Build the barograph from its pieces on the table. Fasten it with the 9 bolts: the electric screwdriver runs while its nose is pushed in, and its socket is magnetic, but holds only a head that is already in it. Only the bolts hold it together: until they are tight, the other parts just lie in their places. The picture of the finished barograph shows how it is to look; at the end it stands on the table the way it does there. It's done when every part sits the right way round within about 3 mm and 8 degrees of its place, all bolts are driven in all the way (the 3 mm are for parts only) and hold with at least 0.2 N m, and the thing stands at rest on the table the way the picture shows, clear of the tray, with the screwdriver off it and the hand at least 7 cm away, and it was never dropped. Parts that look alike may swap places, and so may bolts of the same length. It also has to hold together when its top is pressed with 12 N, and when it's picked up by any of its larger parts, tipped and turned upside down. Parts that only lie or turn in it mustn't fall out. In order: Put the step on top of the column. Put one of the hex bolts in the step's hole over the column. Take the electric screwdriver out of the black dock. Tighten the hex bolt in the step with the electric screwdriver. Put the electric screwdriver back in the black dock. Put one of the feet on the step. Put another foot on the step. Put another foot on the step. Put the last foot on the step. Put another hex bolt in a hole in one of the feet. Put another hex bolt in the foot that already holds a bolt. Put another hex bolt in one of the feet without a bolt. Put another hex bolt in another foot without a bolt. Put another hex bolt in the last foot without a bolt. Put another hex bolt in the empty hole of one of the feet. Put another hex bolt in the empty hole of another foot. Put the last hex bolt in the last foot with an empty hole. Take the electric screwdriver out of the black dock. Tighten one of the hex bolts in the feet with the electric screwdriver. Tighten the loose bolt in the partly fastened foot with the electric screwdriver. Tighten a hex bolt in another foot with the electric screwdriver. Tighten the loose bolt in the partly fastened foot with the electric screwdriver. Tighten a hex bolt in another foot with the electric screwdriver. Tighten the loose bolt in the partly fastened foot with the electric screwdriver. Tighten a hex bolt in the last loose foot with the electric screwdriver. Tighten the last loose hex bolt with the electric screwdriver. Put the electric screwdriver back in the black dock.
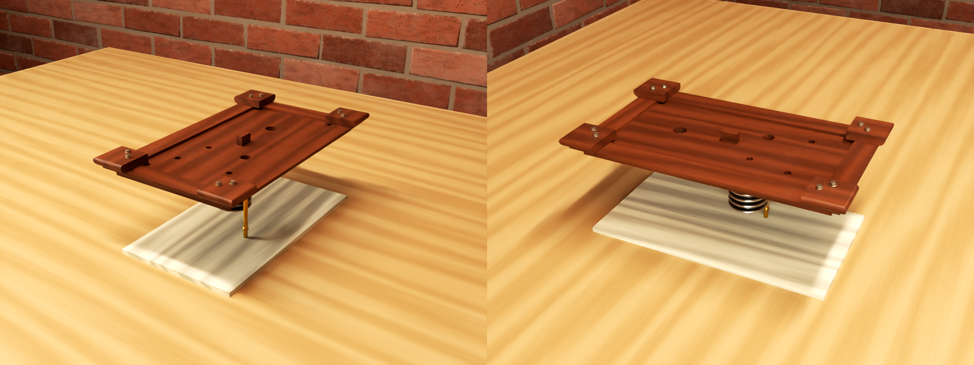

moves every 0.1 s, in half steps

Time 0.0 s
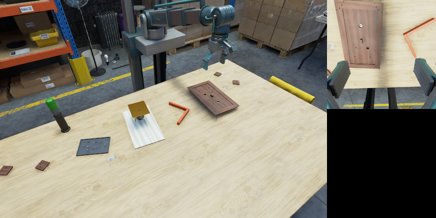C542 R552611450499600500414499449096e541560471

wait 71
R500496500
R500482500
R500464500
R500446500e500444500
R500432500e500430500
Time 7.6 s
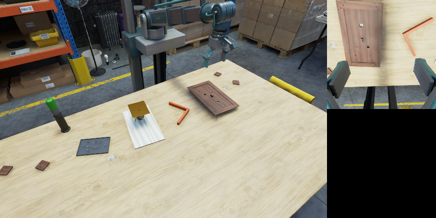C542 R552606450499600500414499449096e541556471

R500424500e500420500
R500428500e500422500
R500434500e500428502
R500448500e500440502
R500464500
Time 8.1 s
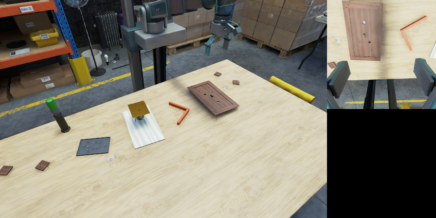C542 R552592450499600500414499449096e541542471

R500484500
hold
hold
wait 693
R502506502
R502516504500500500491
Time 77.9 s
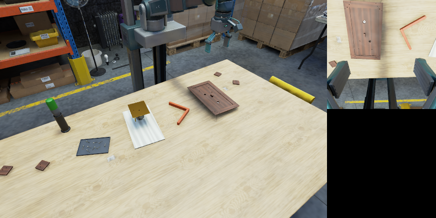C542 R552590450499600500414499449096e541540471

R506534512500502500500
R511554520500502500480
R517580529498504500500
R521598537498504498483
R526614543498506498500
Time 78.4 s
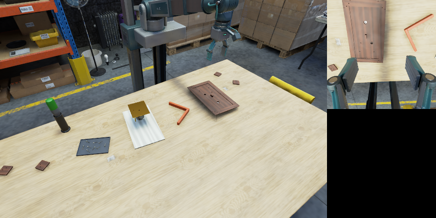C542 R555602454499600499413499450069e543551475

R528620547500506498483
R530624549500506500500
R530626549500504500483
R528626549500504500500
R524626547500504500488
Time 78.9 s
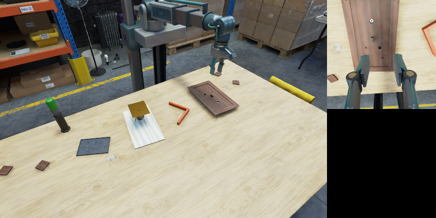C542 R561628464500600499411499454039e547573485

R522620545500506500500
R520612541500504500496
R517596535502504500500
R515580527
R509556518
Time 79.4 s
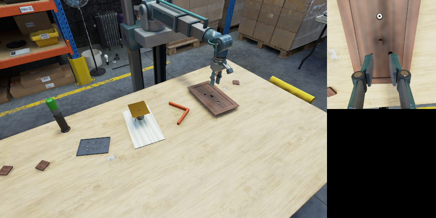C542 R565650472499600500410499456026e551591492

R504536510
R502518504
hold
hold
hold
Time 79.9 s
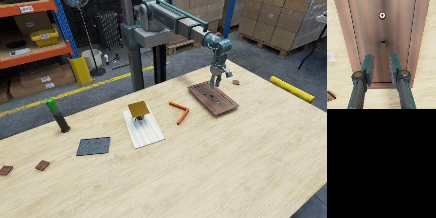C542 R566655473499600500410499457026e551595493

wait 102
R500500500500500500503
R498504500
R498512500500500500495
R498528500
R496544502500500500492
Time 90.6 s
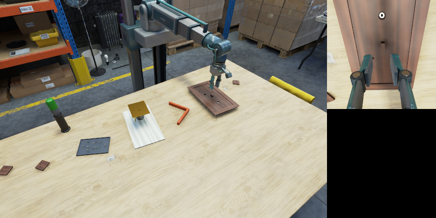C542 R565656473499600500410500457028e551597493

R496556502
R494560502
R496556500
R496546500
R498536500
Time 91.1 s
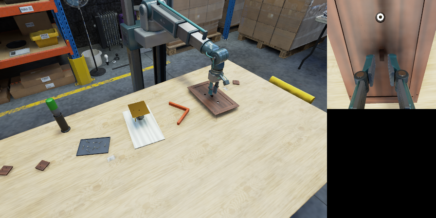C542 R564668474499600500410499457021e550606493

R498526500
R500518500
R500512500
hold
R500504500
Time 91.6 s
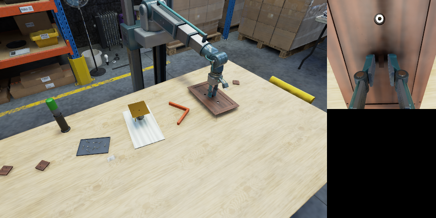C542 R564672474499600500410499457021e550610493

hold
hold
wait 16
R500500500500502500480
hold
hold
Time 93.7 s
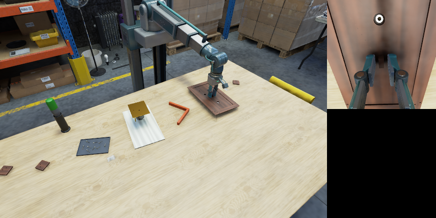C542 R564672474499600500410499457016e550610493

hold
hold
hold
R500498500
R500490500
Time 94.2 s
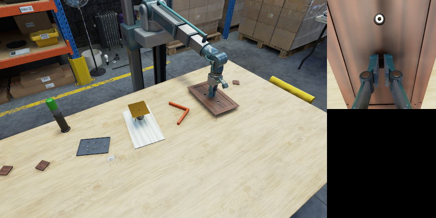C542 R564672474499600500410500457008e550610493

R500480500
R496464498
R488448494
R471436487498500500500
R453432476
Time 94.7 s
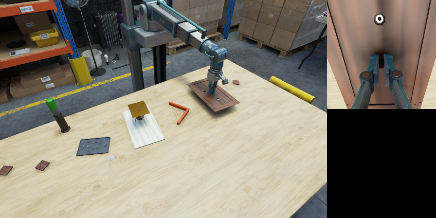C542 R562663472499600500410499457007e549604493

R429436463498502500500
R410444449498504498500
R394452442
R384456438496504500500
R378458439496504500500
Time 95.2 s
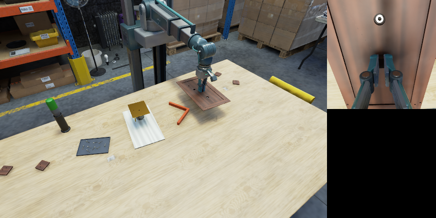C542 R542653461500600498409500459007e533595485

R376460441496506500500
R376462441
R378464439498504502500
R377468437498504502500
R377472433498504502500
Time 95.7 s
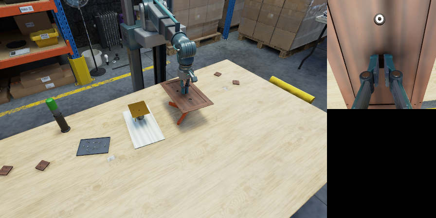C542 R517646449500600497408499462007e511589476

R377476435
R377482437500504502500
R377486437
R375490437
R371492437502502502500
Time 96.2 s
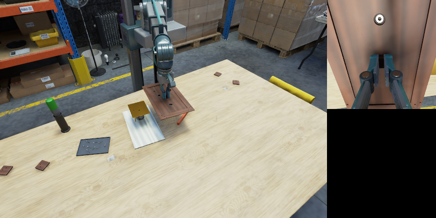C542 R491643435500600497407499464007e491586463

R372494439
R374496439504500502500
R384498442
R400502448
R420506459502500500500
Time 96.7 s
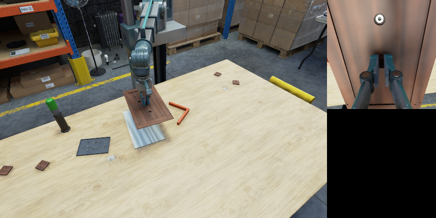C542 R467643423500600499407499464007e470586450

R445510472
R465512483
R482510493
R492508496
hold
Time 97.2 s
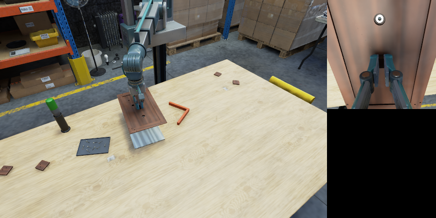C542 R461646420500600500407500464007e463588445

hold
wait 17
R500498502500498502500
R500502502
R500506502
R500508502
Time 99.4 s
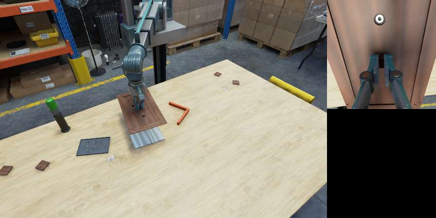C542 R461647421499600500407499463007e463589445

R500506502502500500500
R500506502
R500504500
R500504500
R500502500
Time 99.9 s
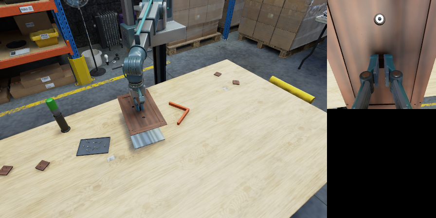C542 R461649421499600501407499463007e463591445

R500502500
R500502500
hold
hold
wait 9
R500504500500500500515
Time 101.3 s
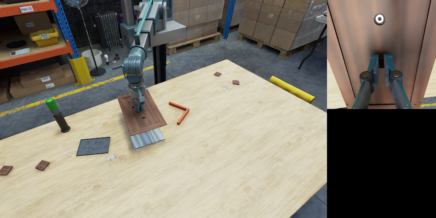C542 R461649421499600500407499463007e463591445

R500502500500500500503
R500500500500500500514
hold
R500496500
hold
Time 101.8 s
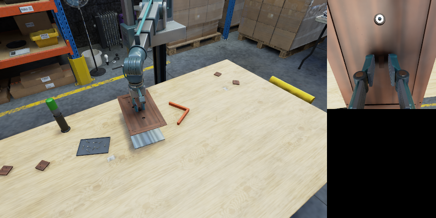C542 R461649421499600500407499463022e463591445

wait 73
R500498500
R500490500
R500476500
R500460498
R500446498
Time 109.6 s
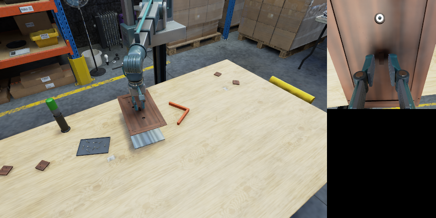C542 R461646421499600500407499463022e463588445

R498438498
R498440498
R498450500
R500466500
hold
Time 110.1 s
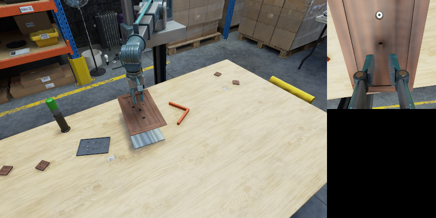C542 R461635420499600500407499463022e463579445

hold
hold
R500500500
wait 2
B500496500
B500486500
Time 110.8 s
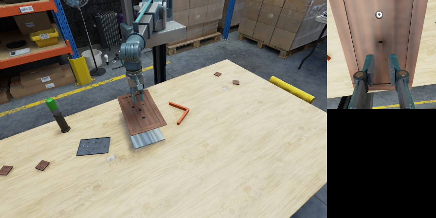C542 R460634420499600500407499463022e463578445

B500472500
B500459500
B500448500
B500441501
B500437501
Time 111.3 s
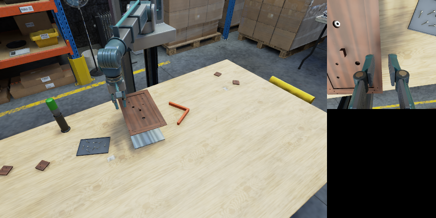C542 R439634407499600500407499463022e444578433

B501437501
B501439500
B500445500
B499455500
B500467500
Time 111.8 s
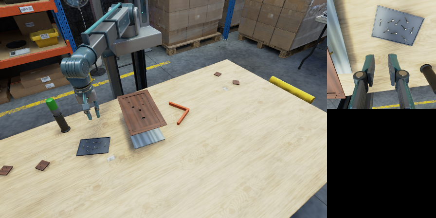C542 R414634392499600501407500463022e418578418

B500480500
hold
hold
hold
hold
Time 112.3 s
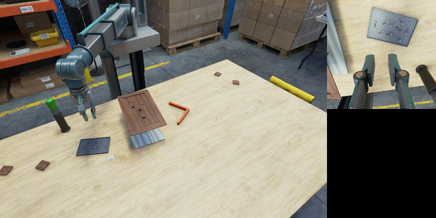C542 R412634391499600500407499463022e414578415

hold
hold
hold
hold
hold
hold
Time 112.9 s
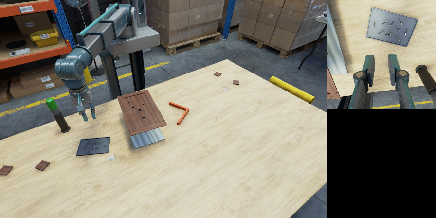C542 R412634391499600500407499463022e414578415

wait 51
R500496500
R498492500
R494494500500502500500
R488502498500506500505
R478520497500510500500
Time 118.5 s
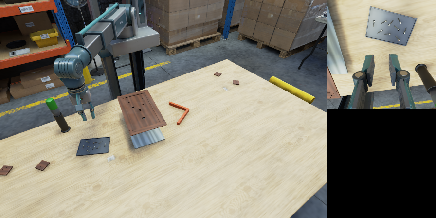C542 R410633391499600500406499465028e413577415

R470538497500514500500
R460564495500518500500
R454584494500520500500
R446598490500522500500
R442606488500522500500
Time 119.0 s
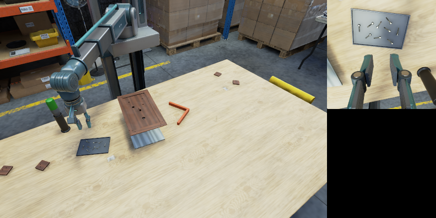C542 R401648389499600501403499477027e406588414

R446606488500522500505
R454602490500520500503
R464588491500516500500
R472572493498510500500
R482548495498506500500
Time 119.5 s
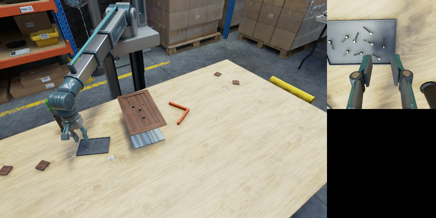C542 R393667387500600501401500489030e398606411

R490530498
hold
hold
R500502500
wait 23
R500500500500500500495
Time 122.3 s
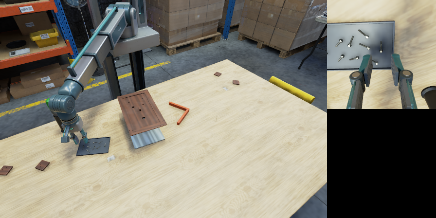C542 R392670387500600500401500490030e397609411

R500504500500502500500
R500510502500504500486
R500518504500506500500
R502526504502508500496
R502528504
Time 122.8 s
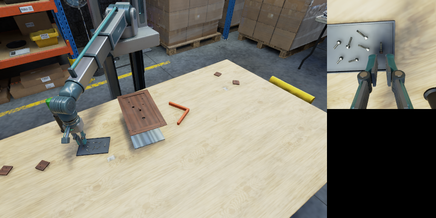C542 R392672388500600500400500492012e397611412

R502524502500506500500
R502520502
R500514502
R500510502
R500506500
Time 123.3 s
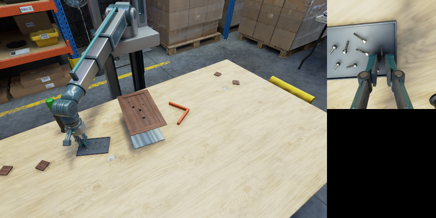C542 R393676388500600500400500495012e397615412

R500504500
hold
hold
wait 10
R500500500500500500494
R500500500500500500494
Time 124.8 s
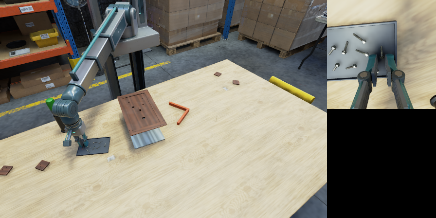C542 R393677388500600500400500495012e397615412

R500500500500500500488
hold
hold
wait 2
R500496500
R500494498
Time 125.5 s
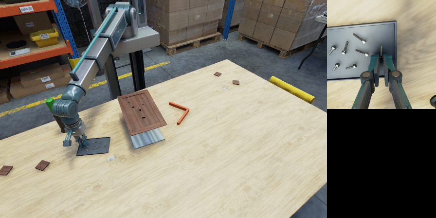C542 R393677388500600500400500495006e397615412

R498490496500496500500
R496490494500492500500
R496496492500488500500
R496502492500488500500
R498508494
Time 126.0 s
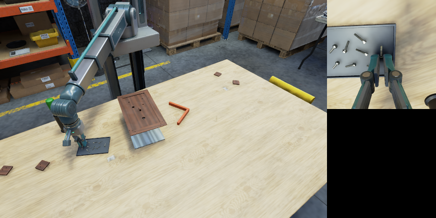C542 R392675387500600500401500490006e396614411

R500510496
R500508498
R500506500500500500514
R500502500500500500506
hold
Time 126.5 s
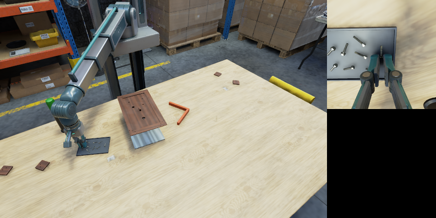C542 R392677387500600500401500488009e396615410

hold
hold
hold
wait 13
R502502502500502500500
hold
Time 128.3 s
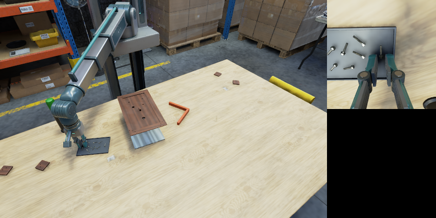C542 R392677387499600500401499488012e396615410

R502504504502504500500
hold
R500504502
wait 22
R500504500500500500494
R500504500500500500494
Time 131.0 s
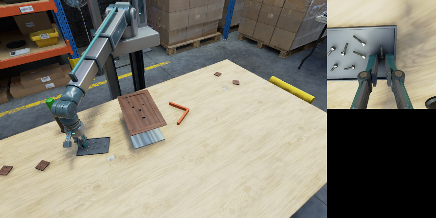C542 R392677387499600501400499490012e397615410

R500504500500500500494
hold
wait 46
R500502500
R500496502500500498500
R504490504500504496500
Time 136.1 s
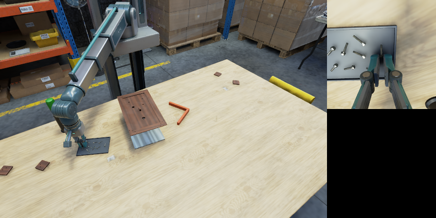C542 R392677387499600501400500490006e396615411

R512480508502510492500
R522470513501520486500
R533462523503530476500
R545456532505540468500
R557452540509550460500
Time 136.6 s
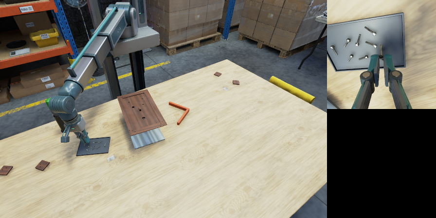C542 R397671390511599501401511505006e395610414

R566452544510556456500
R570454545514558451500
R570454547518558449500
R572454545522556449500
R574452545526554447500
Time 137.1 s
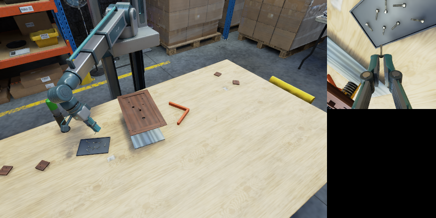C542 R411661400543590500420539545006e392606424

R574450547530550447500
R572448549534546447500
R570448549538544445500
R568450550540540445500
R570452551544536444500
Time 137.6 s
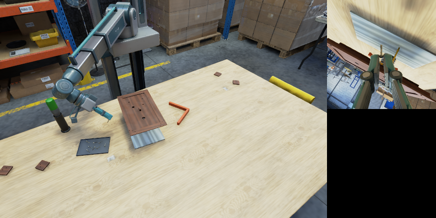C542 R426651409574568499458547578006e390608434

R572452551546532444500
R572452551550526444500
R570450549550522446500
R566454548550516448500
R560466546548512450500
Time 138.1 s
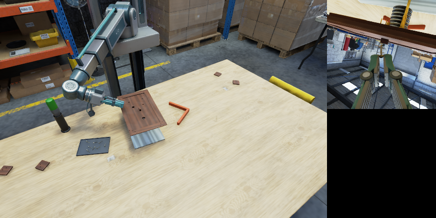C542 R440641420594535501489526596006e393615443

R551484538542508456500
R541504529535506467500
R529520519523504477500
R518528511515502485500
R508528508
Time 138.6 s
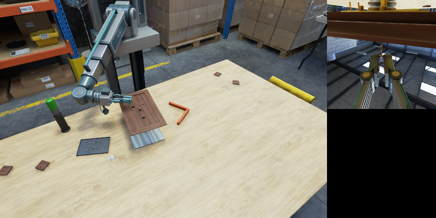C542 R448641426599512502498505600006e397626448

R504524504
hold
hold
hold
hold
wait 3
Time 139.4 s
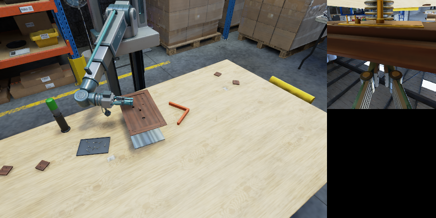C542 R449644426599511502498503600006e398629448

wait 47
R500502498
R500506498
R500512498
R502518500
R502518500
R502516498
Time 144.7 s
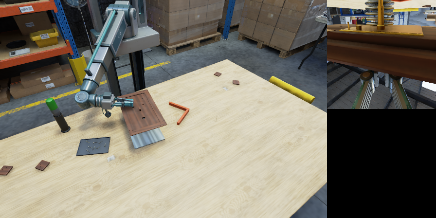C542 R449646426599511502498503600006e398631448

R500512498
R500510500
R500508500
R500506500
R500506500
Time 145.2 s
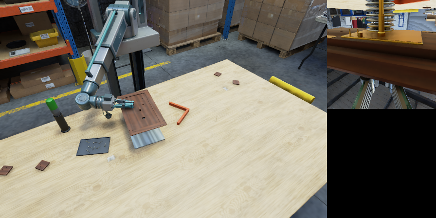C542 R449648426599511502498503600006e398633447

hold
hold
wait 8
R500502500
R500502500500500500505
hold
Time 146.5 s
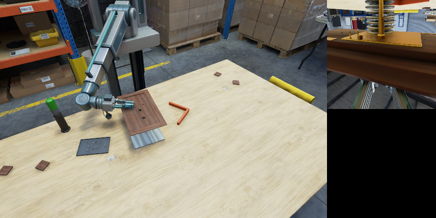C542 R449649426599511502498503600007e398633447

hold
hold
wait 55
R498498500
R496492498498500502505
R488480498496500506500
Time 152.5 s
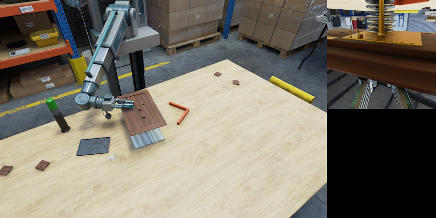C542 R449648426599512502498504600012e398633447

R478468499492500512506
R458458498489500520500
R440448492485500531505
R416444489479500541500
R399442488476500549504
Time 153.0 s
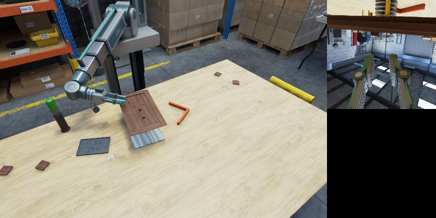C542 R438639424595531500496513599026e392618448

R385444486474498555500
R377446486476498559505
R373450485478498563500
R371454485480496563505
R371460483484496565500
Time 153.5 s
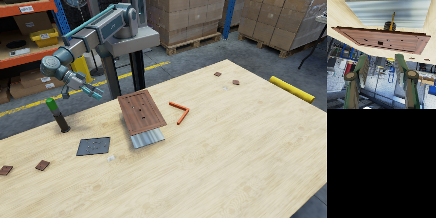C542 R413628422574567494486525596041e380592449

R369464483488494564505
R367468483492494564500
R365472483496494564506
R363478483500494562500
R363480485504494562504
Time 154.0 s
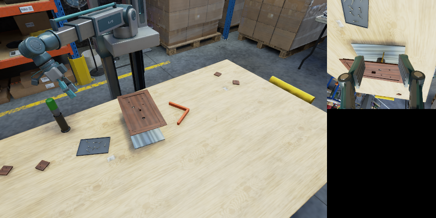C542 R385622418539592493471520594057e374573446

R367486487506492560500
R376490489508492556500
R393496488510494548503
R413502487509494538500
R438506488507496528500
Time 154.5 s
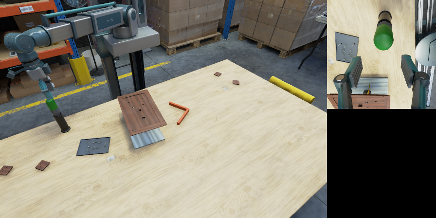C542 R363621416506600499463503593062e369567440

R462508491505498518500
R480506497
R492504498502500504500
hold
hold
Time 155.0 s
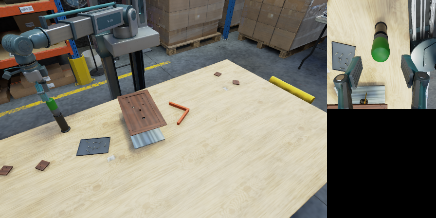C542 R359622415500600501462499593062e369568438

hold
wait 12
R500504500500500500503
R500512500500500500503
R502528500500500500495
R502548500
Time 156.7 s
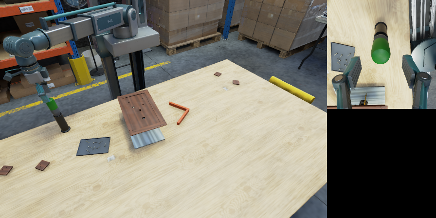C542 R359624415500600501462499593065e369569438

R502564500500500500488
R502572500
R502570498
R502558500
R500544500
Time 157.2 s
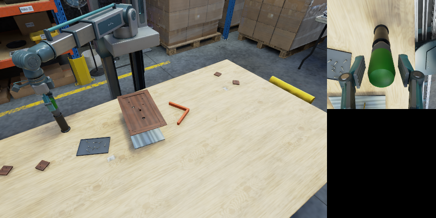C542 R359638415500600501462499593053e369581438

R500528500
R500516500498500500503
R500508500498500500503
R500502500500500500503
R500500500500500500495
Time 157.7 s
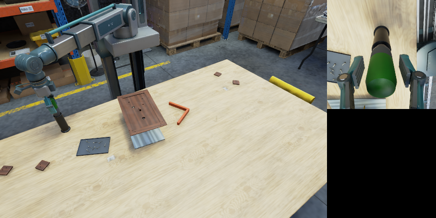C542 R359641415500600501462499593056e369584438

hold
hold
hold
hold
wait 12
R500500500500500500460
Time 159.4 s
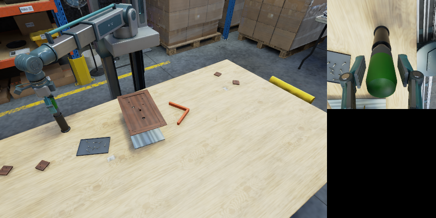C542 R359641415500600501462499593052e369584438

R500500500500500500460
R500500500500500500460
R500500500500500500461
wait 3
R500496500
R500488500
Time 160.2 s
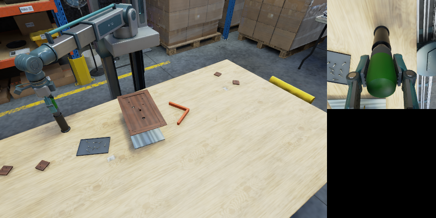C542 R359641415500600501462499593037e369584438

R500474500
R500454500
R500436500
R502420500
R502410500
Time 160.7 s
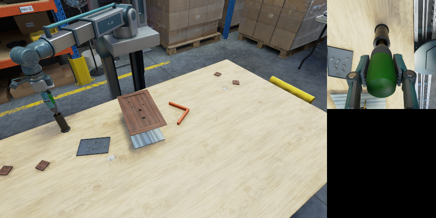C542 R359632415500600501462499593037e369576438

R500402498
R502402498
R508404500
R524416505500498500500
R542432508
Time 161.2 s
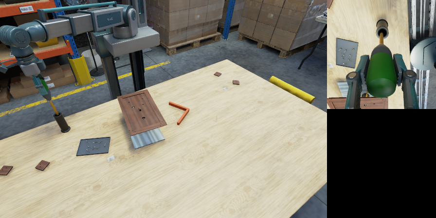C542 R361612415500600500462500593037e370560438

R568452512
R594470511500498500500
R617486512500496500500
R627494513
R633498515498496500500
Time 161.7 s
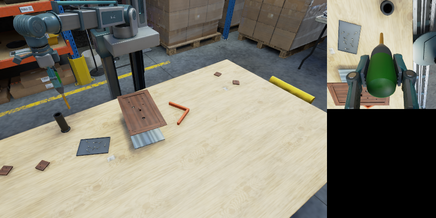C542 R380606417499600500460499592037e387555441

R637500515498494500500
R641500517
R641500517500492500500
R641500519500492498500
R643502519500492498500
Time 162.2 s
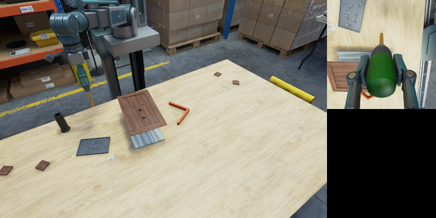C542 R408606420499600500456500590037e411555445

R643502517500492498500
R643504515502492498500
R637504513502492500500
R631506515502492500500
R613508514
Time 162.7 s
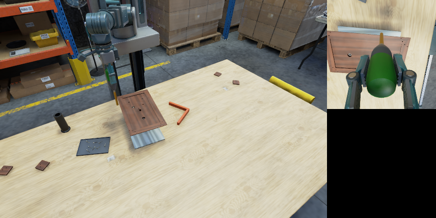C542 R437608423499600500451499587037e435556448

R590510511500494498500
R562508506
R538506503
R520502501
hold
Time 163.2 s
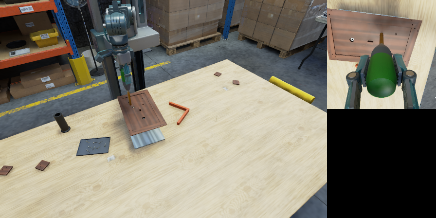C542 R450610425499600500449499586037e446558449

hold
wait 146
R502500502
R502504504
R504508506
R506514508
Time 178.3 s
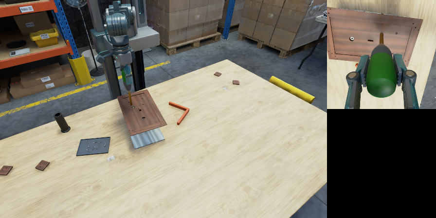C542 R451610425500600500449500586037e446559450

R508518508
R508518508
R506514506
R502510504
R502506502
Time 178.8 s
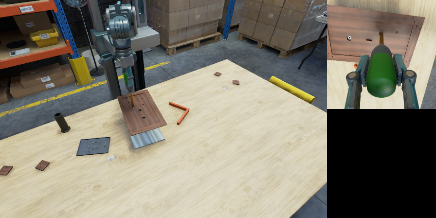C542 R452614427500600500449499586037e448562451

R500506500
R500504500
R500506498
R500508498
R500510498
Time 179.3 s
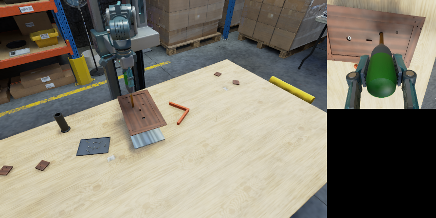C542 R452615426500600500449500586037e448562451

R500512500
R500512498
R500510500
hold
R500508500
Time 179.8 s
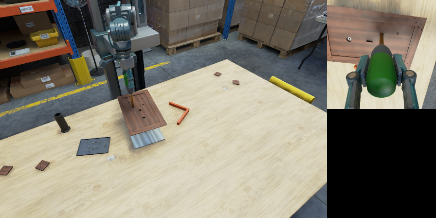C542 R452616426500600500449500586037e448563451

R502508500
hold
hold
R500508500
hold
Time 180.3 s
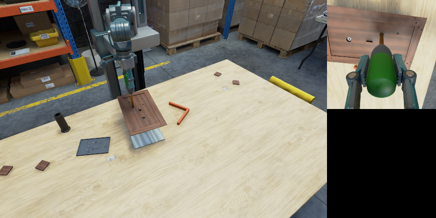C542 R453616426499600500449500586037e448563451

hold
hold
hold
hold
hold
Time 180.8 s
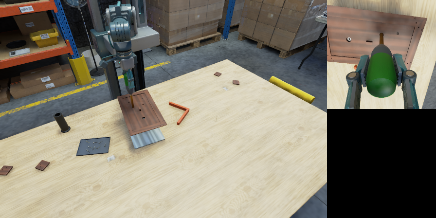C542 R452616426499600500449500586037e448564451

R500508500
hold
hold
hold
hold
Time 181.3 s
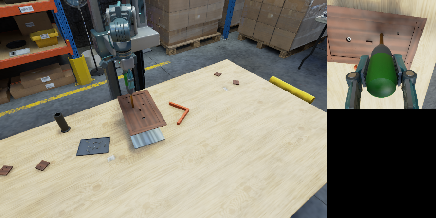C542 R452616426500600500449500586037e448564451

hold
hold
R500508500
hold
hold
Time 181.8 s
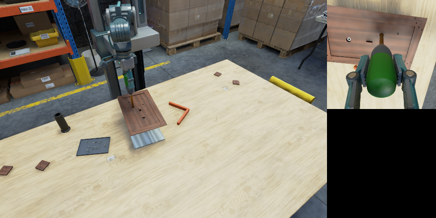C542 R452617426500600500449500586037e448564451

hold
hold
hold
R500508500
hold
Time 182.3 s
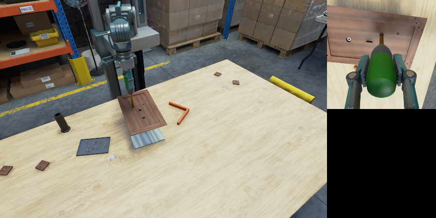C542 R452617426500600500449500586037e448564451

hold
hold
hold
hold
R502508500
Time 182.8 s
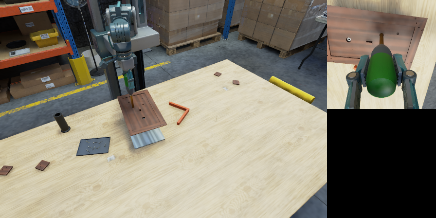C542 R452617426500600500449500586037e448564451

hold
hold
hold
R500508500
hold
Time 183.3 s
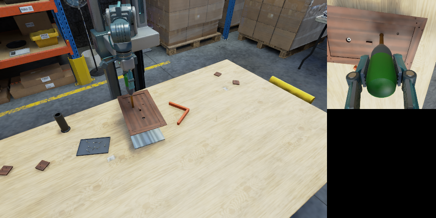C542 R453617426499600500449500586037e448564450

hold
hold
hold
hold
hold
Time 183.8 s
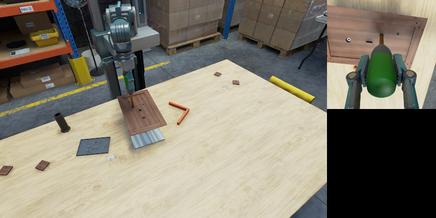C542 R452617426499600500449500586037e448564451

R500508500
hold
hold
hold
hold
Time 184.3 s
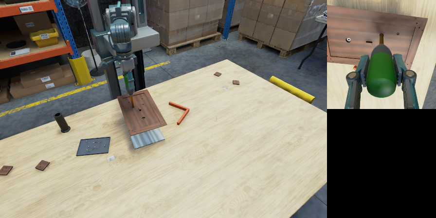C542 R452617426499600500449500586037e448564451

hold
hold
R500508500
hold
hold
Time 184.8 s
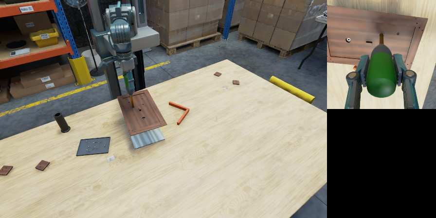C542 R452618426500600500449500586037e448565451

hold
hold
hold
hold
R500508502
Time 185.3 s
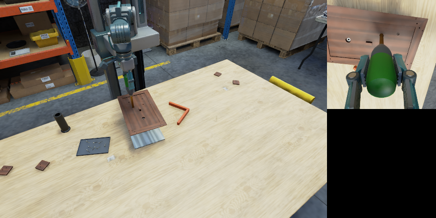C542 R452618426500600500449500586037e448565450

hold
hold
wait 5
R502506500
R502504500
R500500500
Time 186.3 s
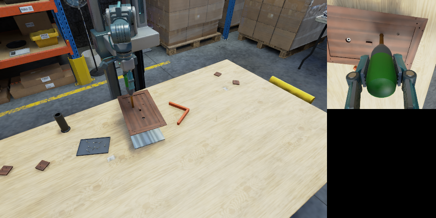C542 R452618426499600500449500586037e448565451

R500498500
R500496500
R500494500
R500490500
R500486500
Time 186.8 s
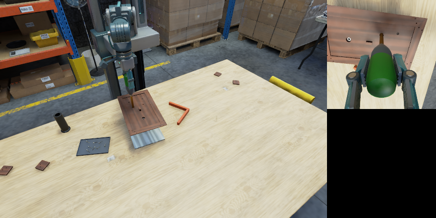C542 R452617426499600500449499586037e448564451

R500478502
R500474502
R500478500
R500480500
R500486500
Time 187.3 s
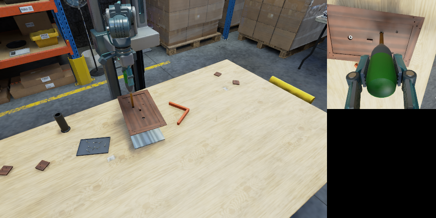C542 R452612426500600500449500586037e448560451

hold
hold
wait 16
R500494500
R498488500
R490480500
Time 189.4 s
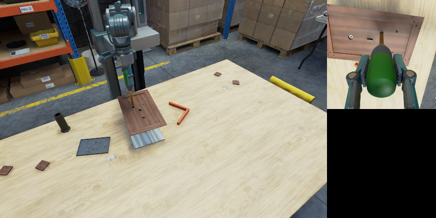C542 R452611426500600500449500586037e448559450

R478474499
R458472496500502500500
R436472492500504500500
R409478487500506500500
R387486486500508500500
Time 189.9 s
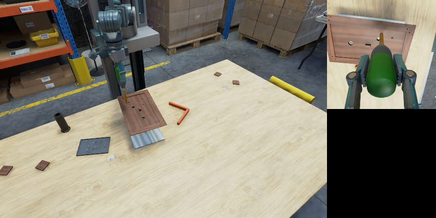C542 R443606425500600500450500587037e440555449

R371494483500508500500
R363498483498508502500
R361500483498508502500
R359500485500508502500
R359502485500508502500
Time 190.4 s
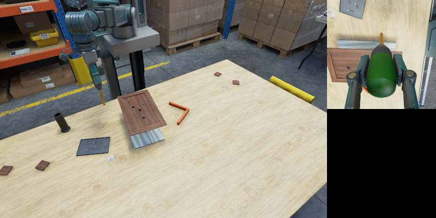C542 R416606422500600500456500590037e417555446

R361502485500506500500
R361502485500506500500
R361502485500506500500
R363502485500506502500
R365500485500506502500
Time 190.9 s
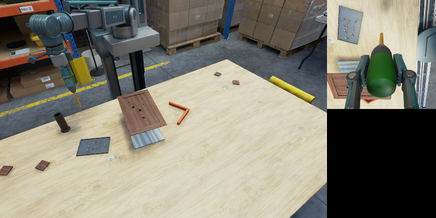C542 R387607418501600500460500592037e393555442

R371502485
R379504486
R397508488502502500500
R420510491
R446510494
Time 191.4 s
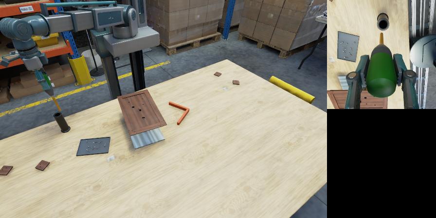C542 R363608416500600501462499592037e372556438

R470508497
hold
R496502500
hold
hold
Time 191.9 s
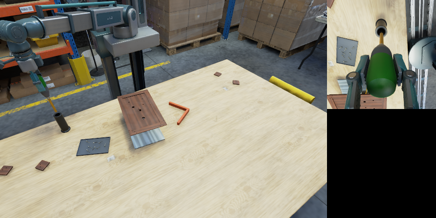C542 R359610415500600501462499592037e369557438

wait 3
R500504500
R500512500
R500526500
R500540500
R500552500498502502500
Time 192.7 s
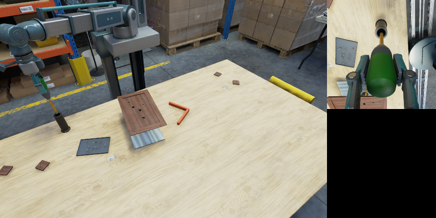C542 R359614415500600501462499592037e369561438

R500562500
R500564500
R500566500
R500564500
R500562500
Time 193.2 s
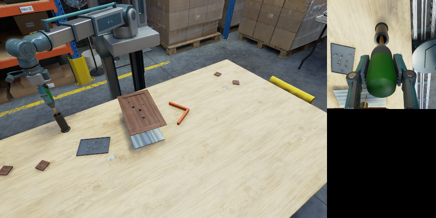C542 R359627415499600500463499593037e369572438

R500554500
R500546500
R500534500
R500528502
R500522502
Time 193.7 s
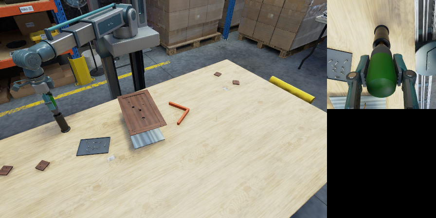C542 R359637415499600500463500593037e369581438

R500518500
R500514500
R502510500
R502506500
hold
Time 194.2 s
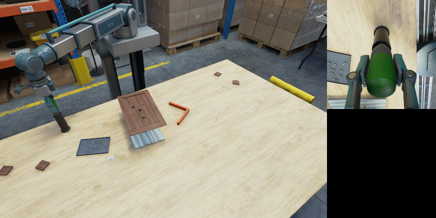C542 R360640415499600500463500593037e370583438

R500500500
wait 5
R500500500500500500516
hold
hold
hold
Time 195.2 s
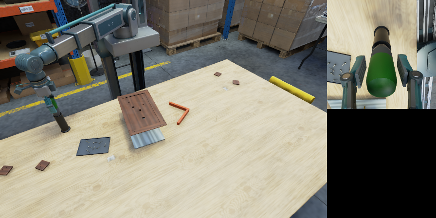C542 R360641415499600500463500593055e369584438

hold
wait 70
R500498500
R500490502
R500478502
R500464502
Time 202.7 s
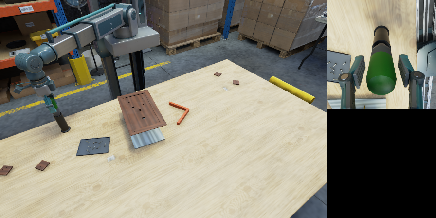C542 R360639415499600500463500593054e370583438

R498448500
R498430498
R498416498
R500408498
R498408498
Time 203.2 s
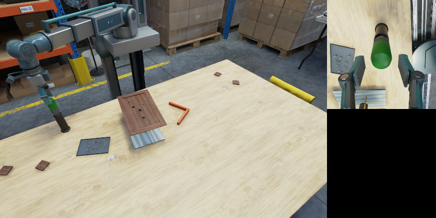C542 R359625415499600500463500593054e369571438

R498410496
R494426490500496500504
R487448478502488498500
R477480463502480498500
R464514447502474498500
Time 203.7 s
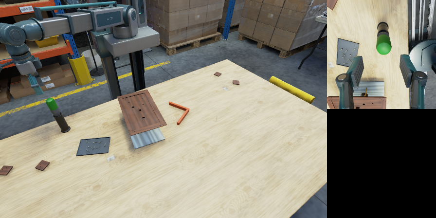C542 R357611412500600501458499591057e367559435

R454544434502466498500
R445568424502462500500
R439580420502458500500
R435584418502456500500
R435582420502456498505
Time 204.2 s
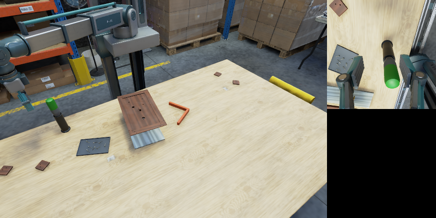C542 R346624397500600502435498576058e356569419

R437582418500454498500
R439582416500454498500
R439582414498454500500
R439584414498456500500
R439586414498456500500
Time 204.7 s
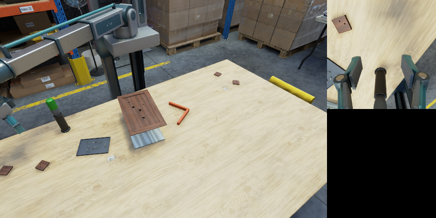C542 R333641380501600503414499552063e344584401

R439588416498456500500
R439588414496454500500
R441586418496456502504
R445584424496460502500
R454578438498466502500
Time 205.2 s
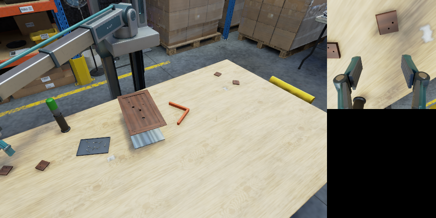C542 R321659363500600501403500522066e332600384

R462566451498474500500
R473550465498480500500
R485534479
R494518488
R500510496500498500503
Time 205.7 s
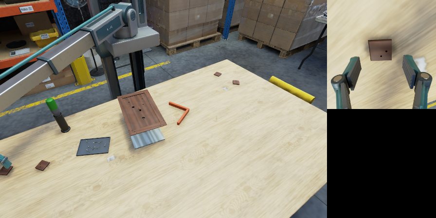C542 R316669356500600500400500509067e327609378

R500504500500500500503
R500502500500500500503
R500500500500500500494
hold
hold
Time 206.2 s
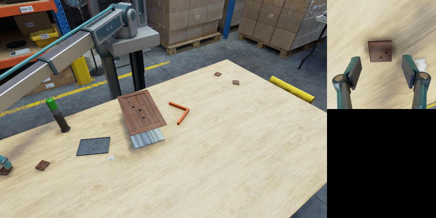C542 R316670356500600500400500509064e327610377

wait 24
R500502500500500500503
R500508500
R502516498500500502493
R502528498
R504534496500500502491
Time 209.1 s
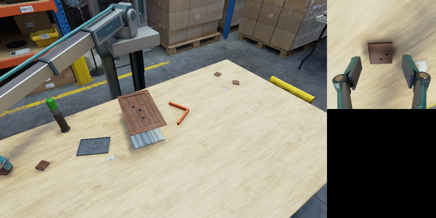C542 R316672355499600500400499509064e327612377

R502534498
R502528498
R500518498
R500510498
hold
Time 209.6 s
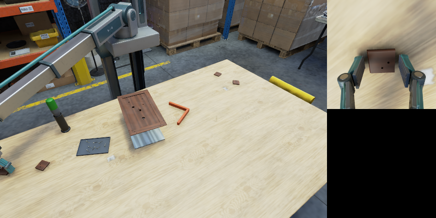C542 R316677355499600500400499509055e328616377

R500502500
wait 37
R500500500500500500460
R500500500500500500460
R500500500500500500460
hold
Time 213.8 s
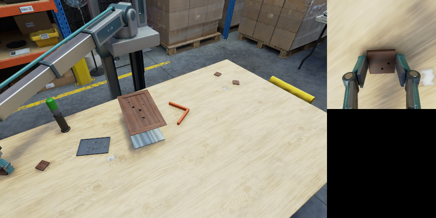C542 R316677355499600500400499509042e328616377

R500500500500500500460
R500500500500500500490
R500500500500500500490
R500494500500500500490
R500486500
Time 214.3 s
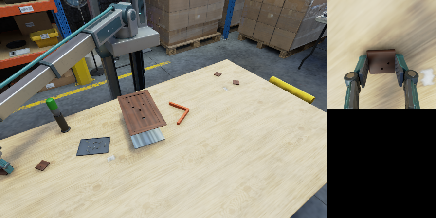C542 R316677355499600500400499509041e328616377

R500470500
R500454502
R502436502500498500500
R504422506
R518418513500494500500
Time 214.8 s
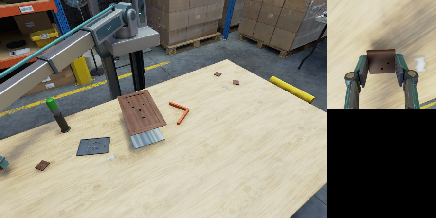C542 R316666355499600500400499508041e328608377

R533420521500490500500
R557430536500484500500
R574440551500478500500
R588448563498474502500
R597454569498470502500
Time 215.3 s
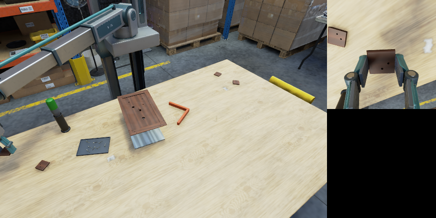C542 R329652364498600499400498494041e339595386

R605458572498466502500
R607460574498464500500
R609462576498464500500
R611464576498464500500
R609468578498464502500
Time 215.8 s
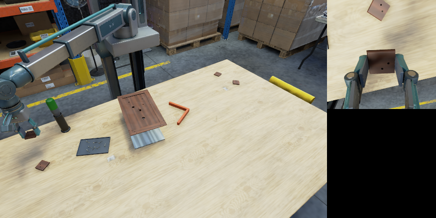C542 R352644380498600497405497470041e360587403

R609468578498464502500
R609470578496464502500
R611472576498462500500
R613476576498460500500
R615480578498460500500
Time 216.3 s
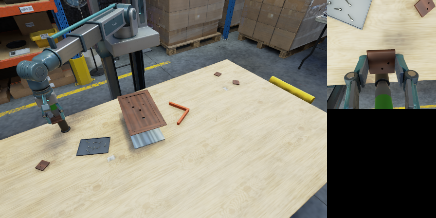C542 R374638395497600494416495445041e381582421

R613482578498460502500
R613484578500458502500
R613486576500458502500
R613490576500458500500
R613492578500456500500
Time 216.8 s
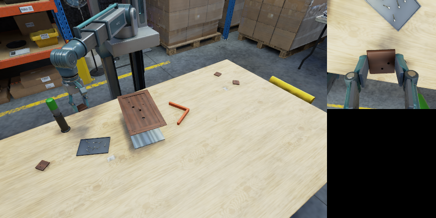C542 R398635411498600492436493423041e401579438

R613492578500454500500
R615496578502454502500
R615500578502454502500
R615504580502452500500
R613508582502452500500
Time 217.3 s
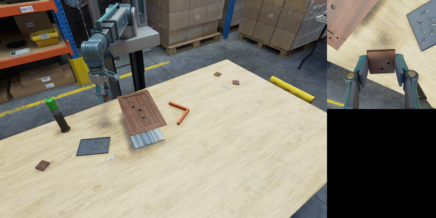C542 R421635427499600493465493407041e421579454

R615510584504450500500
R615514582504450500500
R615518580506448500500
R613520576506446500500
R613520576506446500500
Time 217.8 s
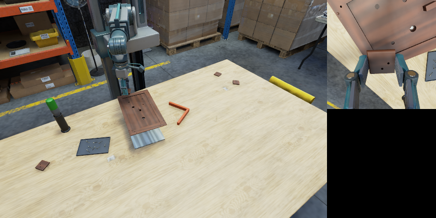C542 R445638444500600496501496400041e439581469

R611518574504448500500
R601520568504452500500
R586524561504458500500
R566526546504468500500
R545526532504476500500
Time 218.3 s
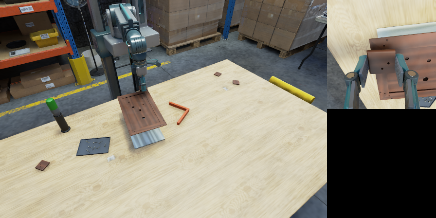C542 R464643456500600498532498405041e455585480

R527520519502486500500
R512516510
hold
R500504500
hold
hold
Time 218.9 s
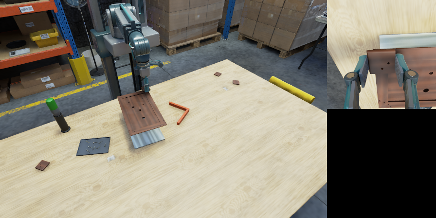C542 R466645458500600499536499407041e457587482

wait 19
R500502500
R500504500
R498510500
R498512500
R498512500
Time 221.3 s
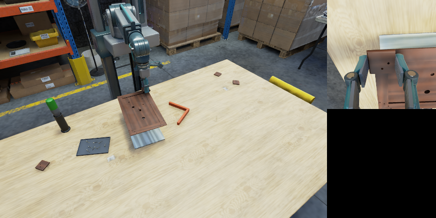C542 R466647458500600499536499407041e457588482

R498510500
R500508500
R500508500
R500506500
R500506500
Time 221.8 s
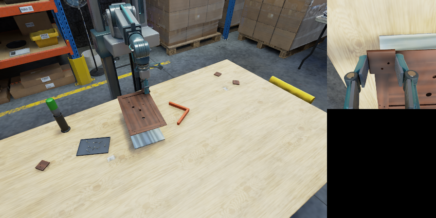C542 R465648458500600499536499407041e457590482

hold
R500504500
hold
hold
hold
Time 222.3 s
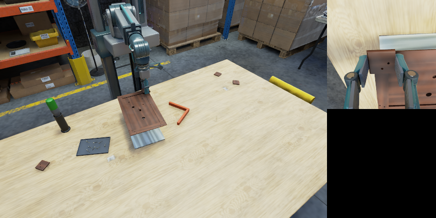C542 R465648458500600499536499407041e457590482

hold
hold
hold
hold
hold
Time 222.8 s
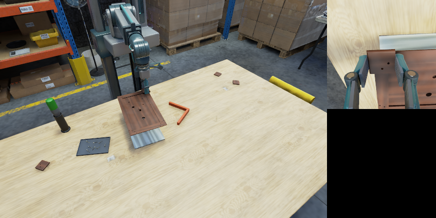C542 R465648458500600499536499407041e457590482

hold
R500502500
R500502500500500500514
hold
R500502500500500500512
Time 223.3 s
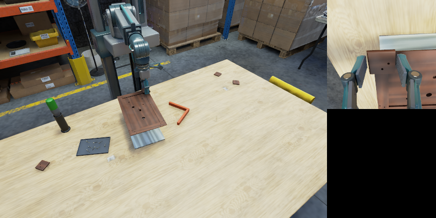C542 R465649458500600499536499407055e457590482

hold
hold
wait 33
R500498500
R502492500
R508488504
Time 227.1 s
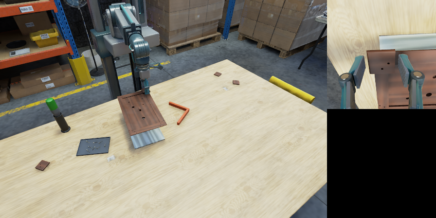C542 R465648458500600499536499407053e457590482

R520484509502496500500
R539484519502494500500
R561488528502490500500
R583494537500488500504
R604502544500484500500
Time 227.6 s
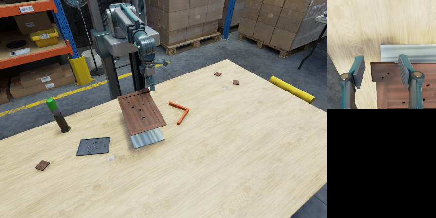C542 R474646462500600500540500408053e464588485

R616510552502482500500
R622514556502482500500
R624518558502482500500
R624520560502482500500
R624520560502482500500
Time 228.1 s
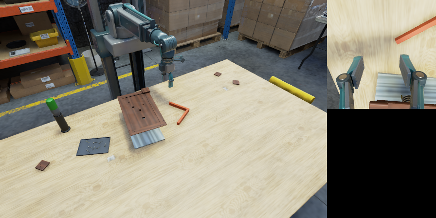C542 R499648473499600500551501414057e484590492

R622518562502484500500
R618518564500484500500
R617518568500484500500
R617520572500486500504
R617520574502486498500
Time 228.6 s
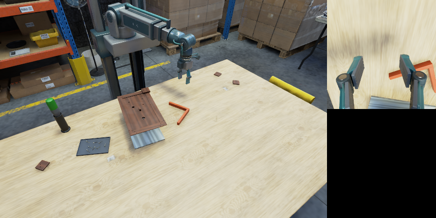C542 R524652486498600500561501421057e506593502

R617522576502488498500
R617524576502488498500
R615524578500488498500
R611522580500488500500
R607520584500490500500
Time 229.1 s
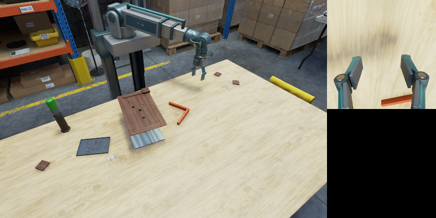C542 R548657502499600500568501426061e527597514

R605520588500490500500
R603522592500492498500
R603522594502492498500
R604524596502492498505
R602524596
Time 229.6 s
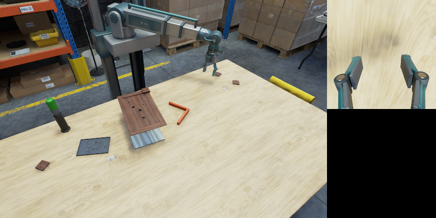C542 R569661521499600500572501431061e547601529

R596526595500494498500
R585526589500496498497
R573528577500496498500
R556526560
R540524543
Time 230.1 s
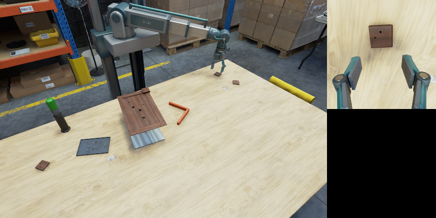C542 R586667538499600499574500433064e562606543

R523520523502498498500
R510514512
R504508502
R502504500500500500500
hold
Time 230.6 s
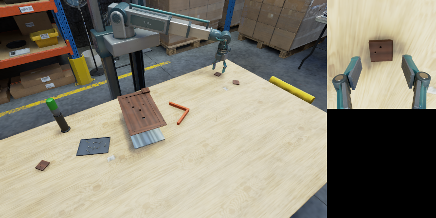C542 R589670541500600500575500434064e565608545

R500500500
hold
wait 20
R500502500500500500503
R500506500500500500503
R500514500500500500493
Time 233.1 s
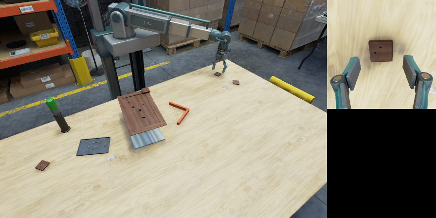C542 R589670541500600500575500434067e565609545

R502524502
R502534502500498500488
R502534504
R500530502
R500520502
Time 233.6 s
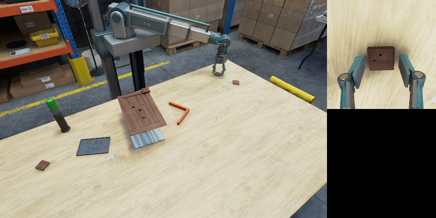C542 R589676542500600500575500434055e566614546

hold
R500506500
hold
hold
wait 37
R500500500500500500460
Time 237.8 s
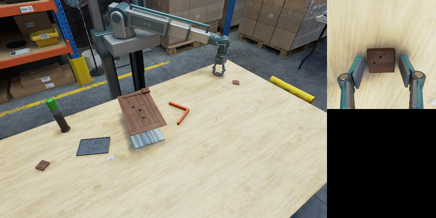C542 R589677542500600500575500434055e566615546

R500500500500500500460
R500500500500500500460
R500500500500500500460
R500500500500500500490
R500500500500500500490
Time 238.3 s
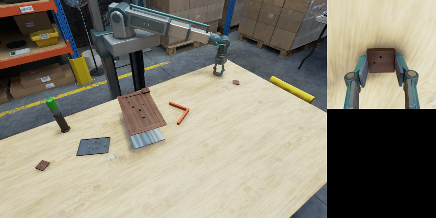C542 R589677542500600500575500434041e566615546

R500498500500500500490
R500494498
R496486494500502500500
R487474482500506500500
R477464467500512500500
R464456447500518500500
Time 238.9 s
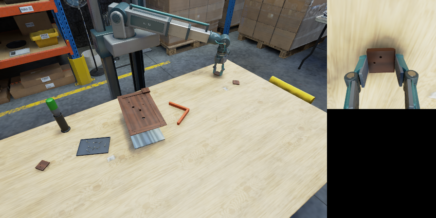C542 R588674540500600500573500432041e564612544

R451454428500524500500
R439456410500530498500
R430460398498534498500
R422460393498538500500
R418462391498538500500
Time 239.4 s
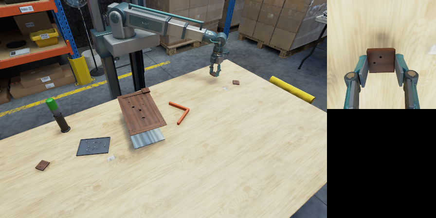C542 R576665522501600500558499418041e552604529

R412462393498540500500
R410460397498540500500
R408458399498540500500
R406460401500540500500
R405464405500540500500
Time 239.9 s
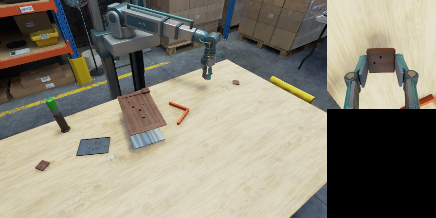C542 R557657500501600499532499405041e535597512

R405466409498540498500
R403466413498542500500
R399468416498542500500
R393468420500542500500
R389470422500542500500
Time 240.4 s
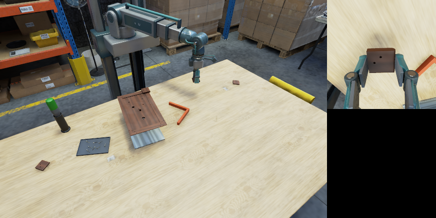C542 R537650482501600499503499400041e516591498

R383470426498542500500
R377472430498542502500
R374472435498542502500
R372474441500544500500
R372480445500544500500
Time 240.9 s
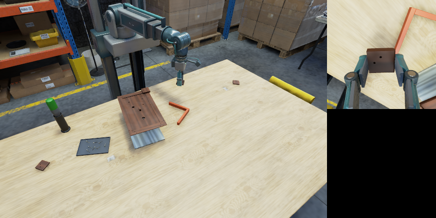C542 R512644468501600498473498404041e495586488

R372484451500544500500
R370486453500544502500
R368484457500544502500
R364482457500544502500
R362482457500544502500
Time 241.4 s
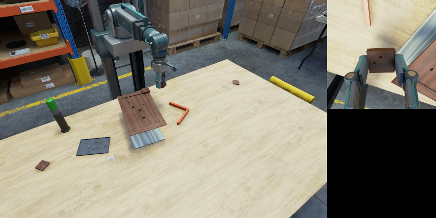C542 R485640458501600498445499417041e472583481

R360484459500544502500
R361486463502546502500
R361488467502546502500
R361492471502546502500
R365494471500544502500
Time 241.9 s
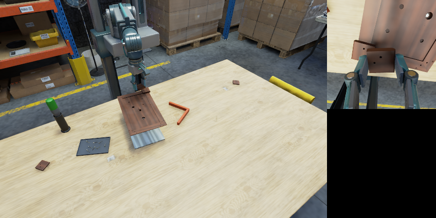C542 R456637451500600500421500439041e449581475

R373498473500542502500
R389510476500536502500
R409524481502530502500
R435536486500522502500
R460538489500514502500
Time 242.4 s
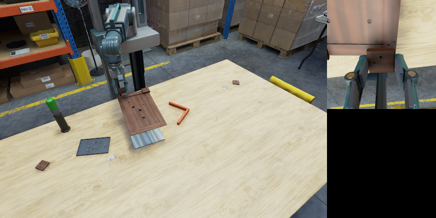C542 R434640446500600500408500460041e432583471

R480536495
R494528498
R498518500
hold
hold
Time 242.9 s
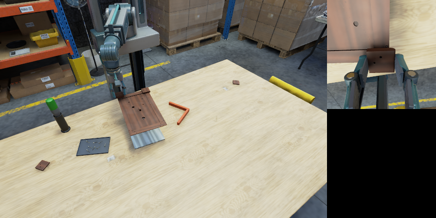C542 R432645445499600500407499463041e430587470

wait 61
R500502500
R502504500502502502500
R502508498504502502500
R504510498506502504500
R502512496508502504500
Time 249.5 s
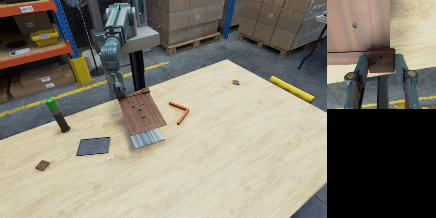C542 R432647445498600502407499464041e431588469

R502512498506502504500
R502510498
R500508500502500502500
R500506500
R500506500
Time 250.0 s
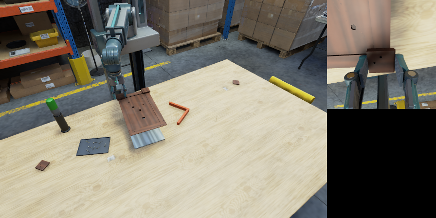C542 R432648445496600505407498464041e432590467

R500506500
hold
hold
R500506500
hold
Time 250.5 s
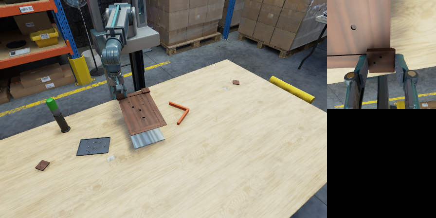C542 R432648445496600505407498464041e432590467

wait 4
R500504500
R500502500
R500500498
hold
hold
R500502498
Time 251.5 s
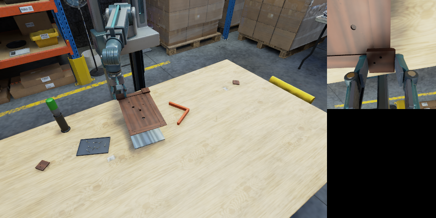C542 R432648445496600505407498464041e432590467

R500504498
hold
hold
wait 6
R500502498
R500500498
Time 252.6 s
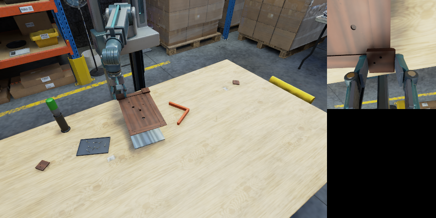C542 R432648445496600505407498464041e432590467

R500498498
hold
R500500498
R500502500
R500506500
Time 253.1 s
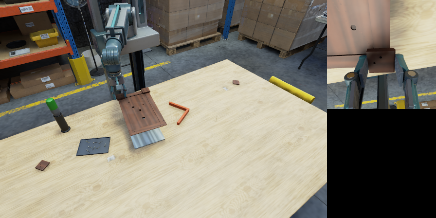C542 R432648445496600505407498464041e432590467

hold
hold
hold
hold
hold
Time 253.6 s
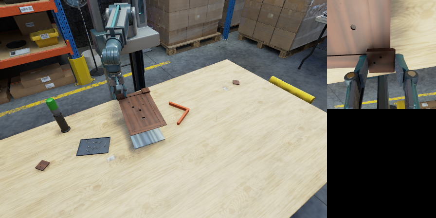C542 R432648445496600505407498464041e432590467

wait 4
R500500500
R500498500
R500496500
R500494500
hold
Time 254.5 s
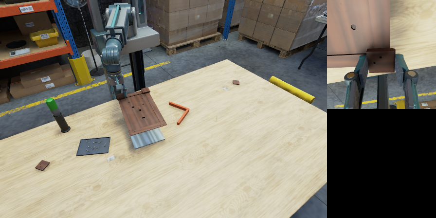C542 R432648445496600505407498464041e432590467

hold
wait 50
R500500500498500498500
R500500502496500496500
R500500502494498496500
R500502502494498496500
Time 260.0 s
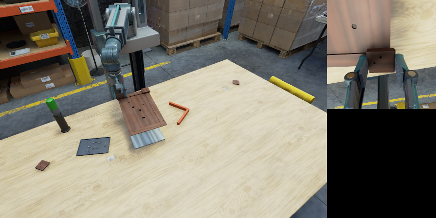C542 R432648445498600503407499464041e432589468

hold
R500504500
R500504500
R500506500
hold
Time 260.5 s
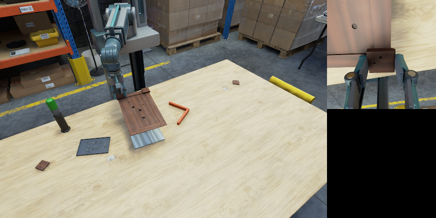C542 R432648445499600501407499464041e431590469

R500504500
hold
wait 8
R500502500
R500502500500500500514
hold
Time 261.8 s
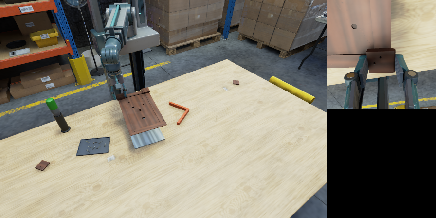C542 R432649445499600502407499464044e431590469

R500500500500500500512
hold
hold
hold
hold
hold
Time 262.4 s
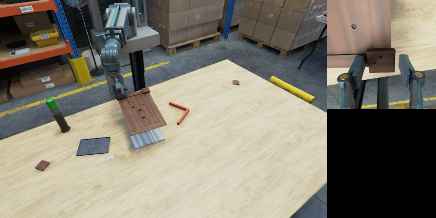C542 R432649445499600502407499464055e431590469

hold
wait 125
R500498500
R500492500
R502482500
R504468502
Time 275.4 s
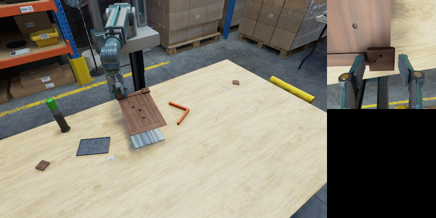C542 R432647445499600501407499464053e431589469

R512460506500498500500
R526456509500494500500
R548458512498490500500
R575468519498484500500
R597478522498480498504
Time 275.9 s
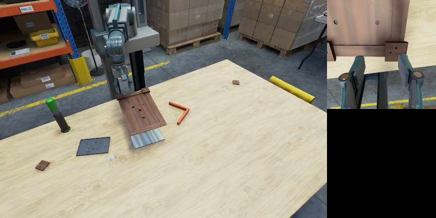C542 R441639448498600500409499458053e437582471

R617492528500476498500
R627500531500474498500
R633504533500474500497
R633506533498474498500
R633508533498474498500
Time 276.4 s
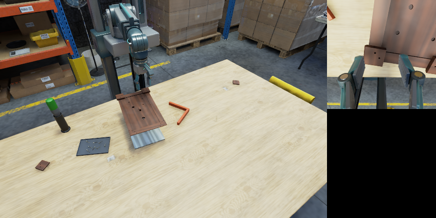C542 R467639454499600499418499442055e457582477

R633510533498472498500
R633508535500474498500
R633508535500474498500
R631510537500474498500
R631512537500476498505
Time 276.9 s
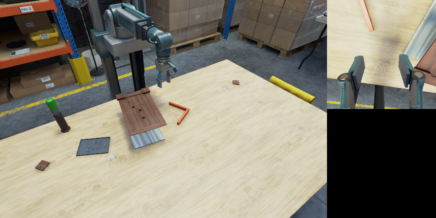C542 R494641461499600498431498428055e479583482

R634512539500476498500
R634512539500478498503
R634514539502478498500
R632516541502478498500
R628518545502478498500
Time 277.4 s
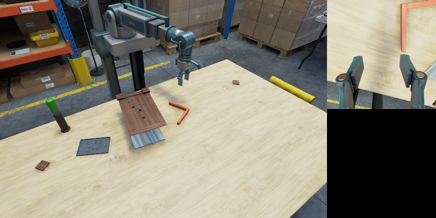C542 R522643469500600499443499418058e502586487

R626520549500480498500
R626522551500480500500
R628524551500482500500
R628526553502482500500
R626528555502484498503
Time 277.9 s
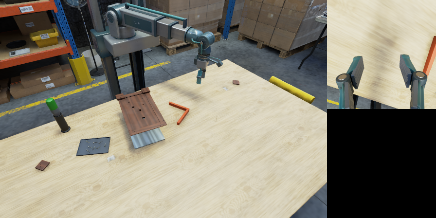C542 R548648480499600499455499411058e525590494

R624528556502484498500
R622530556500484498500
R622532558500484500500
R620532560500486500500
R622532562502486500500
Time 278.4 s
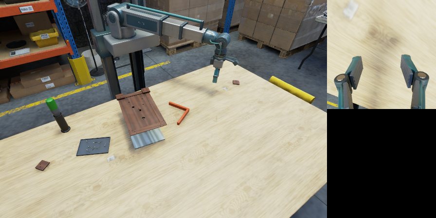C542 R573655492500600499465498406061e549595503

R620532564502488500500
R618530566502488500500
R616530566500488500505
R616532566500488498500
R612534564500488498503
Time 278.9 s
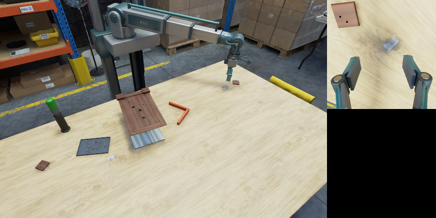C542 R597661505499600499473499404066e572601513

R604536558502490498500
R590536551502492500500
R571534539
R551530530500496500500
R529524517
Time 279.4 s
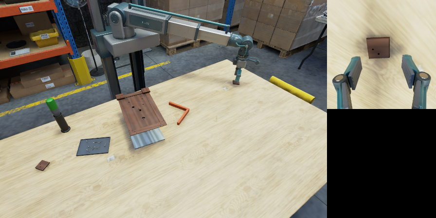C542 R613668514499600499478499402064e589607521

R514516507
hold
hold
hold
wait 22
R500502500500500500503
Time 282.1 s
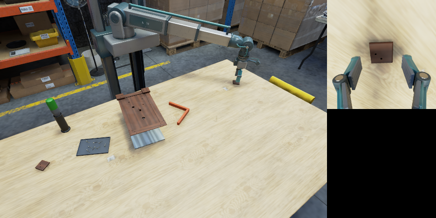C542 R615670515500600499478499402064e591609521

R500506500500500500503
R500512500500500500493
R500522500
R500530500500500500488
R500534500
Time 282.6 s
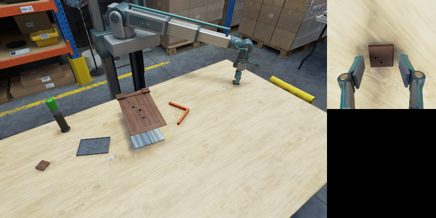C542 R615674515500600499478499402055e591612521

R500532500
R500522500
R500514500
hold
hold
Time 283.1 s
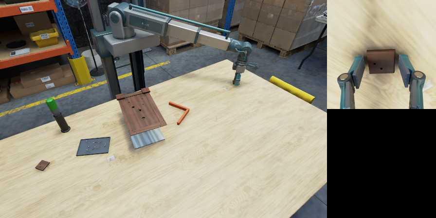C542 R615677515500600499478499402055e591616521

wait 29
R500500500500500500460
R500500500500500500460
R500500500500500500460
R500500500500500500460
R500500500502500500460
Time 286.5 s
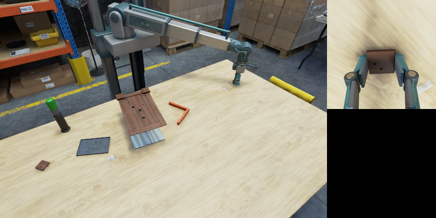C542 R615677515500600499478499402042e591616521

R500500500500500500490
R500500500500500500490
R498496500500500500490
R496490498
R486480489500502500500
R471472477500504500500
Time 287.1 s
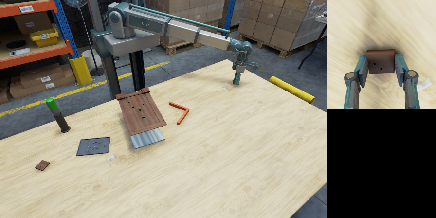C542 R614676514500600500478500402041e590615521

R451466460500508502500
R434462444500510502500
R417464431500512502500
R405468421500514502500
R395472416500516502500
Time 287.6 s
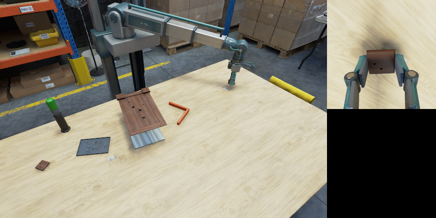C542 R600669503499600500471500404041e578608511

R391474412500516502500
R391474412500516502500
R393476410500518500500
R393476410500518500500
R393476410500520500500
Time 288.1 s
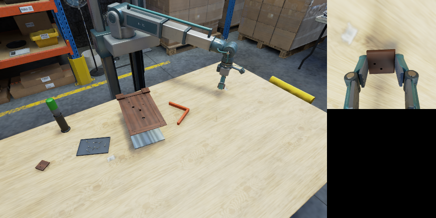C542 R578664485499600501460500408041e557603496

R395474412500520502500
R395476414500520502500
R393476414500520502500
R391476412498520502500
R391476410498520500500
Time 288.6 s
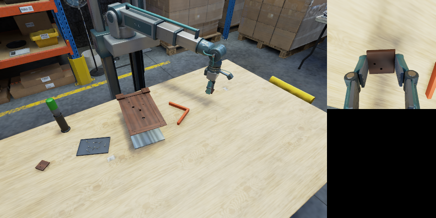C542 R556659467498600501447500415041e537599481

R393474410498520500500
R393474410500520500500
R393474412500522500500
R391476410500522500500
R391476408498522500500
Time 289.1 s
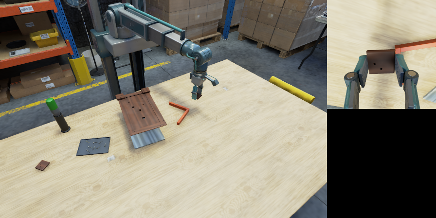C542 R534653448499600502435501424041e518594465

R391476408498522502500
R393476410498522502500
R395476410498522502500
R395476408498520500500
R393478408498520500500
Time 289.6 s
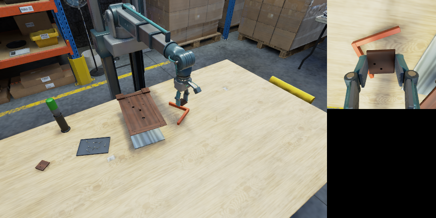C542 R512648429499600501424500435041e499590450

R391478410500520500500
R391476412500522500500
R393474412498520500500
R393474412498520500500
R395474412498520502500
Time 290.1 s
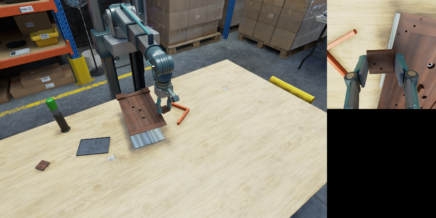C542 R490643411500600500415500447041e480586433

R393474412500518502500
R393472412500518502500
R393476414500518500500
R399482414498516500500
R409496423498514500500
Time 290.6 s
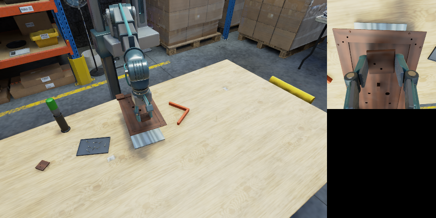C542 R468638393500600501409500458041e462582416

R424510433498512502500
R444526452
R465536467500506500500
R481538485
R492532494500502500500
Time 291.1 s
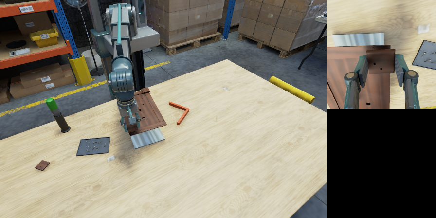C542 R456643383500600500407500464041e452586407

hold
R500510500
hold
hold
hold
hold
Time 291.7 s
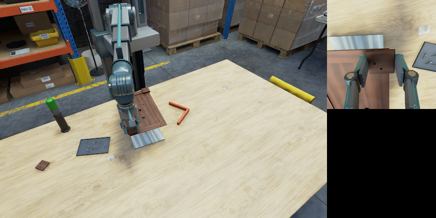C542 R456645383499600500407499464041e452588407

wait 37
R500502502
R500506502500500502500
R500510504
R500512502498500504500
R500510502
R500508502
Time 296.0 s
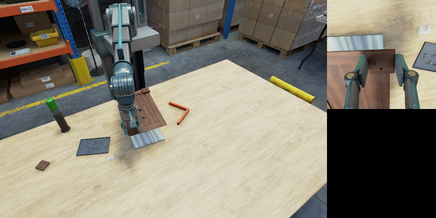C542 R456647383498600499407498464041e453589408

R500506500
R500506500
R500506500
hold
R500504500
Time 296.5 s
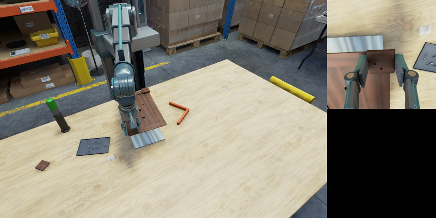C542 R456648383497600499407497464041e453590408

hold
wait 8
R500500500
R500500500500502500514
hold
R500500500500500500511
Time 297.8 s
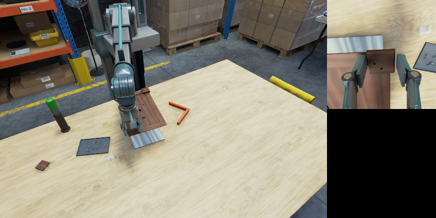C542 R456649383497600499407497464054e453591408

R500498500
hold
hold
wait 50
R500492500
R498484500
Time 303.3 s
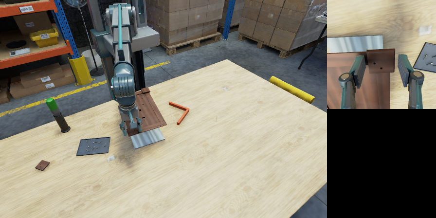C542 R456648383497600499407497464053e453590408

R496472500
R490464498500498500504
R474462495502494500500
R454468490502490500500
R429482485502484500500
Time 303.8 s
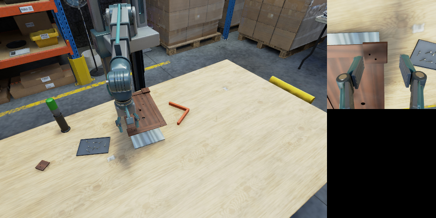C542 R453642382498600500408498462056e450585407

R409500481502478500500
R391518478502474500500
R379532476500472500500
R373536475500470500500
R369536475500470500504
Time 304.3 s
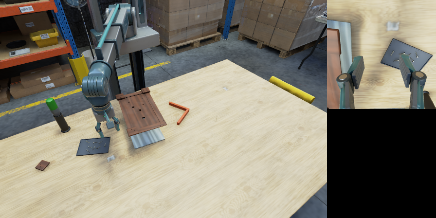C542 R431645378498600500416498446057e431587403

R369536475502468500500
R369538475502468500503
R371536473502468500500
R371536469500468500500
R373536469500468500500
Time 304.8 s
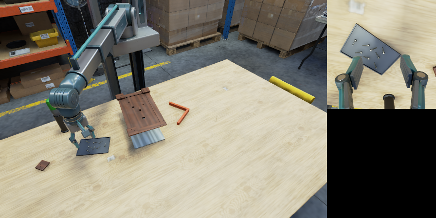C542 R404652372499600501430500428060e407594396

R371538469500468500500
R371538469500468500500
R369536469500466500503
R369534467500466500500
R373534469500466500504
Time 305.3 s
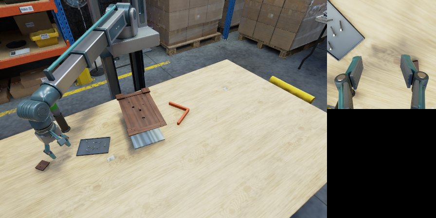C542 R377660366499600501449500414063e383600389

R381536472498468500500
R395536478498472500500
R417536485498478500500
R440532488500484500500
R462528493500490500500
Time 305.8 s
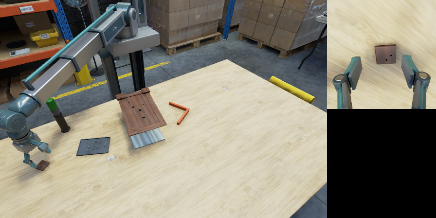C542 R357667361500600500467500406064e365607384

R480520497
R492512500
hold
hold
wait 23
R500500500500500500503
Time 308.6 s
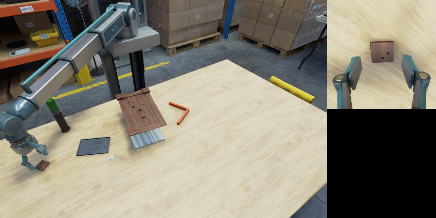C542 R354670361500600500469500405064e362609384

R500504498500500500503
R500510498500500500494
R500522498
R502532498500498502496
R502534498
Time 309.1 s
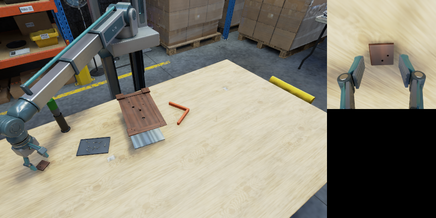C542 R354673361500600500469500405056e362612384

R502532498
R500524500
R500516500
R500508500
hold
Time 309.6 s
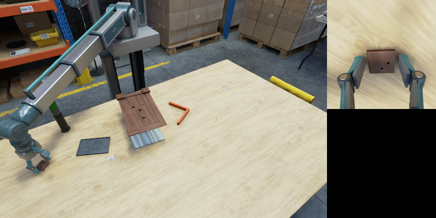C542 R354677360499600500469499405055e363616383

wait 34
R500500500500500500460
R500500500500500500460
R500500500500500500460
hold
hold
hold
hold
R500500500500500500460
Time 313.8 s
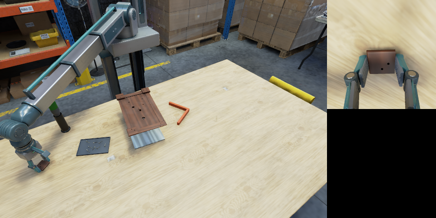C542 R354677360499600500469500405041e363616383

R500500500500500500490
R500500500500500500490
R500500500500500500490
R502494500
R504486500500502500500
R516474503498504500500
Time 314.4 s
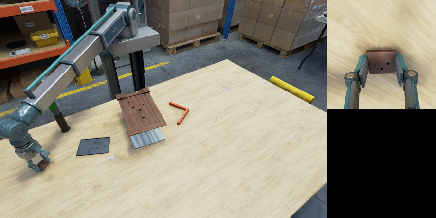C542 R355676360499600500469499405041e363616383

R530462509498506500500
R555450514498510500500
R575442519498516500500
R593436523498520500500
R603432528496522500500
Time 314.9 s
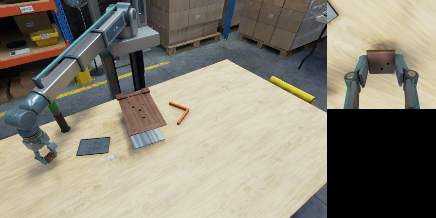C542 R368665364499600498460498408041e373607387

R615436530496524500500
R619440532496524500500
R623444530496524498500
R623450530498524498500
R621452530498524498500
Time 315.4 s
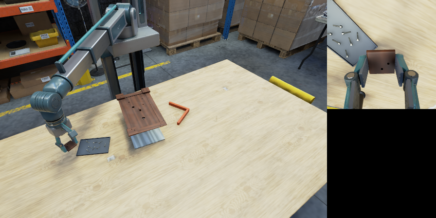C542 R393653370498600496445495417041e395596396

R621454532498524498500
R621458534498524498500
R621460534498524496500
R623464534498524496500
R627468533498524496500
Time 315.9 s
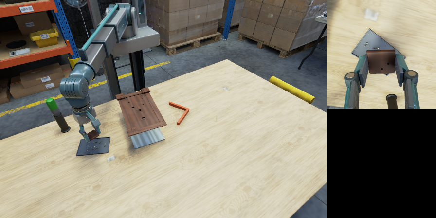C542 R418645377499600494431495428041e417588404

R631472537500524498500
R632474539500522498500
R632478539502522498500
R633484537502522496500
R633492535502524496500
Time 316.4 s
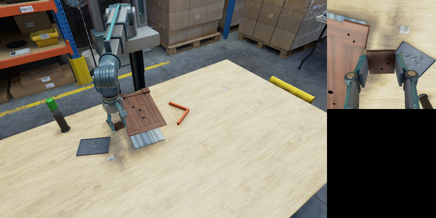C542 R445640384499600495420496440041e440583411

R633498533504524498500
R631500535504524498500
R631502535504522498500
R631504535504522498500
R627508533506520500500
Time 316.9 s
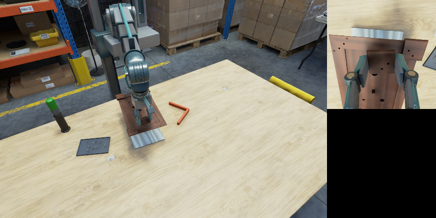C542 R472640392499600497411498454041e464583416

R615512528506520500500
R597518524504516500500
R571520517502512500500
R548520512502508500500
R526518507
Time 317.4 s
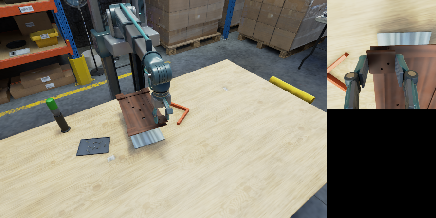C542 R489644396498600500407499463041e480586419

R512514504
hold
hold
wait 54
R500502500
R500506500500502498500
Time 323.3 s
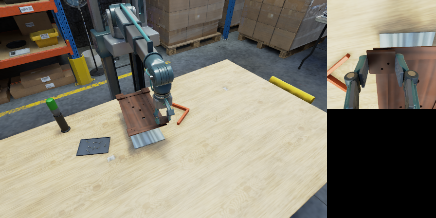C542 R490645396499600500407499463041e482588419

R498510500
R498512500502502496500
R498512500
R498510500
R498508500
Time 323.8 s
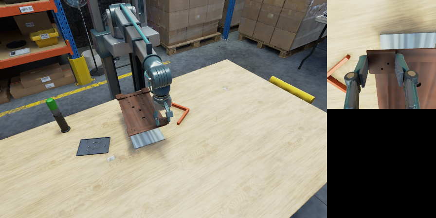C542 R490647396501600501407501464041e480590418

R500506500
R500506500
R500506500
hold
R500504500
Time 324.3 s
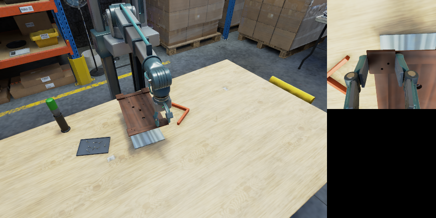C542 R490649396501600501407501464041e480591418

hold
hold
hold
hold
hold
hold
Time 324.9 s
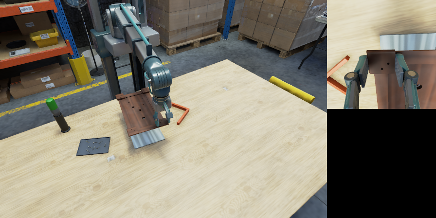C542 R490649396501600501407501464041e480591418

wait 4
R500502500500500500515
R500500500
R500500500500500500511
hold
hold
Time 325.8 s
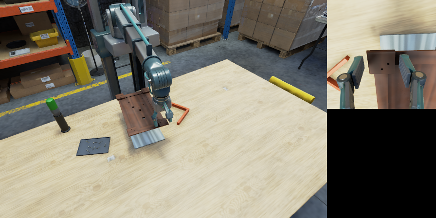C542 R490649396501600501407501464056e480591418

hold
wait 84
R500498500
R498494500
R494486500500498500503
R482476499498496498500
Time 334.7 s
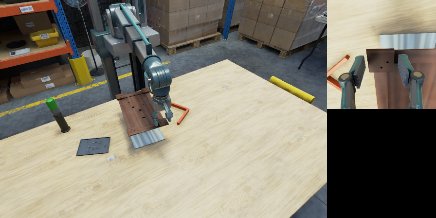C542 R489647396501600501407501464053e480590418

R464468495496492498497
R442464494496486498500
R420464491494480500492
R396468490494476500500
R381474488492472500496
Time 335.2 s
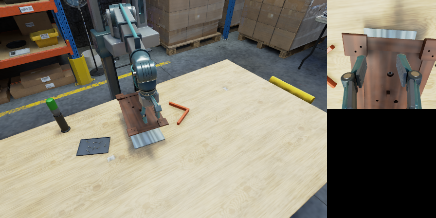C542 R475640394502600498412500453046e469584419

R371484487492470500500
R367494487492468502500
R365504485494468504500
R365512487496470504495
R369524487498470504500
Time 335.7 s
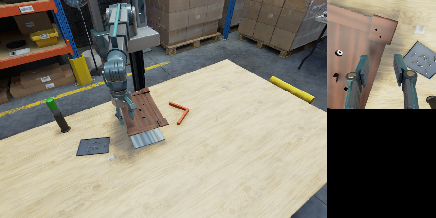C542 R447640392502600494425497434040e446583420

R373534487500470504500
R375542487500470504500
R377548486502472504495
R379554486502472504500
R383562488504472504500
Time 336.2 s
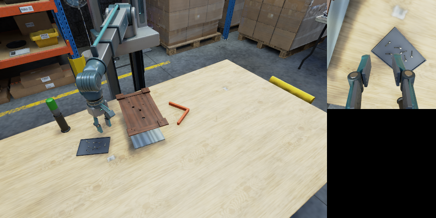C542 R422650389501600495440496420035e424590417

R385568488506472504500
R392572492506474504496
R402572490506476502500
R418568491504480502500
R436558490504484502500
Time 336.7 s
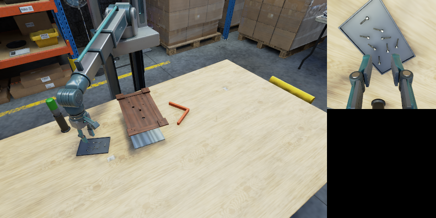C542 R401664386500600499455499411031e406603412

R454548494502488502500
R472534497
R486522499
hold
hold
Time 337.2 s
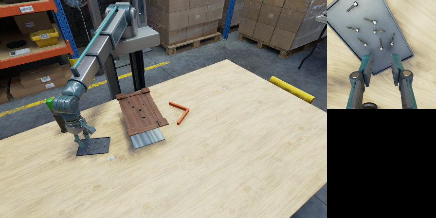C542 R396670386500600499459499409030e400609410

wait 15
R500502500500500500495
R500506500500498500500
R500512500500496500485
R500522500500494500500
R500530500502494500500
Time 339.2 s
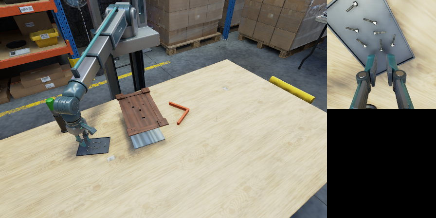C542 R396672386499600499460499408015e401610410

R500530498502494500497
R500526498500494500500
R500520498
R502514500
R500510500
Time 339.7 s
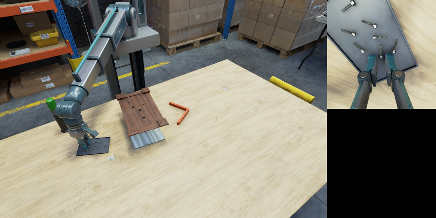C542 R396677386499600500463500407012e401615410

hold
hold
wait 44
R500504500502500500494
R500504500502500500494
R500504500500500500494
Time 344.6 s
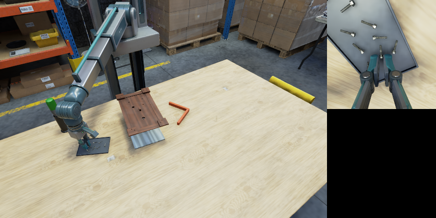C542 R396677386500600500463500407007e401615409

R500504502500500500493
hold
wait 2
R502498500
R506488502500498504500
R518472501500494508500
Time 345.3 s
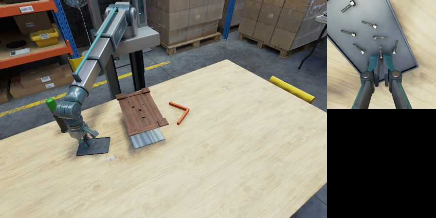C542 R397677386499600500463500407006e401615410

R532454505499488516500
R552438508499482524500
R572426509497476534500
R591416513495470540500
R605412514494466546500
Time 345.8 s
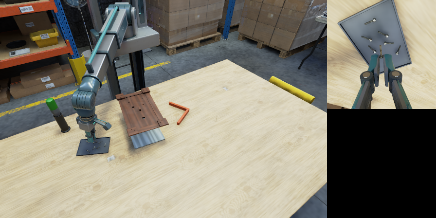C542 R408664387482598497477493403006e419605413

R611412514492466548500
R613418512492464550500
R611426512490464552500
R613432514490464552500
R617436516488464554500
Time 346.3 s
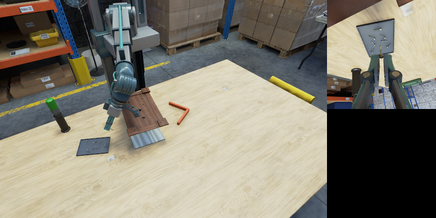C542 R431647390451585483506484402006e454597424

R623442518488464556500
R627450517488464556500
R631460517486464559500
R633470515486464559500
R635478513484464561500
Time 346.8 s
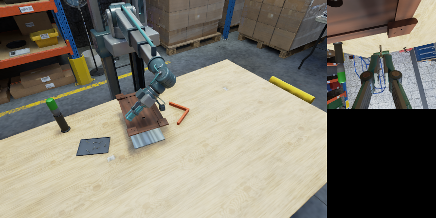C542 R457637393429558460538484409006e487601438

R635488513484464561500
R631496513482466559500
R619504512484468553500
R602510510486474545500
R576516507489480532500
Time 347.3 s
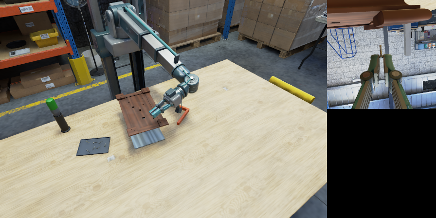C542 R483636396424522438562495422006e511618450

R550518504493486522500
R526516503
R510512502
hold
R500504500
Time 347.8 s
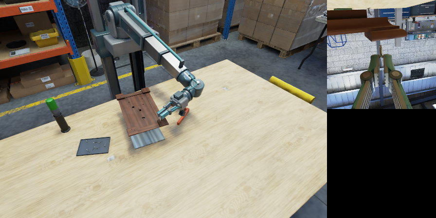C542 R489639397427513433567499426006e516625453

hold
R500502500
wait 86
R500504500
R500508500
R500512500
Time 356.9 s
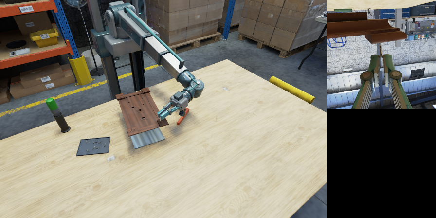C542 R489640397427513433567499426006e516626453

R500514498
R500512498
R500510500
R500508500
hold
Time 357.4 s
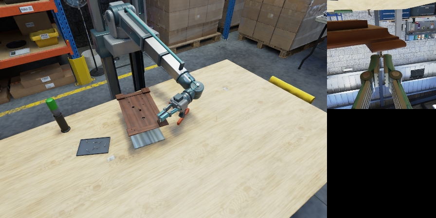C542 R489642397427513433567499426006e516628453

R500504500
R500504500
R500504500
hold
hold
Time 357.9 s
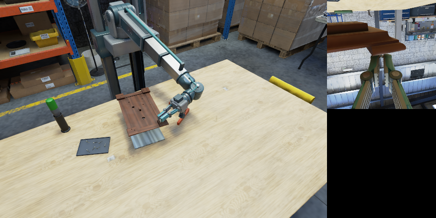C542 R489643397427513433567499426006e516629453

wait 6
R500502500
R500504500
R500506500
R500506500
R500506500
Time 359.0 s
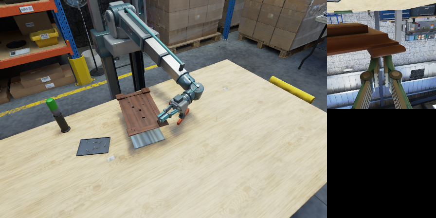C542 R489644397427513433567499426006e516629453

R500506500
R500506500
R500506500498500500514
R500504500498500500505
hold
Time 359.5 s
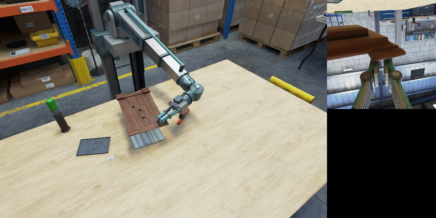C542 R489645396427512433567499426007e516630453

hold
hold
hold
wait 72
R500496500
R498490498502500500504
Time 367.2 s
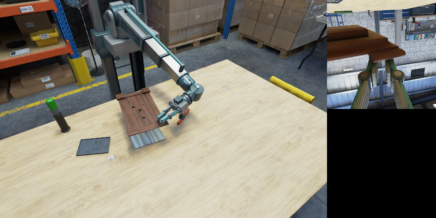C542 R489645396427512433567498426011e516631453

R490482498502502496500
R476476497502506490500
R456470494503514478500
R436466490505520468500
R411468485504528456500
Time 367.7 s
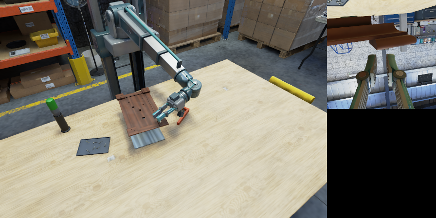C542 R483640395424521438562494422015e512622450

R393474482506534446503
R379486478506538440500
R371496477506540436500
R369504479504542436500
R369510481504544436504
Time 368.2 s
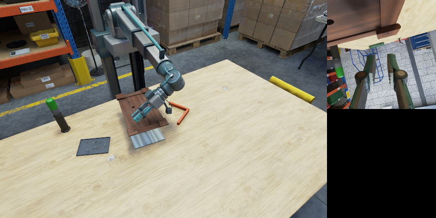C542 R459637391427555459533477409018e490603436

R373520481504546438500
R375530481504546440500
R377538480504546440500
R379546480504546442504
R379552480504546444500
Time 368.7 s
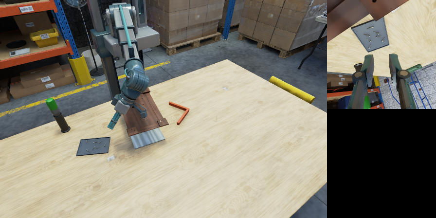C542 R433644387448583482490474404027e457594421

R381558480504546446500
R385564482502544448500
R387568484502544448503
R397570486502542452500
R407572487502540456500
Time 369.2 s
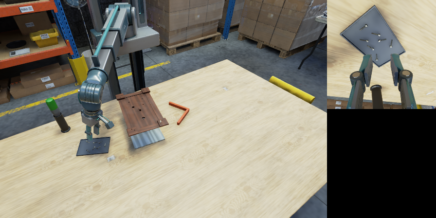C542 R409657384479598496453487413029e422599410

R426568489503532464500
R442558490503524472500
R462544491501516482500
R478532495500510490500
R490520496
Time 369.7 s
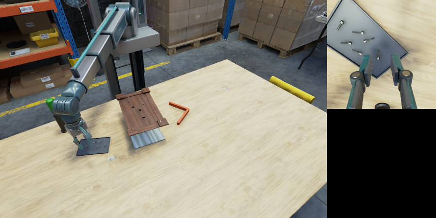C542 R398668382498600500437499422029e402608406

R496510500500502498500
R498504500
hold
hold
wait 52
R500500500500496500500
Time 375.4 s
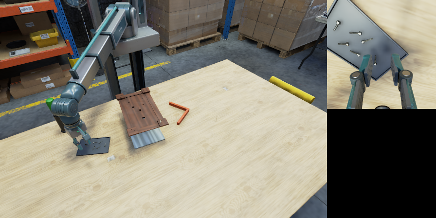C542 R397670382499600500436499423029e401609406

R500500502500492502500
R502500504498484504500
R504500506498474506500
R506500510498458510500
R509500514499446514500
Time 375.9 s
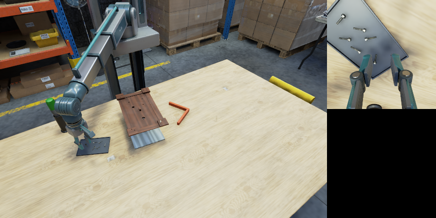C542 R398670383495600498451496413029e403609407

R511500516499436516500
R513498518499430518500
R513498518501426518500
R511498520503424520500
R511500518503426520500
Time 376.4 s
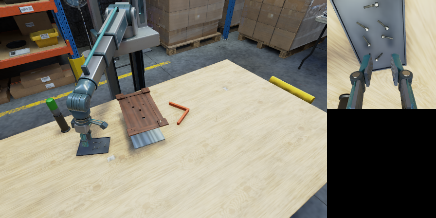C542 R400669386485599493500493400029e410609413

R511500518505428520500
R511500514505438518500
R506498512505448516500
R506498508504462512500
R504498506502474508500
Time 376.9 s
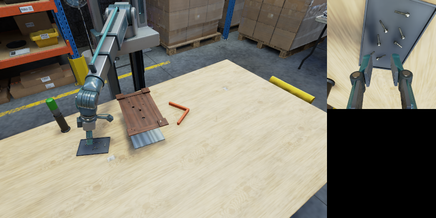C542 R402669389477597489539499408029e416610419

R502498504502484504500
hold
hold
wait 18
R500500500500500500496
R500506500
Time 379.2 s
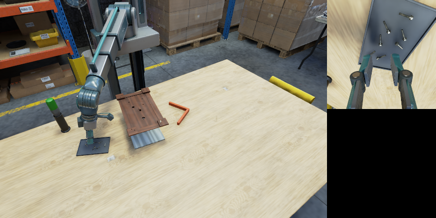C542 R402669389477597488544500410029e417610420

R500512502500502500486
R502522502
R502530502500504500493
R502532502500504500500
R500528502
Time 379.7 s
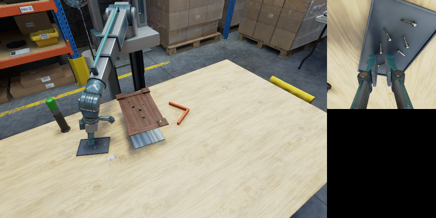C542 R402674389476597489542500409012e417614420

R500520500
R500514500
hold
R500506500
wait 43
R500504500500500500488
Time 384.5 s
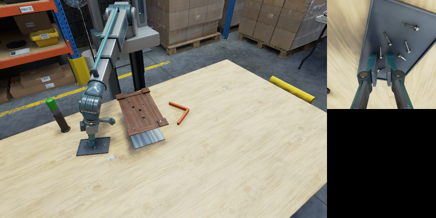C542 R402676389476596489541499409012e417616420

hold
hold
hold
hold
hold
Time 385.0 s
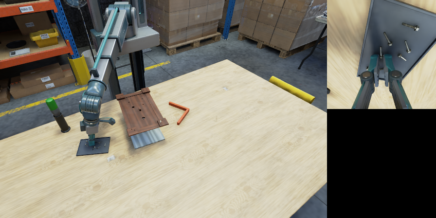C542 R402676389476596489541499409006e417616420

hold
R502500500
R504492502
R512478502498498506500
R524460503498498510500
R540440505497496520500
R558424506495494528500
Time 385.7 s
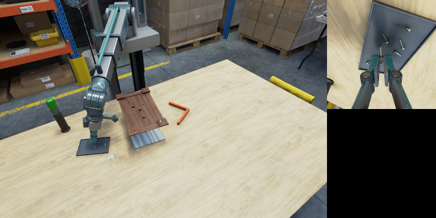C542 R407669390470595487543501410006e422612421

R576414509491490534500
R591410513489488540500
R601408514486488545500
R607410516484490547500
R609414516480490547500
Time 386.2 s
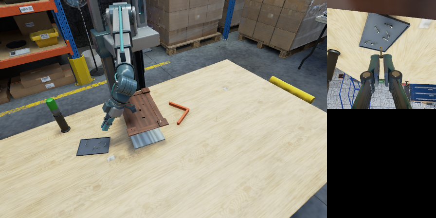C542 R426651393445580476548507413006e449603429

R611420514478488547500
R613428514474488549500
R615434514470488549500
R621442516468488551500
R629450515464486551500
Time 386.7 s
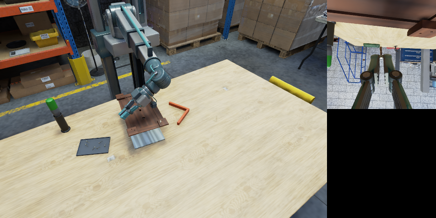C542 R449636396425551458553508415006e479603441

R635458515462484551500
R637466513458482550500
R637478513456482548500
R635490513456480546500
R623506512459480541500
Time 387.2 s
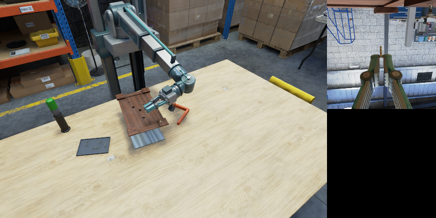C542 R477631399421509439561503421006e506618452

R604522510463482535500
R578536509471486525500
R552544506481490517500
R532542505488494508500
R514534501
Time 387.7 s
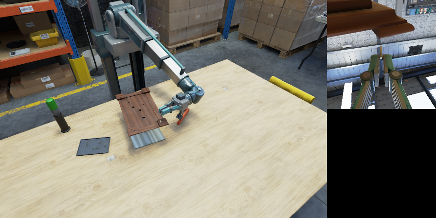C542 R491638401427486433568500426006e517636456

R506522500
hold
R500504500
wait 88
R500502500
R500504500
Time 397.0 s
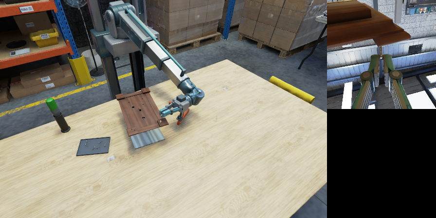C542 R491640401427486433568499426006e518639456

R500508500
R500514500
R500516500
R498514500
R498510500
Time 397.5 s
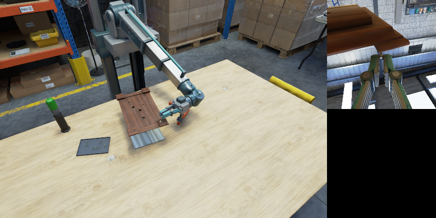C542 R491643401427486433568499426006e518642456

R498508500
R500506500
R500506498
hold
R500506498
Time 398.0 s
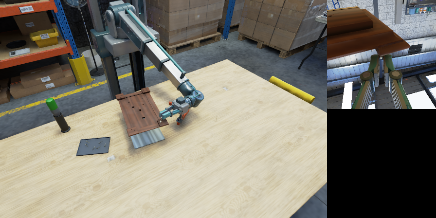C542 R491643401427485433568499426006e518643456

hold
hold
hold
hold
hold
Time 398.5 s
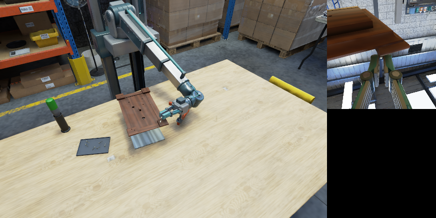C542 R491644401427485433568499426006e518643456

hold
hold
R500504500
R502502500
R502500500
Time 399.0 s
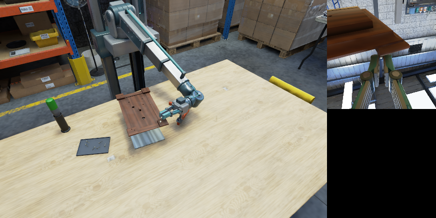C542 R491644401427485433568499426006e518643456

R502494498
R502492498
R500490500
hold
hold
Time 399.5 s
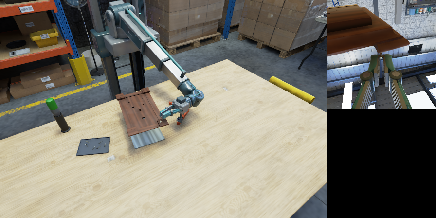C542 R491642400427486433568499426006e518641456

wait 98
R500502500
R500504500
R500506500
R500506500
R500506500
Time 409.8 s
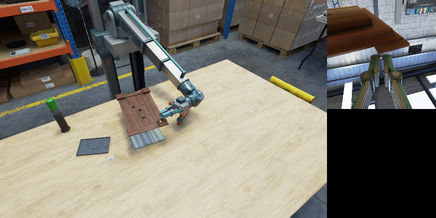C542 R491643401427486433568499426006e518642456

hold
R500504500
R500504500
R500504500
hold
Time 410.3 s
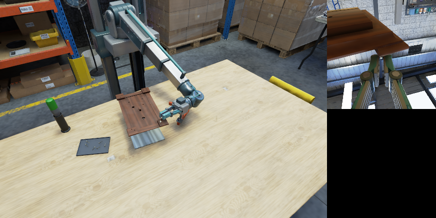C542 R491644401427486433568499426006e518643456

hold
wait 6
R500502500
R500504500
R500506500
R500506500
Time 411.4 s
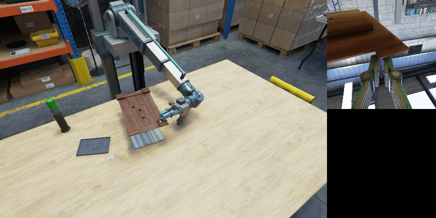C542 R491645401427486433568499426006e518643456

R500506500
R500506500
R500506500
R500504500500500500514
R500502500500500500505
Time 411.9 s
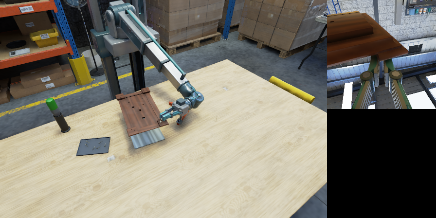C542 R491646401427486433568499426006e518644456

hold
hold
hold
hold
hold
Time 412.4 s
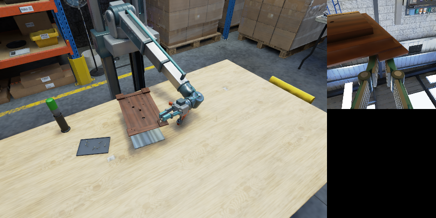C542 R491646401427486433568499426011e518644456

hold
hold
hold
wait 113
R500496500
R498490498502500500504
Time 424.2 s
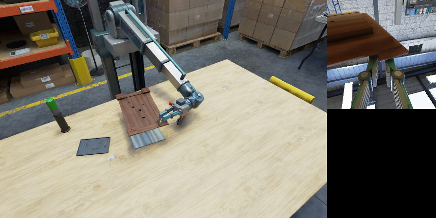C542 R491645401427486433568499426011e518644456

R488480496508502498500
R472470495516506493500
R448462492525510485500
R426458491537514479500
R401460488549516470500
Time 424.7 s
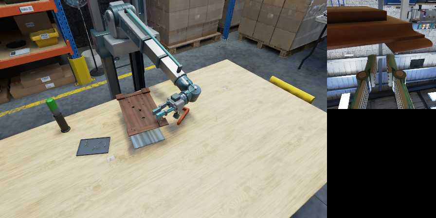C542 R482639399423503437563506423015e513632454

R383468486559518464504
R369480485563514458500
R365492483560510454506
R367506481556506450500
R371516481554502448503
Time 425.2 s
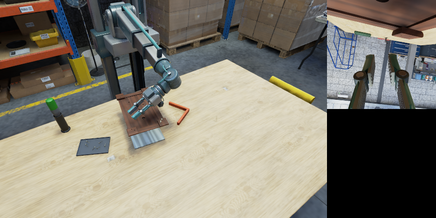C542 R455636395426550455561520423024e490606444

R373528481550498446500
R373538481544494446500
R375550481536492447500
R377560480532492447504
R383568480526492447500
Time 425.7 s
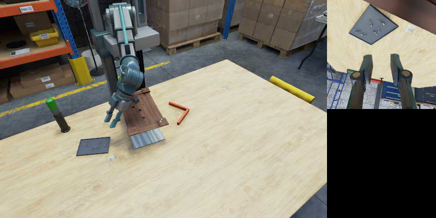C542 R429646391454584472571517432028e455596432

R391574482520492449500
R403580485514492455500
R418584491511492462500
R438580492507494472500
R458572496503496482505
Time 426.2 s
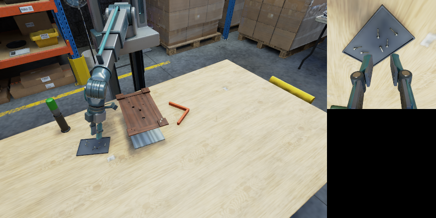C542 R411662388481596479577502437028e425603425

R478556497502498490500
R490540498
R496524498
R498512498500500500497
hold
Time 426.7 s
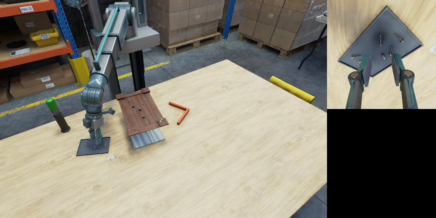C542 R409669388484597480578499437033e420610424

hold
hold
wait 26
R500502502500502500496
R500506502
R502514502500504500486
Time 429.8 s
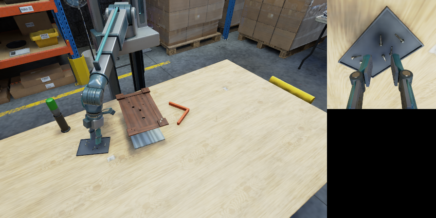C542 R409669388484597480577500437030e420610424

R502524502500504500500
R502532502500506500493
R502530502
R500524502
R500516500
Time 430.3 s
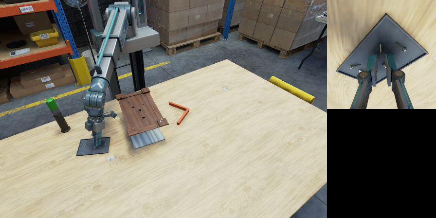C542 R410675388483597480575500434013e420615424

R500512500
R500508500
R500506500
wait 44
R500504500500500500494
R500504500500500500494
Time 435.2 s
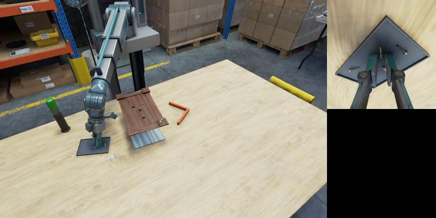C542 R410676388483597480575499434013e420616424

R500504500500500500494
hold
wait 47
R502498502
R504490504500502502500
R510474512500502506500
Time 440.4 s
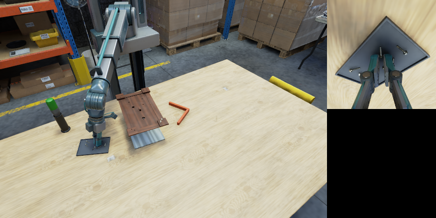C542 R410676389483597480575500434007e421616424

R517458523500504510500
R529440539501506518500
R540424553499508526500
R552414566497510534500
R559410576495512538500
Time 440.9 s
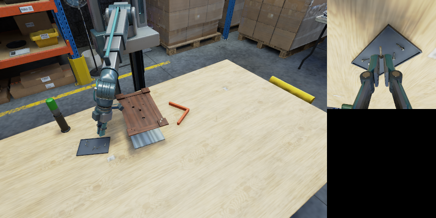C542 R416664397470593481572509431007e433606432

R563410582492514542500
R565412586490516544500
R569416588484516547500
R573422587480514547500
R575428591476512549500
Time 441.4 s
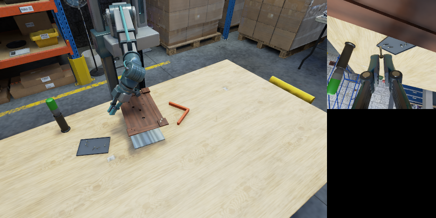C542 R430646414441577478559523423007e457599450

R579434593472510551500
R580442597466508553500
R582450601460506553500
R584460603454502554500
R586468605448498554500
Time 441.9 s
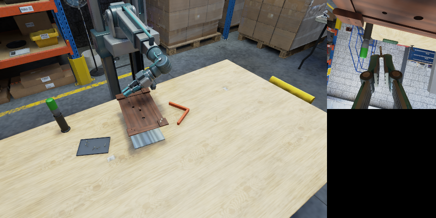C542 R447634434417544467546522414007e482604474

R584478603446494554500
R582488599444488552500
R571504587448486546500
R561520574453486538500
R544536554465488525500
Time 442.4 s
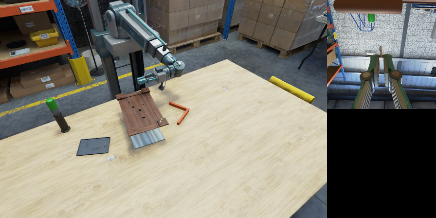C542 R463632454412498452548505412007e496624497

R529544537477492517500
R517544519486496509500
R506538508
R502524502
hold
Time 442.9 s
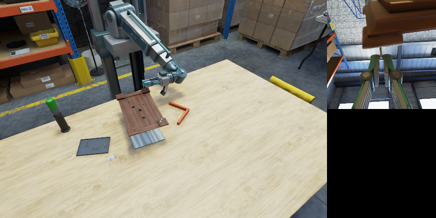C542 R467639459415485450551499414007e499636502

R500504500
R500502500
hold
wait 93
R500504500
R500506500
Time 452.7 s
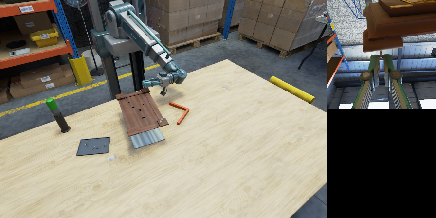C542 R466640459415486450551499414007e499636502

R498512500
R498514498
R498516498
R500512498
R500510500
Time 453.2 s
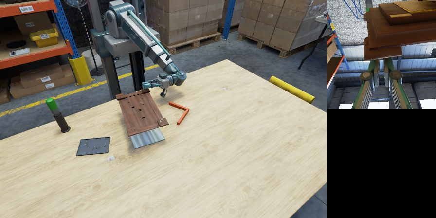C542 R466643459415486450551499414007e499639501

hold
R500506500
R500504500
R500504500
hold
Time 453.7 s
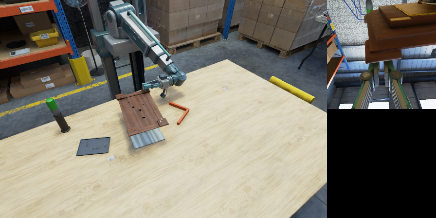C542 R466644459415486450551499414007e499640501

R500502500
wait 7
R500502500
R500504500
R500506500
R500506500
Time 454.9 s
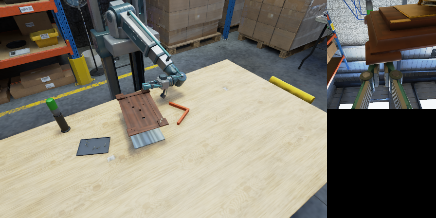C542 R466645459415486450551499414007e499640501

R500506500
R500506500
R500504500500500500505
hold
hold
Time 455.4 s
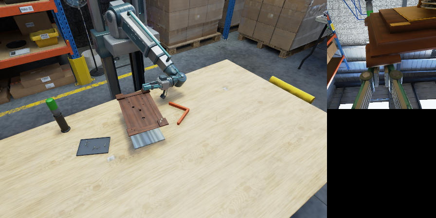C542 R466646459415486450551499414008e499641501

hold
hold
hold
hold
hold
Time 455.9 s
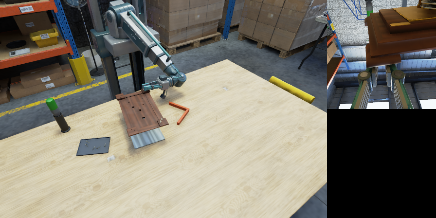C542 R466646459415486450551499414012e499641501

hold
hold
hold
hold
hold
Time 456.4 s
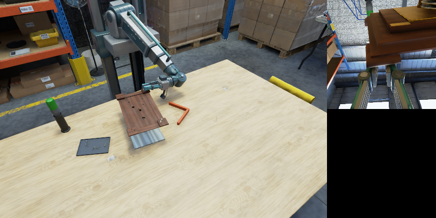C542 R466646459415486450551499414012e499641501

hold
hold
hold
hold
hold
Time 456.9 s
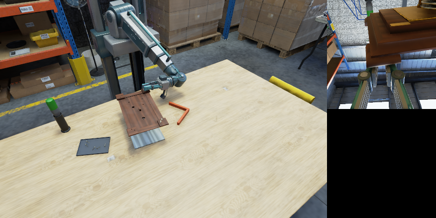C542 R466646459415486450551499414012e499641501

hold
hold
hold
hold
hold
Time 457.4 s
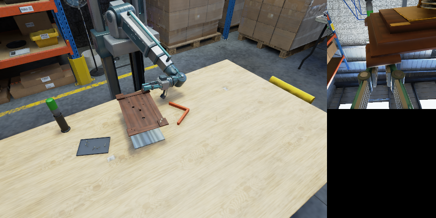C542 R466646459415486450551499414012e499641501

hold
hold
hold
hold
hold
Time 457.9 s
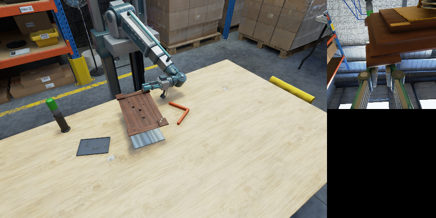C542 R466646459415486450551499414012e499641501

hold
hold
hold
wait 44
R500494500
R500484498
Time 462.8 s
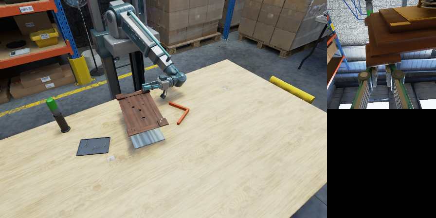C542 R466645459415486450551499414012e499641501

R498470496500502498500
R492458492500504494504
R477454483499510486500
R463456469499518478503
R444468450499528466500
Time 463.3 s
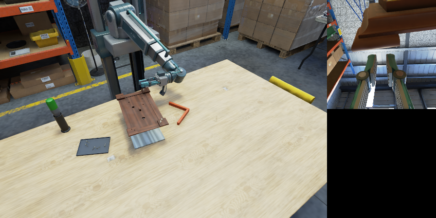C542 R462637455411493456545494411016e498632498

R428482433496538454500
R413496419494546446500
R405506411492550440504
R401512406490552440500
R401518406488552440506
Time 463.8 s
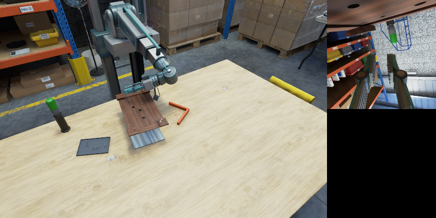C542 R444637438405529487507479402022e487616470

R401522406486552442500
R403526407486552444500
R403530407486552446500
R405532407486550446504
R407536405484550449500
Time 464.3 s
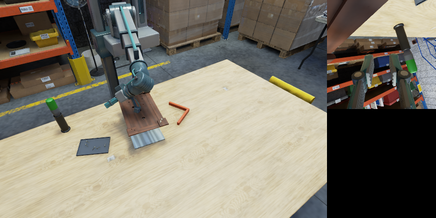C542 R424643419424564515462476410025e463604437

R409540407486550450500
R411544407486550452500
R411546409486548454504
R413550411486548454500
R419554415488544458500
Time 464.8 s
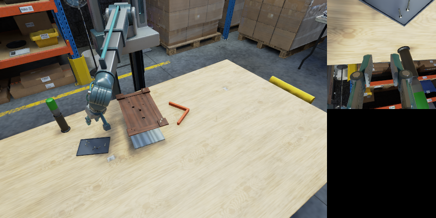C542 R405652400458586529428487432029e432600410

R429562425491540462500
R442568438491532470500
R458568455493524478500
R473562471495514486504
R485550485
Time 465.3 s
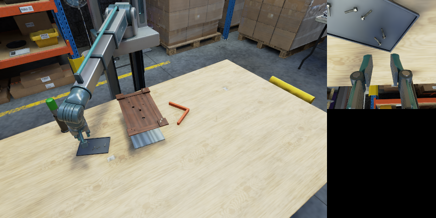C542 R395666389480593531415499448029e409608396

R492536492
R498520498
R500510500500502500497
hold
hold
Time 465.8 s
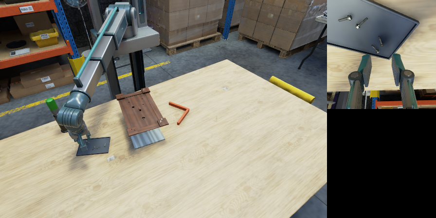C542 R395669389481593531414499449033e408612395

R500500500500500500507
hold
hold
hold
R500500500500500500514
hold
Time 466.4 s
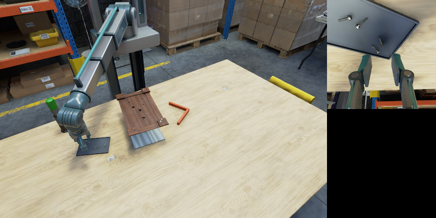C542 R395669389481593531414499449038e408612395

R500500500500500500491
hold
hold
hold
hold
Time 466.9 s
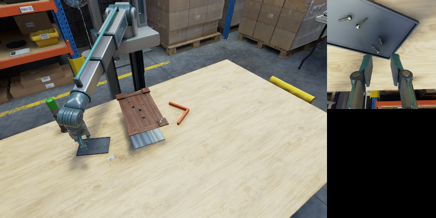C542 R395669389481593531414499449029e408612396

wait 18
R500502500500498500495
R500508500500496500500
R500518498500492500483
R498528498500488500500
R498530498500486500493
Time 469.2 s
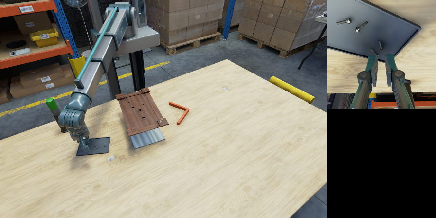C542 R394672389480593530417499445010e408614396

R498526498500488500500
R500520500
R500516500498496500500
hold
R500506500
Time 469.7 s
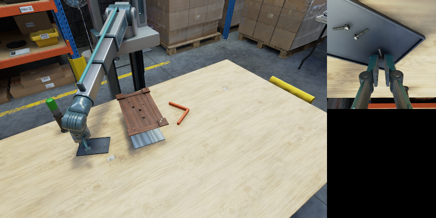C542 R394676389478593528419499441009e409618396

R500504500
hold
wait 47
R500502500500500500495
hold
hold
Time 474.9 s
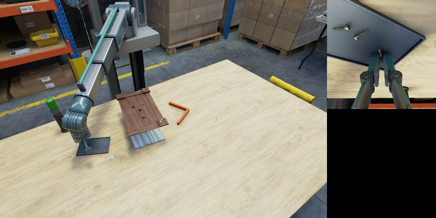C542 R394676389478593528419499441006e409618397

hold
hold
R500496500500502500500
R502488502500504498500
R504474508498512494500
R511458516494522490500
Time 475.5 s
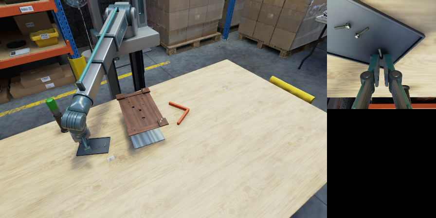C542 R395674389480594528418500443006e408616397

R517444525491536482500
R523432533489548476500
R526426541489560470500
R530424547489566466500
R532422551493570462500
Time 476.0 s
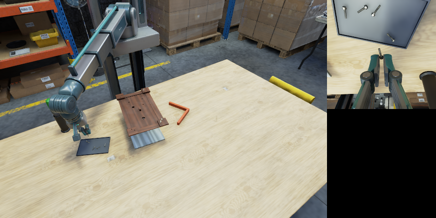C542 R399661396504597524404511473006e400603406

R534422551497572460500
R536422553500572458500
R536426553504570456500
R536430553510568454500
R536434553514564453500
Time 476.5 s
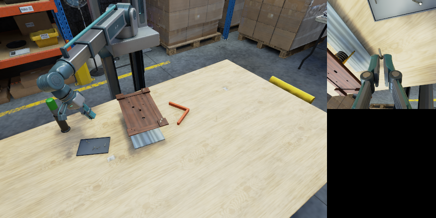C542 R407645407542590512410539522006e389593424

R536440553520562451500
R536444555524560449500
R536448555528556447500
R534452553532552447500
R534456551536548445500
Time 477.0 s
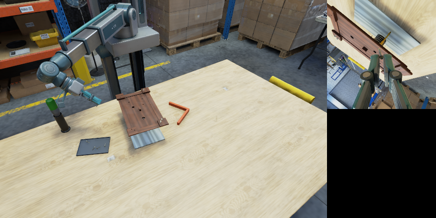C542 R414634418573568501446557562006e380593441

R534460549540546443500
R536466551544540442500
R534472551546536440500
R534476551548530440500
R532478549550528440500
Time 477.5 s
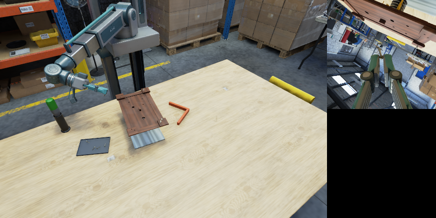C542 R421627428594534493490546588006e377604455

R530480549550522440500
R530482547552518440500
R528488547552514440500
R526494545550510442500
R522508541544508448500
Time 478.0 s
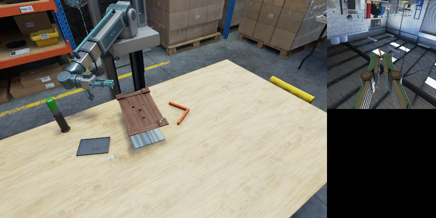C542 R427624438599497485515510598006e381618468

R519526533536504455500
R513548524529502467500
R509566516519500477500
R502572510
R500568506
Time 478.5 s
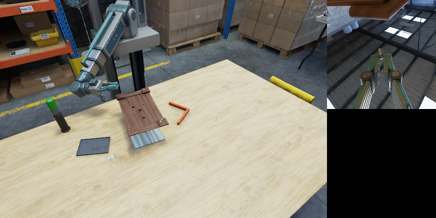C542 R429633443595477480517487598006e384635475

R500554502
R500538500
R500522498
hold
hold
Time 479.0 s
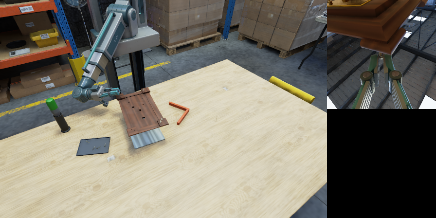C542 R429641443595477481517486598006e384642474

hold
hold
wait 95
R500502500
R500506502
R500510502
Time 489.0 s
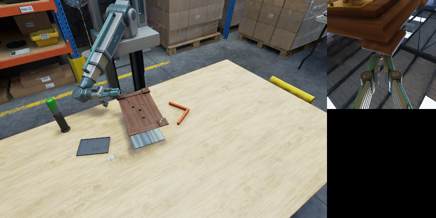C542 R429641443595477481517486598006e384642474

R500514502
R500514502
R500512502
R500510502
R500508500
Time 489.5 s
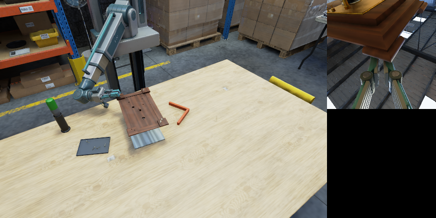C542 R429644443595477481517486598006e384644474

R500506500
R500506500
hold
R502504500
R502504500502500500500
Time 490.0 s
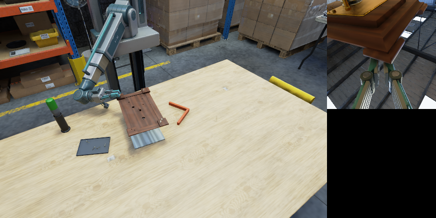C542 R429644443595476481517487598006e384645474

hold
hold
hold
R500504500
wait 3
R500500500
hold
R500500498
hold
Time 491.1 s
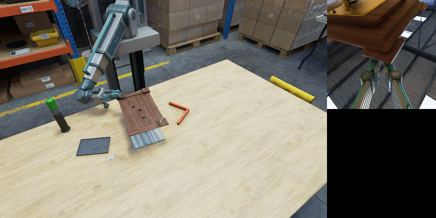C542 R429644443595476480517486598006e384645474

R500502498
hold
hold
hold
R500502500
hold
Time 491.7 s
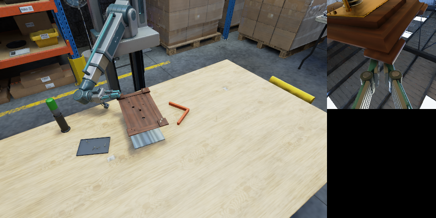C542 R429645443595477480517486598006e384645474

R500502500
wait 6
R500502500498500500500
hold
R500504500498500500505
hold
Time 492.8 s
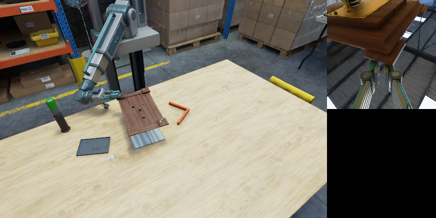C542 R429645443595477481517486598006e384646474

hold
hold
hold
hold
hold
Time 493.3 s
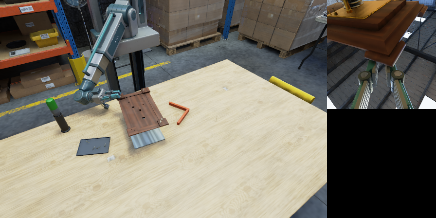C542 R429645443595477481517487598011e384646474

hold
hold
hold
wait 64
R500496500
R500492498500500502504
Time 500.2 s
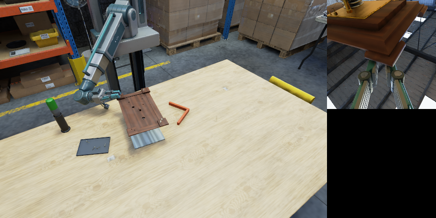C542 R429645443595477481517487598011e384646474

R500486494504500504500
R500482488508498510500
R497480478517496517500
R497480466525492527500
R494488452535492537500
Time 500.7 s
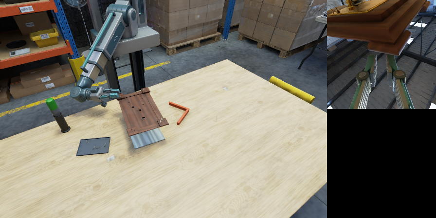C542 R429642440597486481516481597015e383638471

R492496442544494546500
R488506434550496554500
R485512430550500558504
R485518426550506560500
R487520424548512560506
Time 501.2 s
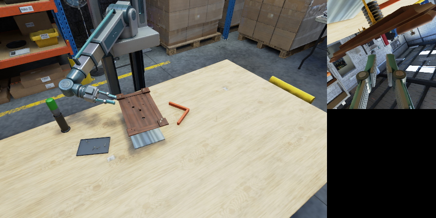C542 R427643427595528487525457587019e382620457

R487522422546518562500
R487524422544522562500
R485530420540526563500
R485536420536530563504
R483542421532534563500
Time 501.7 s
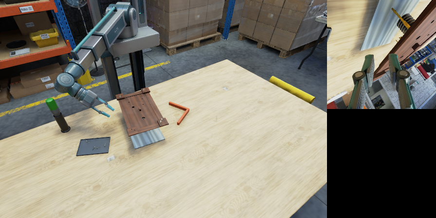C542 R425649410571569490558450565026e391605440

R483544421528538565500
R485550418522542565500
R485552416516544565504
R485556420510542562500
R483556427506538556500
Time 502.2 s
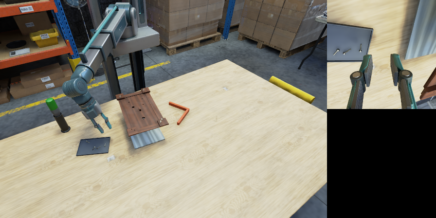C542 R421659394530595489590476537029e408602425

R486554438502532546500
R488548452499526536500
R493538468499518524500
R495528482499510514500
R498518492
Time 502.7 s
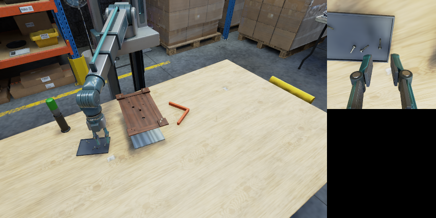C542 R419668384504599487598498520029e418608417

hold
hold
hold
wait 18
R500500500500500500495
R500504500
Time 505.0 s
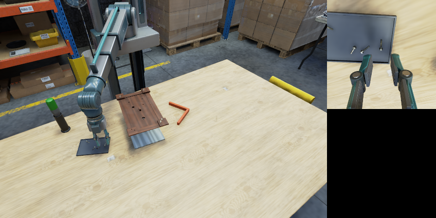C542 R419669384503599486598500519028e419609416

R500510500500500500484
R498520500
R498528500500498500496
R498530500
R500528500
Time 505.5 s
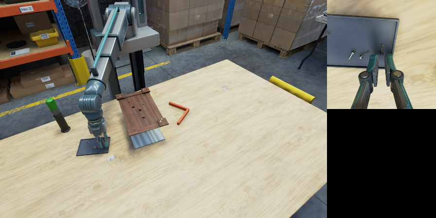C542 R419674384503599486598500520010e419612416

R500522500
R500516500
R500510500
R500506500
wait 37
R500504500500500500495
R500504500500500500495
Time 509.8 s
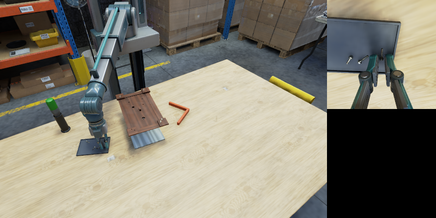C542 R419676384503599486598499520010e418615416

R500504500500500500495
hold
R500498500
hold
hold
R500500500
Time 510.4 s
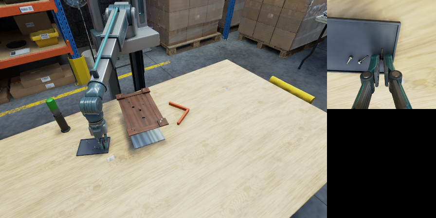C542 R419676384503599486598499520006e418615416

R502494500500498498500
R508484500500494492500
R514470501497488486500
R522458501497478476500
R532448501495470466500
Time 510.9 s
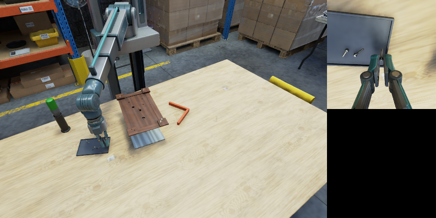C542 R421671384513598486596491528006e417612417

R542442498490460458500
R550438498486454450500
R554438498480450447500
R554440498476450445500
R554442498470450443500
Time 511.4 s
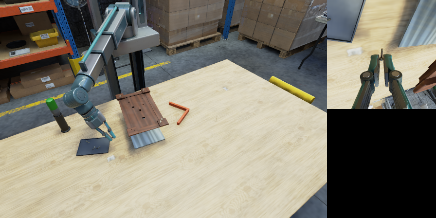C542 R432659384550585486573467559006e408607417

R552442500466452443500
R552442500462456445500
R552442498458460445500
R550442498454462446500
R550444500450466446500
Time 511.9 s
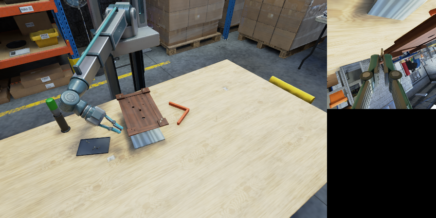C542 R442647384582555486537467587006e400610417

R548444500448470448500
R546446500446474448500
R544448500446478450500
R542454500446482450500
R536470503450486456500
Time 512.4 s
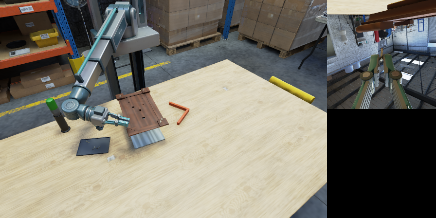C542 R452636384598517488514494599006e400619416

R530490501459490463500
R522510501469494473500
R514526499479496483500
R508530500490498488500
R502528500
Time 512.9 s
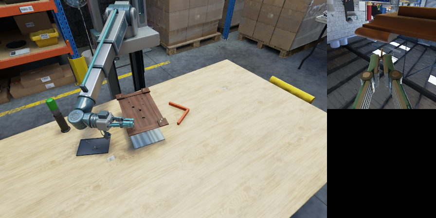C542 R455639384599499490510510599006e402631414

R500520500498500498500
hold
hold
hold
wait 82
R500504502
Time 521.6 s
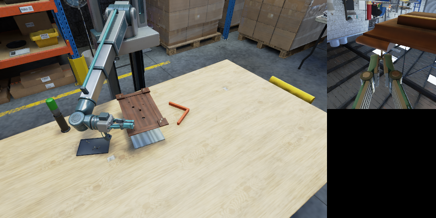C542 R455641384599499490510511599006e402634414

R500506502
R502512502
R502516502
R502516500
R502512500
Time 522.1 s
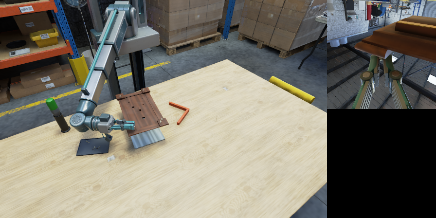C542 R456643385599499490510511599006e403636414

R502508500
R500506500
R500506500
R500506500
hold
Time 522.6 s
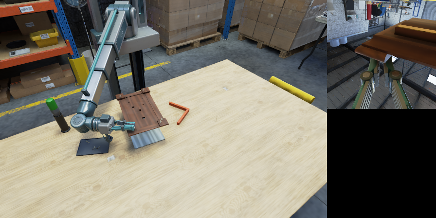C542 R456644385599498490510511599006e403637414

R500508500
hold
hold
hold
hold
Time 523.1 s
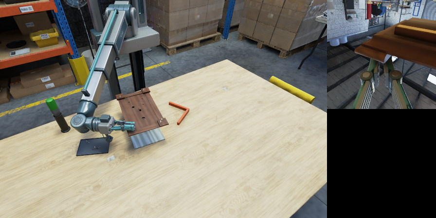C542 R456644385599498490510511599006e403638414

hold
hold
hold
R500504498
R500502498
hold
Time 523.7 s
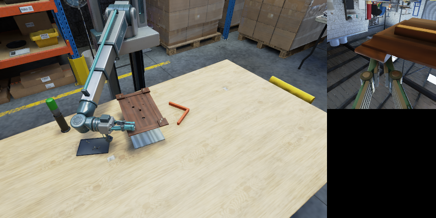C542 R456644385599498490510511599006e403638414

hold
hold
hold
hold
hold
hold
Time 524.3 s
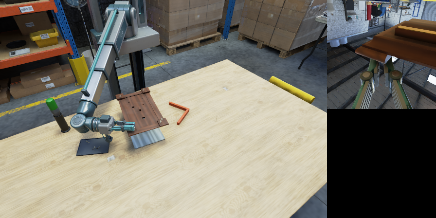C542 R456645384599499490510511599006e403637414

R500502500
hold
hold
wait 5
R500502500
R502504500
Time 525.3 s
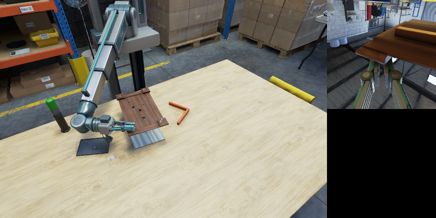C542 R456645384599499490510511599006e403638414

R500506500
R500508500
R500508500
R500506500500500500505
hold
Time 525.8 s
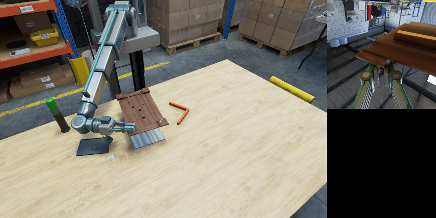C542 R456646384599499490510511599011e403639414

hold
hold
hold
hold
hold
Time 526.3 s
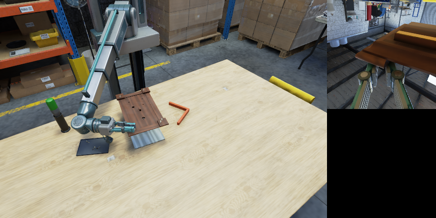C542 R456646384599499490510511599011e403639414

hold
hold
hold
hold
hold
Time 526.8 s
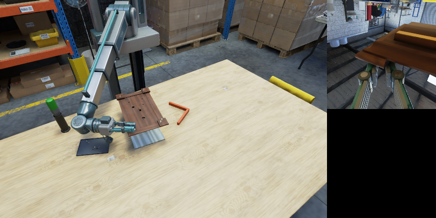C542 R456646384599499490510511599011e403639414

hold
hold
hold
hold
hold
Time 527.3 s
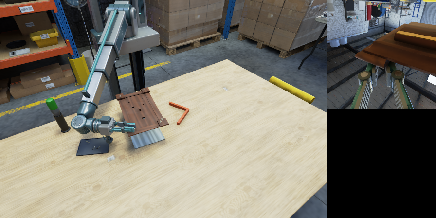C542 R456646384599499490510511599011e403639414

hold
hold
hold
hold
hold
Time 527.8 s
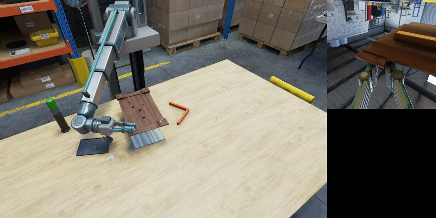C542 R456646384599499490510511599011e403639414

hold
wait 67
R500494500
R498488500498500502500
R492482498494500510500
R484480499489498518505
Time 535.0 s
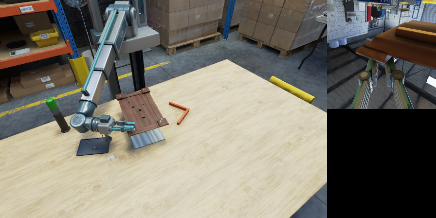C542 R455644384599501490510513599011e402637414

R472482499481496531500
R460486499476494543500
R448496502470492555500
R438506504464490563500
R432516504462484567500
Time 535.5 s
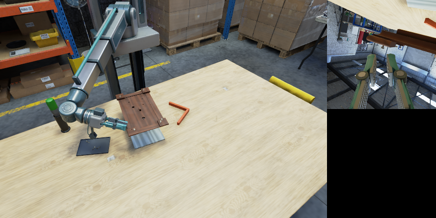C542 R446643385594533492497533594016e397621414

R430522505463480571504
R430526503467476571500
R430528503469474571500
R430534503471470571500
R430538503475466573505
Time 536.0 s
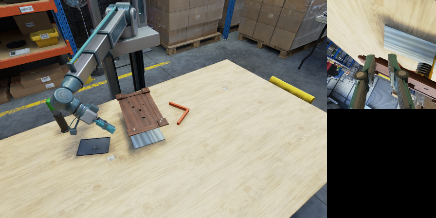C542 R432649385568573494461544581023e397606414

R428542503479462573500
R426546503483460571500
R424550505486458569500
R426554505490456568503
R432556504494458564500
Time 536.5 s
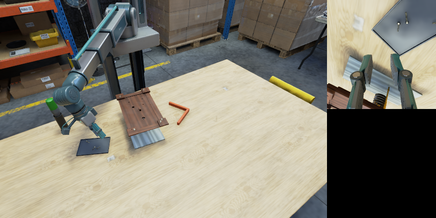C542 R416659386527596498423523559029e403601412

R440556502498460556500
R452552504500468544500
R466544501501476534500
R478534501501484522500
R490524498500492512504
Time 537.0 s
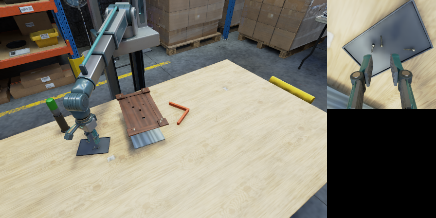C542 R408668387501600500409500542029e410607411

hold
hold
hold
hold
hold
R500500502500500500497
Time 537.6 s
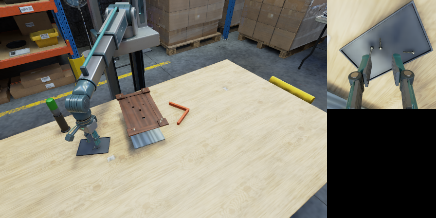C542 R408670387499600500409499542033e410609411

hold
hold
hold
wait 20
R500502500500500500495
R502508502
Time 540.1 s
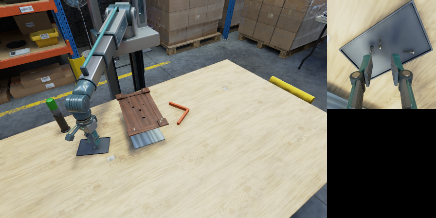C542 R408670387499600500409499542029e410609411

R506518508500500500485
R508528512
R509534514
R506530510
R504524506
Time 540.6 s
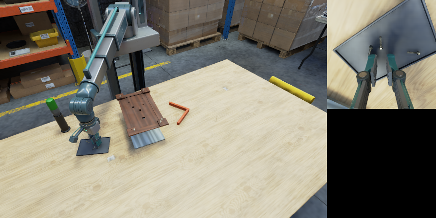C542 R409675389499600500409499542015e411613413

R500514500
R498508496
R496502492500500498503
R496502490500500498503
R496500488500500500503
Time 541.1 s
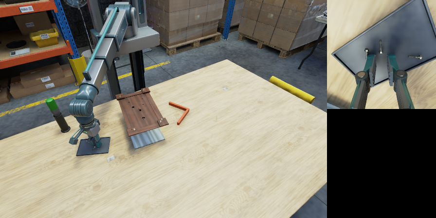C542 R409677388500600500409500542018e411615412

R496500490500500500495
R496502490
hold
R498504494
hold
R500504498
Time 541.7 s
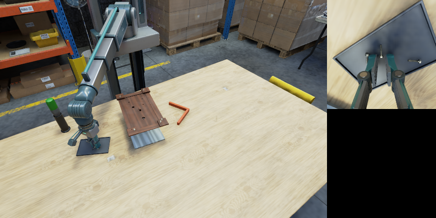C542 R408677386500600500409500542013e410615410

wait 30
R500504498500500500494
R500504498500500500494
R500504498500500500494
R500504500500500500492
hold
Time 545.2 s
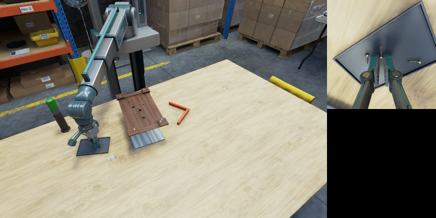C542 R408677386500600500409500542006e410615410

hold
R502502500
R502496500500500498500
R506486500500504496500
R512472500500510488500
R522456499499518480500
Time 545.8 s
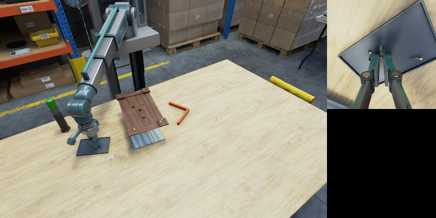C542 R409674386503600500411503545006e410613410

R536444501501528468500
R548434500500538458500
R558428500502546448500
R564426500506550442500
R566426498510550438500
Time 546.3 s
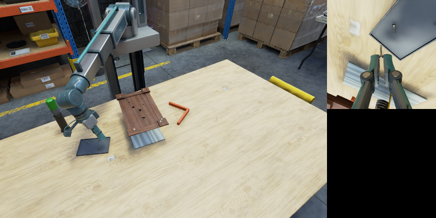C542 R420660386534594496432527568006e404605413

R568428496514548435500
R570432497520546433500
R572436499524542431500
R572440499528540431500
R568444502532536431500
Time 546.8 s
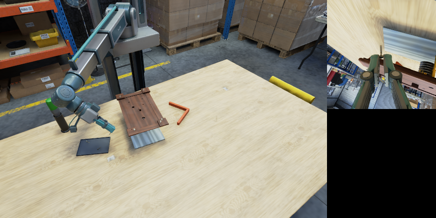C542 R434647386571570492473538589006e398603415

R566450502536532431500
R566456502538526431500
R564462502540522433500
R562470500540518435500
R554480500536514443500
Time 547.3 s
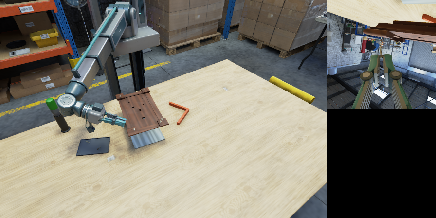C542 R448638386594532491504517599006e398614415

R544490498530510451500
R530500499523506463500
R520506497515504475500
R510508498
R506510500504500494500
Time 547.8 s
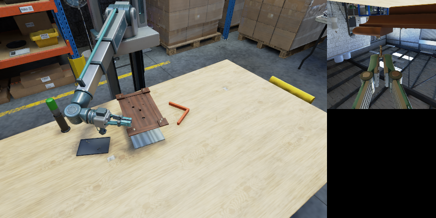C542 R453639385599512490510502600006e401625415

hold
hold
hold
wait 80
R500504500
R500508500
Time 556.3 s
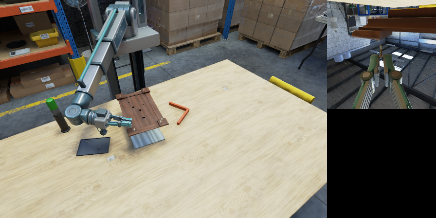C542 R453639385599512491509501600006e401626415

R498512500
R498514500
R498514500
R500512500
hold
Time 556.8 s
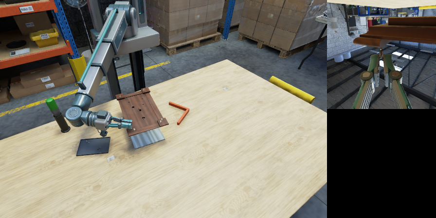C542 R453642385599512491509501600006e401628415

R500506500
R500506500
hold
R500504500
hold
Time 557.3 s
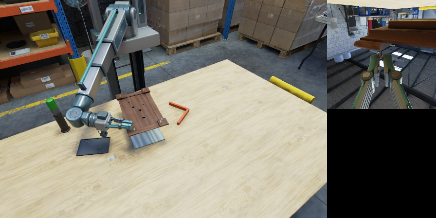C542 R453643385599512491509501600006e401629415

hold
hold
hold
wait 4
R500502500
R500504500
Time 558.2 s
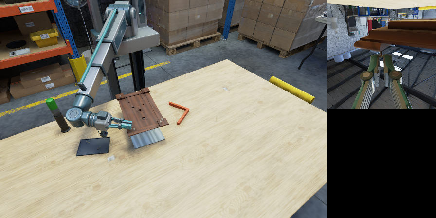C542 R453643385599512491509501600006e401629415

R500506500
R500506500
R500506500
R500506500
R500506500
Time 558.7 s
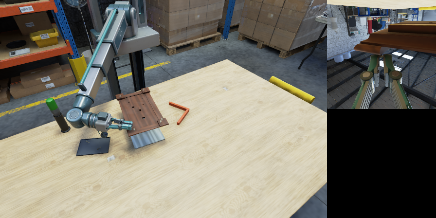C542 R453644385599512491509501600006e401631415

R500504500500500500514
R500502500500500500505
hold
hold
hold
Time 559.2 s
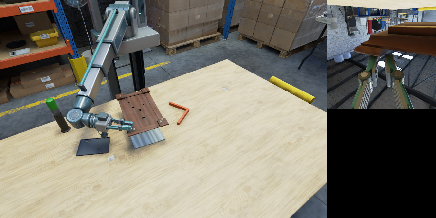C542 R453645385599512491509501600011e401631415

hold
hold
hold
hold
hold
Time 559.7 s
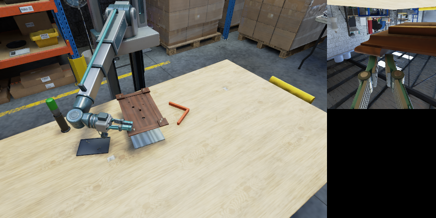C542 R453645385599512491509501600011e401631415

hold
hold
hold
hold
hold
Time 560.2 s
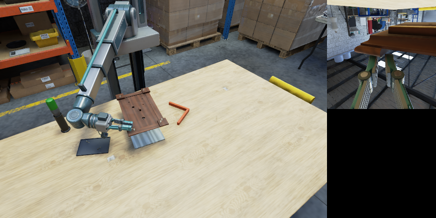C542 R453645385599512491509501600011e401631415

hold
hold
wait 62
R500498500
R500492500
R500484500496500502500
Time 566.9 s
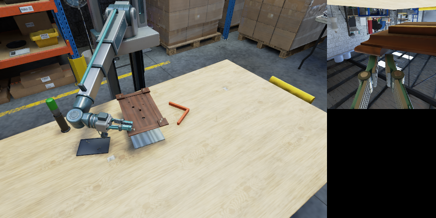C542 R453645385599512491509501600011e401631415

R496480498488498506500
R492478498476498513504
R488480498465494519500
R484486499453492526500
R480492497441488532500
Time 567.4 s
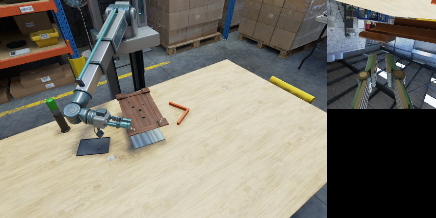C542 R451640385598519490506520598016e400623415

R476500495433484536500
R474504495429482539500
R472506497429478539500
R470506497431476539500
R470506495431472541504
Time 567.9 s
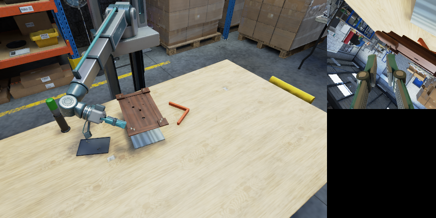C542 R446641385591539488483562577015e398614416

R472506495433470540500
R472508495435466540500
R474510495437464540500
R474510495437460542500
R474512497439458542500
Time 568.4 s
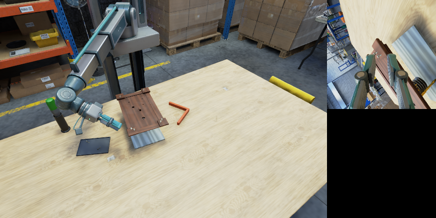C542 R440643384580558486449579534019e399606416

R474510495441456542500
R474510495443454542500
R474512495447450542504
R472514495449448542500
R472514497451446542500
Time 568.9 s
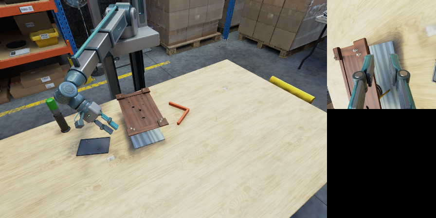C542 R435645383565574484424563483023e401601416

R472514497453444542500
R474516497455442542500
R474518497459440542500
R474518497461438541500
R472520497464438543500
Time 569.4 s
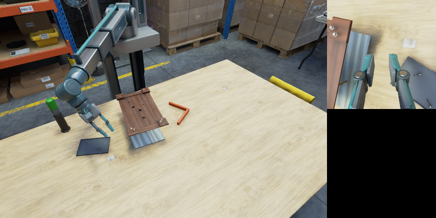C542 R429649382549586482428528436023e405598416

R472520497466436543504
R472520497470434543500
R474520495472432543500
R474522495476432543497
R472522497478432543500
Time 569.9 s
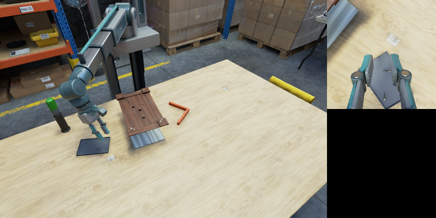C542 R423653381530593481463493407027e409597416

R472524497481430541500
R472524497483430541500
R472526495488428542500
R472526495490428542503
R472524497492428542500
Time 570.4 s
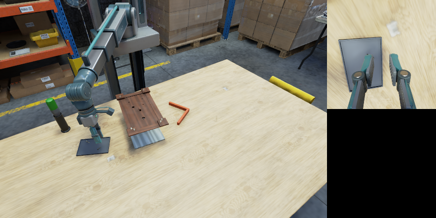C542 R417658380511597480517478404026e413600416

R472524497496428542503
R474524497498426542500
R476526495499428540500
R476530497501434536500
R478532497503444532500
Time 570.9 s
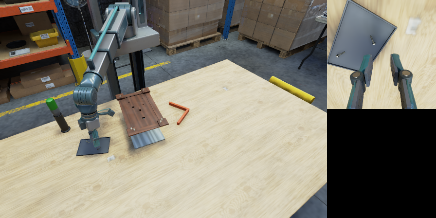C542 R412663379494598479567489426029e417604416

R482530499503456526500
R488526498503470518500
R492522500502482510500
R496516500
R498508500500496502500
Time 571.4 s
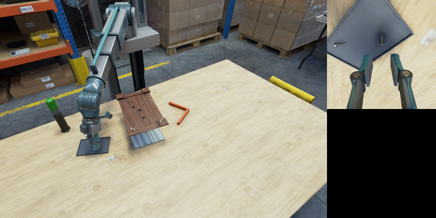C542 R410669379486597479582499443029e419609416

hold
hold
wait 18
R500502500500500500497
R502506500
R502512500500500500487
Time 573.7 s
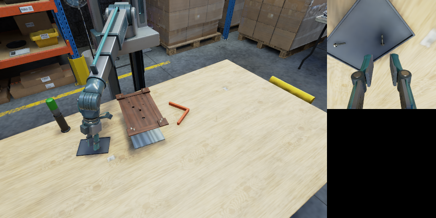C542 R409669379486597478582499443026e419610416

R504522500
R504530500500498502495
R504532500
R504528500
R502520500
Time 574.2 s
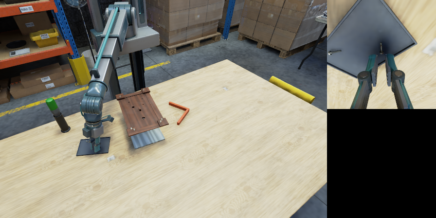C542 R410675379485597478583500444012e420615416

R502514500
R500510500
hold
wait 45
R500506500500500500494
R500506500500500500494
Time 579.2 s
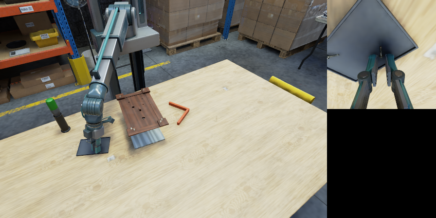C542 R410676379485597478583500444012e420616416

R500506500500500500494
hold
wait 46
R500504502
R500498502
R504492506
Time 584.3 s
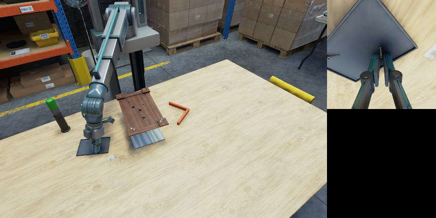C542 R410676379486597478583500444006e420616416

R511476514500502504500
R517460523500504510500
R528442541501508518500
R538428555501510524500
R549420568499514530500
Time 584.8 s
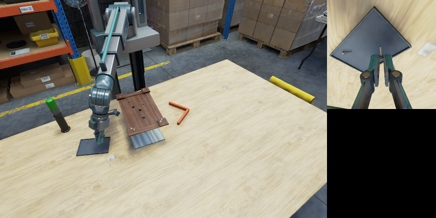C542 R416666386475595479580508440006e428609421

R557416576497516534500
R561416580495516538500
R563418582491516540500
R565422584487518540500
R567428588484518543500
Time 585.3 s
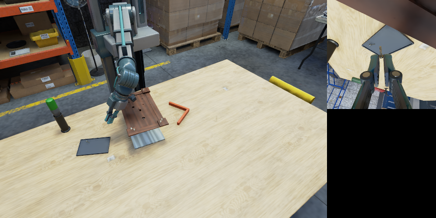C542 R428649403449583479568524431006e450599437

R569432592480516543500
R571436593476516545500
R571442593470514547500
R572448595466512547500
R574456599462508549500
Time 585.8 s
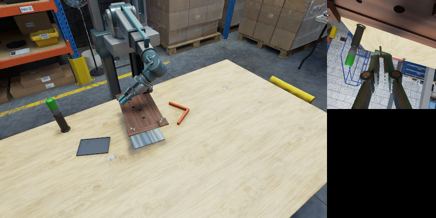C542 R443637422423557471551529419006e474600458

R574464605458506550500
R578472609452500550500
R580478609448496548500
R578486605444492546500
R576494599444488544500
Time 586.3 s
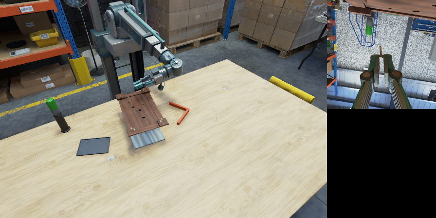C542 R459631445411515457545514412006e493614484

R567510586449486538500
R559524572457488530500
R542538553469490521500
R527544533480494513500
R515542517490496506500
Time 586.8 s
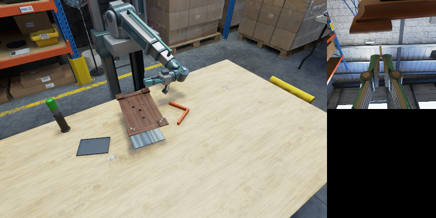C542 R469637457415487450551500414006e501632500

R506534506
R502522502
hold
hold
hold
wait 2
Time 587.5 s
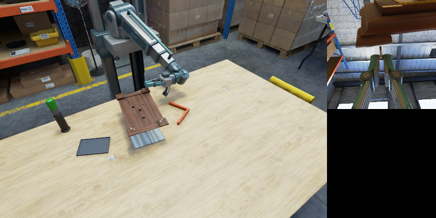C542 R470640458415486449551499414006e502637501

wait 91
R500502498
R498506498
R498512496
R498514496
R498512496
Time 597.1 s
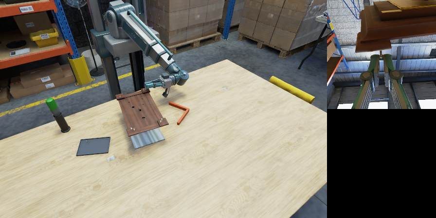C542 R470642457415486449551499414006e502638500

R498510498
hold
R500506500
hold
R500504500
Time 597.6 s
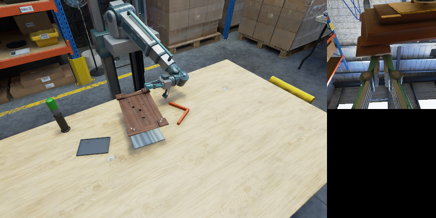C542 R469643457415486449551499414006e502639500

R500504500
hold
hold
hold
hold
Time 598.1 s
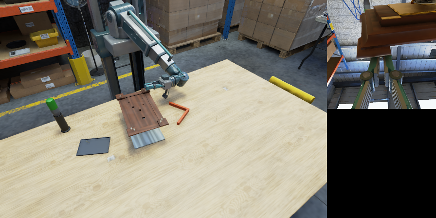C542 R469644457415486449551499414006e502640500

hold
hold
hold
hold
R500502500
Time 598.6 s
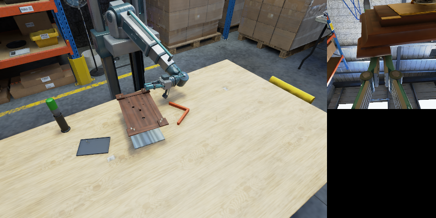C542 R469644457415486449551499414006e502640500

R500504500
hold
R500504500500500500505
hold
hold
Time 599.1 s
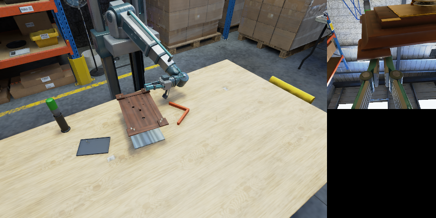C542 R469644457415486449551499414012e502640500

hold
hold
hold
hold
hold
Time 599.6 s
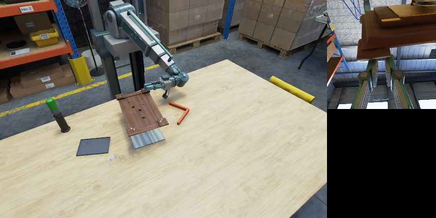C542 R469644457415486449551499414012e502640500

hold
hold
hold
hold
hold
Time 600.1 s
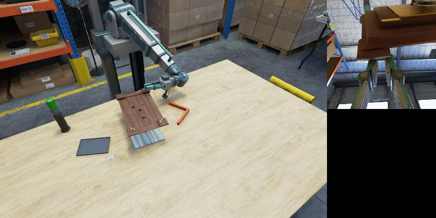C542 R469644457415486449551499414012e502640500

hold
hold
hold
hold
hold
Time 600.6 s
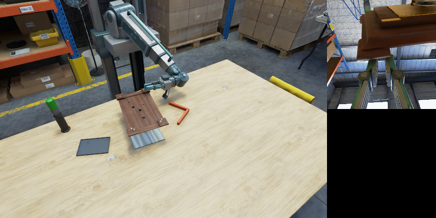C542 R469644457415486449551499414012e502640500

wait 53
R500496500
R500490500
R498476500500502500500
R494464498500502498504
R486454491500508494500
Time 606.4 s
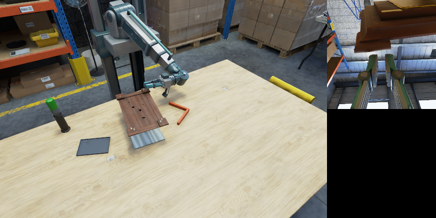C542 R469641457414486450550499414013e501638500

R473452479500514488503
R455460462501522478500
R436474444501530468500
R417490429501538462500
R405504419500544456504
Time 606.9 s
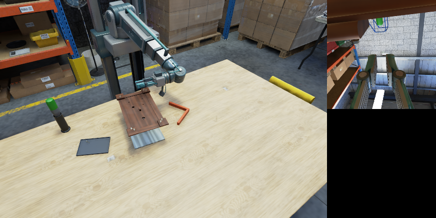C542 R457634447405504468532492406015e497625486

R397514416498546454500
R395518414498546452506
R393524414496546452500
R395528412496546454500
R395532414494546454500
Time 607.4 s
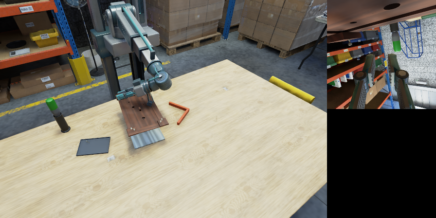C542 R435639429407536500495486401021e481613454

R397534414494544456504
R399538416494542456500
R403542413494542458500
R407546413495542460500
R407548415493540460504
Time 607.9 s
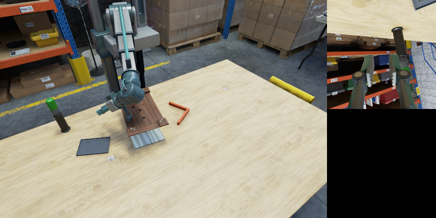C542 R415647411426562524461489409027e455608424

R409552417493540462500
R409556421493538462500
R417560427493534466500
R428564437495528472500
R446564454495520478500
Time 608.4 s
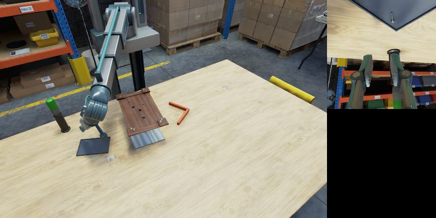C542 R398659396450579537438497422029e428610401

R463562469497514486504
R479552483498508492500
R490540492
R496526496498502498497
hold
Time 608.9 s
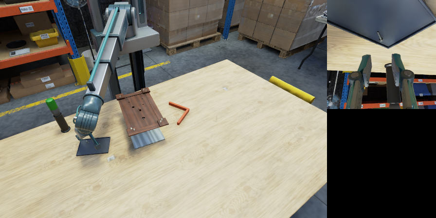C542 R394668393456582538434500425033e419617396

R500504500
hold
hold
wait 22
R500502500500498500495
R500506500
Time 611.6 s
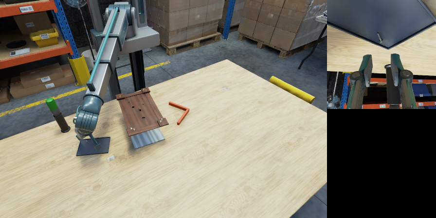C542 R394669393457582538434500425026e419617396

R502514500500498500484
R502524498500496500500
R502530498500496500494
R500530498500496500500
R500524500
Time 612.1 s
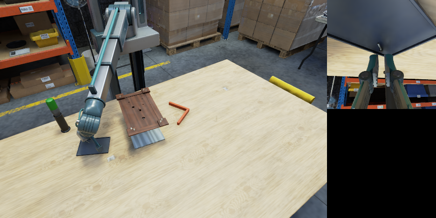C542 R394673393456582537436500423010e420621396

R500518500500498500500
R500514500
hold
R500506500
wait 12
R500502500500500500495
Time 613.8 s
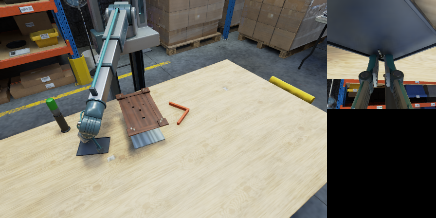C542 R394676393455582537436499423010e420624396

R500502500500500500495
R500502500500500500495
hold
R502498498
hold
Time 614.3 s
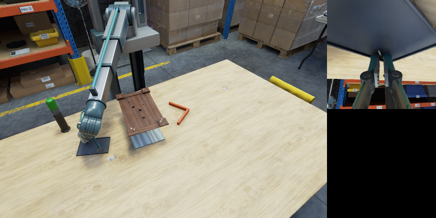C542 R394676393455582536436499423006e420624396

R500500500
R498498502
R498494498
R502488492500502500500
R503488484
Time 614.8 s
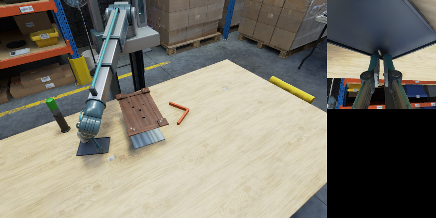C542 R394674392455582537436499423006e420623396

R505494480502504500500
R503504480
R501510486
R502512492
R502510498
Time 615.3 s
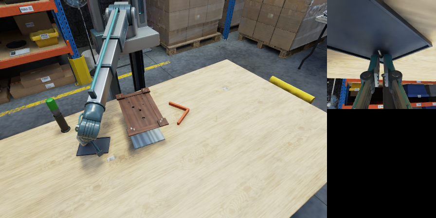C542 R395675389456581538435500424006e420623392

R502506500500500500506
R500504500
hold
hold
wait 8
R498500500498500498500
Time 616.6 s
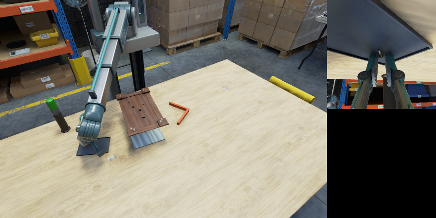C542 R395676389456581538435500424012e421624392

R496500500494498492500
R494500502489496484500
R494500502483492479500
R494502502479490473500
R494502502477488469500
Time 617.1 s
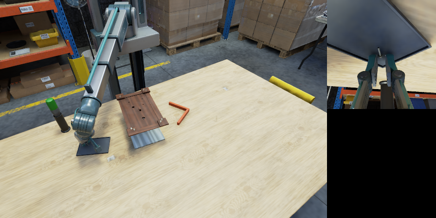C542 R394676390466590528438501421012e416620397

R494502502477486467500
R496504502475486465500
R496504502475486465500
R496504504475486467500
R496504504477486467500
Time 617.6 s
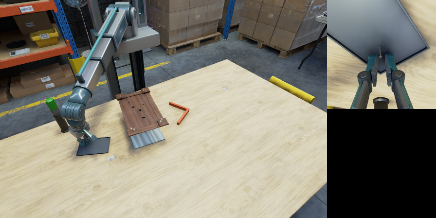C542 R393676390487599509447501415012e405616408

R496504502479488473500
R496504502485492479500
R496506500489496486500
R498506500
hold
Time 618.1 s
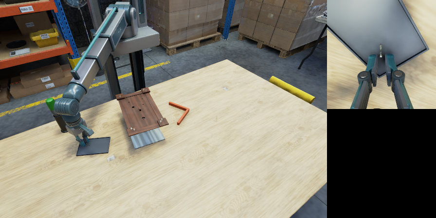C542 R393677391500600499451499413012e397615414

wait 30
R498506500500500500494
R498506500500500500494
R498506500500500500494
R500506500500500500490
R500500498
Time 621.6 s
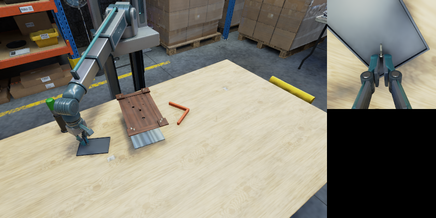C542 R392677391500600499451499413006e397615415

hold
hold
R500500500
R502494502500504500500
R506484508502512496500
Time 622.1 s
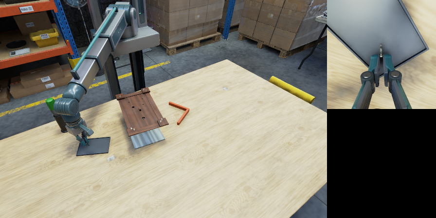C542 R393677391500600499450499413005e397615415

R511474514502522490500
R517466525503534484500
R521462533505546478500
R528460541507558472500
R532460547509566468500
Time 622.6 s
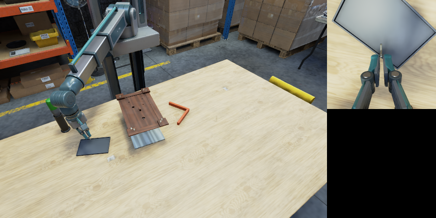C542 R397669397513599500428510432005e395609419

R534460549513570464500
R536460551517572463500
R536460551519572461500
R536460551523570461500
R536460551527568461500
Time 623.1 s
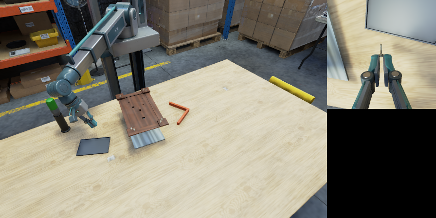C542 R404661407539592498410537478005e389605430

R538460551529566461500
R538460551533564461500
R538460551535562459500
R538458551539560459500
R538458551543558458500
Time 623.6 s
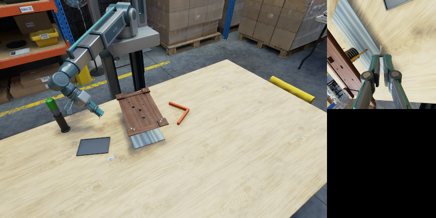C542 R412653417562579496425560528005e385604442

R538456551544556456500
R538458553546552456500
R538458553550548454500
R536458553552546454500
R538456553554542454500
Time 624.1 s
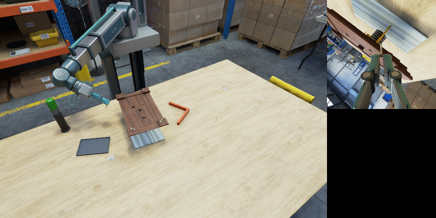C542 R420644428582557494463560571005e382606454

R538456555556538454500
R538456555558534454500
R538458555560530454500
R538462553560526454500
R536468551560522454500
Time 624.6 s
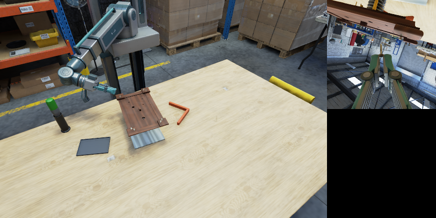C542 R428635439595531492498531595005e383611465

R530482545553516460500
R523498537545512466500
R517514527531508475500
R511526518521504483500
R506530510512502492500
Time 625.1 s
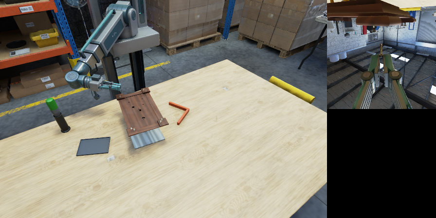C542 R432636446599513491509504600005e385619473

R502528504
R502520502
hold
R500504500
hold
hold
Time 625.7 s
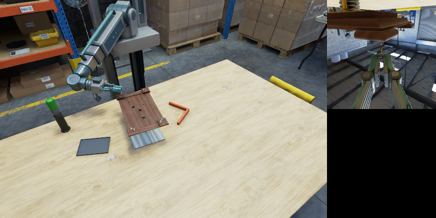C542 R432639446599513491509502600005e385623473

hold
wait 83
R500504500
R500508500
R502512500
R502512500
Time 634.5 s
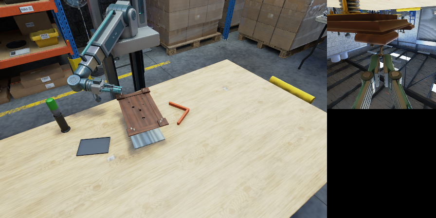C542 R432640446599513491509502600005e385624473

R502510500
R500508500
R500508500
hold
R500506500
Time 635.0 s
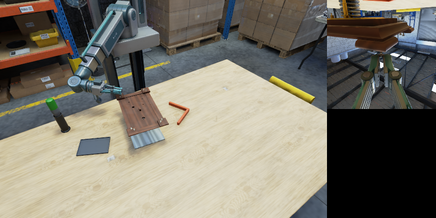C542 R432642446599513491509502600005e385625473

hold
hold
R500502500
hold
hold
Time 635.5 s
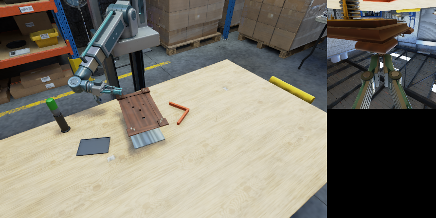C542 R432643446599513491509502600005e385626473

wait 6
R500502500
R500504500
R500506500
hold
R500502500500500500514
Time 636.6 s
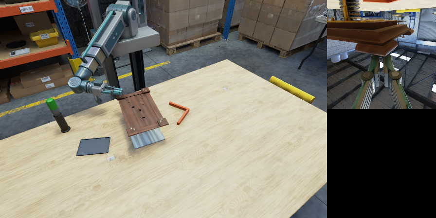C542 R432643446599513491509502600005e385626473

R500502500500500500506
hold
hold
hold
hold
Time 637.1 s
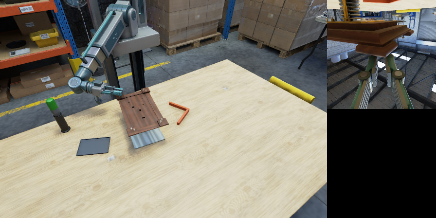C542 R432644446599513491509502600012e385627473

hold
hold
hold
hold
hold
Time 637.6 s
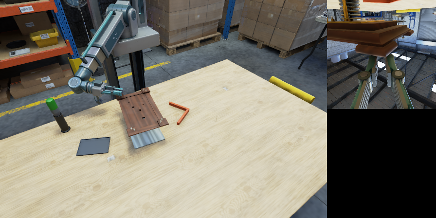C542 R432644446599513491509502600012e385627473

hold
hold
hold
hold
hold
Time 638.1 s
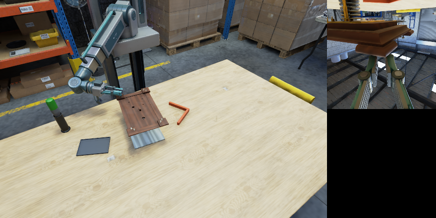C542 R432644446599513491509502600012e385627473

hold
hold
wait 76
R500498500
R500492500
R496486498498500502505
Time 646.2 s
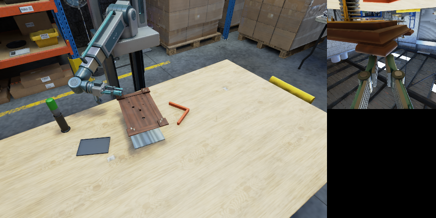C542 R432643446599513491509502600012e385626473

R486474493496500510500
R471464485493498518507
R451454478487498532500
R435448468482496543506
R417446461478494555500
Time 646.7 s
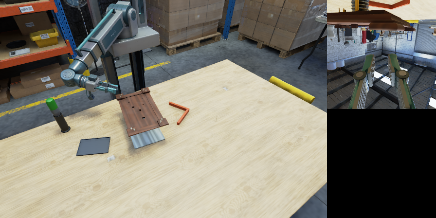C542 R426636443596528490507510599026e381613470

R404446453476494563506
R392448452478492569500
R386452452481492571506
R382458450485490573500
R378464448489490572506
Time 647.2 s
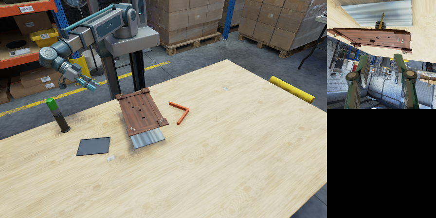C542 R404625433573567489493524597039e373587463

R376470446493488572500
R374476447499488570506
R374480447503486570500
R374484447506486568505
R380490450508486564500
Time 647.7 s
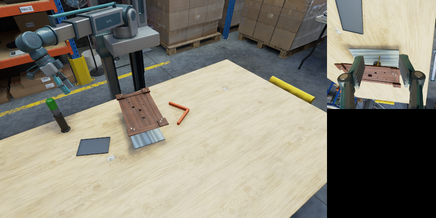C542 R379620423534594492473517595059e370570450

R392496454510488558500
R413504463510490548503
R433510470509492536504
R457512482507494524500
R476512489505496514500
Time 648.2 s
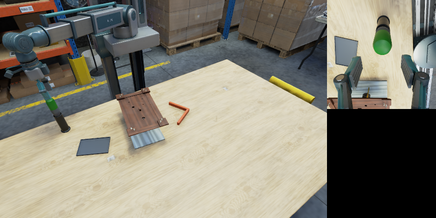C542 R361621415503600500463501593062e369567439

hold
R496504498
hold
hold
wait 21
R500504500500500500503
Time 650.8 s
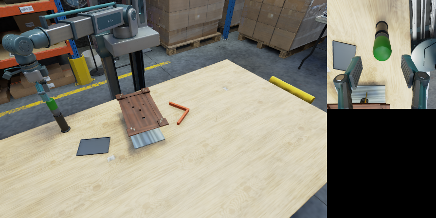C542 R360622415500600501462499593062e369567437

R500510500500500500503
R500522500500500500496
R500538500
R500552502500500500491
R498562502
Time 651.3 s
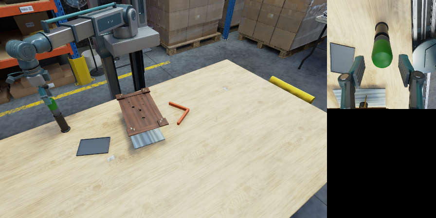C542 R360628415500600501462499593055e369572437

R498562502
R498560500
R500552500
R500542500
R500528500500500500503
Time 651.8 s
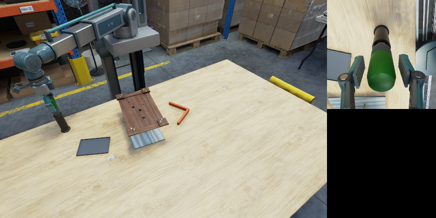C542 R359639415500600501462499593055e369582438

R500518500500500500503
R500510500500500500503
R500506500500500500497
hold
hold
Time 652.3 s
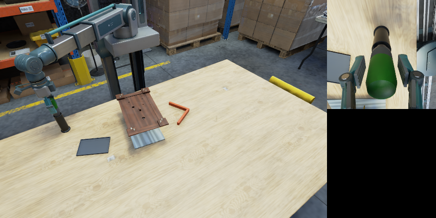C542 R359641415500600501462499593052e369584438

hold
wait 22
R500500500500500500460
R500500500500500500460
R500500500500500500460
R500500500500500500460
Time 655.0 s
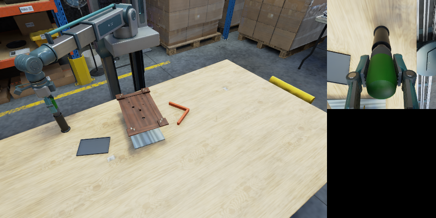C542 R359641415500600501462499593037e369584438

hold
hold
R500496500
R500490500
R500478500
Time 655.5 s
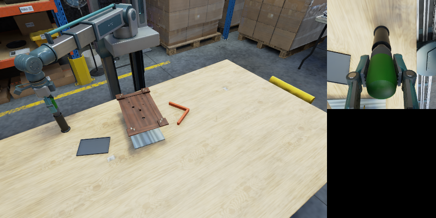C542 R359641415500600501462499593037e369584438

R500460500
R500440500
R500424500
R500412500
R500408500
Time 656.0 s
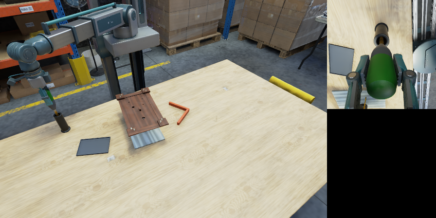C542 R359627415500600501462499593037e369574438

R502406500
R508404502
R520412507
R537424515
R559442524500502500500
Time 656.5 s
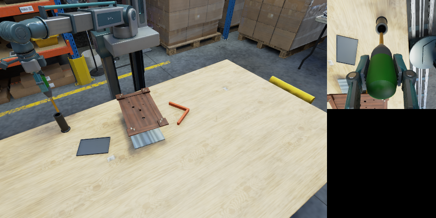C542 R363609416500600501462499593037e371558438

R581460533
R602474540
R616486544500502500500
R626494545
R628498547
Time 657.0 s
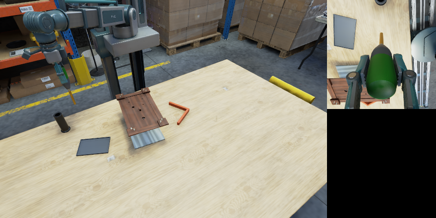C542 R385605424500600501464499593037e389554447

R628498547
R628496549
R630492549500498500500
R630492551500496500500
R628492551
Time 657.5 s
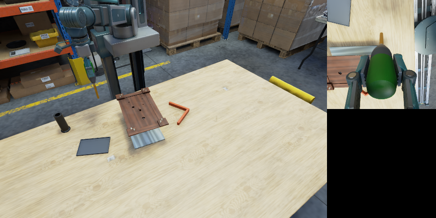C542 R412604434499600501463499593037e412554457

R622494548500494498500
R608496540
R587498533500496498500
R563500524
R539502515500498500500
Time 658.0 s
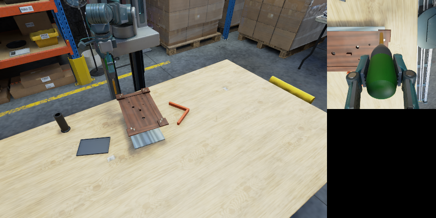C542 R431604442499600500460499592037e429554466

R520502507
R508502502
hold
hold
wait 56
R504502502
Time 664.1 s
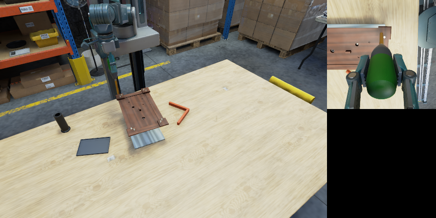C542 R433605442499600501460499592037e431555466

R506506502
R508512504
R508514504
R506514502
R504512502
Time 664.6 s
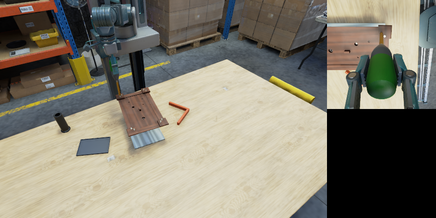C542 R434608443499600500460499592037e432557467

R500508500
R500506500
R500504500
R500504500
R500504500
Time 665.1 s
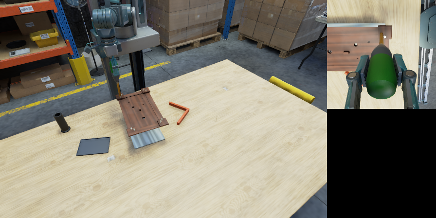C542 R434609443499600501460499592037e433558467

R500504500
R500506500
R500508500
R500508500
R500508500
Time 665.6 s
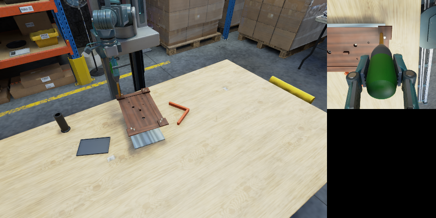C542 R434610443499600501460499592037e433559467

hold
hold
R500506500
hold
hold
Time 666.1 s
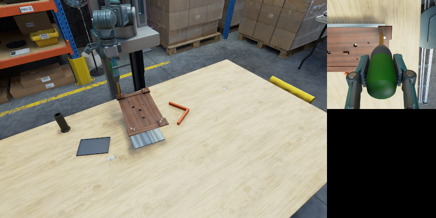C542 R434610443499600500460499592037e433559467

R500506500
hold
hold
R500506500
hold
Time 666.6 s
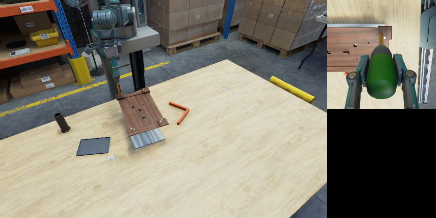C542 R434610443499600500460499592037e433559467

hold
R500506500
hold
hold
R500506500
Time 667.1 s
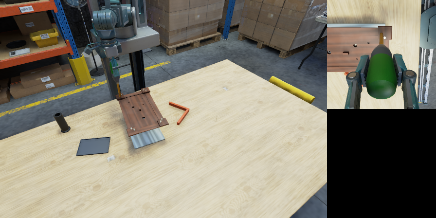C542 R434611443499600500460499592037e433559467

hold
hold
R500506500
hold
hold
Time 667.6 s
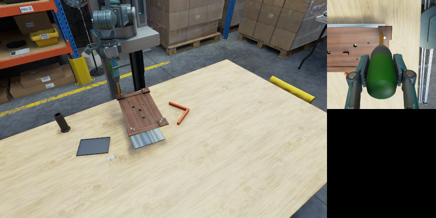C542 R434611443499600500460499592037e433560467

R500508500
hold
hold
hold
hold
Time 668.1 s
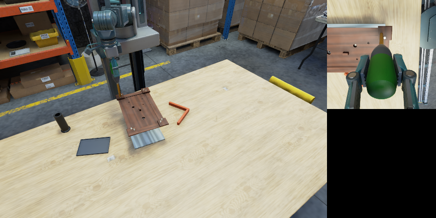C542 R434611443499600500460499592037e433560467

hold
hold
R500506500
hold
hold
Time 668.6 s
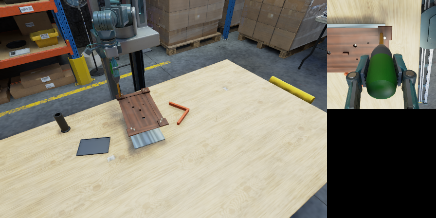C542 R434611443499600500460499592037e433560467

R500506500
hold
hold
R500506500
hold
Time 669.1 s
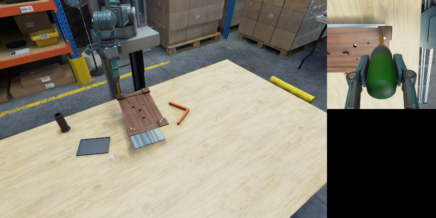C542 R434611443499600500460499592037e433560467

R500508500
hold
hold
hold
hold
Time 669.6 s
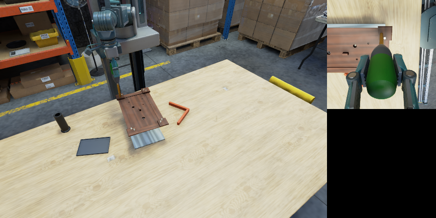C542 R434611443499600501460499592037e433560467

hold
hold
hold
R500506500
hold
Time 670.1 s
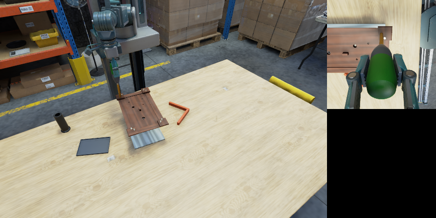C542 R434612443499600501460499592037e433560467

hold
R500506500
hold
hold
R500506500
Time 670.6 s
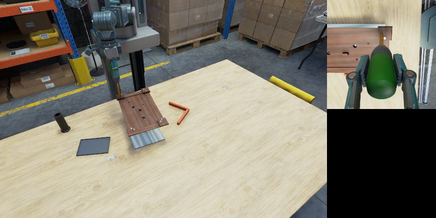C542 R434612443499600501460499592037e432560467

hold
R500508500
hold
hold
hold
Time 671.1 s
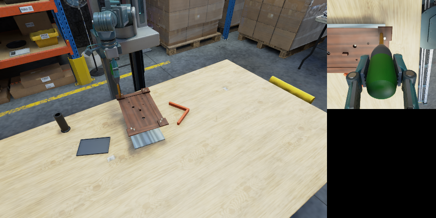C542 R434612443499600501460499591037e432561467

hold
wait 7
R500504500
R500500500
R500498500
R500496500
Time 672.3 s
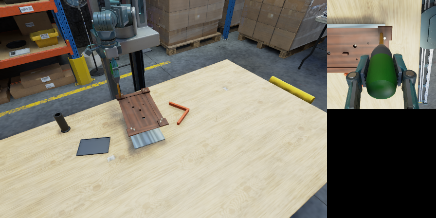C542 R434611443499600501460499592037e432560467

R498496502
R496494502
R496490502
R496488502
R498484502
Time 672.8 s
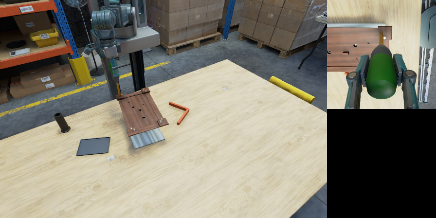C542 R434610443500600500460500592037e432559467

hold
hold
R500496500
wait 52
R500496500
R500492500
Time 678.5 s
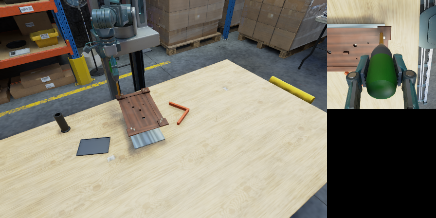C542 R434609443499600501460499592037e432558467

R502488502
R506488508
R509490514
R511494516
R511498516
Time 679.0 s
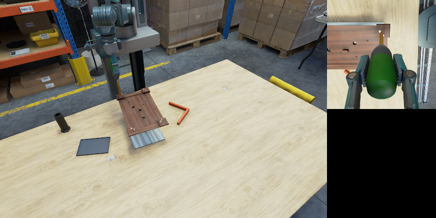C542 R435607445499600500460499592037e433557469

R508502512
R504506506
R502506502
R500506500
R500504500
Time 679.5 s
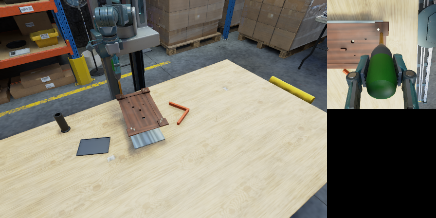C542 R436609446499600501460499592037e434558470

R500504502
R500504502
R500506500
R500508500
R500510500
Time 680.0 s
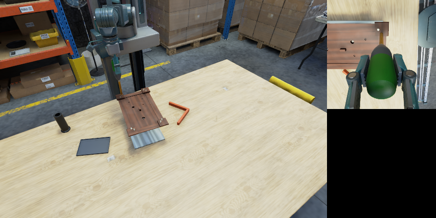C542 R436609446499600500460499592037e434559470

R500510500
R500510500
hold
hold
hold
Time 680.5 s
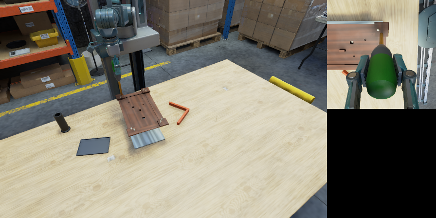C542 R436610446499600500460499592037e434559470

hold
R500506500
hold
hold
hold
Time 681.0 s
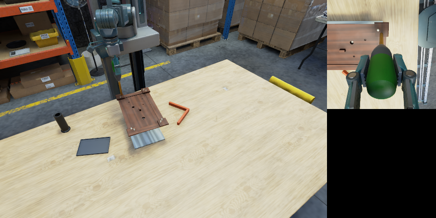C542 R436610446499600500460499592037e434559470

hold
R500506500
hold
hold
hold
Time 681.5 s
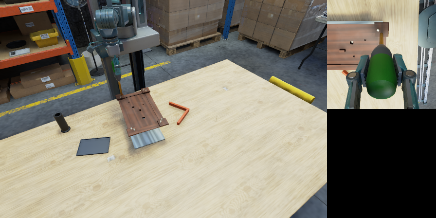C542 R436610446499600500460499592037e434560470

R500506500
hold
hold
hold
R500506500
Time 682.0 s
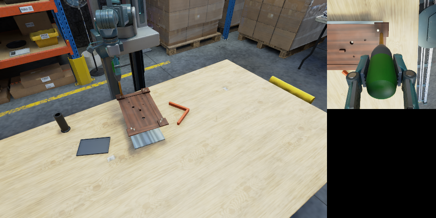C542 R436611446499600500460499592037e434560470

hold
hold
hold
R500506500
hold
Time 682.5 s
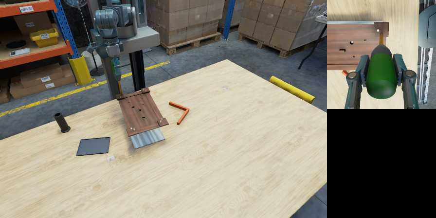C542 R436611446499600500460499592037e434560471

hold
hold
R500506500
hold
hold
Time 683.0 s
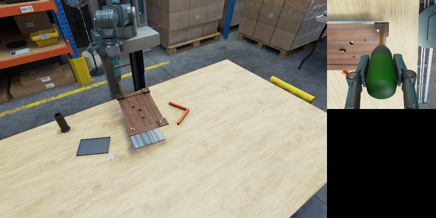C542 R436611446499600500460499592037e434560471

hold
R500506500
hold
hold
hold
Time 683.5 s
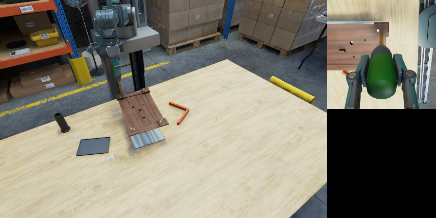C542 R436611446499600500460499592037e434560470

R500506500
hold
hold
R502506500
hold
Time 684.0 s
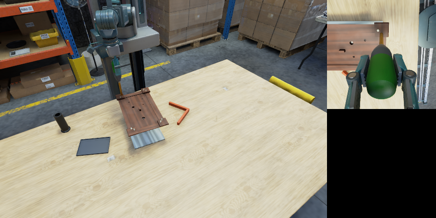C542 R436611446499600500460499592037e434560471

hold
R500506500
hold
R500506500
hold
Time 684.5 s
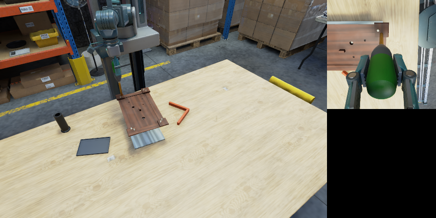C542 R436611446499600500460499592037e434560470

hold
R500506500
hold
R500508500
hold
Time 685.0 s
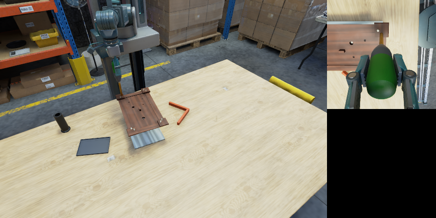C542 R436612446499600500460499592037e434560470

hold
hold
hold
hold
hold
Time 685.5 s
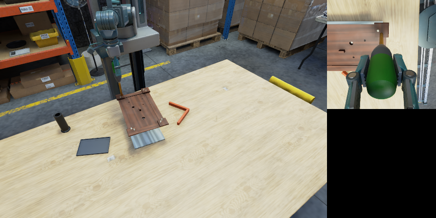C542 R436612446499600500460499592037e434561470

hold
hold
hold
hold
hold
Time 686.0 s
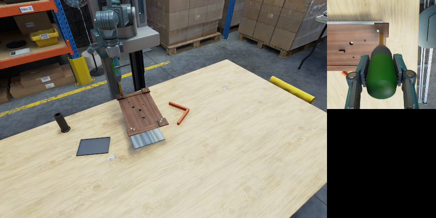C542 R436612446499600500460499592037e434561470

hold
hold
hold
hold
hold
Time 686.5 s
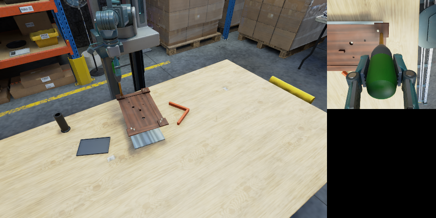C542 R436612446499600500460499592037e434561470

R500504500
R500502500
R500498500
R500496500
R498496500
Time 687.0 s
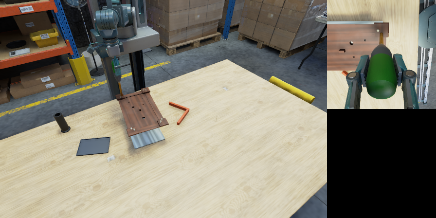C542 R436611446499600500460499592037e434560470

R496494502
R496490502
R496486502
R498484502
R500488500
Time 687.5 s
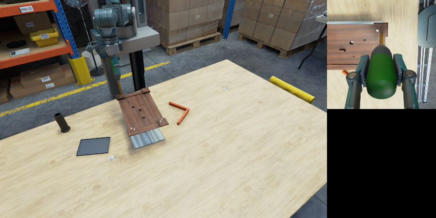C542 R435610446499600500460499592037e433559471

hold
hold
hold
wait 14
R502494502500498500500
R508492504
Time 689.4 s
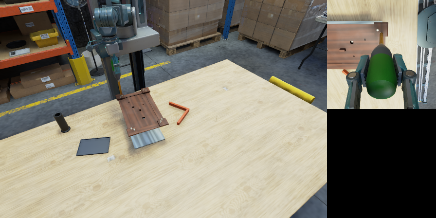C542 R435609446499600500459499591037e433558471

R522486509500494498500
R540484513500490498500
R563482522502482498500
R585482529502478500500
R597484534502474498500
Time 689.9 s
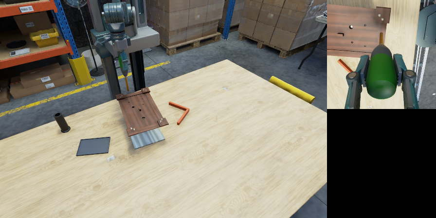C542 R446606450500600501450499587037e440556473

R601488536500472498500
R589492533500476498500
R573496525500480498500
R549500516502486498500
R528502511
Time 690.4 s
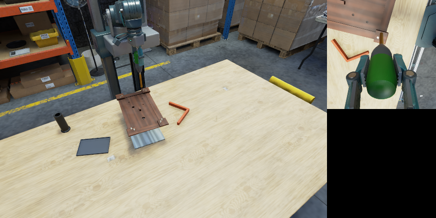C542 R462605456500600501438499578037e454555478

hold
R504500504500498500500
hold
R500498500
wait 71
R502500502
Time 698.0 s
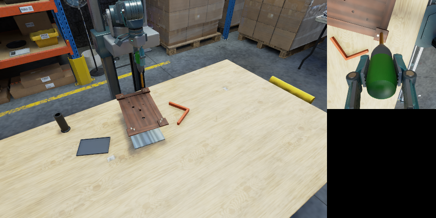C542 R463605456501600502437499578037e455555478

R502504502
R502510504
R502514506
R502514506
R502510504
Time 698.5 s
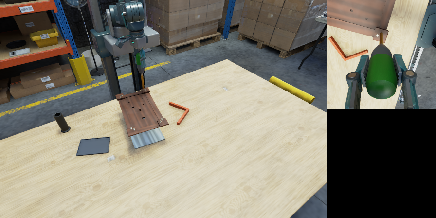C542 R464608457501600502437499577037e455557479

R500508502
R500506500
R500506500
R500504500
R500504500
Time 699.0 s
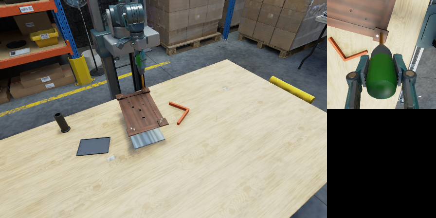C542 R464609457501600501437499578037e455559480

R500508500
R500510498
R500510498
R500510498
hold
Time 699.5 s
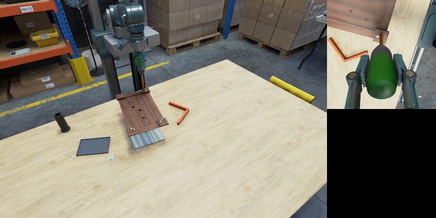C542 R464610457500600502437499578037e455559479

R500508500
hold
hold
hold
hold
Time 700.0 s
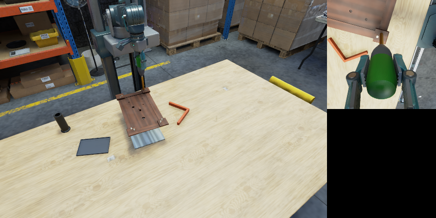C542 R464610457500600502437499578037e455560479

R500506500
hold
hold
R500506500
hold
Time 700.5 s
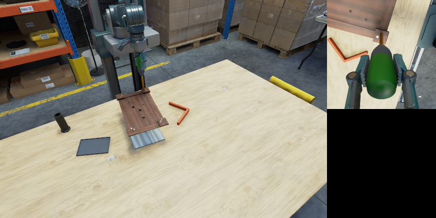C542 R464611457501600502437499578037e455560479

hold
R500506500
hold
hold
R500506500
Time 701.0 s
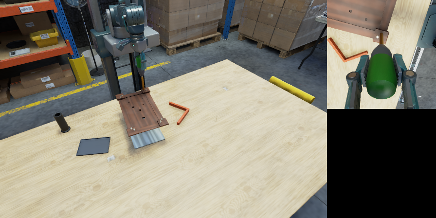C542 R464611457501600502437499578037e455560479

hold
hold
R500506500
hold
hold
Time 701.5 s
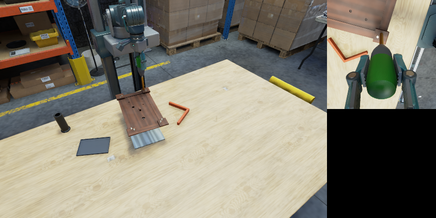C542 R464611457501600502437499578037e455560479

R500506500
hold
hold
R500506500
hold
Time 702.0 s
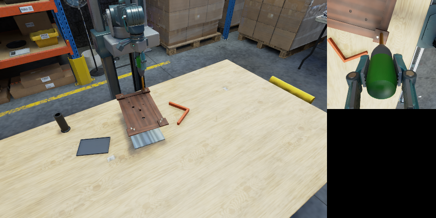C542 R464611457501600502437499578037e455560479

hold
R500506500
hold
hold
R500506500
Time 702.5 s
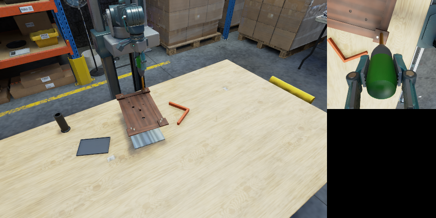C542 R464611457501600502437499578037e455560479

hold
hold
R500506500
hold
hold
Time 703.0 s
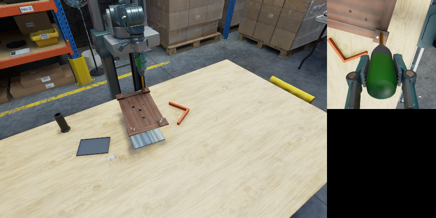C542 R464611457501600502437499578037e455560479

R500506500
hold
hold
R500506500
hold
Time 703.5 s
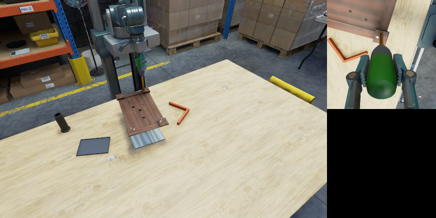C542 R464612457501600502437499578037e455561479

hold
R500506500
hold
hold
R500506500
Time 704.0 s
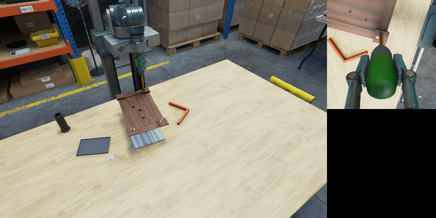C542 R464612457501600502437499578037e455561479

hold
hold
R500506500
hold
R500508500
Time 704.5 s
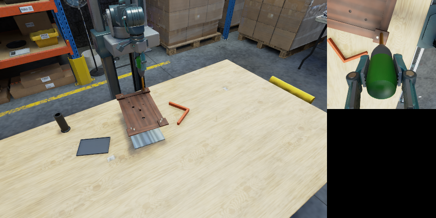C542 R464612457501600502437499578037e455561479

hold
hold
hold
hold
hold
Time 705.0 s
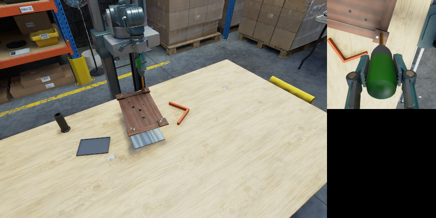C542 R464612457501600501437499577037e455561479

hold
hold
hold
hold
hold
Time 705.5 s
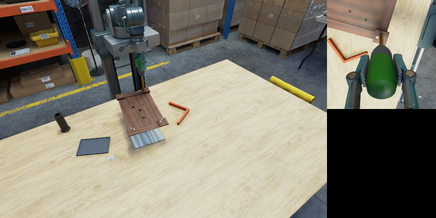C542 R464612457501600502437499577037e455561479

hold
hold
hold
R500504500
R500502500
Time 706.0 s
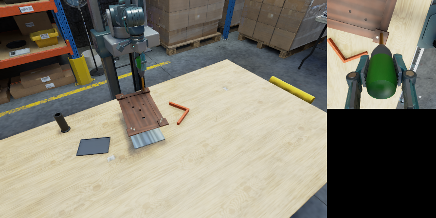C542 R464612457501600501437499577037e455561479

R500500500
R500498500
R502496502
R502496504
R502494504
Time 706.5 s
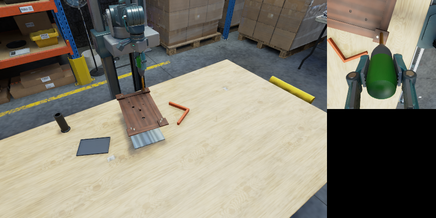C542 R464611457500600501437499577037e455560480

R502490504
R500486504
R500484504
R500488502
hold
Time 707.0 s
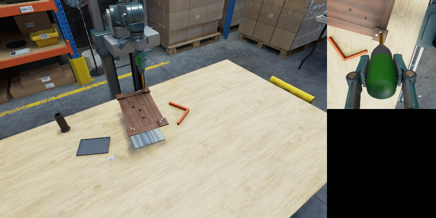C542 R464609458501600502437499578037e455559480

hold
hold
hold
hold
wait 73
R500494500
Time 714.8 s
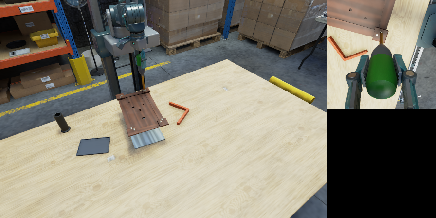C542 R464609458501600502437499578037e455559480

R502490498
R506488496
R512488492
R516494489
R516498489
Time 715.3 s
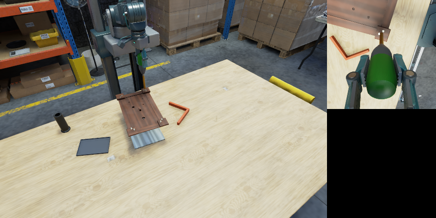C542 R466608456500600502437499578037e457557479

R512504494
R506504496
R502506498
R500504500
R500506500
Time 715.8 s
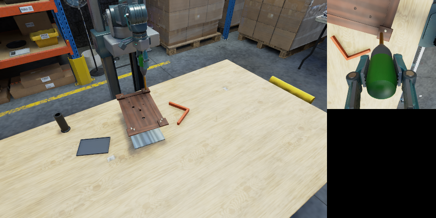C542 R467609455501600502437499578037e458558478

hold
R500506500
R500508500
R500510500
R500510500
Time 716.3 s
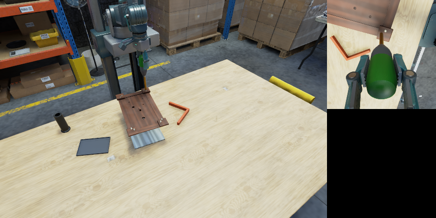C542 R467610455501600502437499578037e458559478

R500510500
R500508500
R500508500
hold
hold
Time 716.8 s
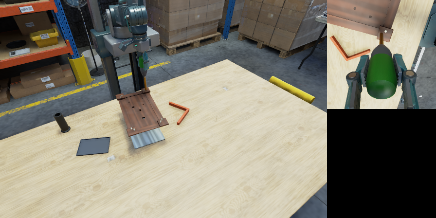C542 R467610455501600502437499578037e458560478

hold
R500506500
hold
hold
R500506500
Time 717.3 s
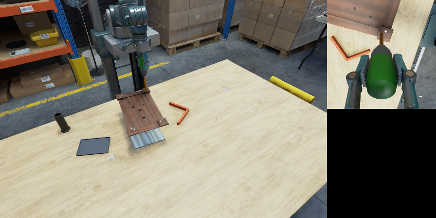C542 R467611455501600502437499578037e458560478

hold
hold
R500506500
hold
hold
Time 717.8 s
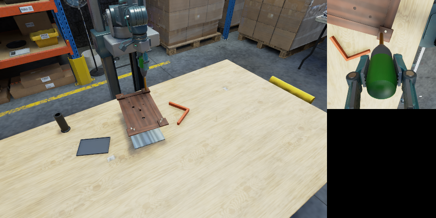C542 R467611455501600502437499578037e458560478

R500506500
hold
R500508500
hold
hold
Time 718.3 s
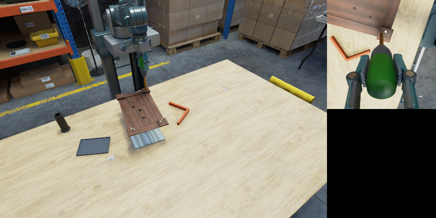C542 R467611455501600502437499578037e458560478

hold
hold
hold
hold
hold
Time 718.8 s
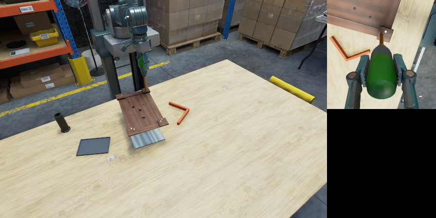C542 R467611455501600502437499578037e458560478

hold
R500506500
hold
hold
R500508500
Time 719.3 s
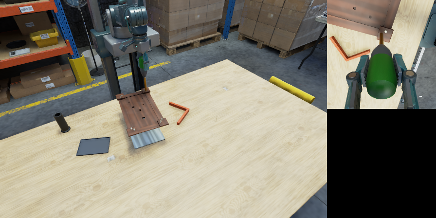C542 R467611455501600502437499578037e458560478

hold
hold
hold
hold
hold
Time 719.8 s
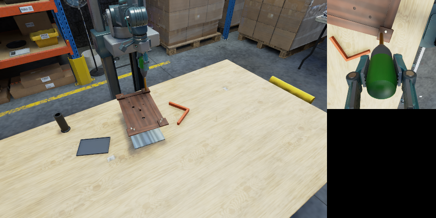C542 R467611455501600502437499578037e458560478

hold
hold
hold
R500508500
hold
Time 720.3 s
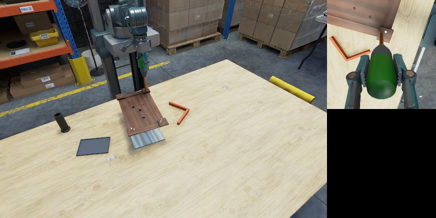C542 R467612455501600502437499578037e458560478

hold
hold
hold
hold
hold
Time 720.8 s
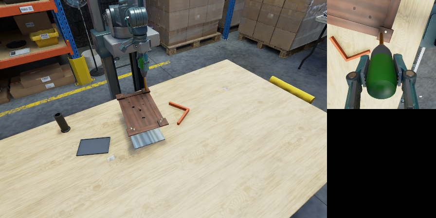C542 R467612455501600502437499578037e458561478

hold
hold
R500508500
hold
hold
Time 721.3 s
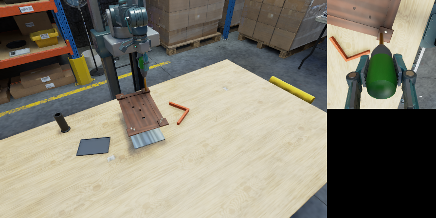C542 R467612455501600502437499578037e458561478

hold
hold
hold
hold
hold
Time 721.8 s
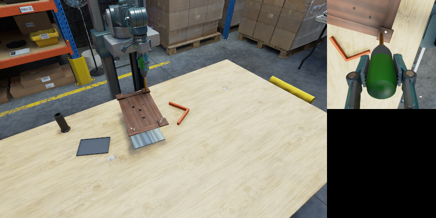C542 R467612455501600502437499577037e458561478

hold
hold
R500508500
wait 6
R500506498
R500504498
R500502500
R500498500
R500498502
R502496502
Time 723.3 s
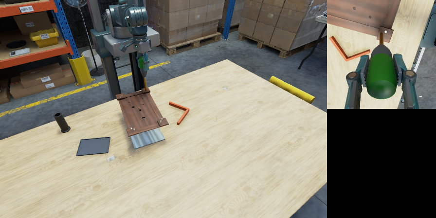C542 R467611455501600502437499577037e458560478

R502496504
R502492504
R502490504
R500486504
R500486502
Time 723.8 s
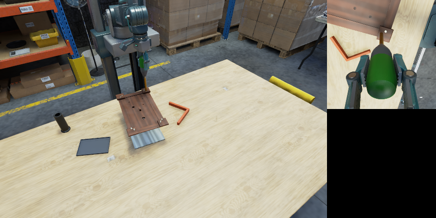C542 R467610456500600501437499577037e458559479

R500490500
hold
hold
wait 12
R500496498
R502492494
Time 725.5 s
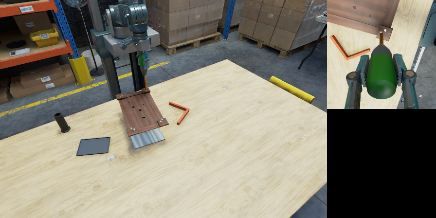C542 R467609456501600502437499578037e458559478

R505488478
R511486460
R520486435
R529484413
R534484393
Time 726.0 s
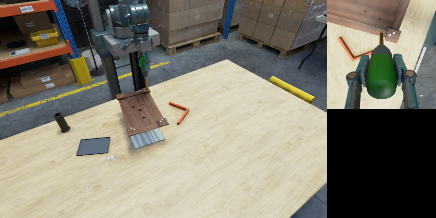C542 R470607447501600502437499578037e461556469

R538486379
R539486372
R541486372
R541486372
R539488372
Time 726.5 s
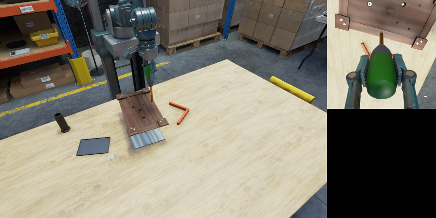C542 R478604421500600502437499578037e469553444

R537492375498498500500
R538496381
R534498399
R529500421
R520502445
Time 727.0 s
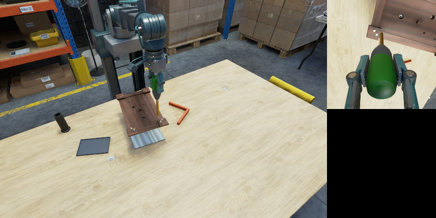C542 R486604398500600502436499577037e477552421

R513504468
R505504484
hold
hold
hold
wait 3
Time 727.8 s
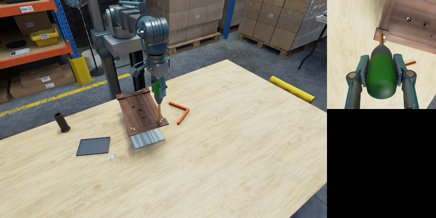C542 R487605394500600501436499577037e478553417

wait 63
R502502502
R502506504
R504512506
R504514508
R504514506
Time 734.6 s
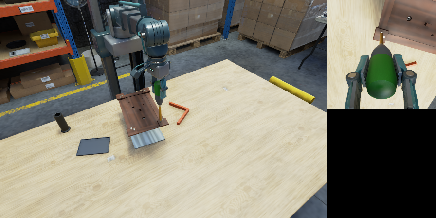C542 R488607395500600501436499577037e479554417

R502512504
R500508502
R500506500
R500504500
R500504500
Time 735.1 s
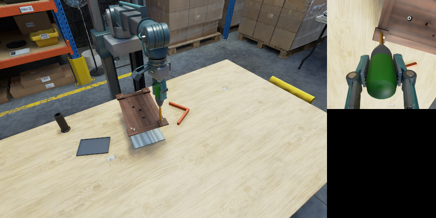C542 R488609395500600501436499577037e479556418

R500506500
R500508500
R500510500
R500512500
hold
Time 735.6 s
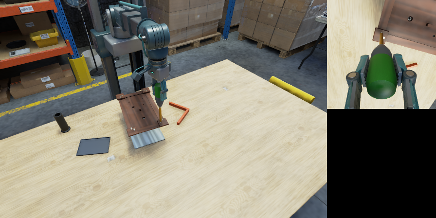C542 R488610395500600501436500577037e479557418

R500512500
hold
hold
hold
hold
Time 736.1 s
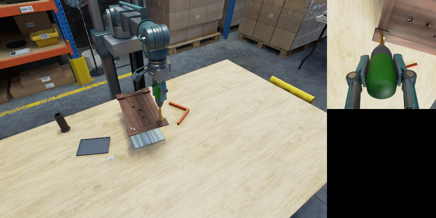C542 R488610395500600501436500577037e479558418

R500508500
hold
hold
hold
hold
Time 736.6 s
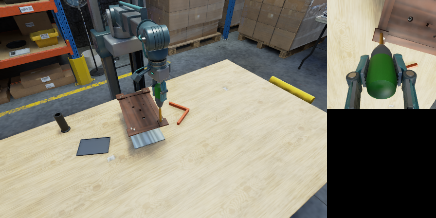C542 R488610395500600501436500577037e479558418

hold
hold
R500508500
hold
hold
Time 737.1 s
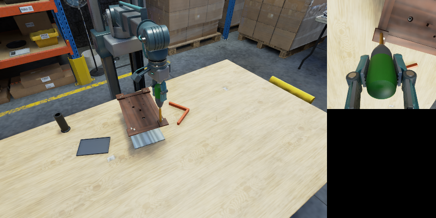C542 R488611395500600501436500577037e479558418

hold
hold
hold
hold
R500508500
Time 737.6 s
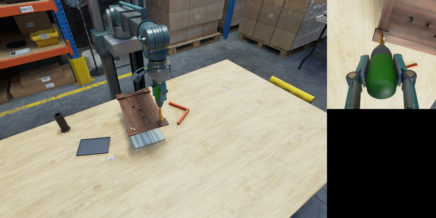C542 R488611395500600501436500577037e479558418

hold
hold
hold
hold
hold
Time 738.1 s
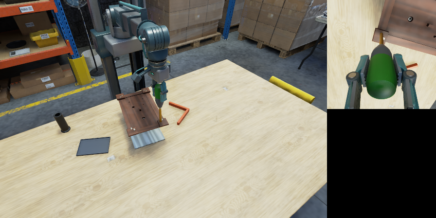C542 R488611395500600501436500577037e479558418

hold
R500508500
hold
hold
hold
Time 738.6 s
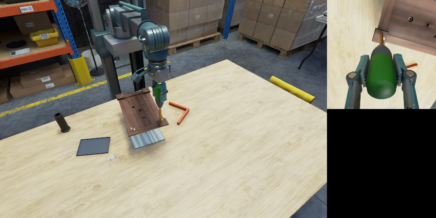C542 R488611395500600501436500577037e479558418

hold
hold
hold
R500508500
hold
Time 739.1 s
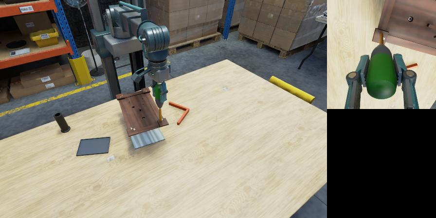C542 R488611395500600501436500577037e479558418

hold
hold
hold
hold
hold
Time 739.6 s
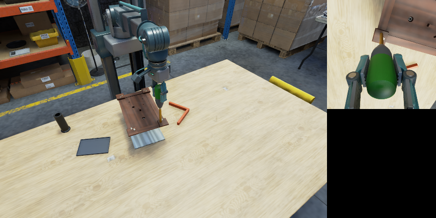C542 R488611395500600501436500577037e479558418

R500508500
hold
hold
hold
hold
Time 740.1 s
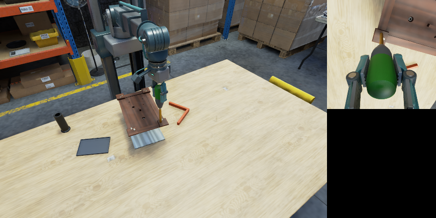C542 R488612395500600501436500577037e479559418

hold
hold
R500508500
hold
hold
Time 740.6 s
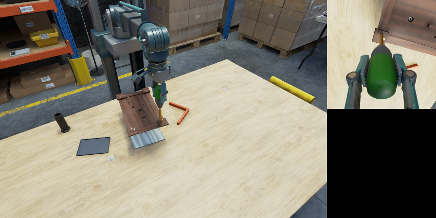C542 R488612395500600501436500577037e479559418

hold
hold
hold
hold
R500508500
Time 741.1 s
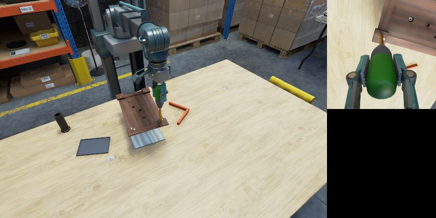C542 R488612395500600501436500577037e479559418

hold
hold
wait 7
R500504500
R500502500
R500500500
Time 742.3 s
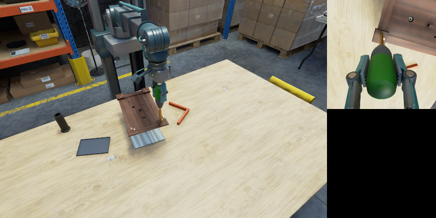C542 R488612395500600501436499577037e479559418

R500498500
R502496500
R504496500
R504494500
R504490498
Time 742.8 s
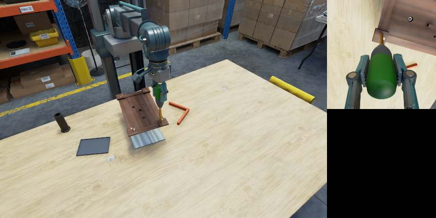C542 R488611395500600501436499577037e479558418

R502486500
R502484500
hold
hold
hold
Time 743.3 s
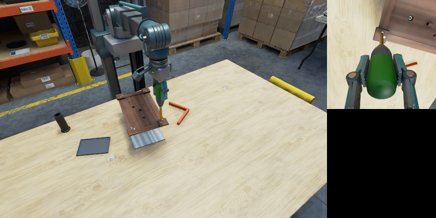C542 R489609395500600501436499577037e480557418

hold
hold
R500498500
hold
hold
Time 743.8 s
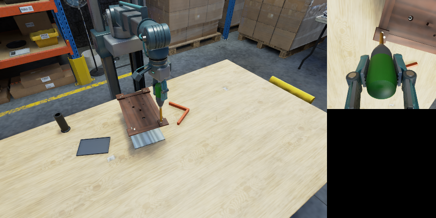C542 R488609395500600501436499577037e479557418

hold
hold
hold
hold
hold
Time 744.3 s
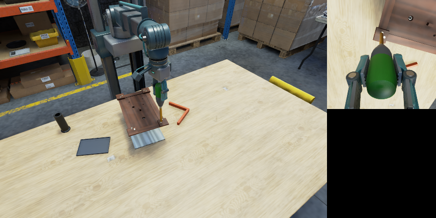C542 R488609395500600501436499577037e479557418

hold
hold
hold
hold
hold
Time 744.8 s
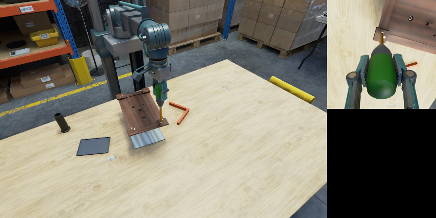C542 R488609395500600501436499577037e479557418

hold
hold
hold
hold
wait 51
R500492500
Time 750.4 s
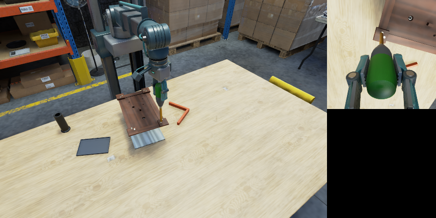C542 R488609395500600501436499577037e479557418

R500488502
R502486508
R503488514
R505492518
R503498518
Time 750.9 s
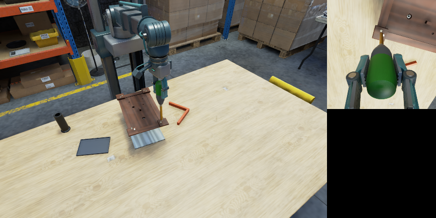C542 R489608396500600501436499577037e480555419

R503502514
R500506508
R500506502
R500506500
R500504500
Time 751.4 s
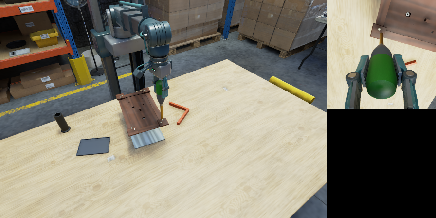C542 R489609398500600501436499577037e480556421

R500504500
R500504500
R500506500
R500506500
R500508500
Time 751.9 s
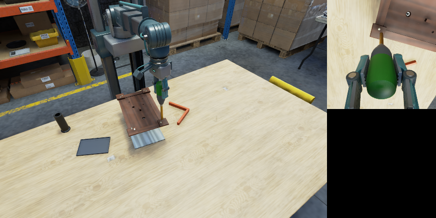C542 R489610398501600501436499577037e480557421

R500510500
hold
R500508500
hold
hold
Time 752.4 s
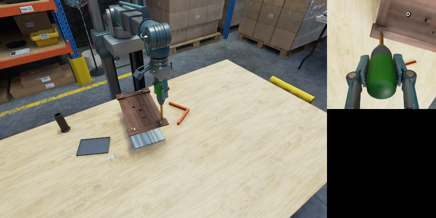C542 R489610398501600501436499577037e480557421

R500508500
hold
hold
hold
hold
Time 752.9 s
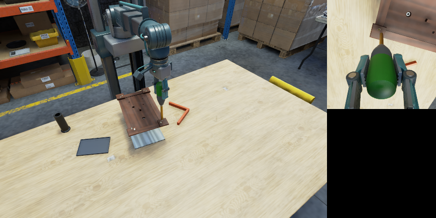C542 R489610398501600501436499577037e480558421

hold
hold
R500508500
hold
hold
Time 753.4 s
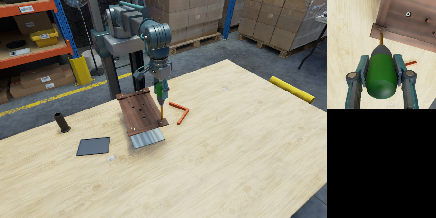C542 R489611398501600501436499577037e480558421

hold
hold
hold
hold
hold
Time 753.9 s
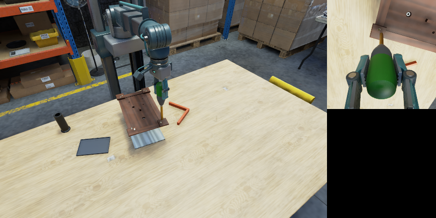C542 R489611398501600501436499577037e480558421

R500508500
hold
hold
hold
hold
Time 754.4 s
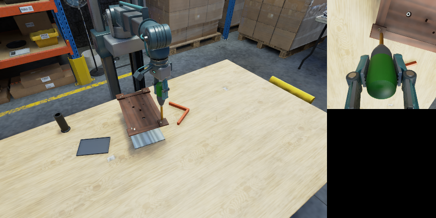C542 R489611398501600501436499577037e480558421

hold
hold
R500508500
hold
hold
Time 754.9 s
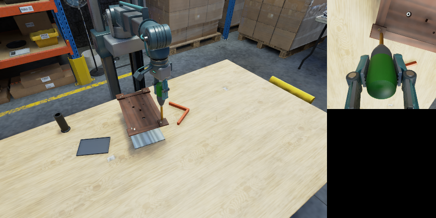C542 R489611398501600501436499577037e480558421

hold
hold
hold
hold
R500508500
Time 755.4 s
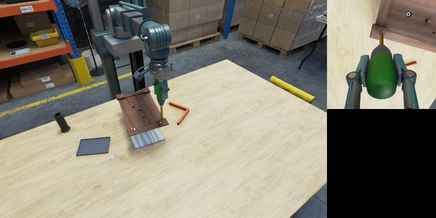C542 R489611398500600501436499577037e480558421

hold
hold
hold
hold
hold
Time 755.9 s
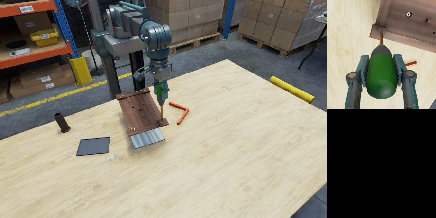C542 R489611398500600501436499577037e480558421

hold
R500508500
hold
hold
hold
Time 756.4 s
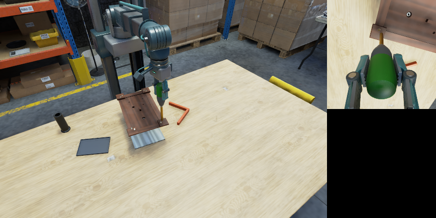C542 R489612398500600501436499577037e480559421

hold
hold
hold
R500508500
hold
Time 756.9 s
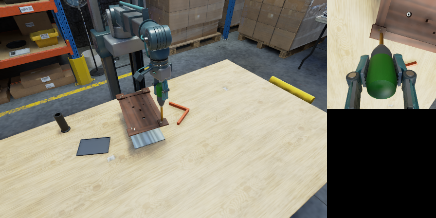C542 R489612398500600501436499577037e480559421

hold
hold
hold
hold
hold
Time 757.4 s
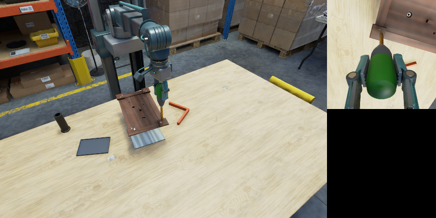C542 R489612398500600501435499576037e480559421

hold
R500508500
hold
hold
hold
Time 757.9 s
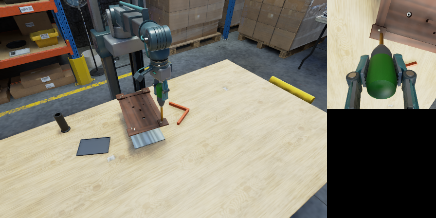C542 R489612398500600501436499577037e480559421

hold
hold
hold
hold
R500506500
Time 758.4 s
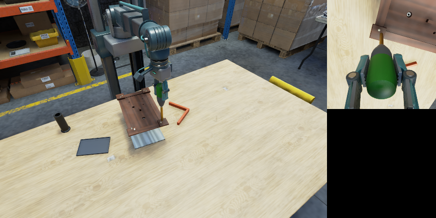C542 R489612398500600501436499577037e480559421

R500504500
R500502500
R500498500
R502498500
R502496500
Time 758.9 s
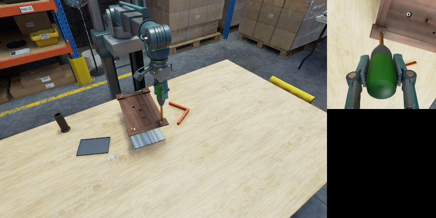C542 R489611398500600501436499577037e480558421

R504496498
R504492498
R504488498
R504484500
R502484500
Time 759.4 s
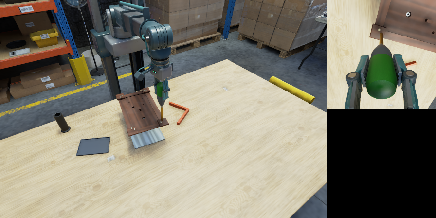C542 R490610398500600502436498577037e481557420

hold
hold
hold
hold
hold
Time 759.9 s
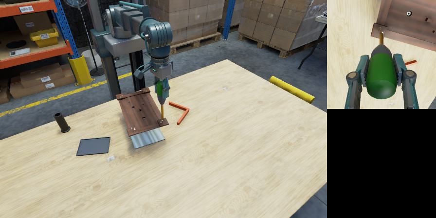C542 R490609398500600501436499577037e481557421

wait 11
R500496500
R496494498
R492490496
R476486491
R461482485
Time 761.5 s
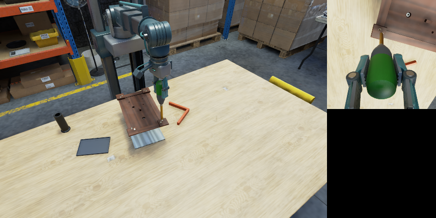C542 R489608397500600501436499577037e479556420

R439480476
R421480469
R403482462
R392486460
R392492460500500502500
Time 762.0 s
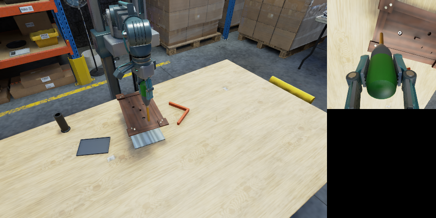C542 R473605391501600501436499577037e465553414

R401494464
R419496471
R437498478
R460500487
R478502493
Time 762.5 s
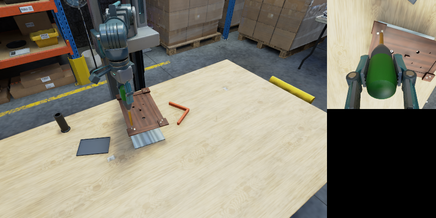C542 R456605385500600501436499577037e452552409

R490500496
hold
hold
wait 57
R502500502
R502504502
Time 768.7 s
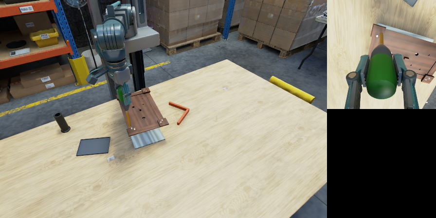C542 R455605385500600501436499577037e451553409

R504510504
R506514506
R506514506
R504512504
R502510502
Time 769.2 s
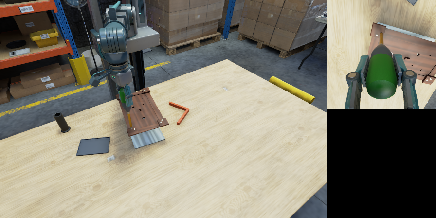C542 R456608386500600501436499577037e452555409

R500506500
R500506500
R500504500
R500504500
R500504500
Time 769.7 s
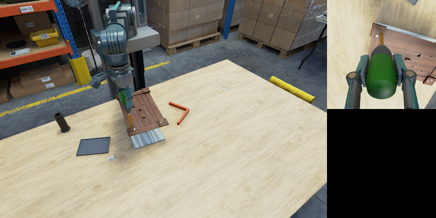C542 R456609386500600501436499577037e452556409

R500508500
R500510500
R500508500
R500508500
hold
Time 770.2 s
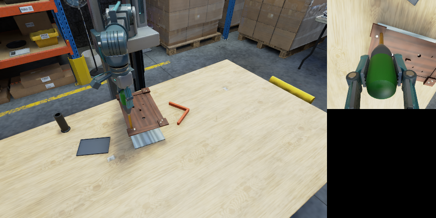C542 R456610386500600501436499577037e452557409

R500508500
hold
hold
hold
hold
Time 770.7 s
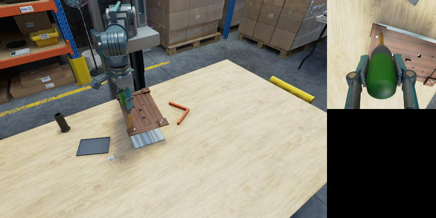C542 R456610386500600501436499577037e452558410

R500506500
hold
hold
R500506500
hold
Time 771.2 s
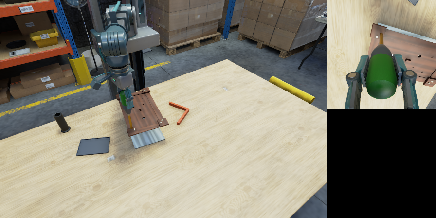C542 R456611386500600501436499577037e452558409

hold
R500506500
hold
R500508500
hold
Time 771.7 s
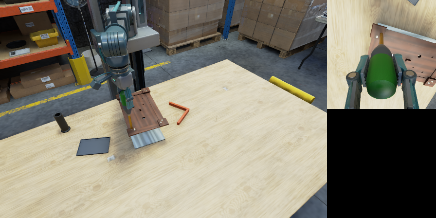C542 R456611386500600501436499577037e452558409

hold
hold
hold
hold
hold
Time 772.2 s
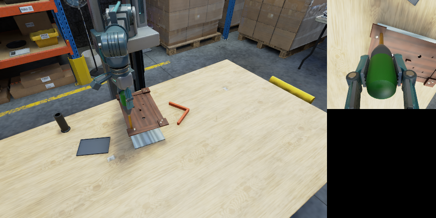C542 R456611386500600501436499577037e452558409

R500506500
hold
hold
R500506500
hold
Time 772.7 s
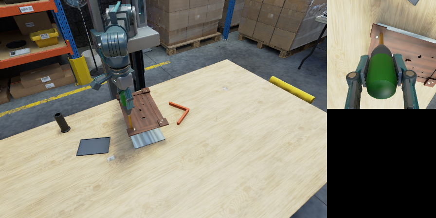C542 R456611386500600501436499577037e452558409

hold
R500506500
hold
hold
R500508500
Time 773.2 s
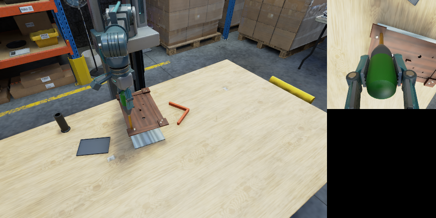C542 R456611386500600501436499577037e452558409

hold
hold
hold
hold
hold
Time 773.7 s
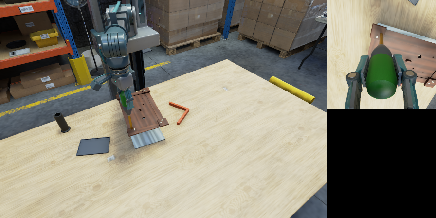C542 R456611386500600501436499577037e452558409

hold
R500506500
hold
hold
hold
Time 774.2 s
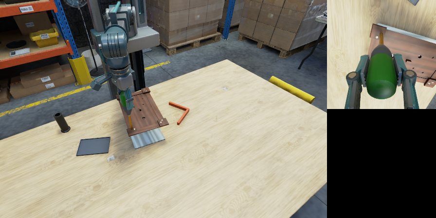C542 R456612386500600501436499577037e452559409

R500506500
hold
hold
R500506500
hold
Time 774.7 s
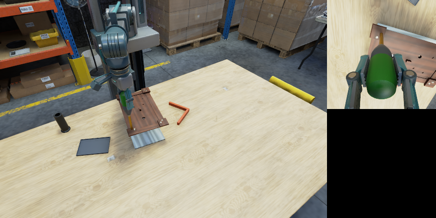C542 R456612386500600501436499577037e452559409

R500506500
hold
R500506500
hold
hold
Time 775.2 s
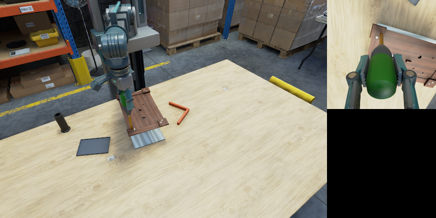C542 R456612385500600501436499577037e452559409

R500508500
hold
hold
hold
hold
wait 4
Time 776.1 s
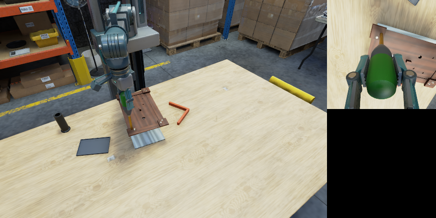C542 R456612385500600501436499577037e452559409

hold
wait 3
R500504500
R500500500
R500498500
R500496498
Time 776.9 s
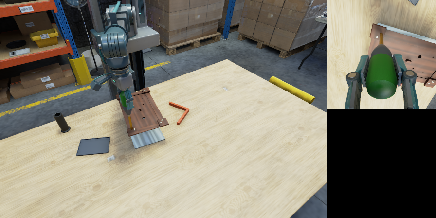C542 R456611385500600501436499577037e452559409

R500496498
R500494496
R498490496
R498486496
R498484498
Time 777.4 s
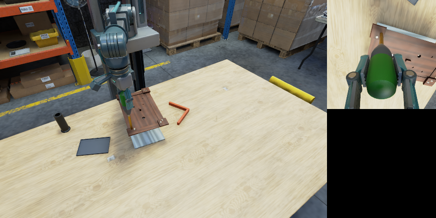C542 R456611385500600503436498577037e451558408

hold
R500490500
hold
hold
hold
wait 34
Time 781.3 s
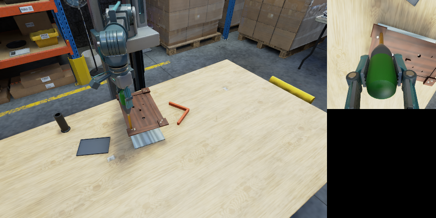C542 R456609385500600501436499577037e452557409

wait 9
R500496500
R500492500
R504488500
R510486500
R516490497
R520494497
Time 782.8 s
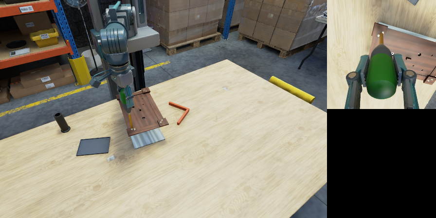C542 R457608385500600501436499577037e453555408

R518500497
R512502498
R506504498
R502506500
R502506500
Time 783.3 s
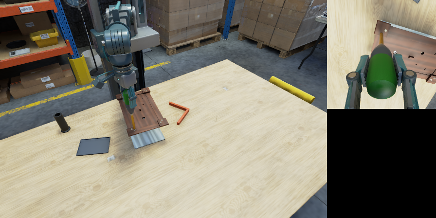C542 R460609384500600501436499577037e455556408

hold
R500506500
R500506500
R500506500
R500506502
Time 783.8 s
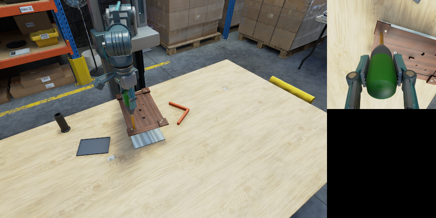C542 R460610384499600501436499577037e455557408

R500508500
R498510500
hold
hold
R500508500
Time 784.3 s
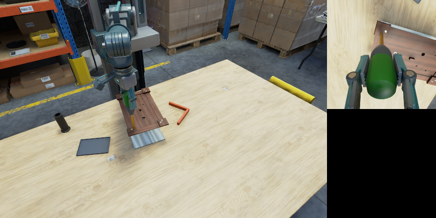C542 R459610384500600501436499577037e455557408

hold
hold
hold
hold
R500508500
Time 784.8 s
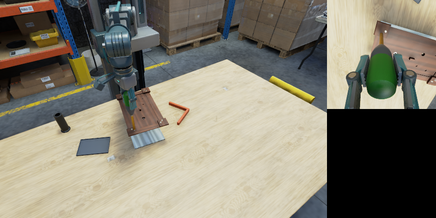C542 R459610384500600501436499577037e455558408

hold
hold
hold
hold
hold
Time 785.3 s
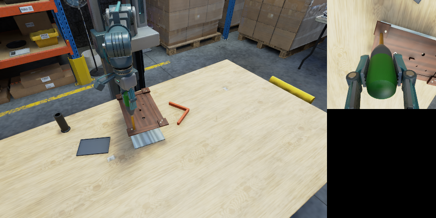C542 R459611384500600501436499577037e455558408

hold
R500508500
hold
hold
hold
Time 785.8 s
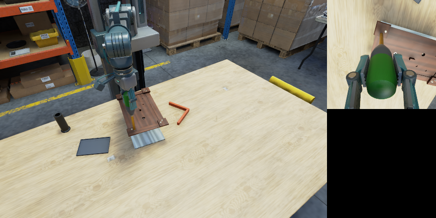C542 R459611384500600501436499577037e455558408

hold
hold
R500508500
hold
hold
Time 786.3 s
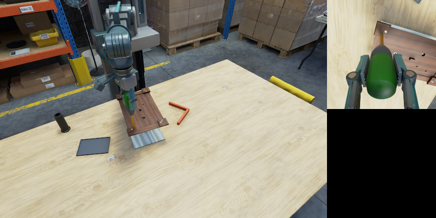C542 R459611384500600501436499577037e455558408

hold
hold
hold
hold
R500508500
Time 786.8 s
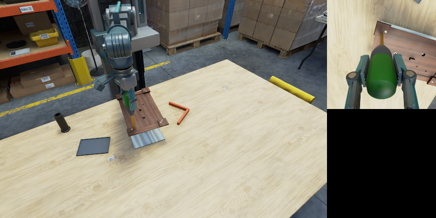C542 R459611384500600501436499577037e455558408

hold
hold
hold
hold
hold
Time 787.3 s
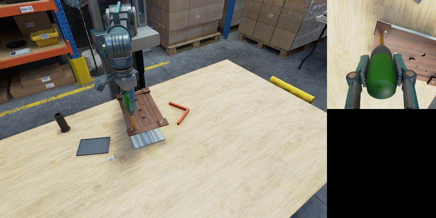C542 R459611384500600501436499577037e455558408

R500508500
hold
hold
hold
hold
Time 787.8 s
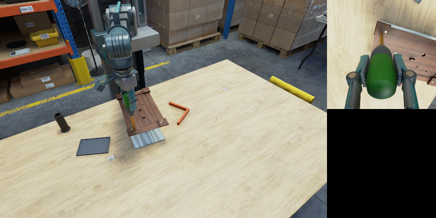C542 R459611384500600501436499577037e455558408

hold
hold
R500508500
hold
hold
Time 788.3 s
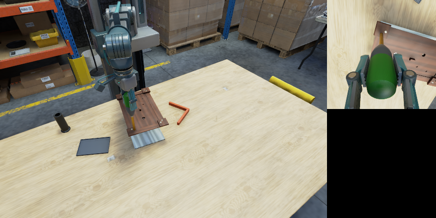C542 R459612384500600501436499577037e455559408

hold
hold
hold
hold
R500508500
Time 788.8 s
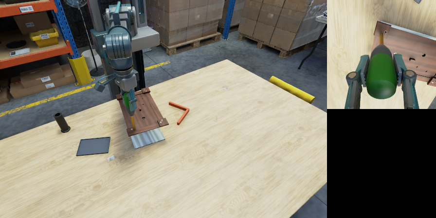C542 R459612384500600501436499577037e455559408

hold
hold
hold
hold
hold
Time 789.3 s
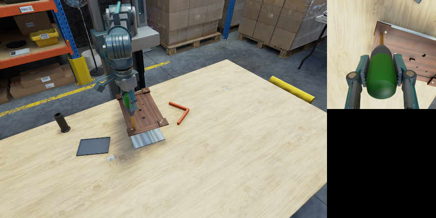C542 R459612384500600501436499577037e455559408

hold
hold
R500508500
hold
hold
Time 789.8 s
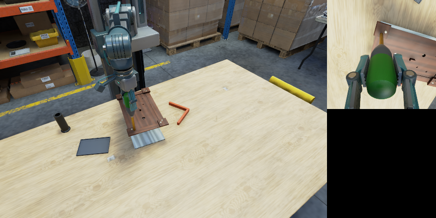C542 R459612384500600501436499577037e455559408

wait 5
R500504500
hold
R500500500
R500498500
R500496498
R498496498
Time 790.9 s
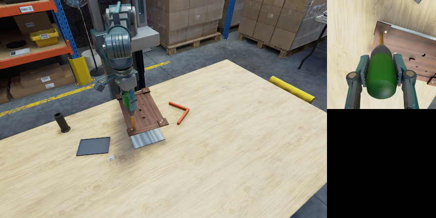C542 R459611384500600501436499577037e455558408

R498494496
R498492496
R498488498
R500484498
hold
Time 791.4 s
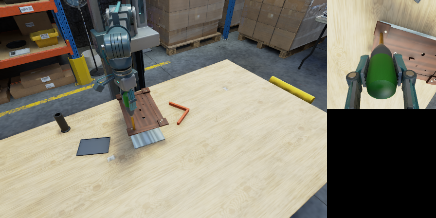C542 R459611384500600503436498577037e454558407

R500488498
hold
hold
hold
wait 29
R500496500
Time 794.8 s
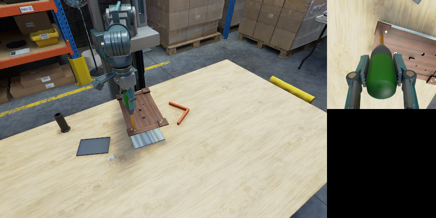C542 R459609383500600501436499577037e454556407

R500490500
R496484502
R484476507
R468472511500502500500
R445472518500504500500
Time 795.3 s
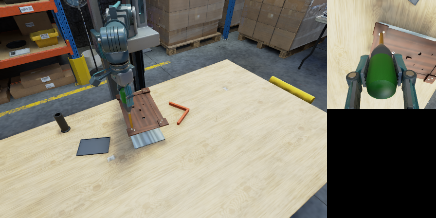C542 R456606384500600501437499577037e453554408

R421476525500506500500
R399486532498508500500
R381494538498508500500
R373500543498510500500
R369504543500510500500
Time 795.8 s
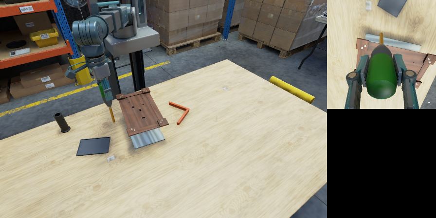C542 R434604391500600500441500581037e435552415

R369504543500510500500
R369506541500512502500
R371506541500512502500
R371506541500512502500
R369504543500512500500
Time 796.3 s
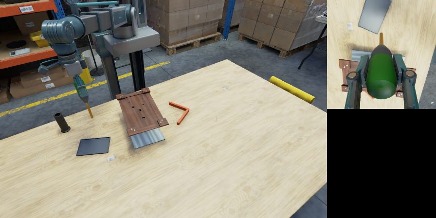C542 R408606400500600500448500585037e412554423

R367504543500512500500
R365504543500512500500
R365504541500514502500
R367502541500514502500
R371502541502514502500
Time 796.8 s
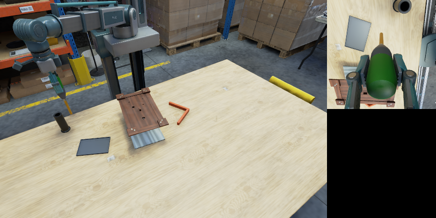C542 R380607408500600500456500590037e388555431

R379506540502512500500
R391510536502510500500
R413512529500508500500
R437512520
R464510513500504502500
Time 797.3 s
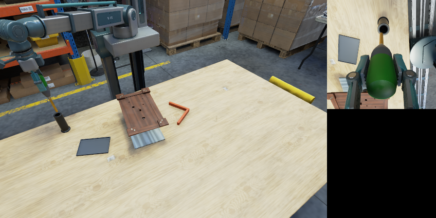C542 R361609414501600500462500592037e370557437

R482508507
hold
hold
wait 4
R500500500
R500506500
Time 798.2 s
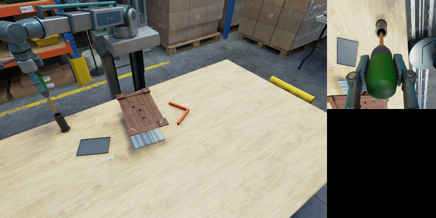C542 R359610415500600501462499593037e369558438

R500516500
R500530500
R502544500
R502556500
R502562500
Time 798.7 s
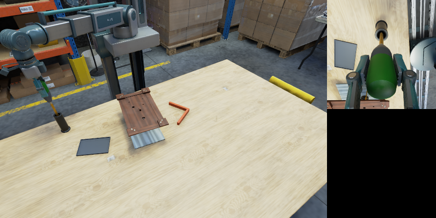C542 R359618415500600501462499593037e369564438

R500566500
R500566500
R500564500
R500560500500498498500
R500552500
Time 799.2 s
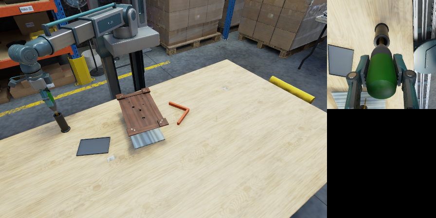C542 R359632415500600501462499593037e369576438

R500542502
R500532502500500500500
R500526502
R500520500
R500516500
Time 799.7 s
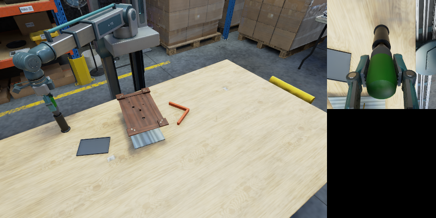C542 R359639415501600501462499592037e369582438

R500512500
R500510500
R500506500
hold
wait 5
R502500500500500500516
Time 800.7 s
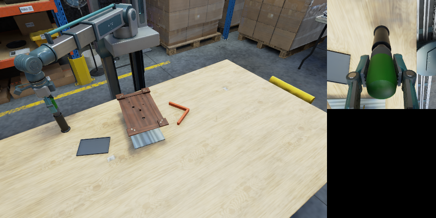C542 R359641415501600501462499592037e369584438

hold
hold
R500500500
hold
hold
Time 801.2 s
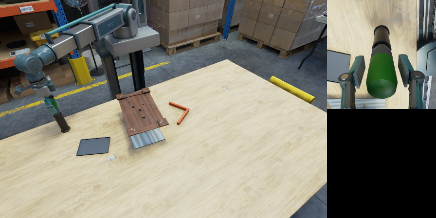C542 R359641415501600501462499592053e369584438

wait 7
R500498500500500500503
R500492500
R500484500500500500509
R500468500
R502452500500500500510
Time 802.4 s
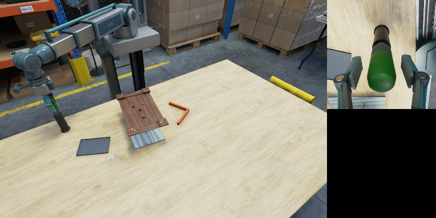C542 R359638415501600501462499592065e369582438

R502432500
R502420498500500500506
R500422498
R500432498
R500450500
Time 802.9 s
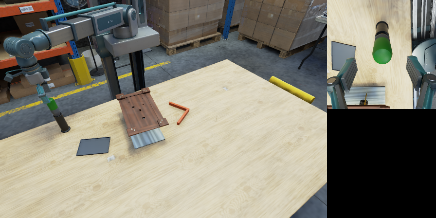C542 R360623415501600501462500592077e369570437

R500466500500500500503
R500482500
hold
hold
hold
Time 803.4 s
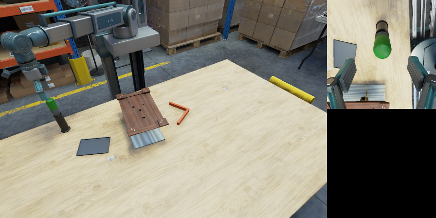C542 R360620415501600501462500592080e369566437

hold
hold
hold
hold
hold
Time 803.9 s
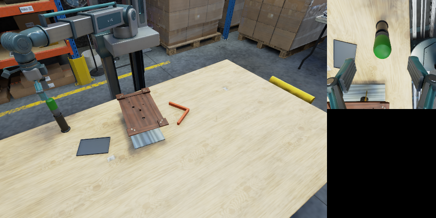C542 R360620415501600501462500592080e369566437

done
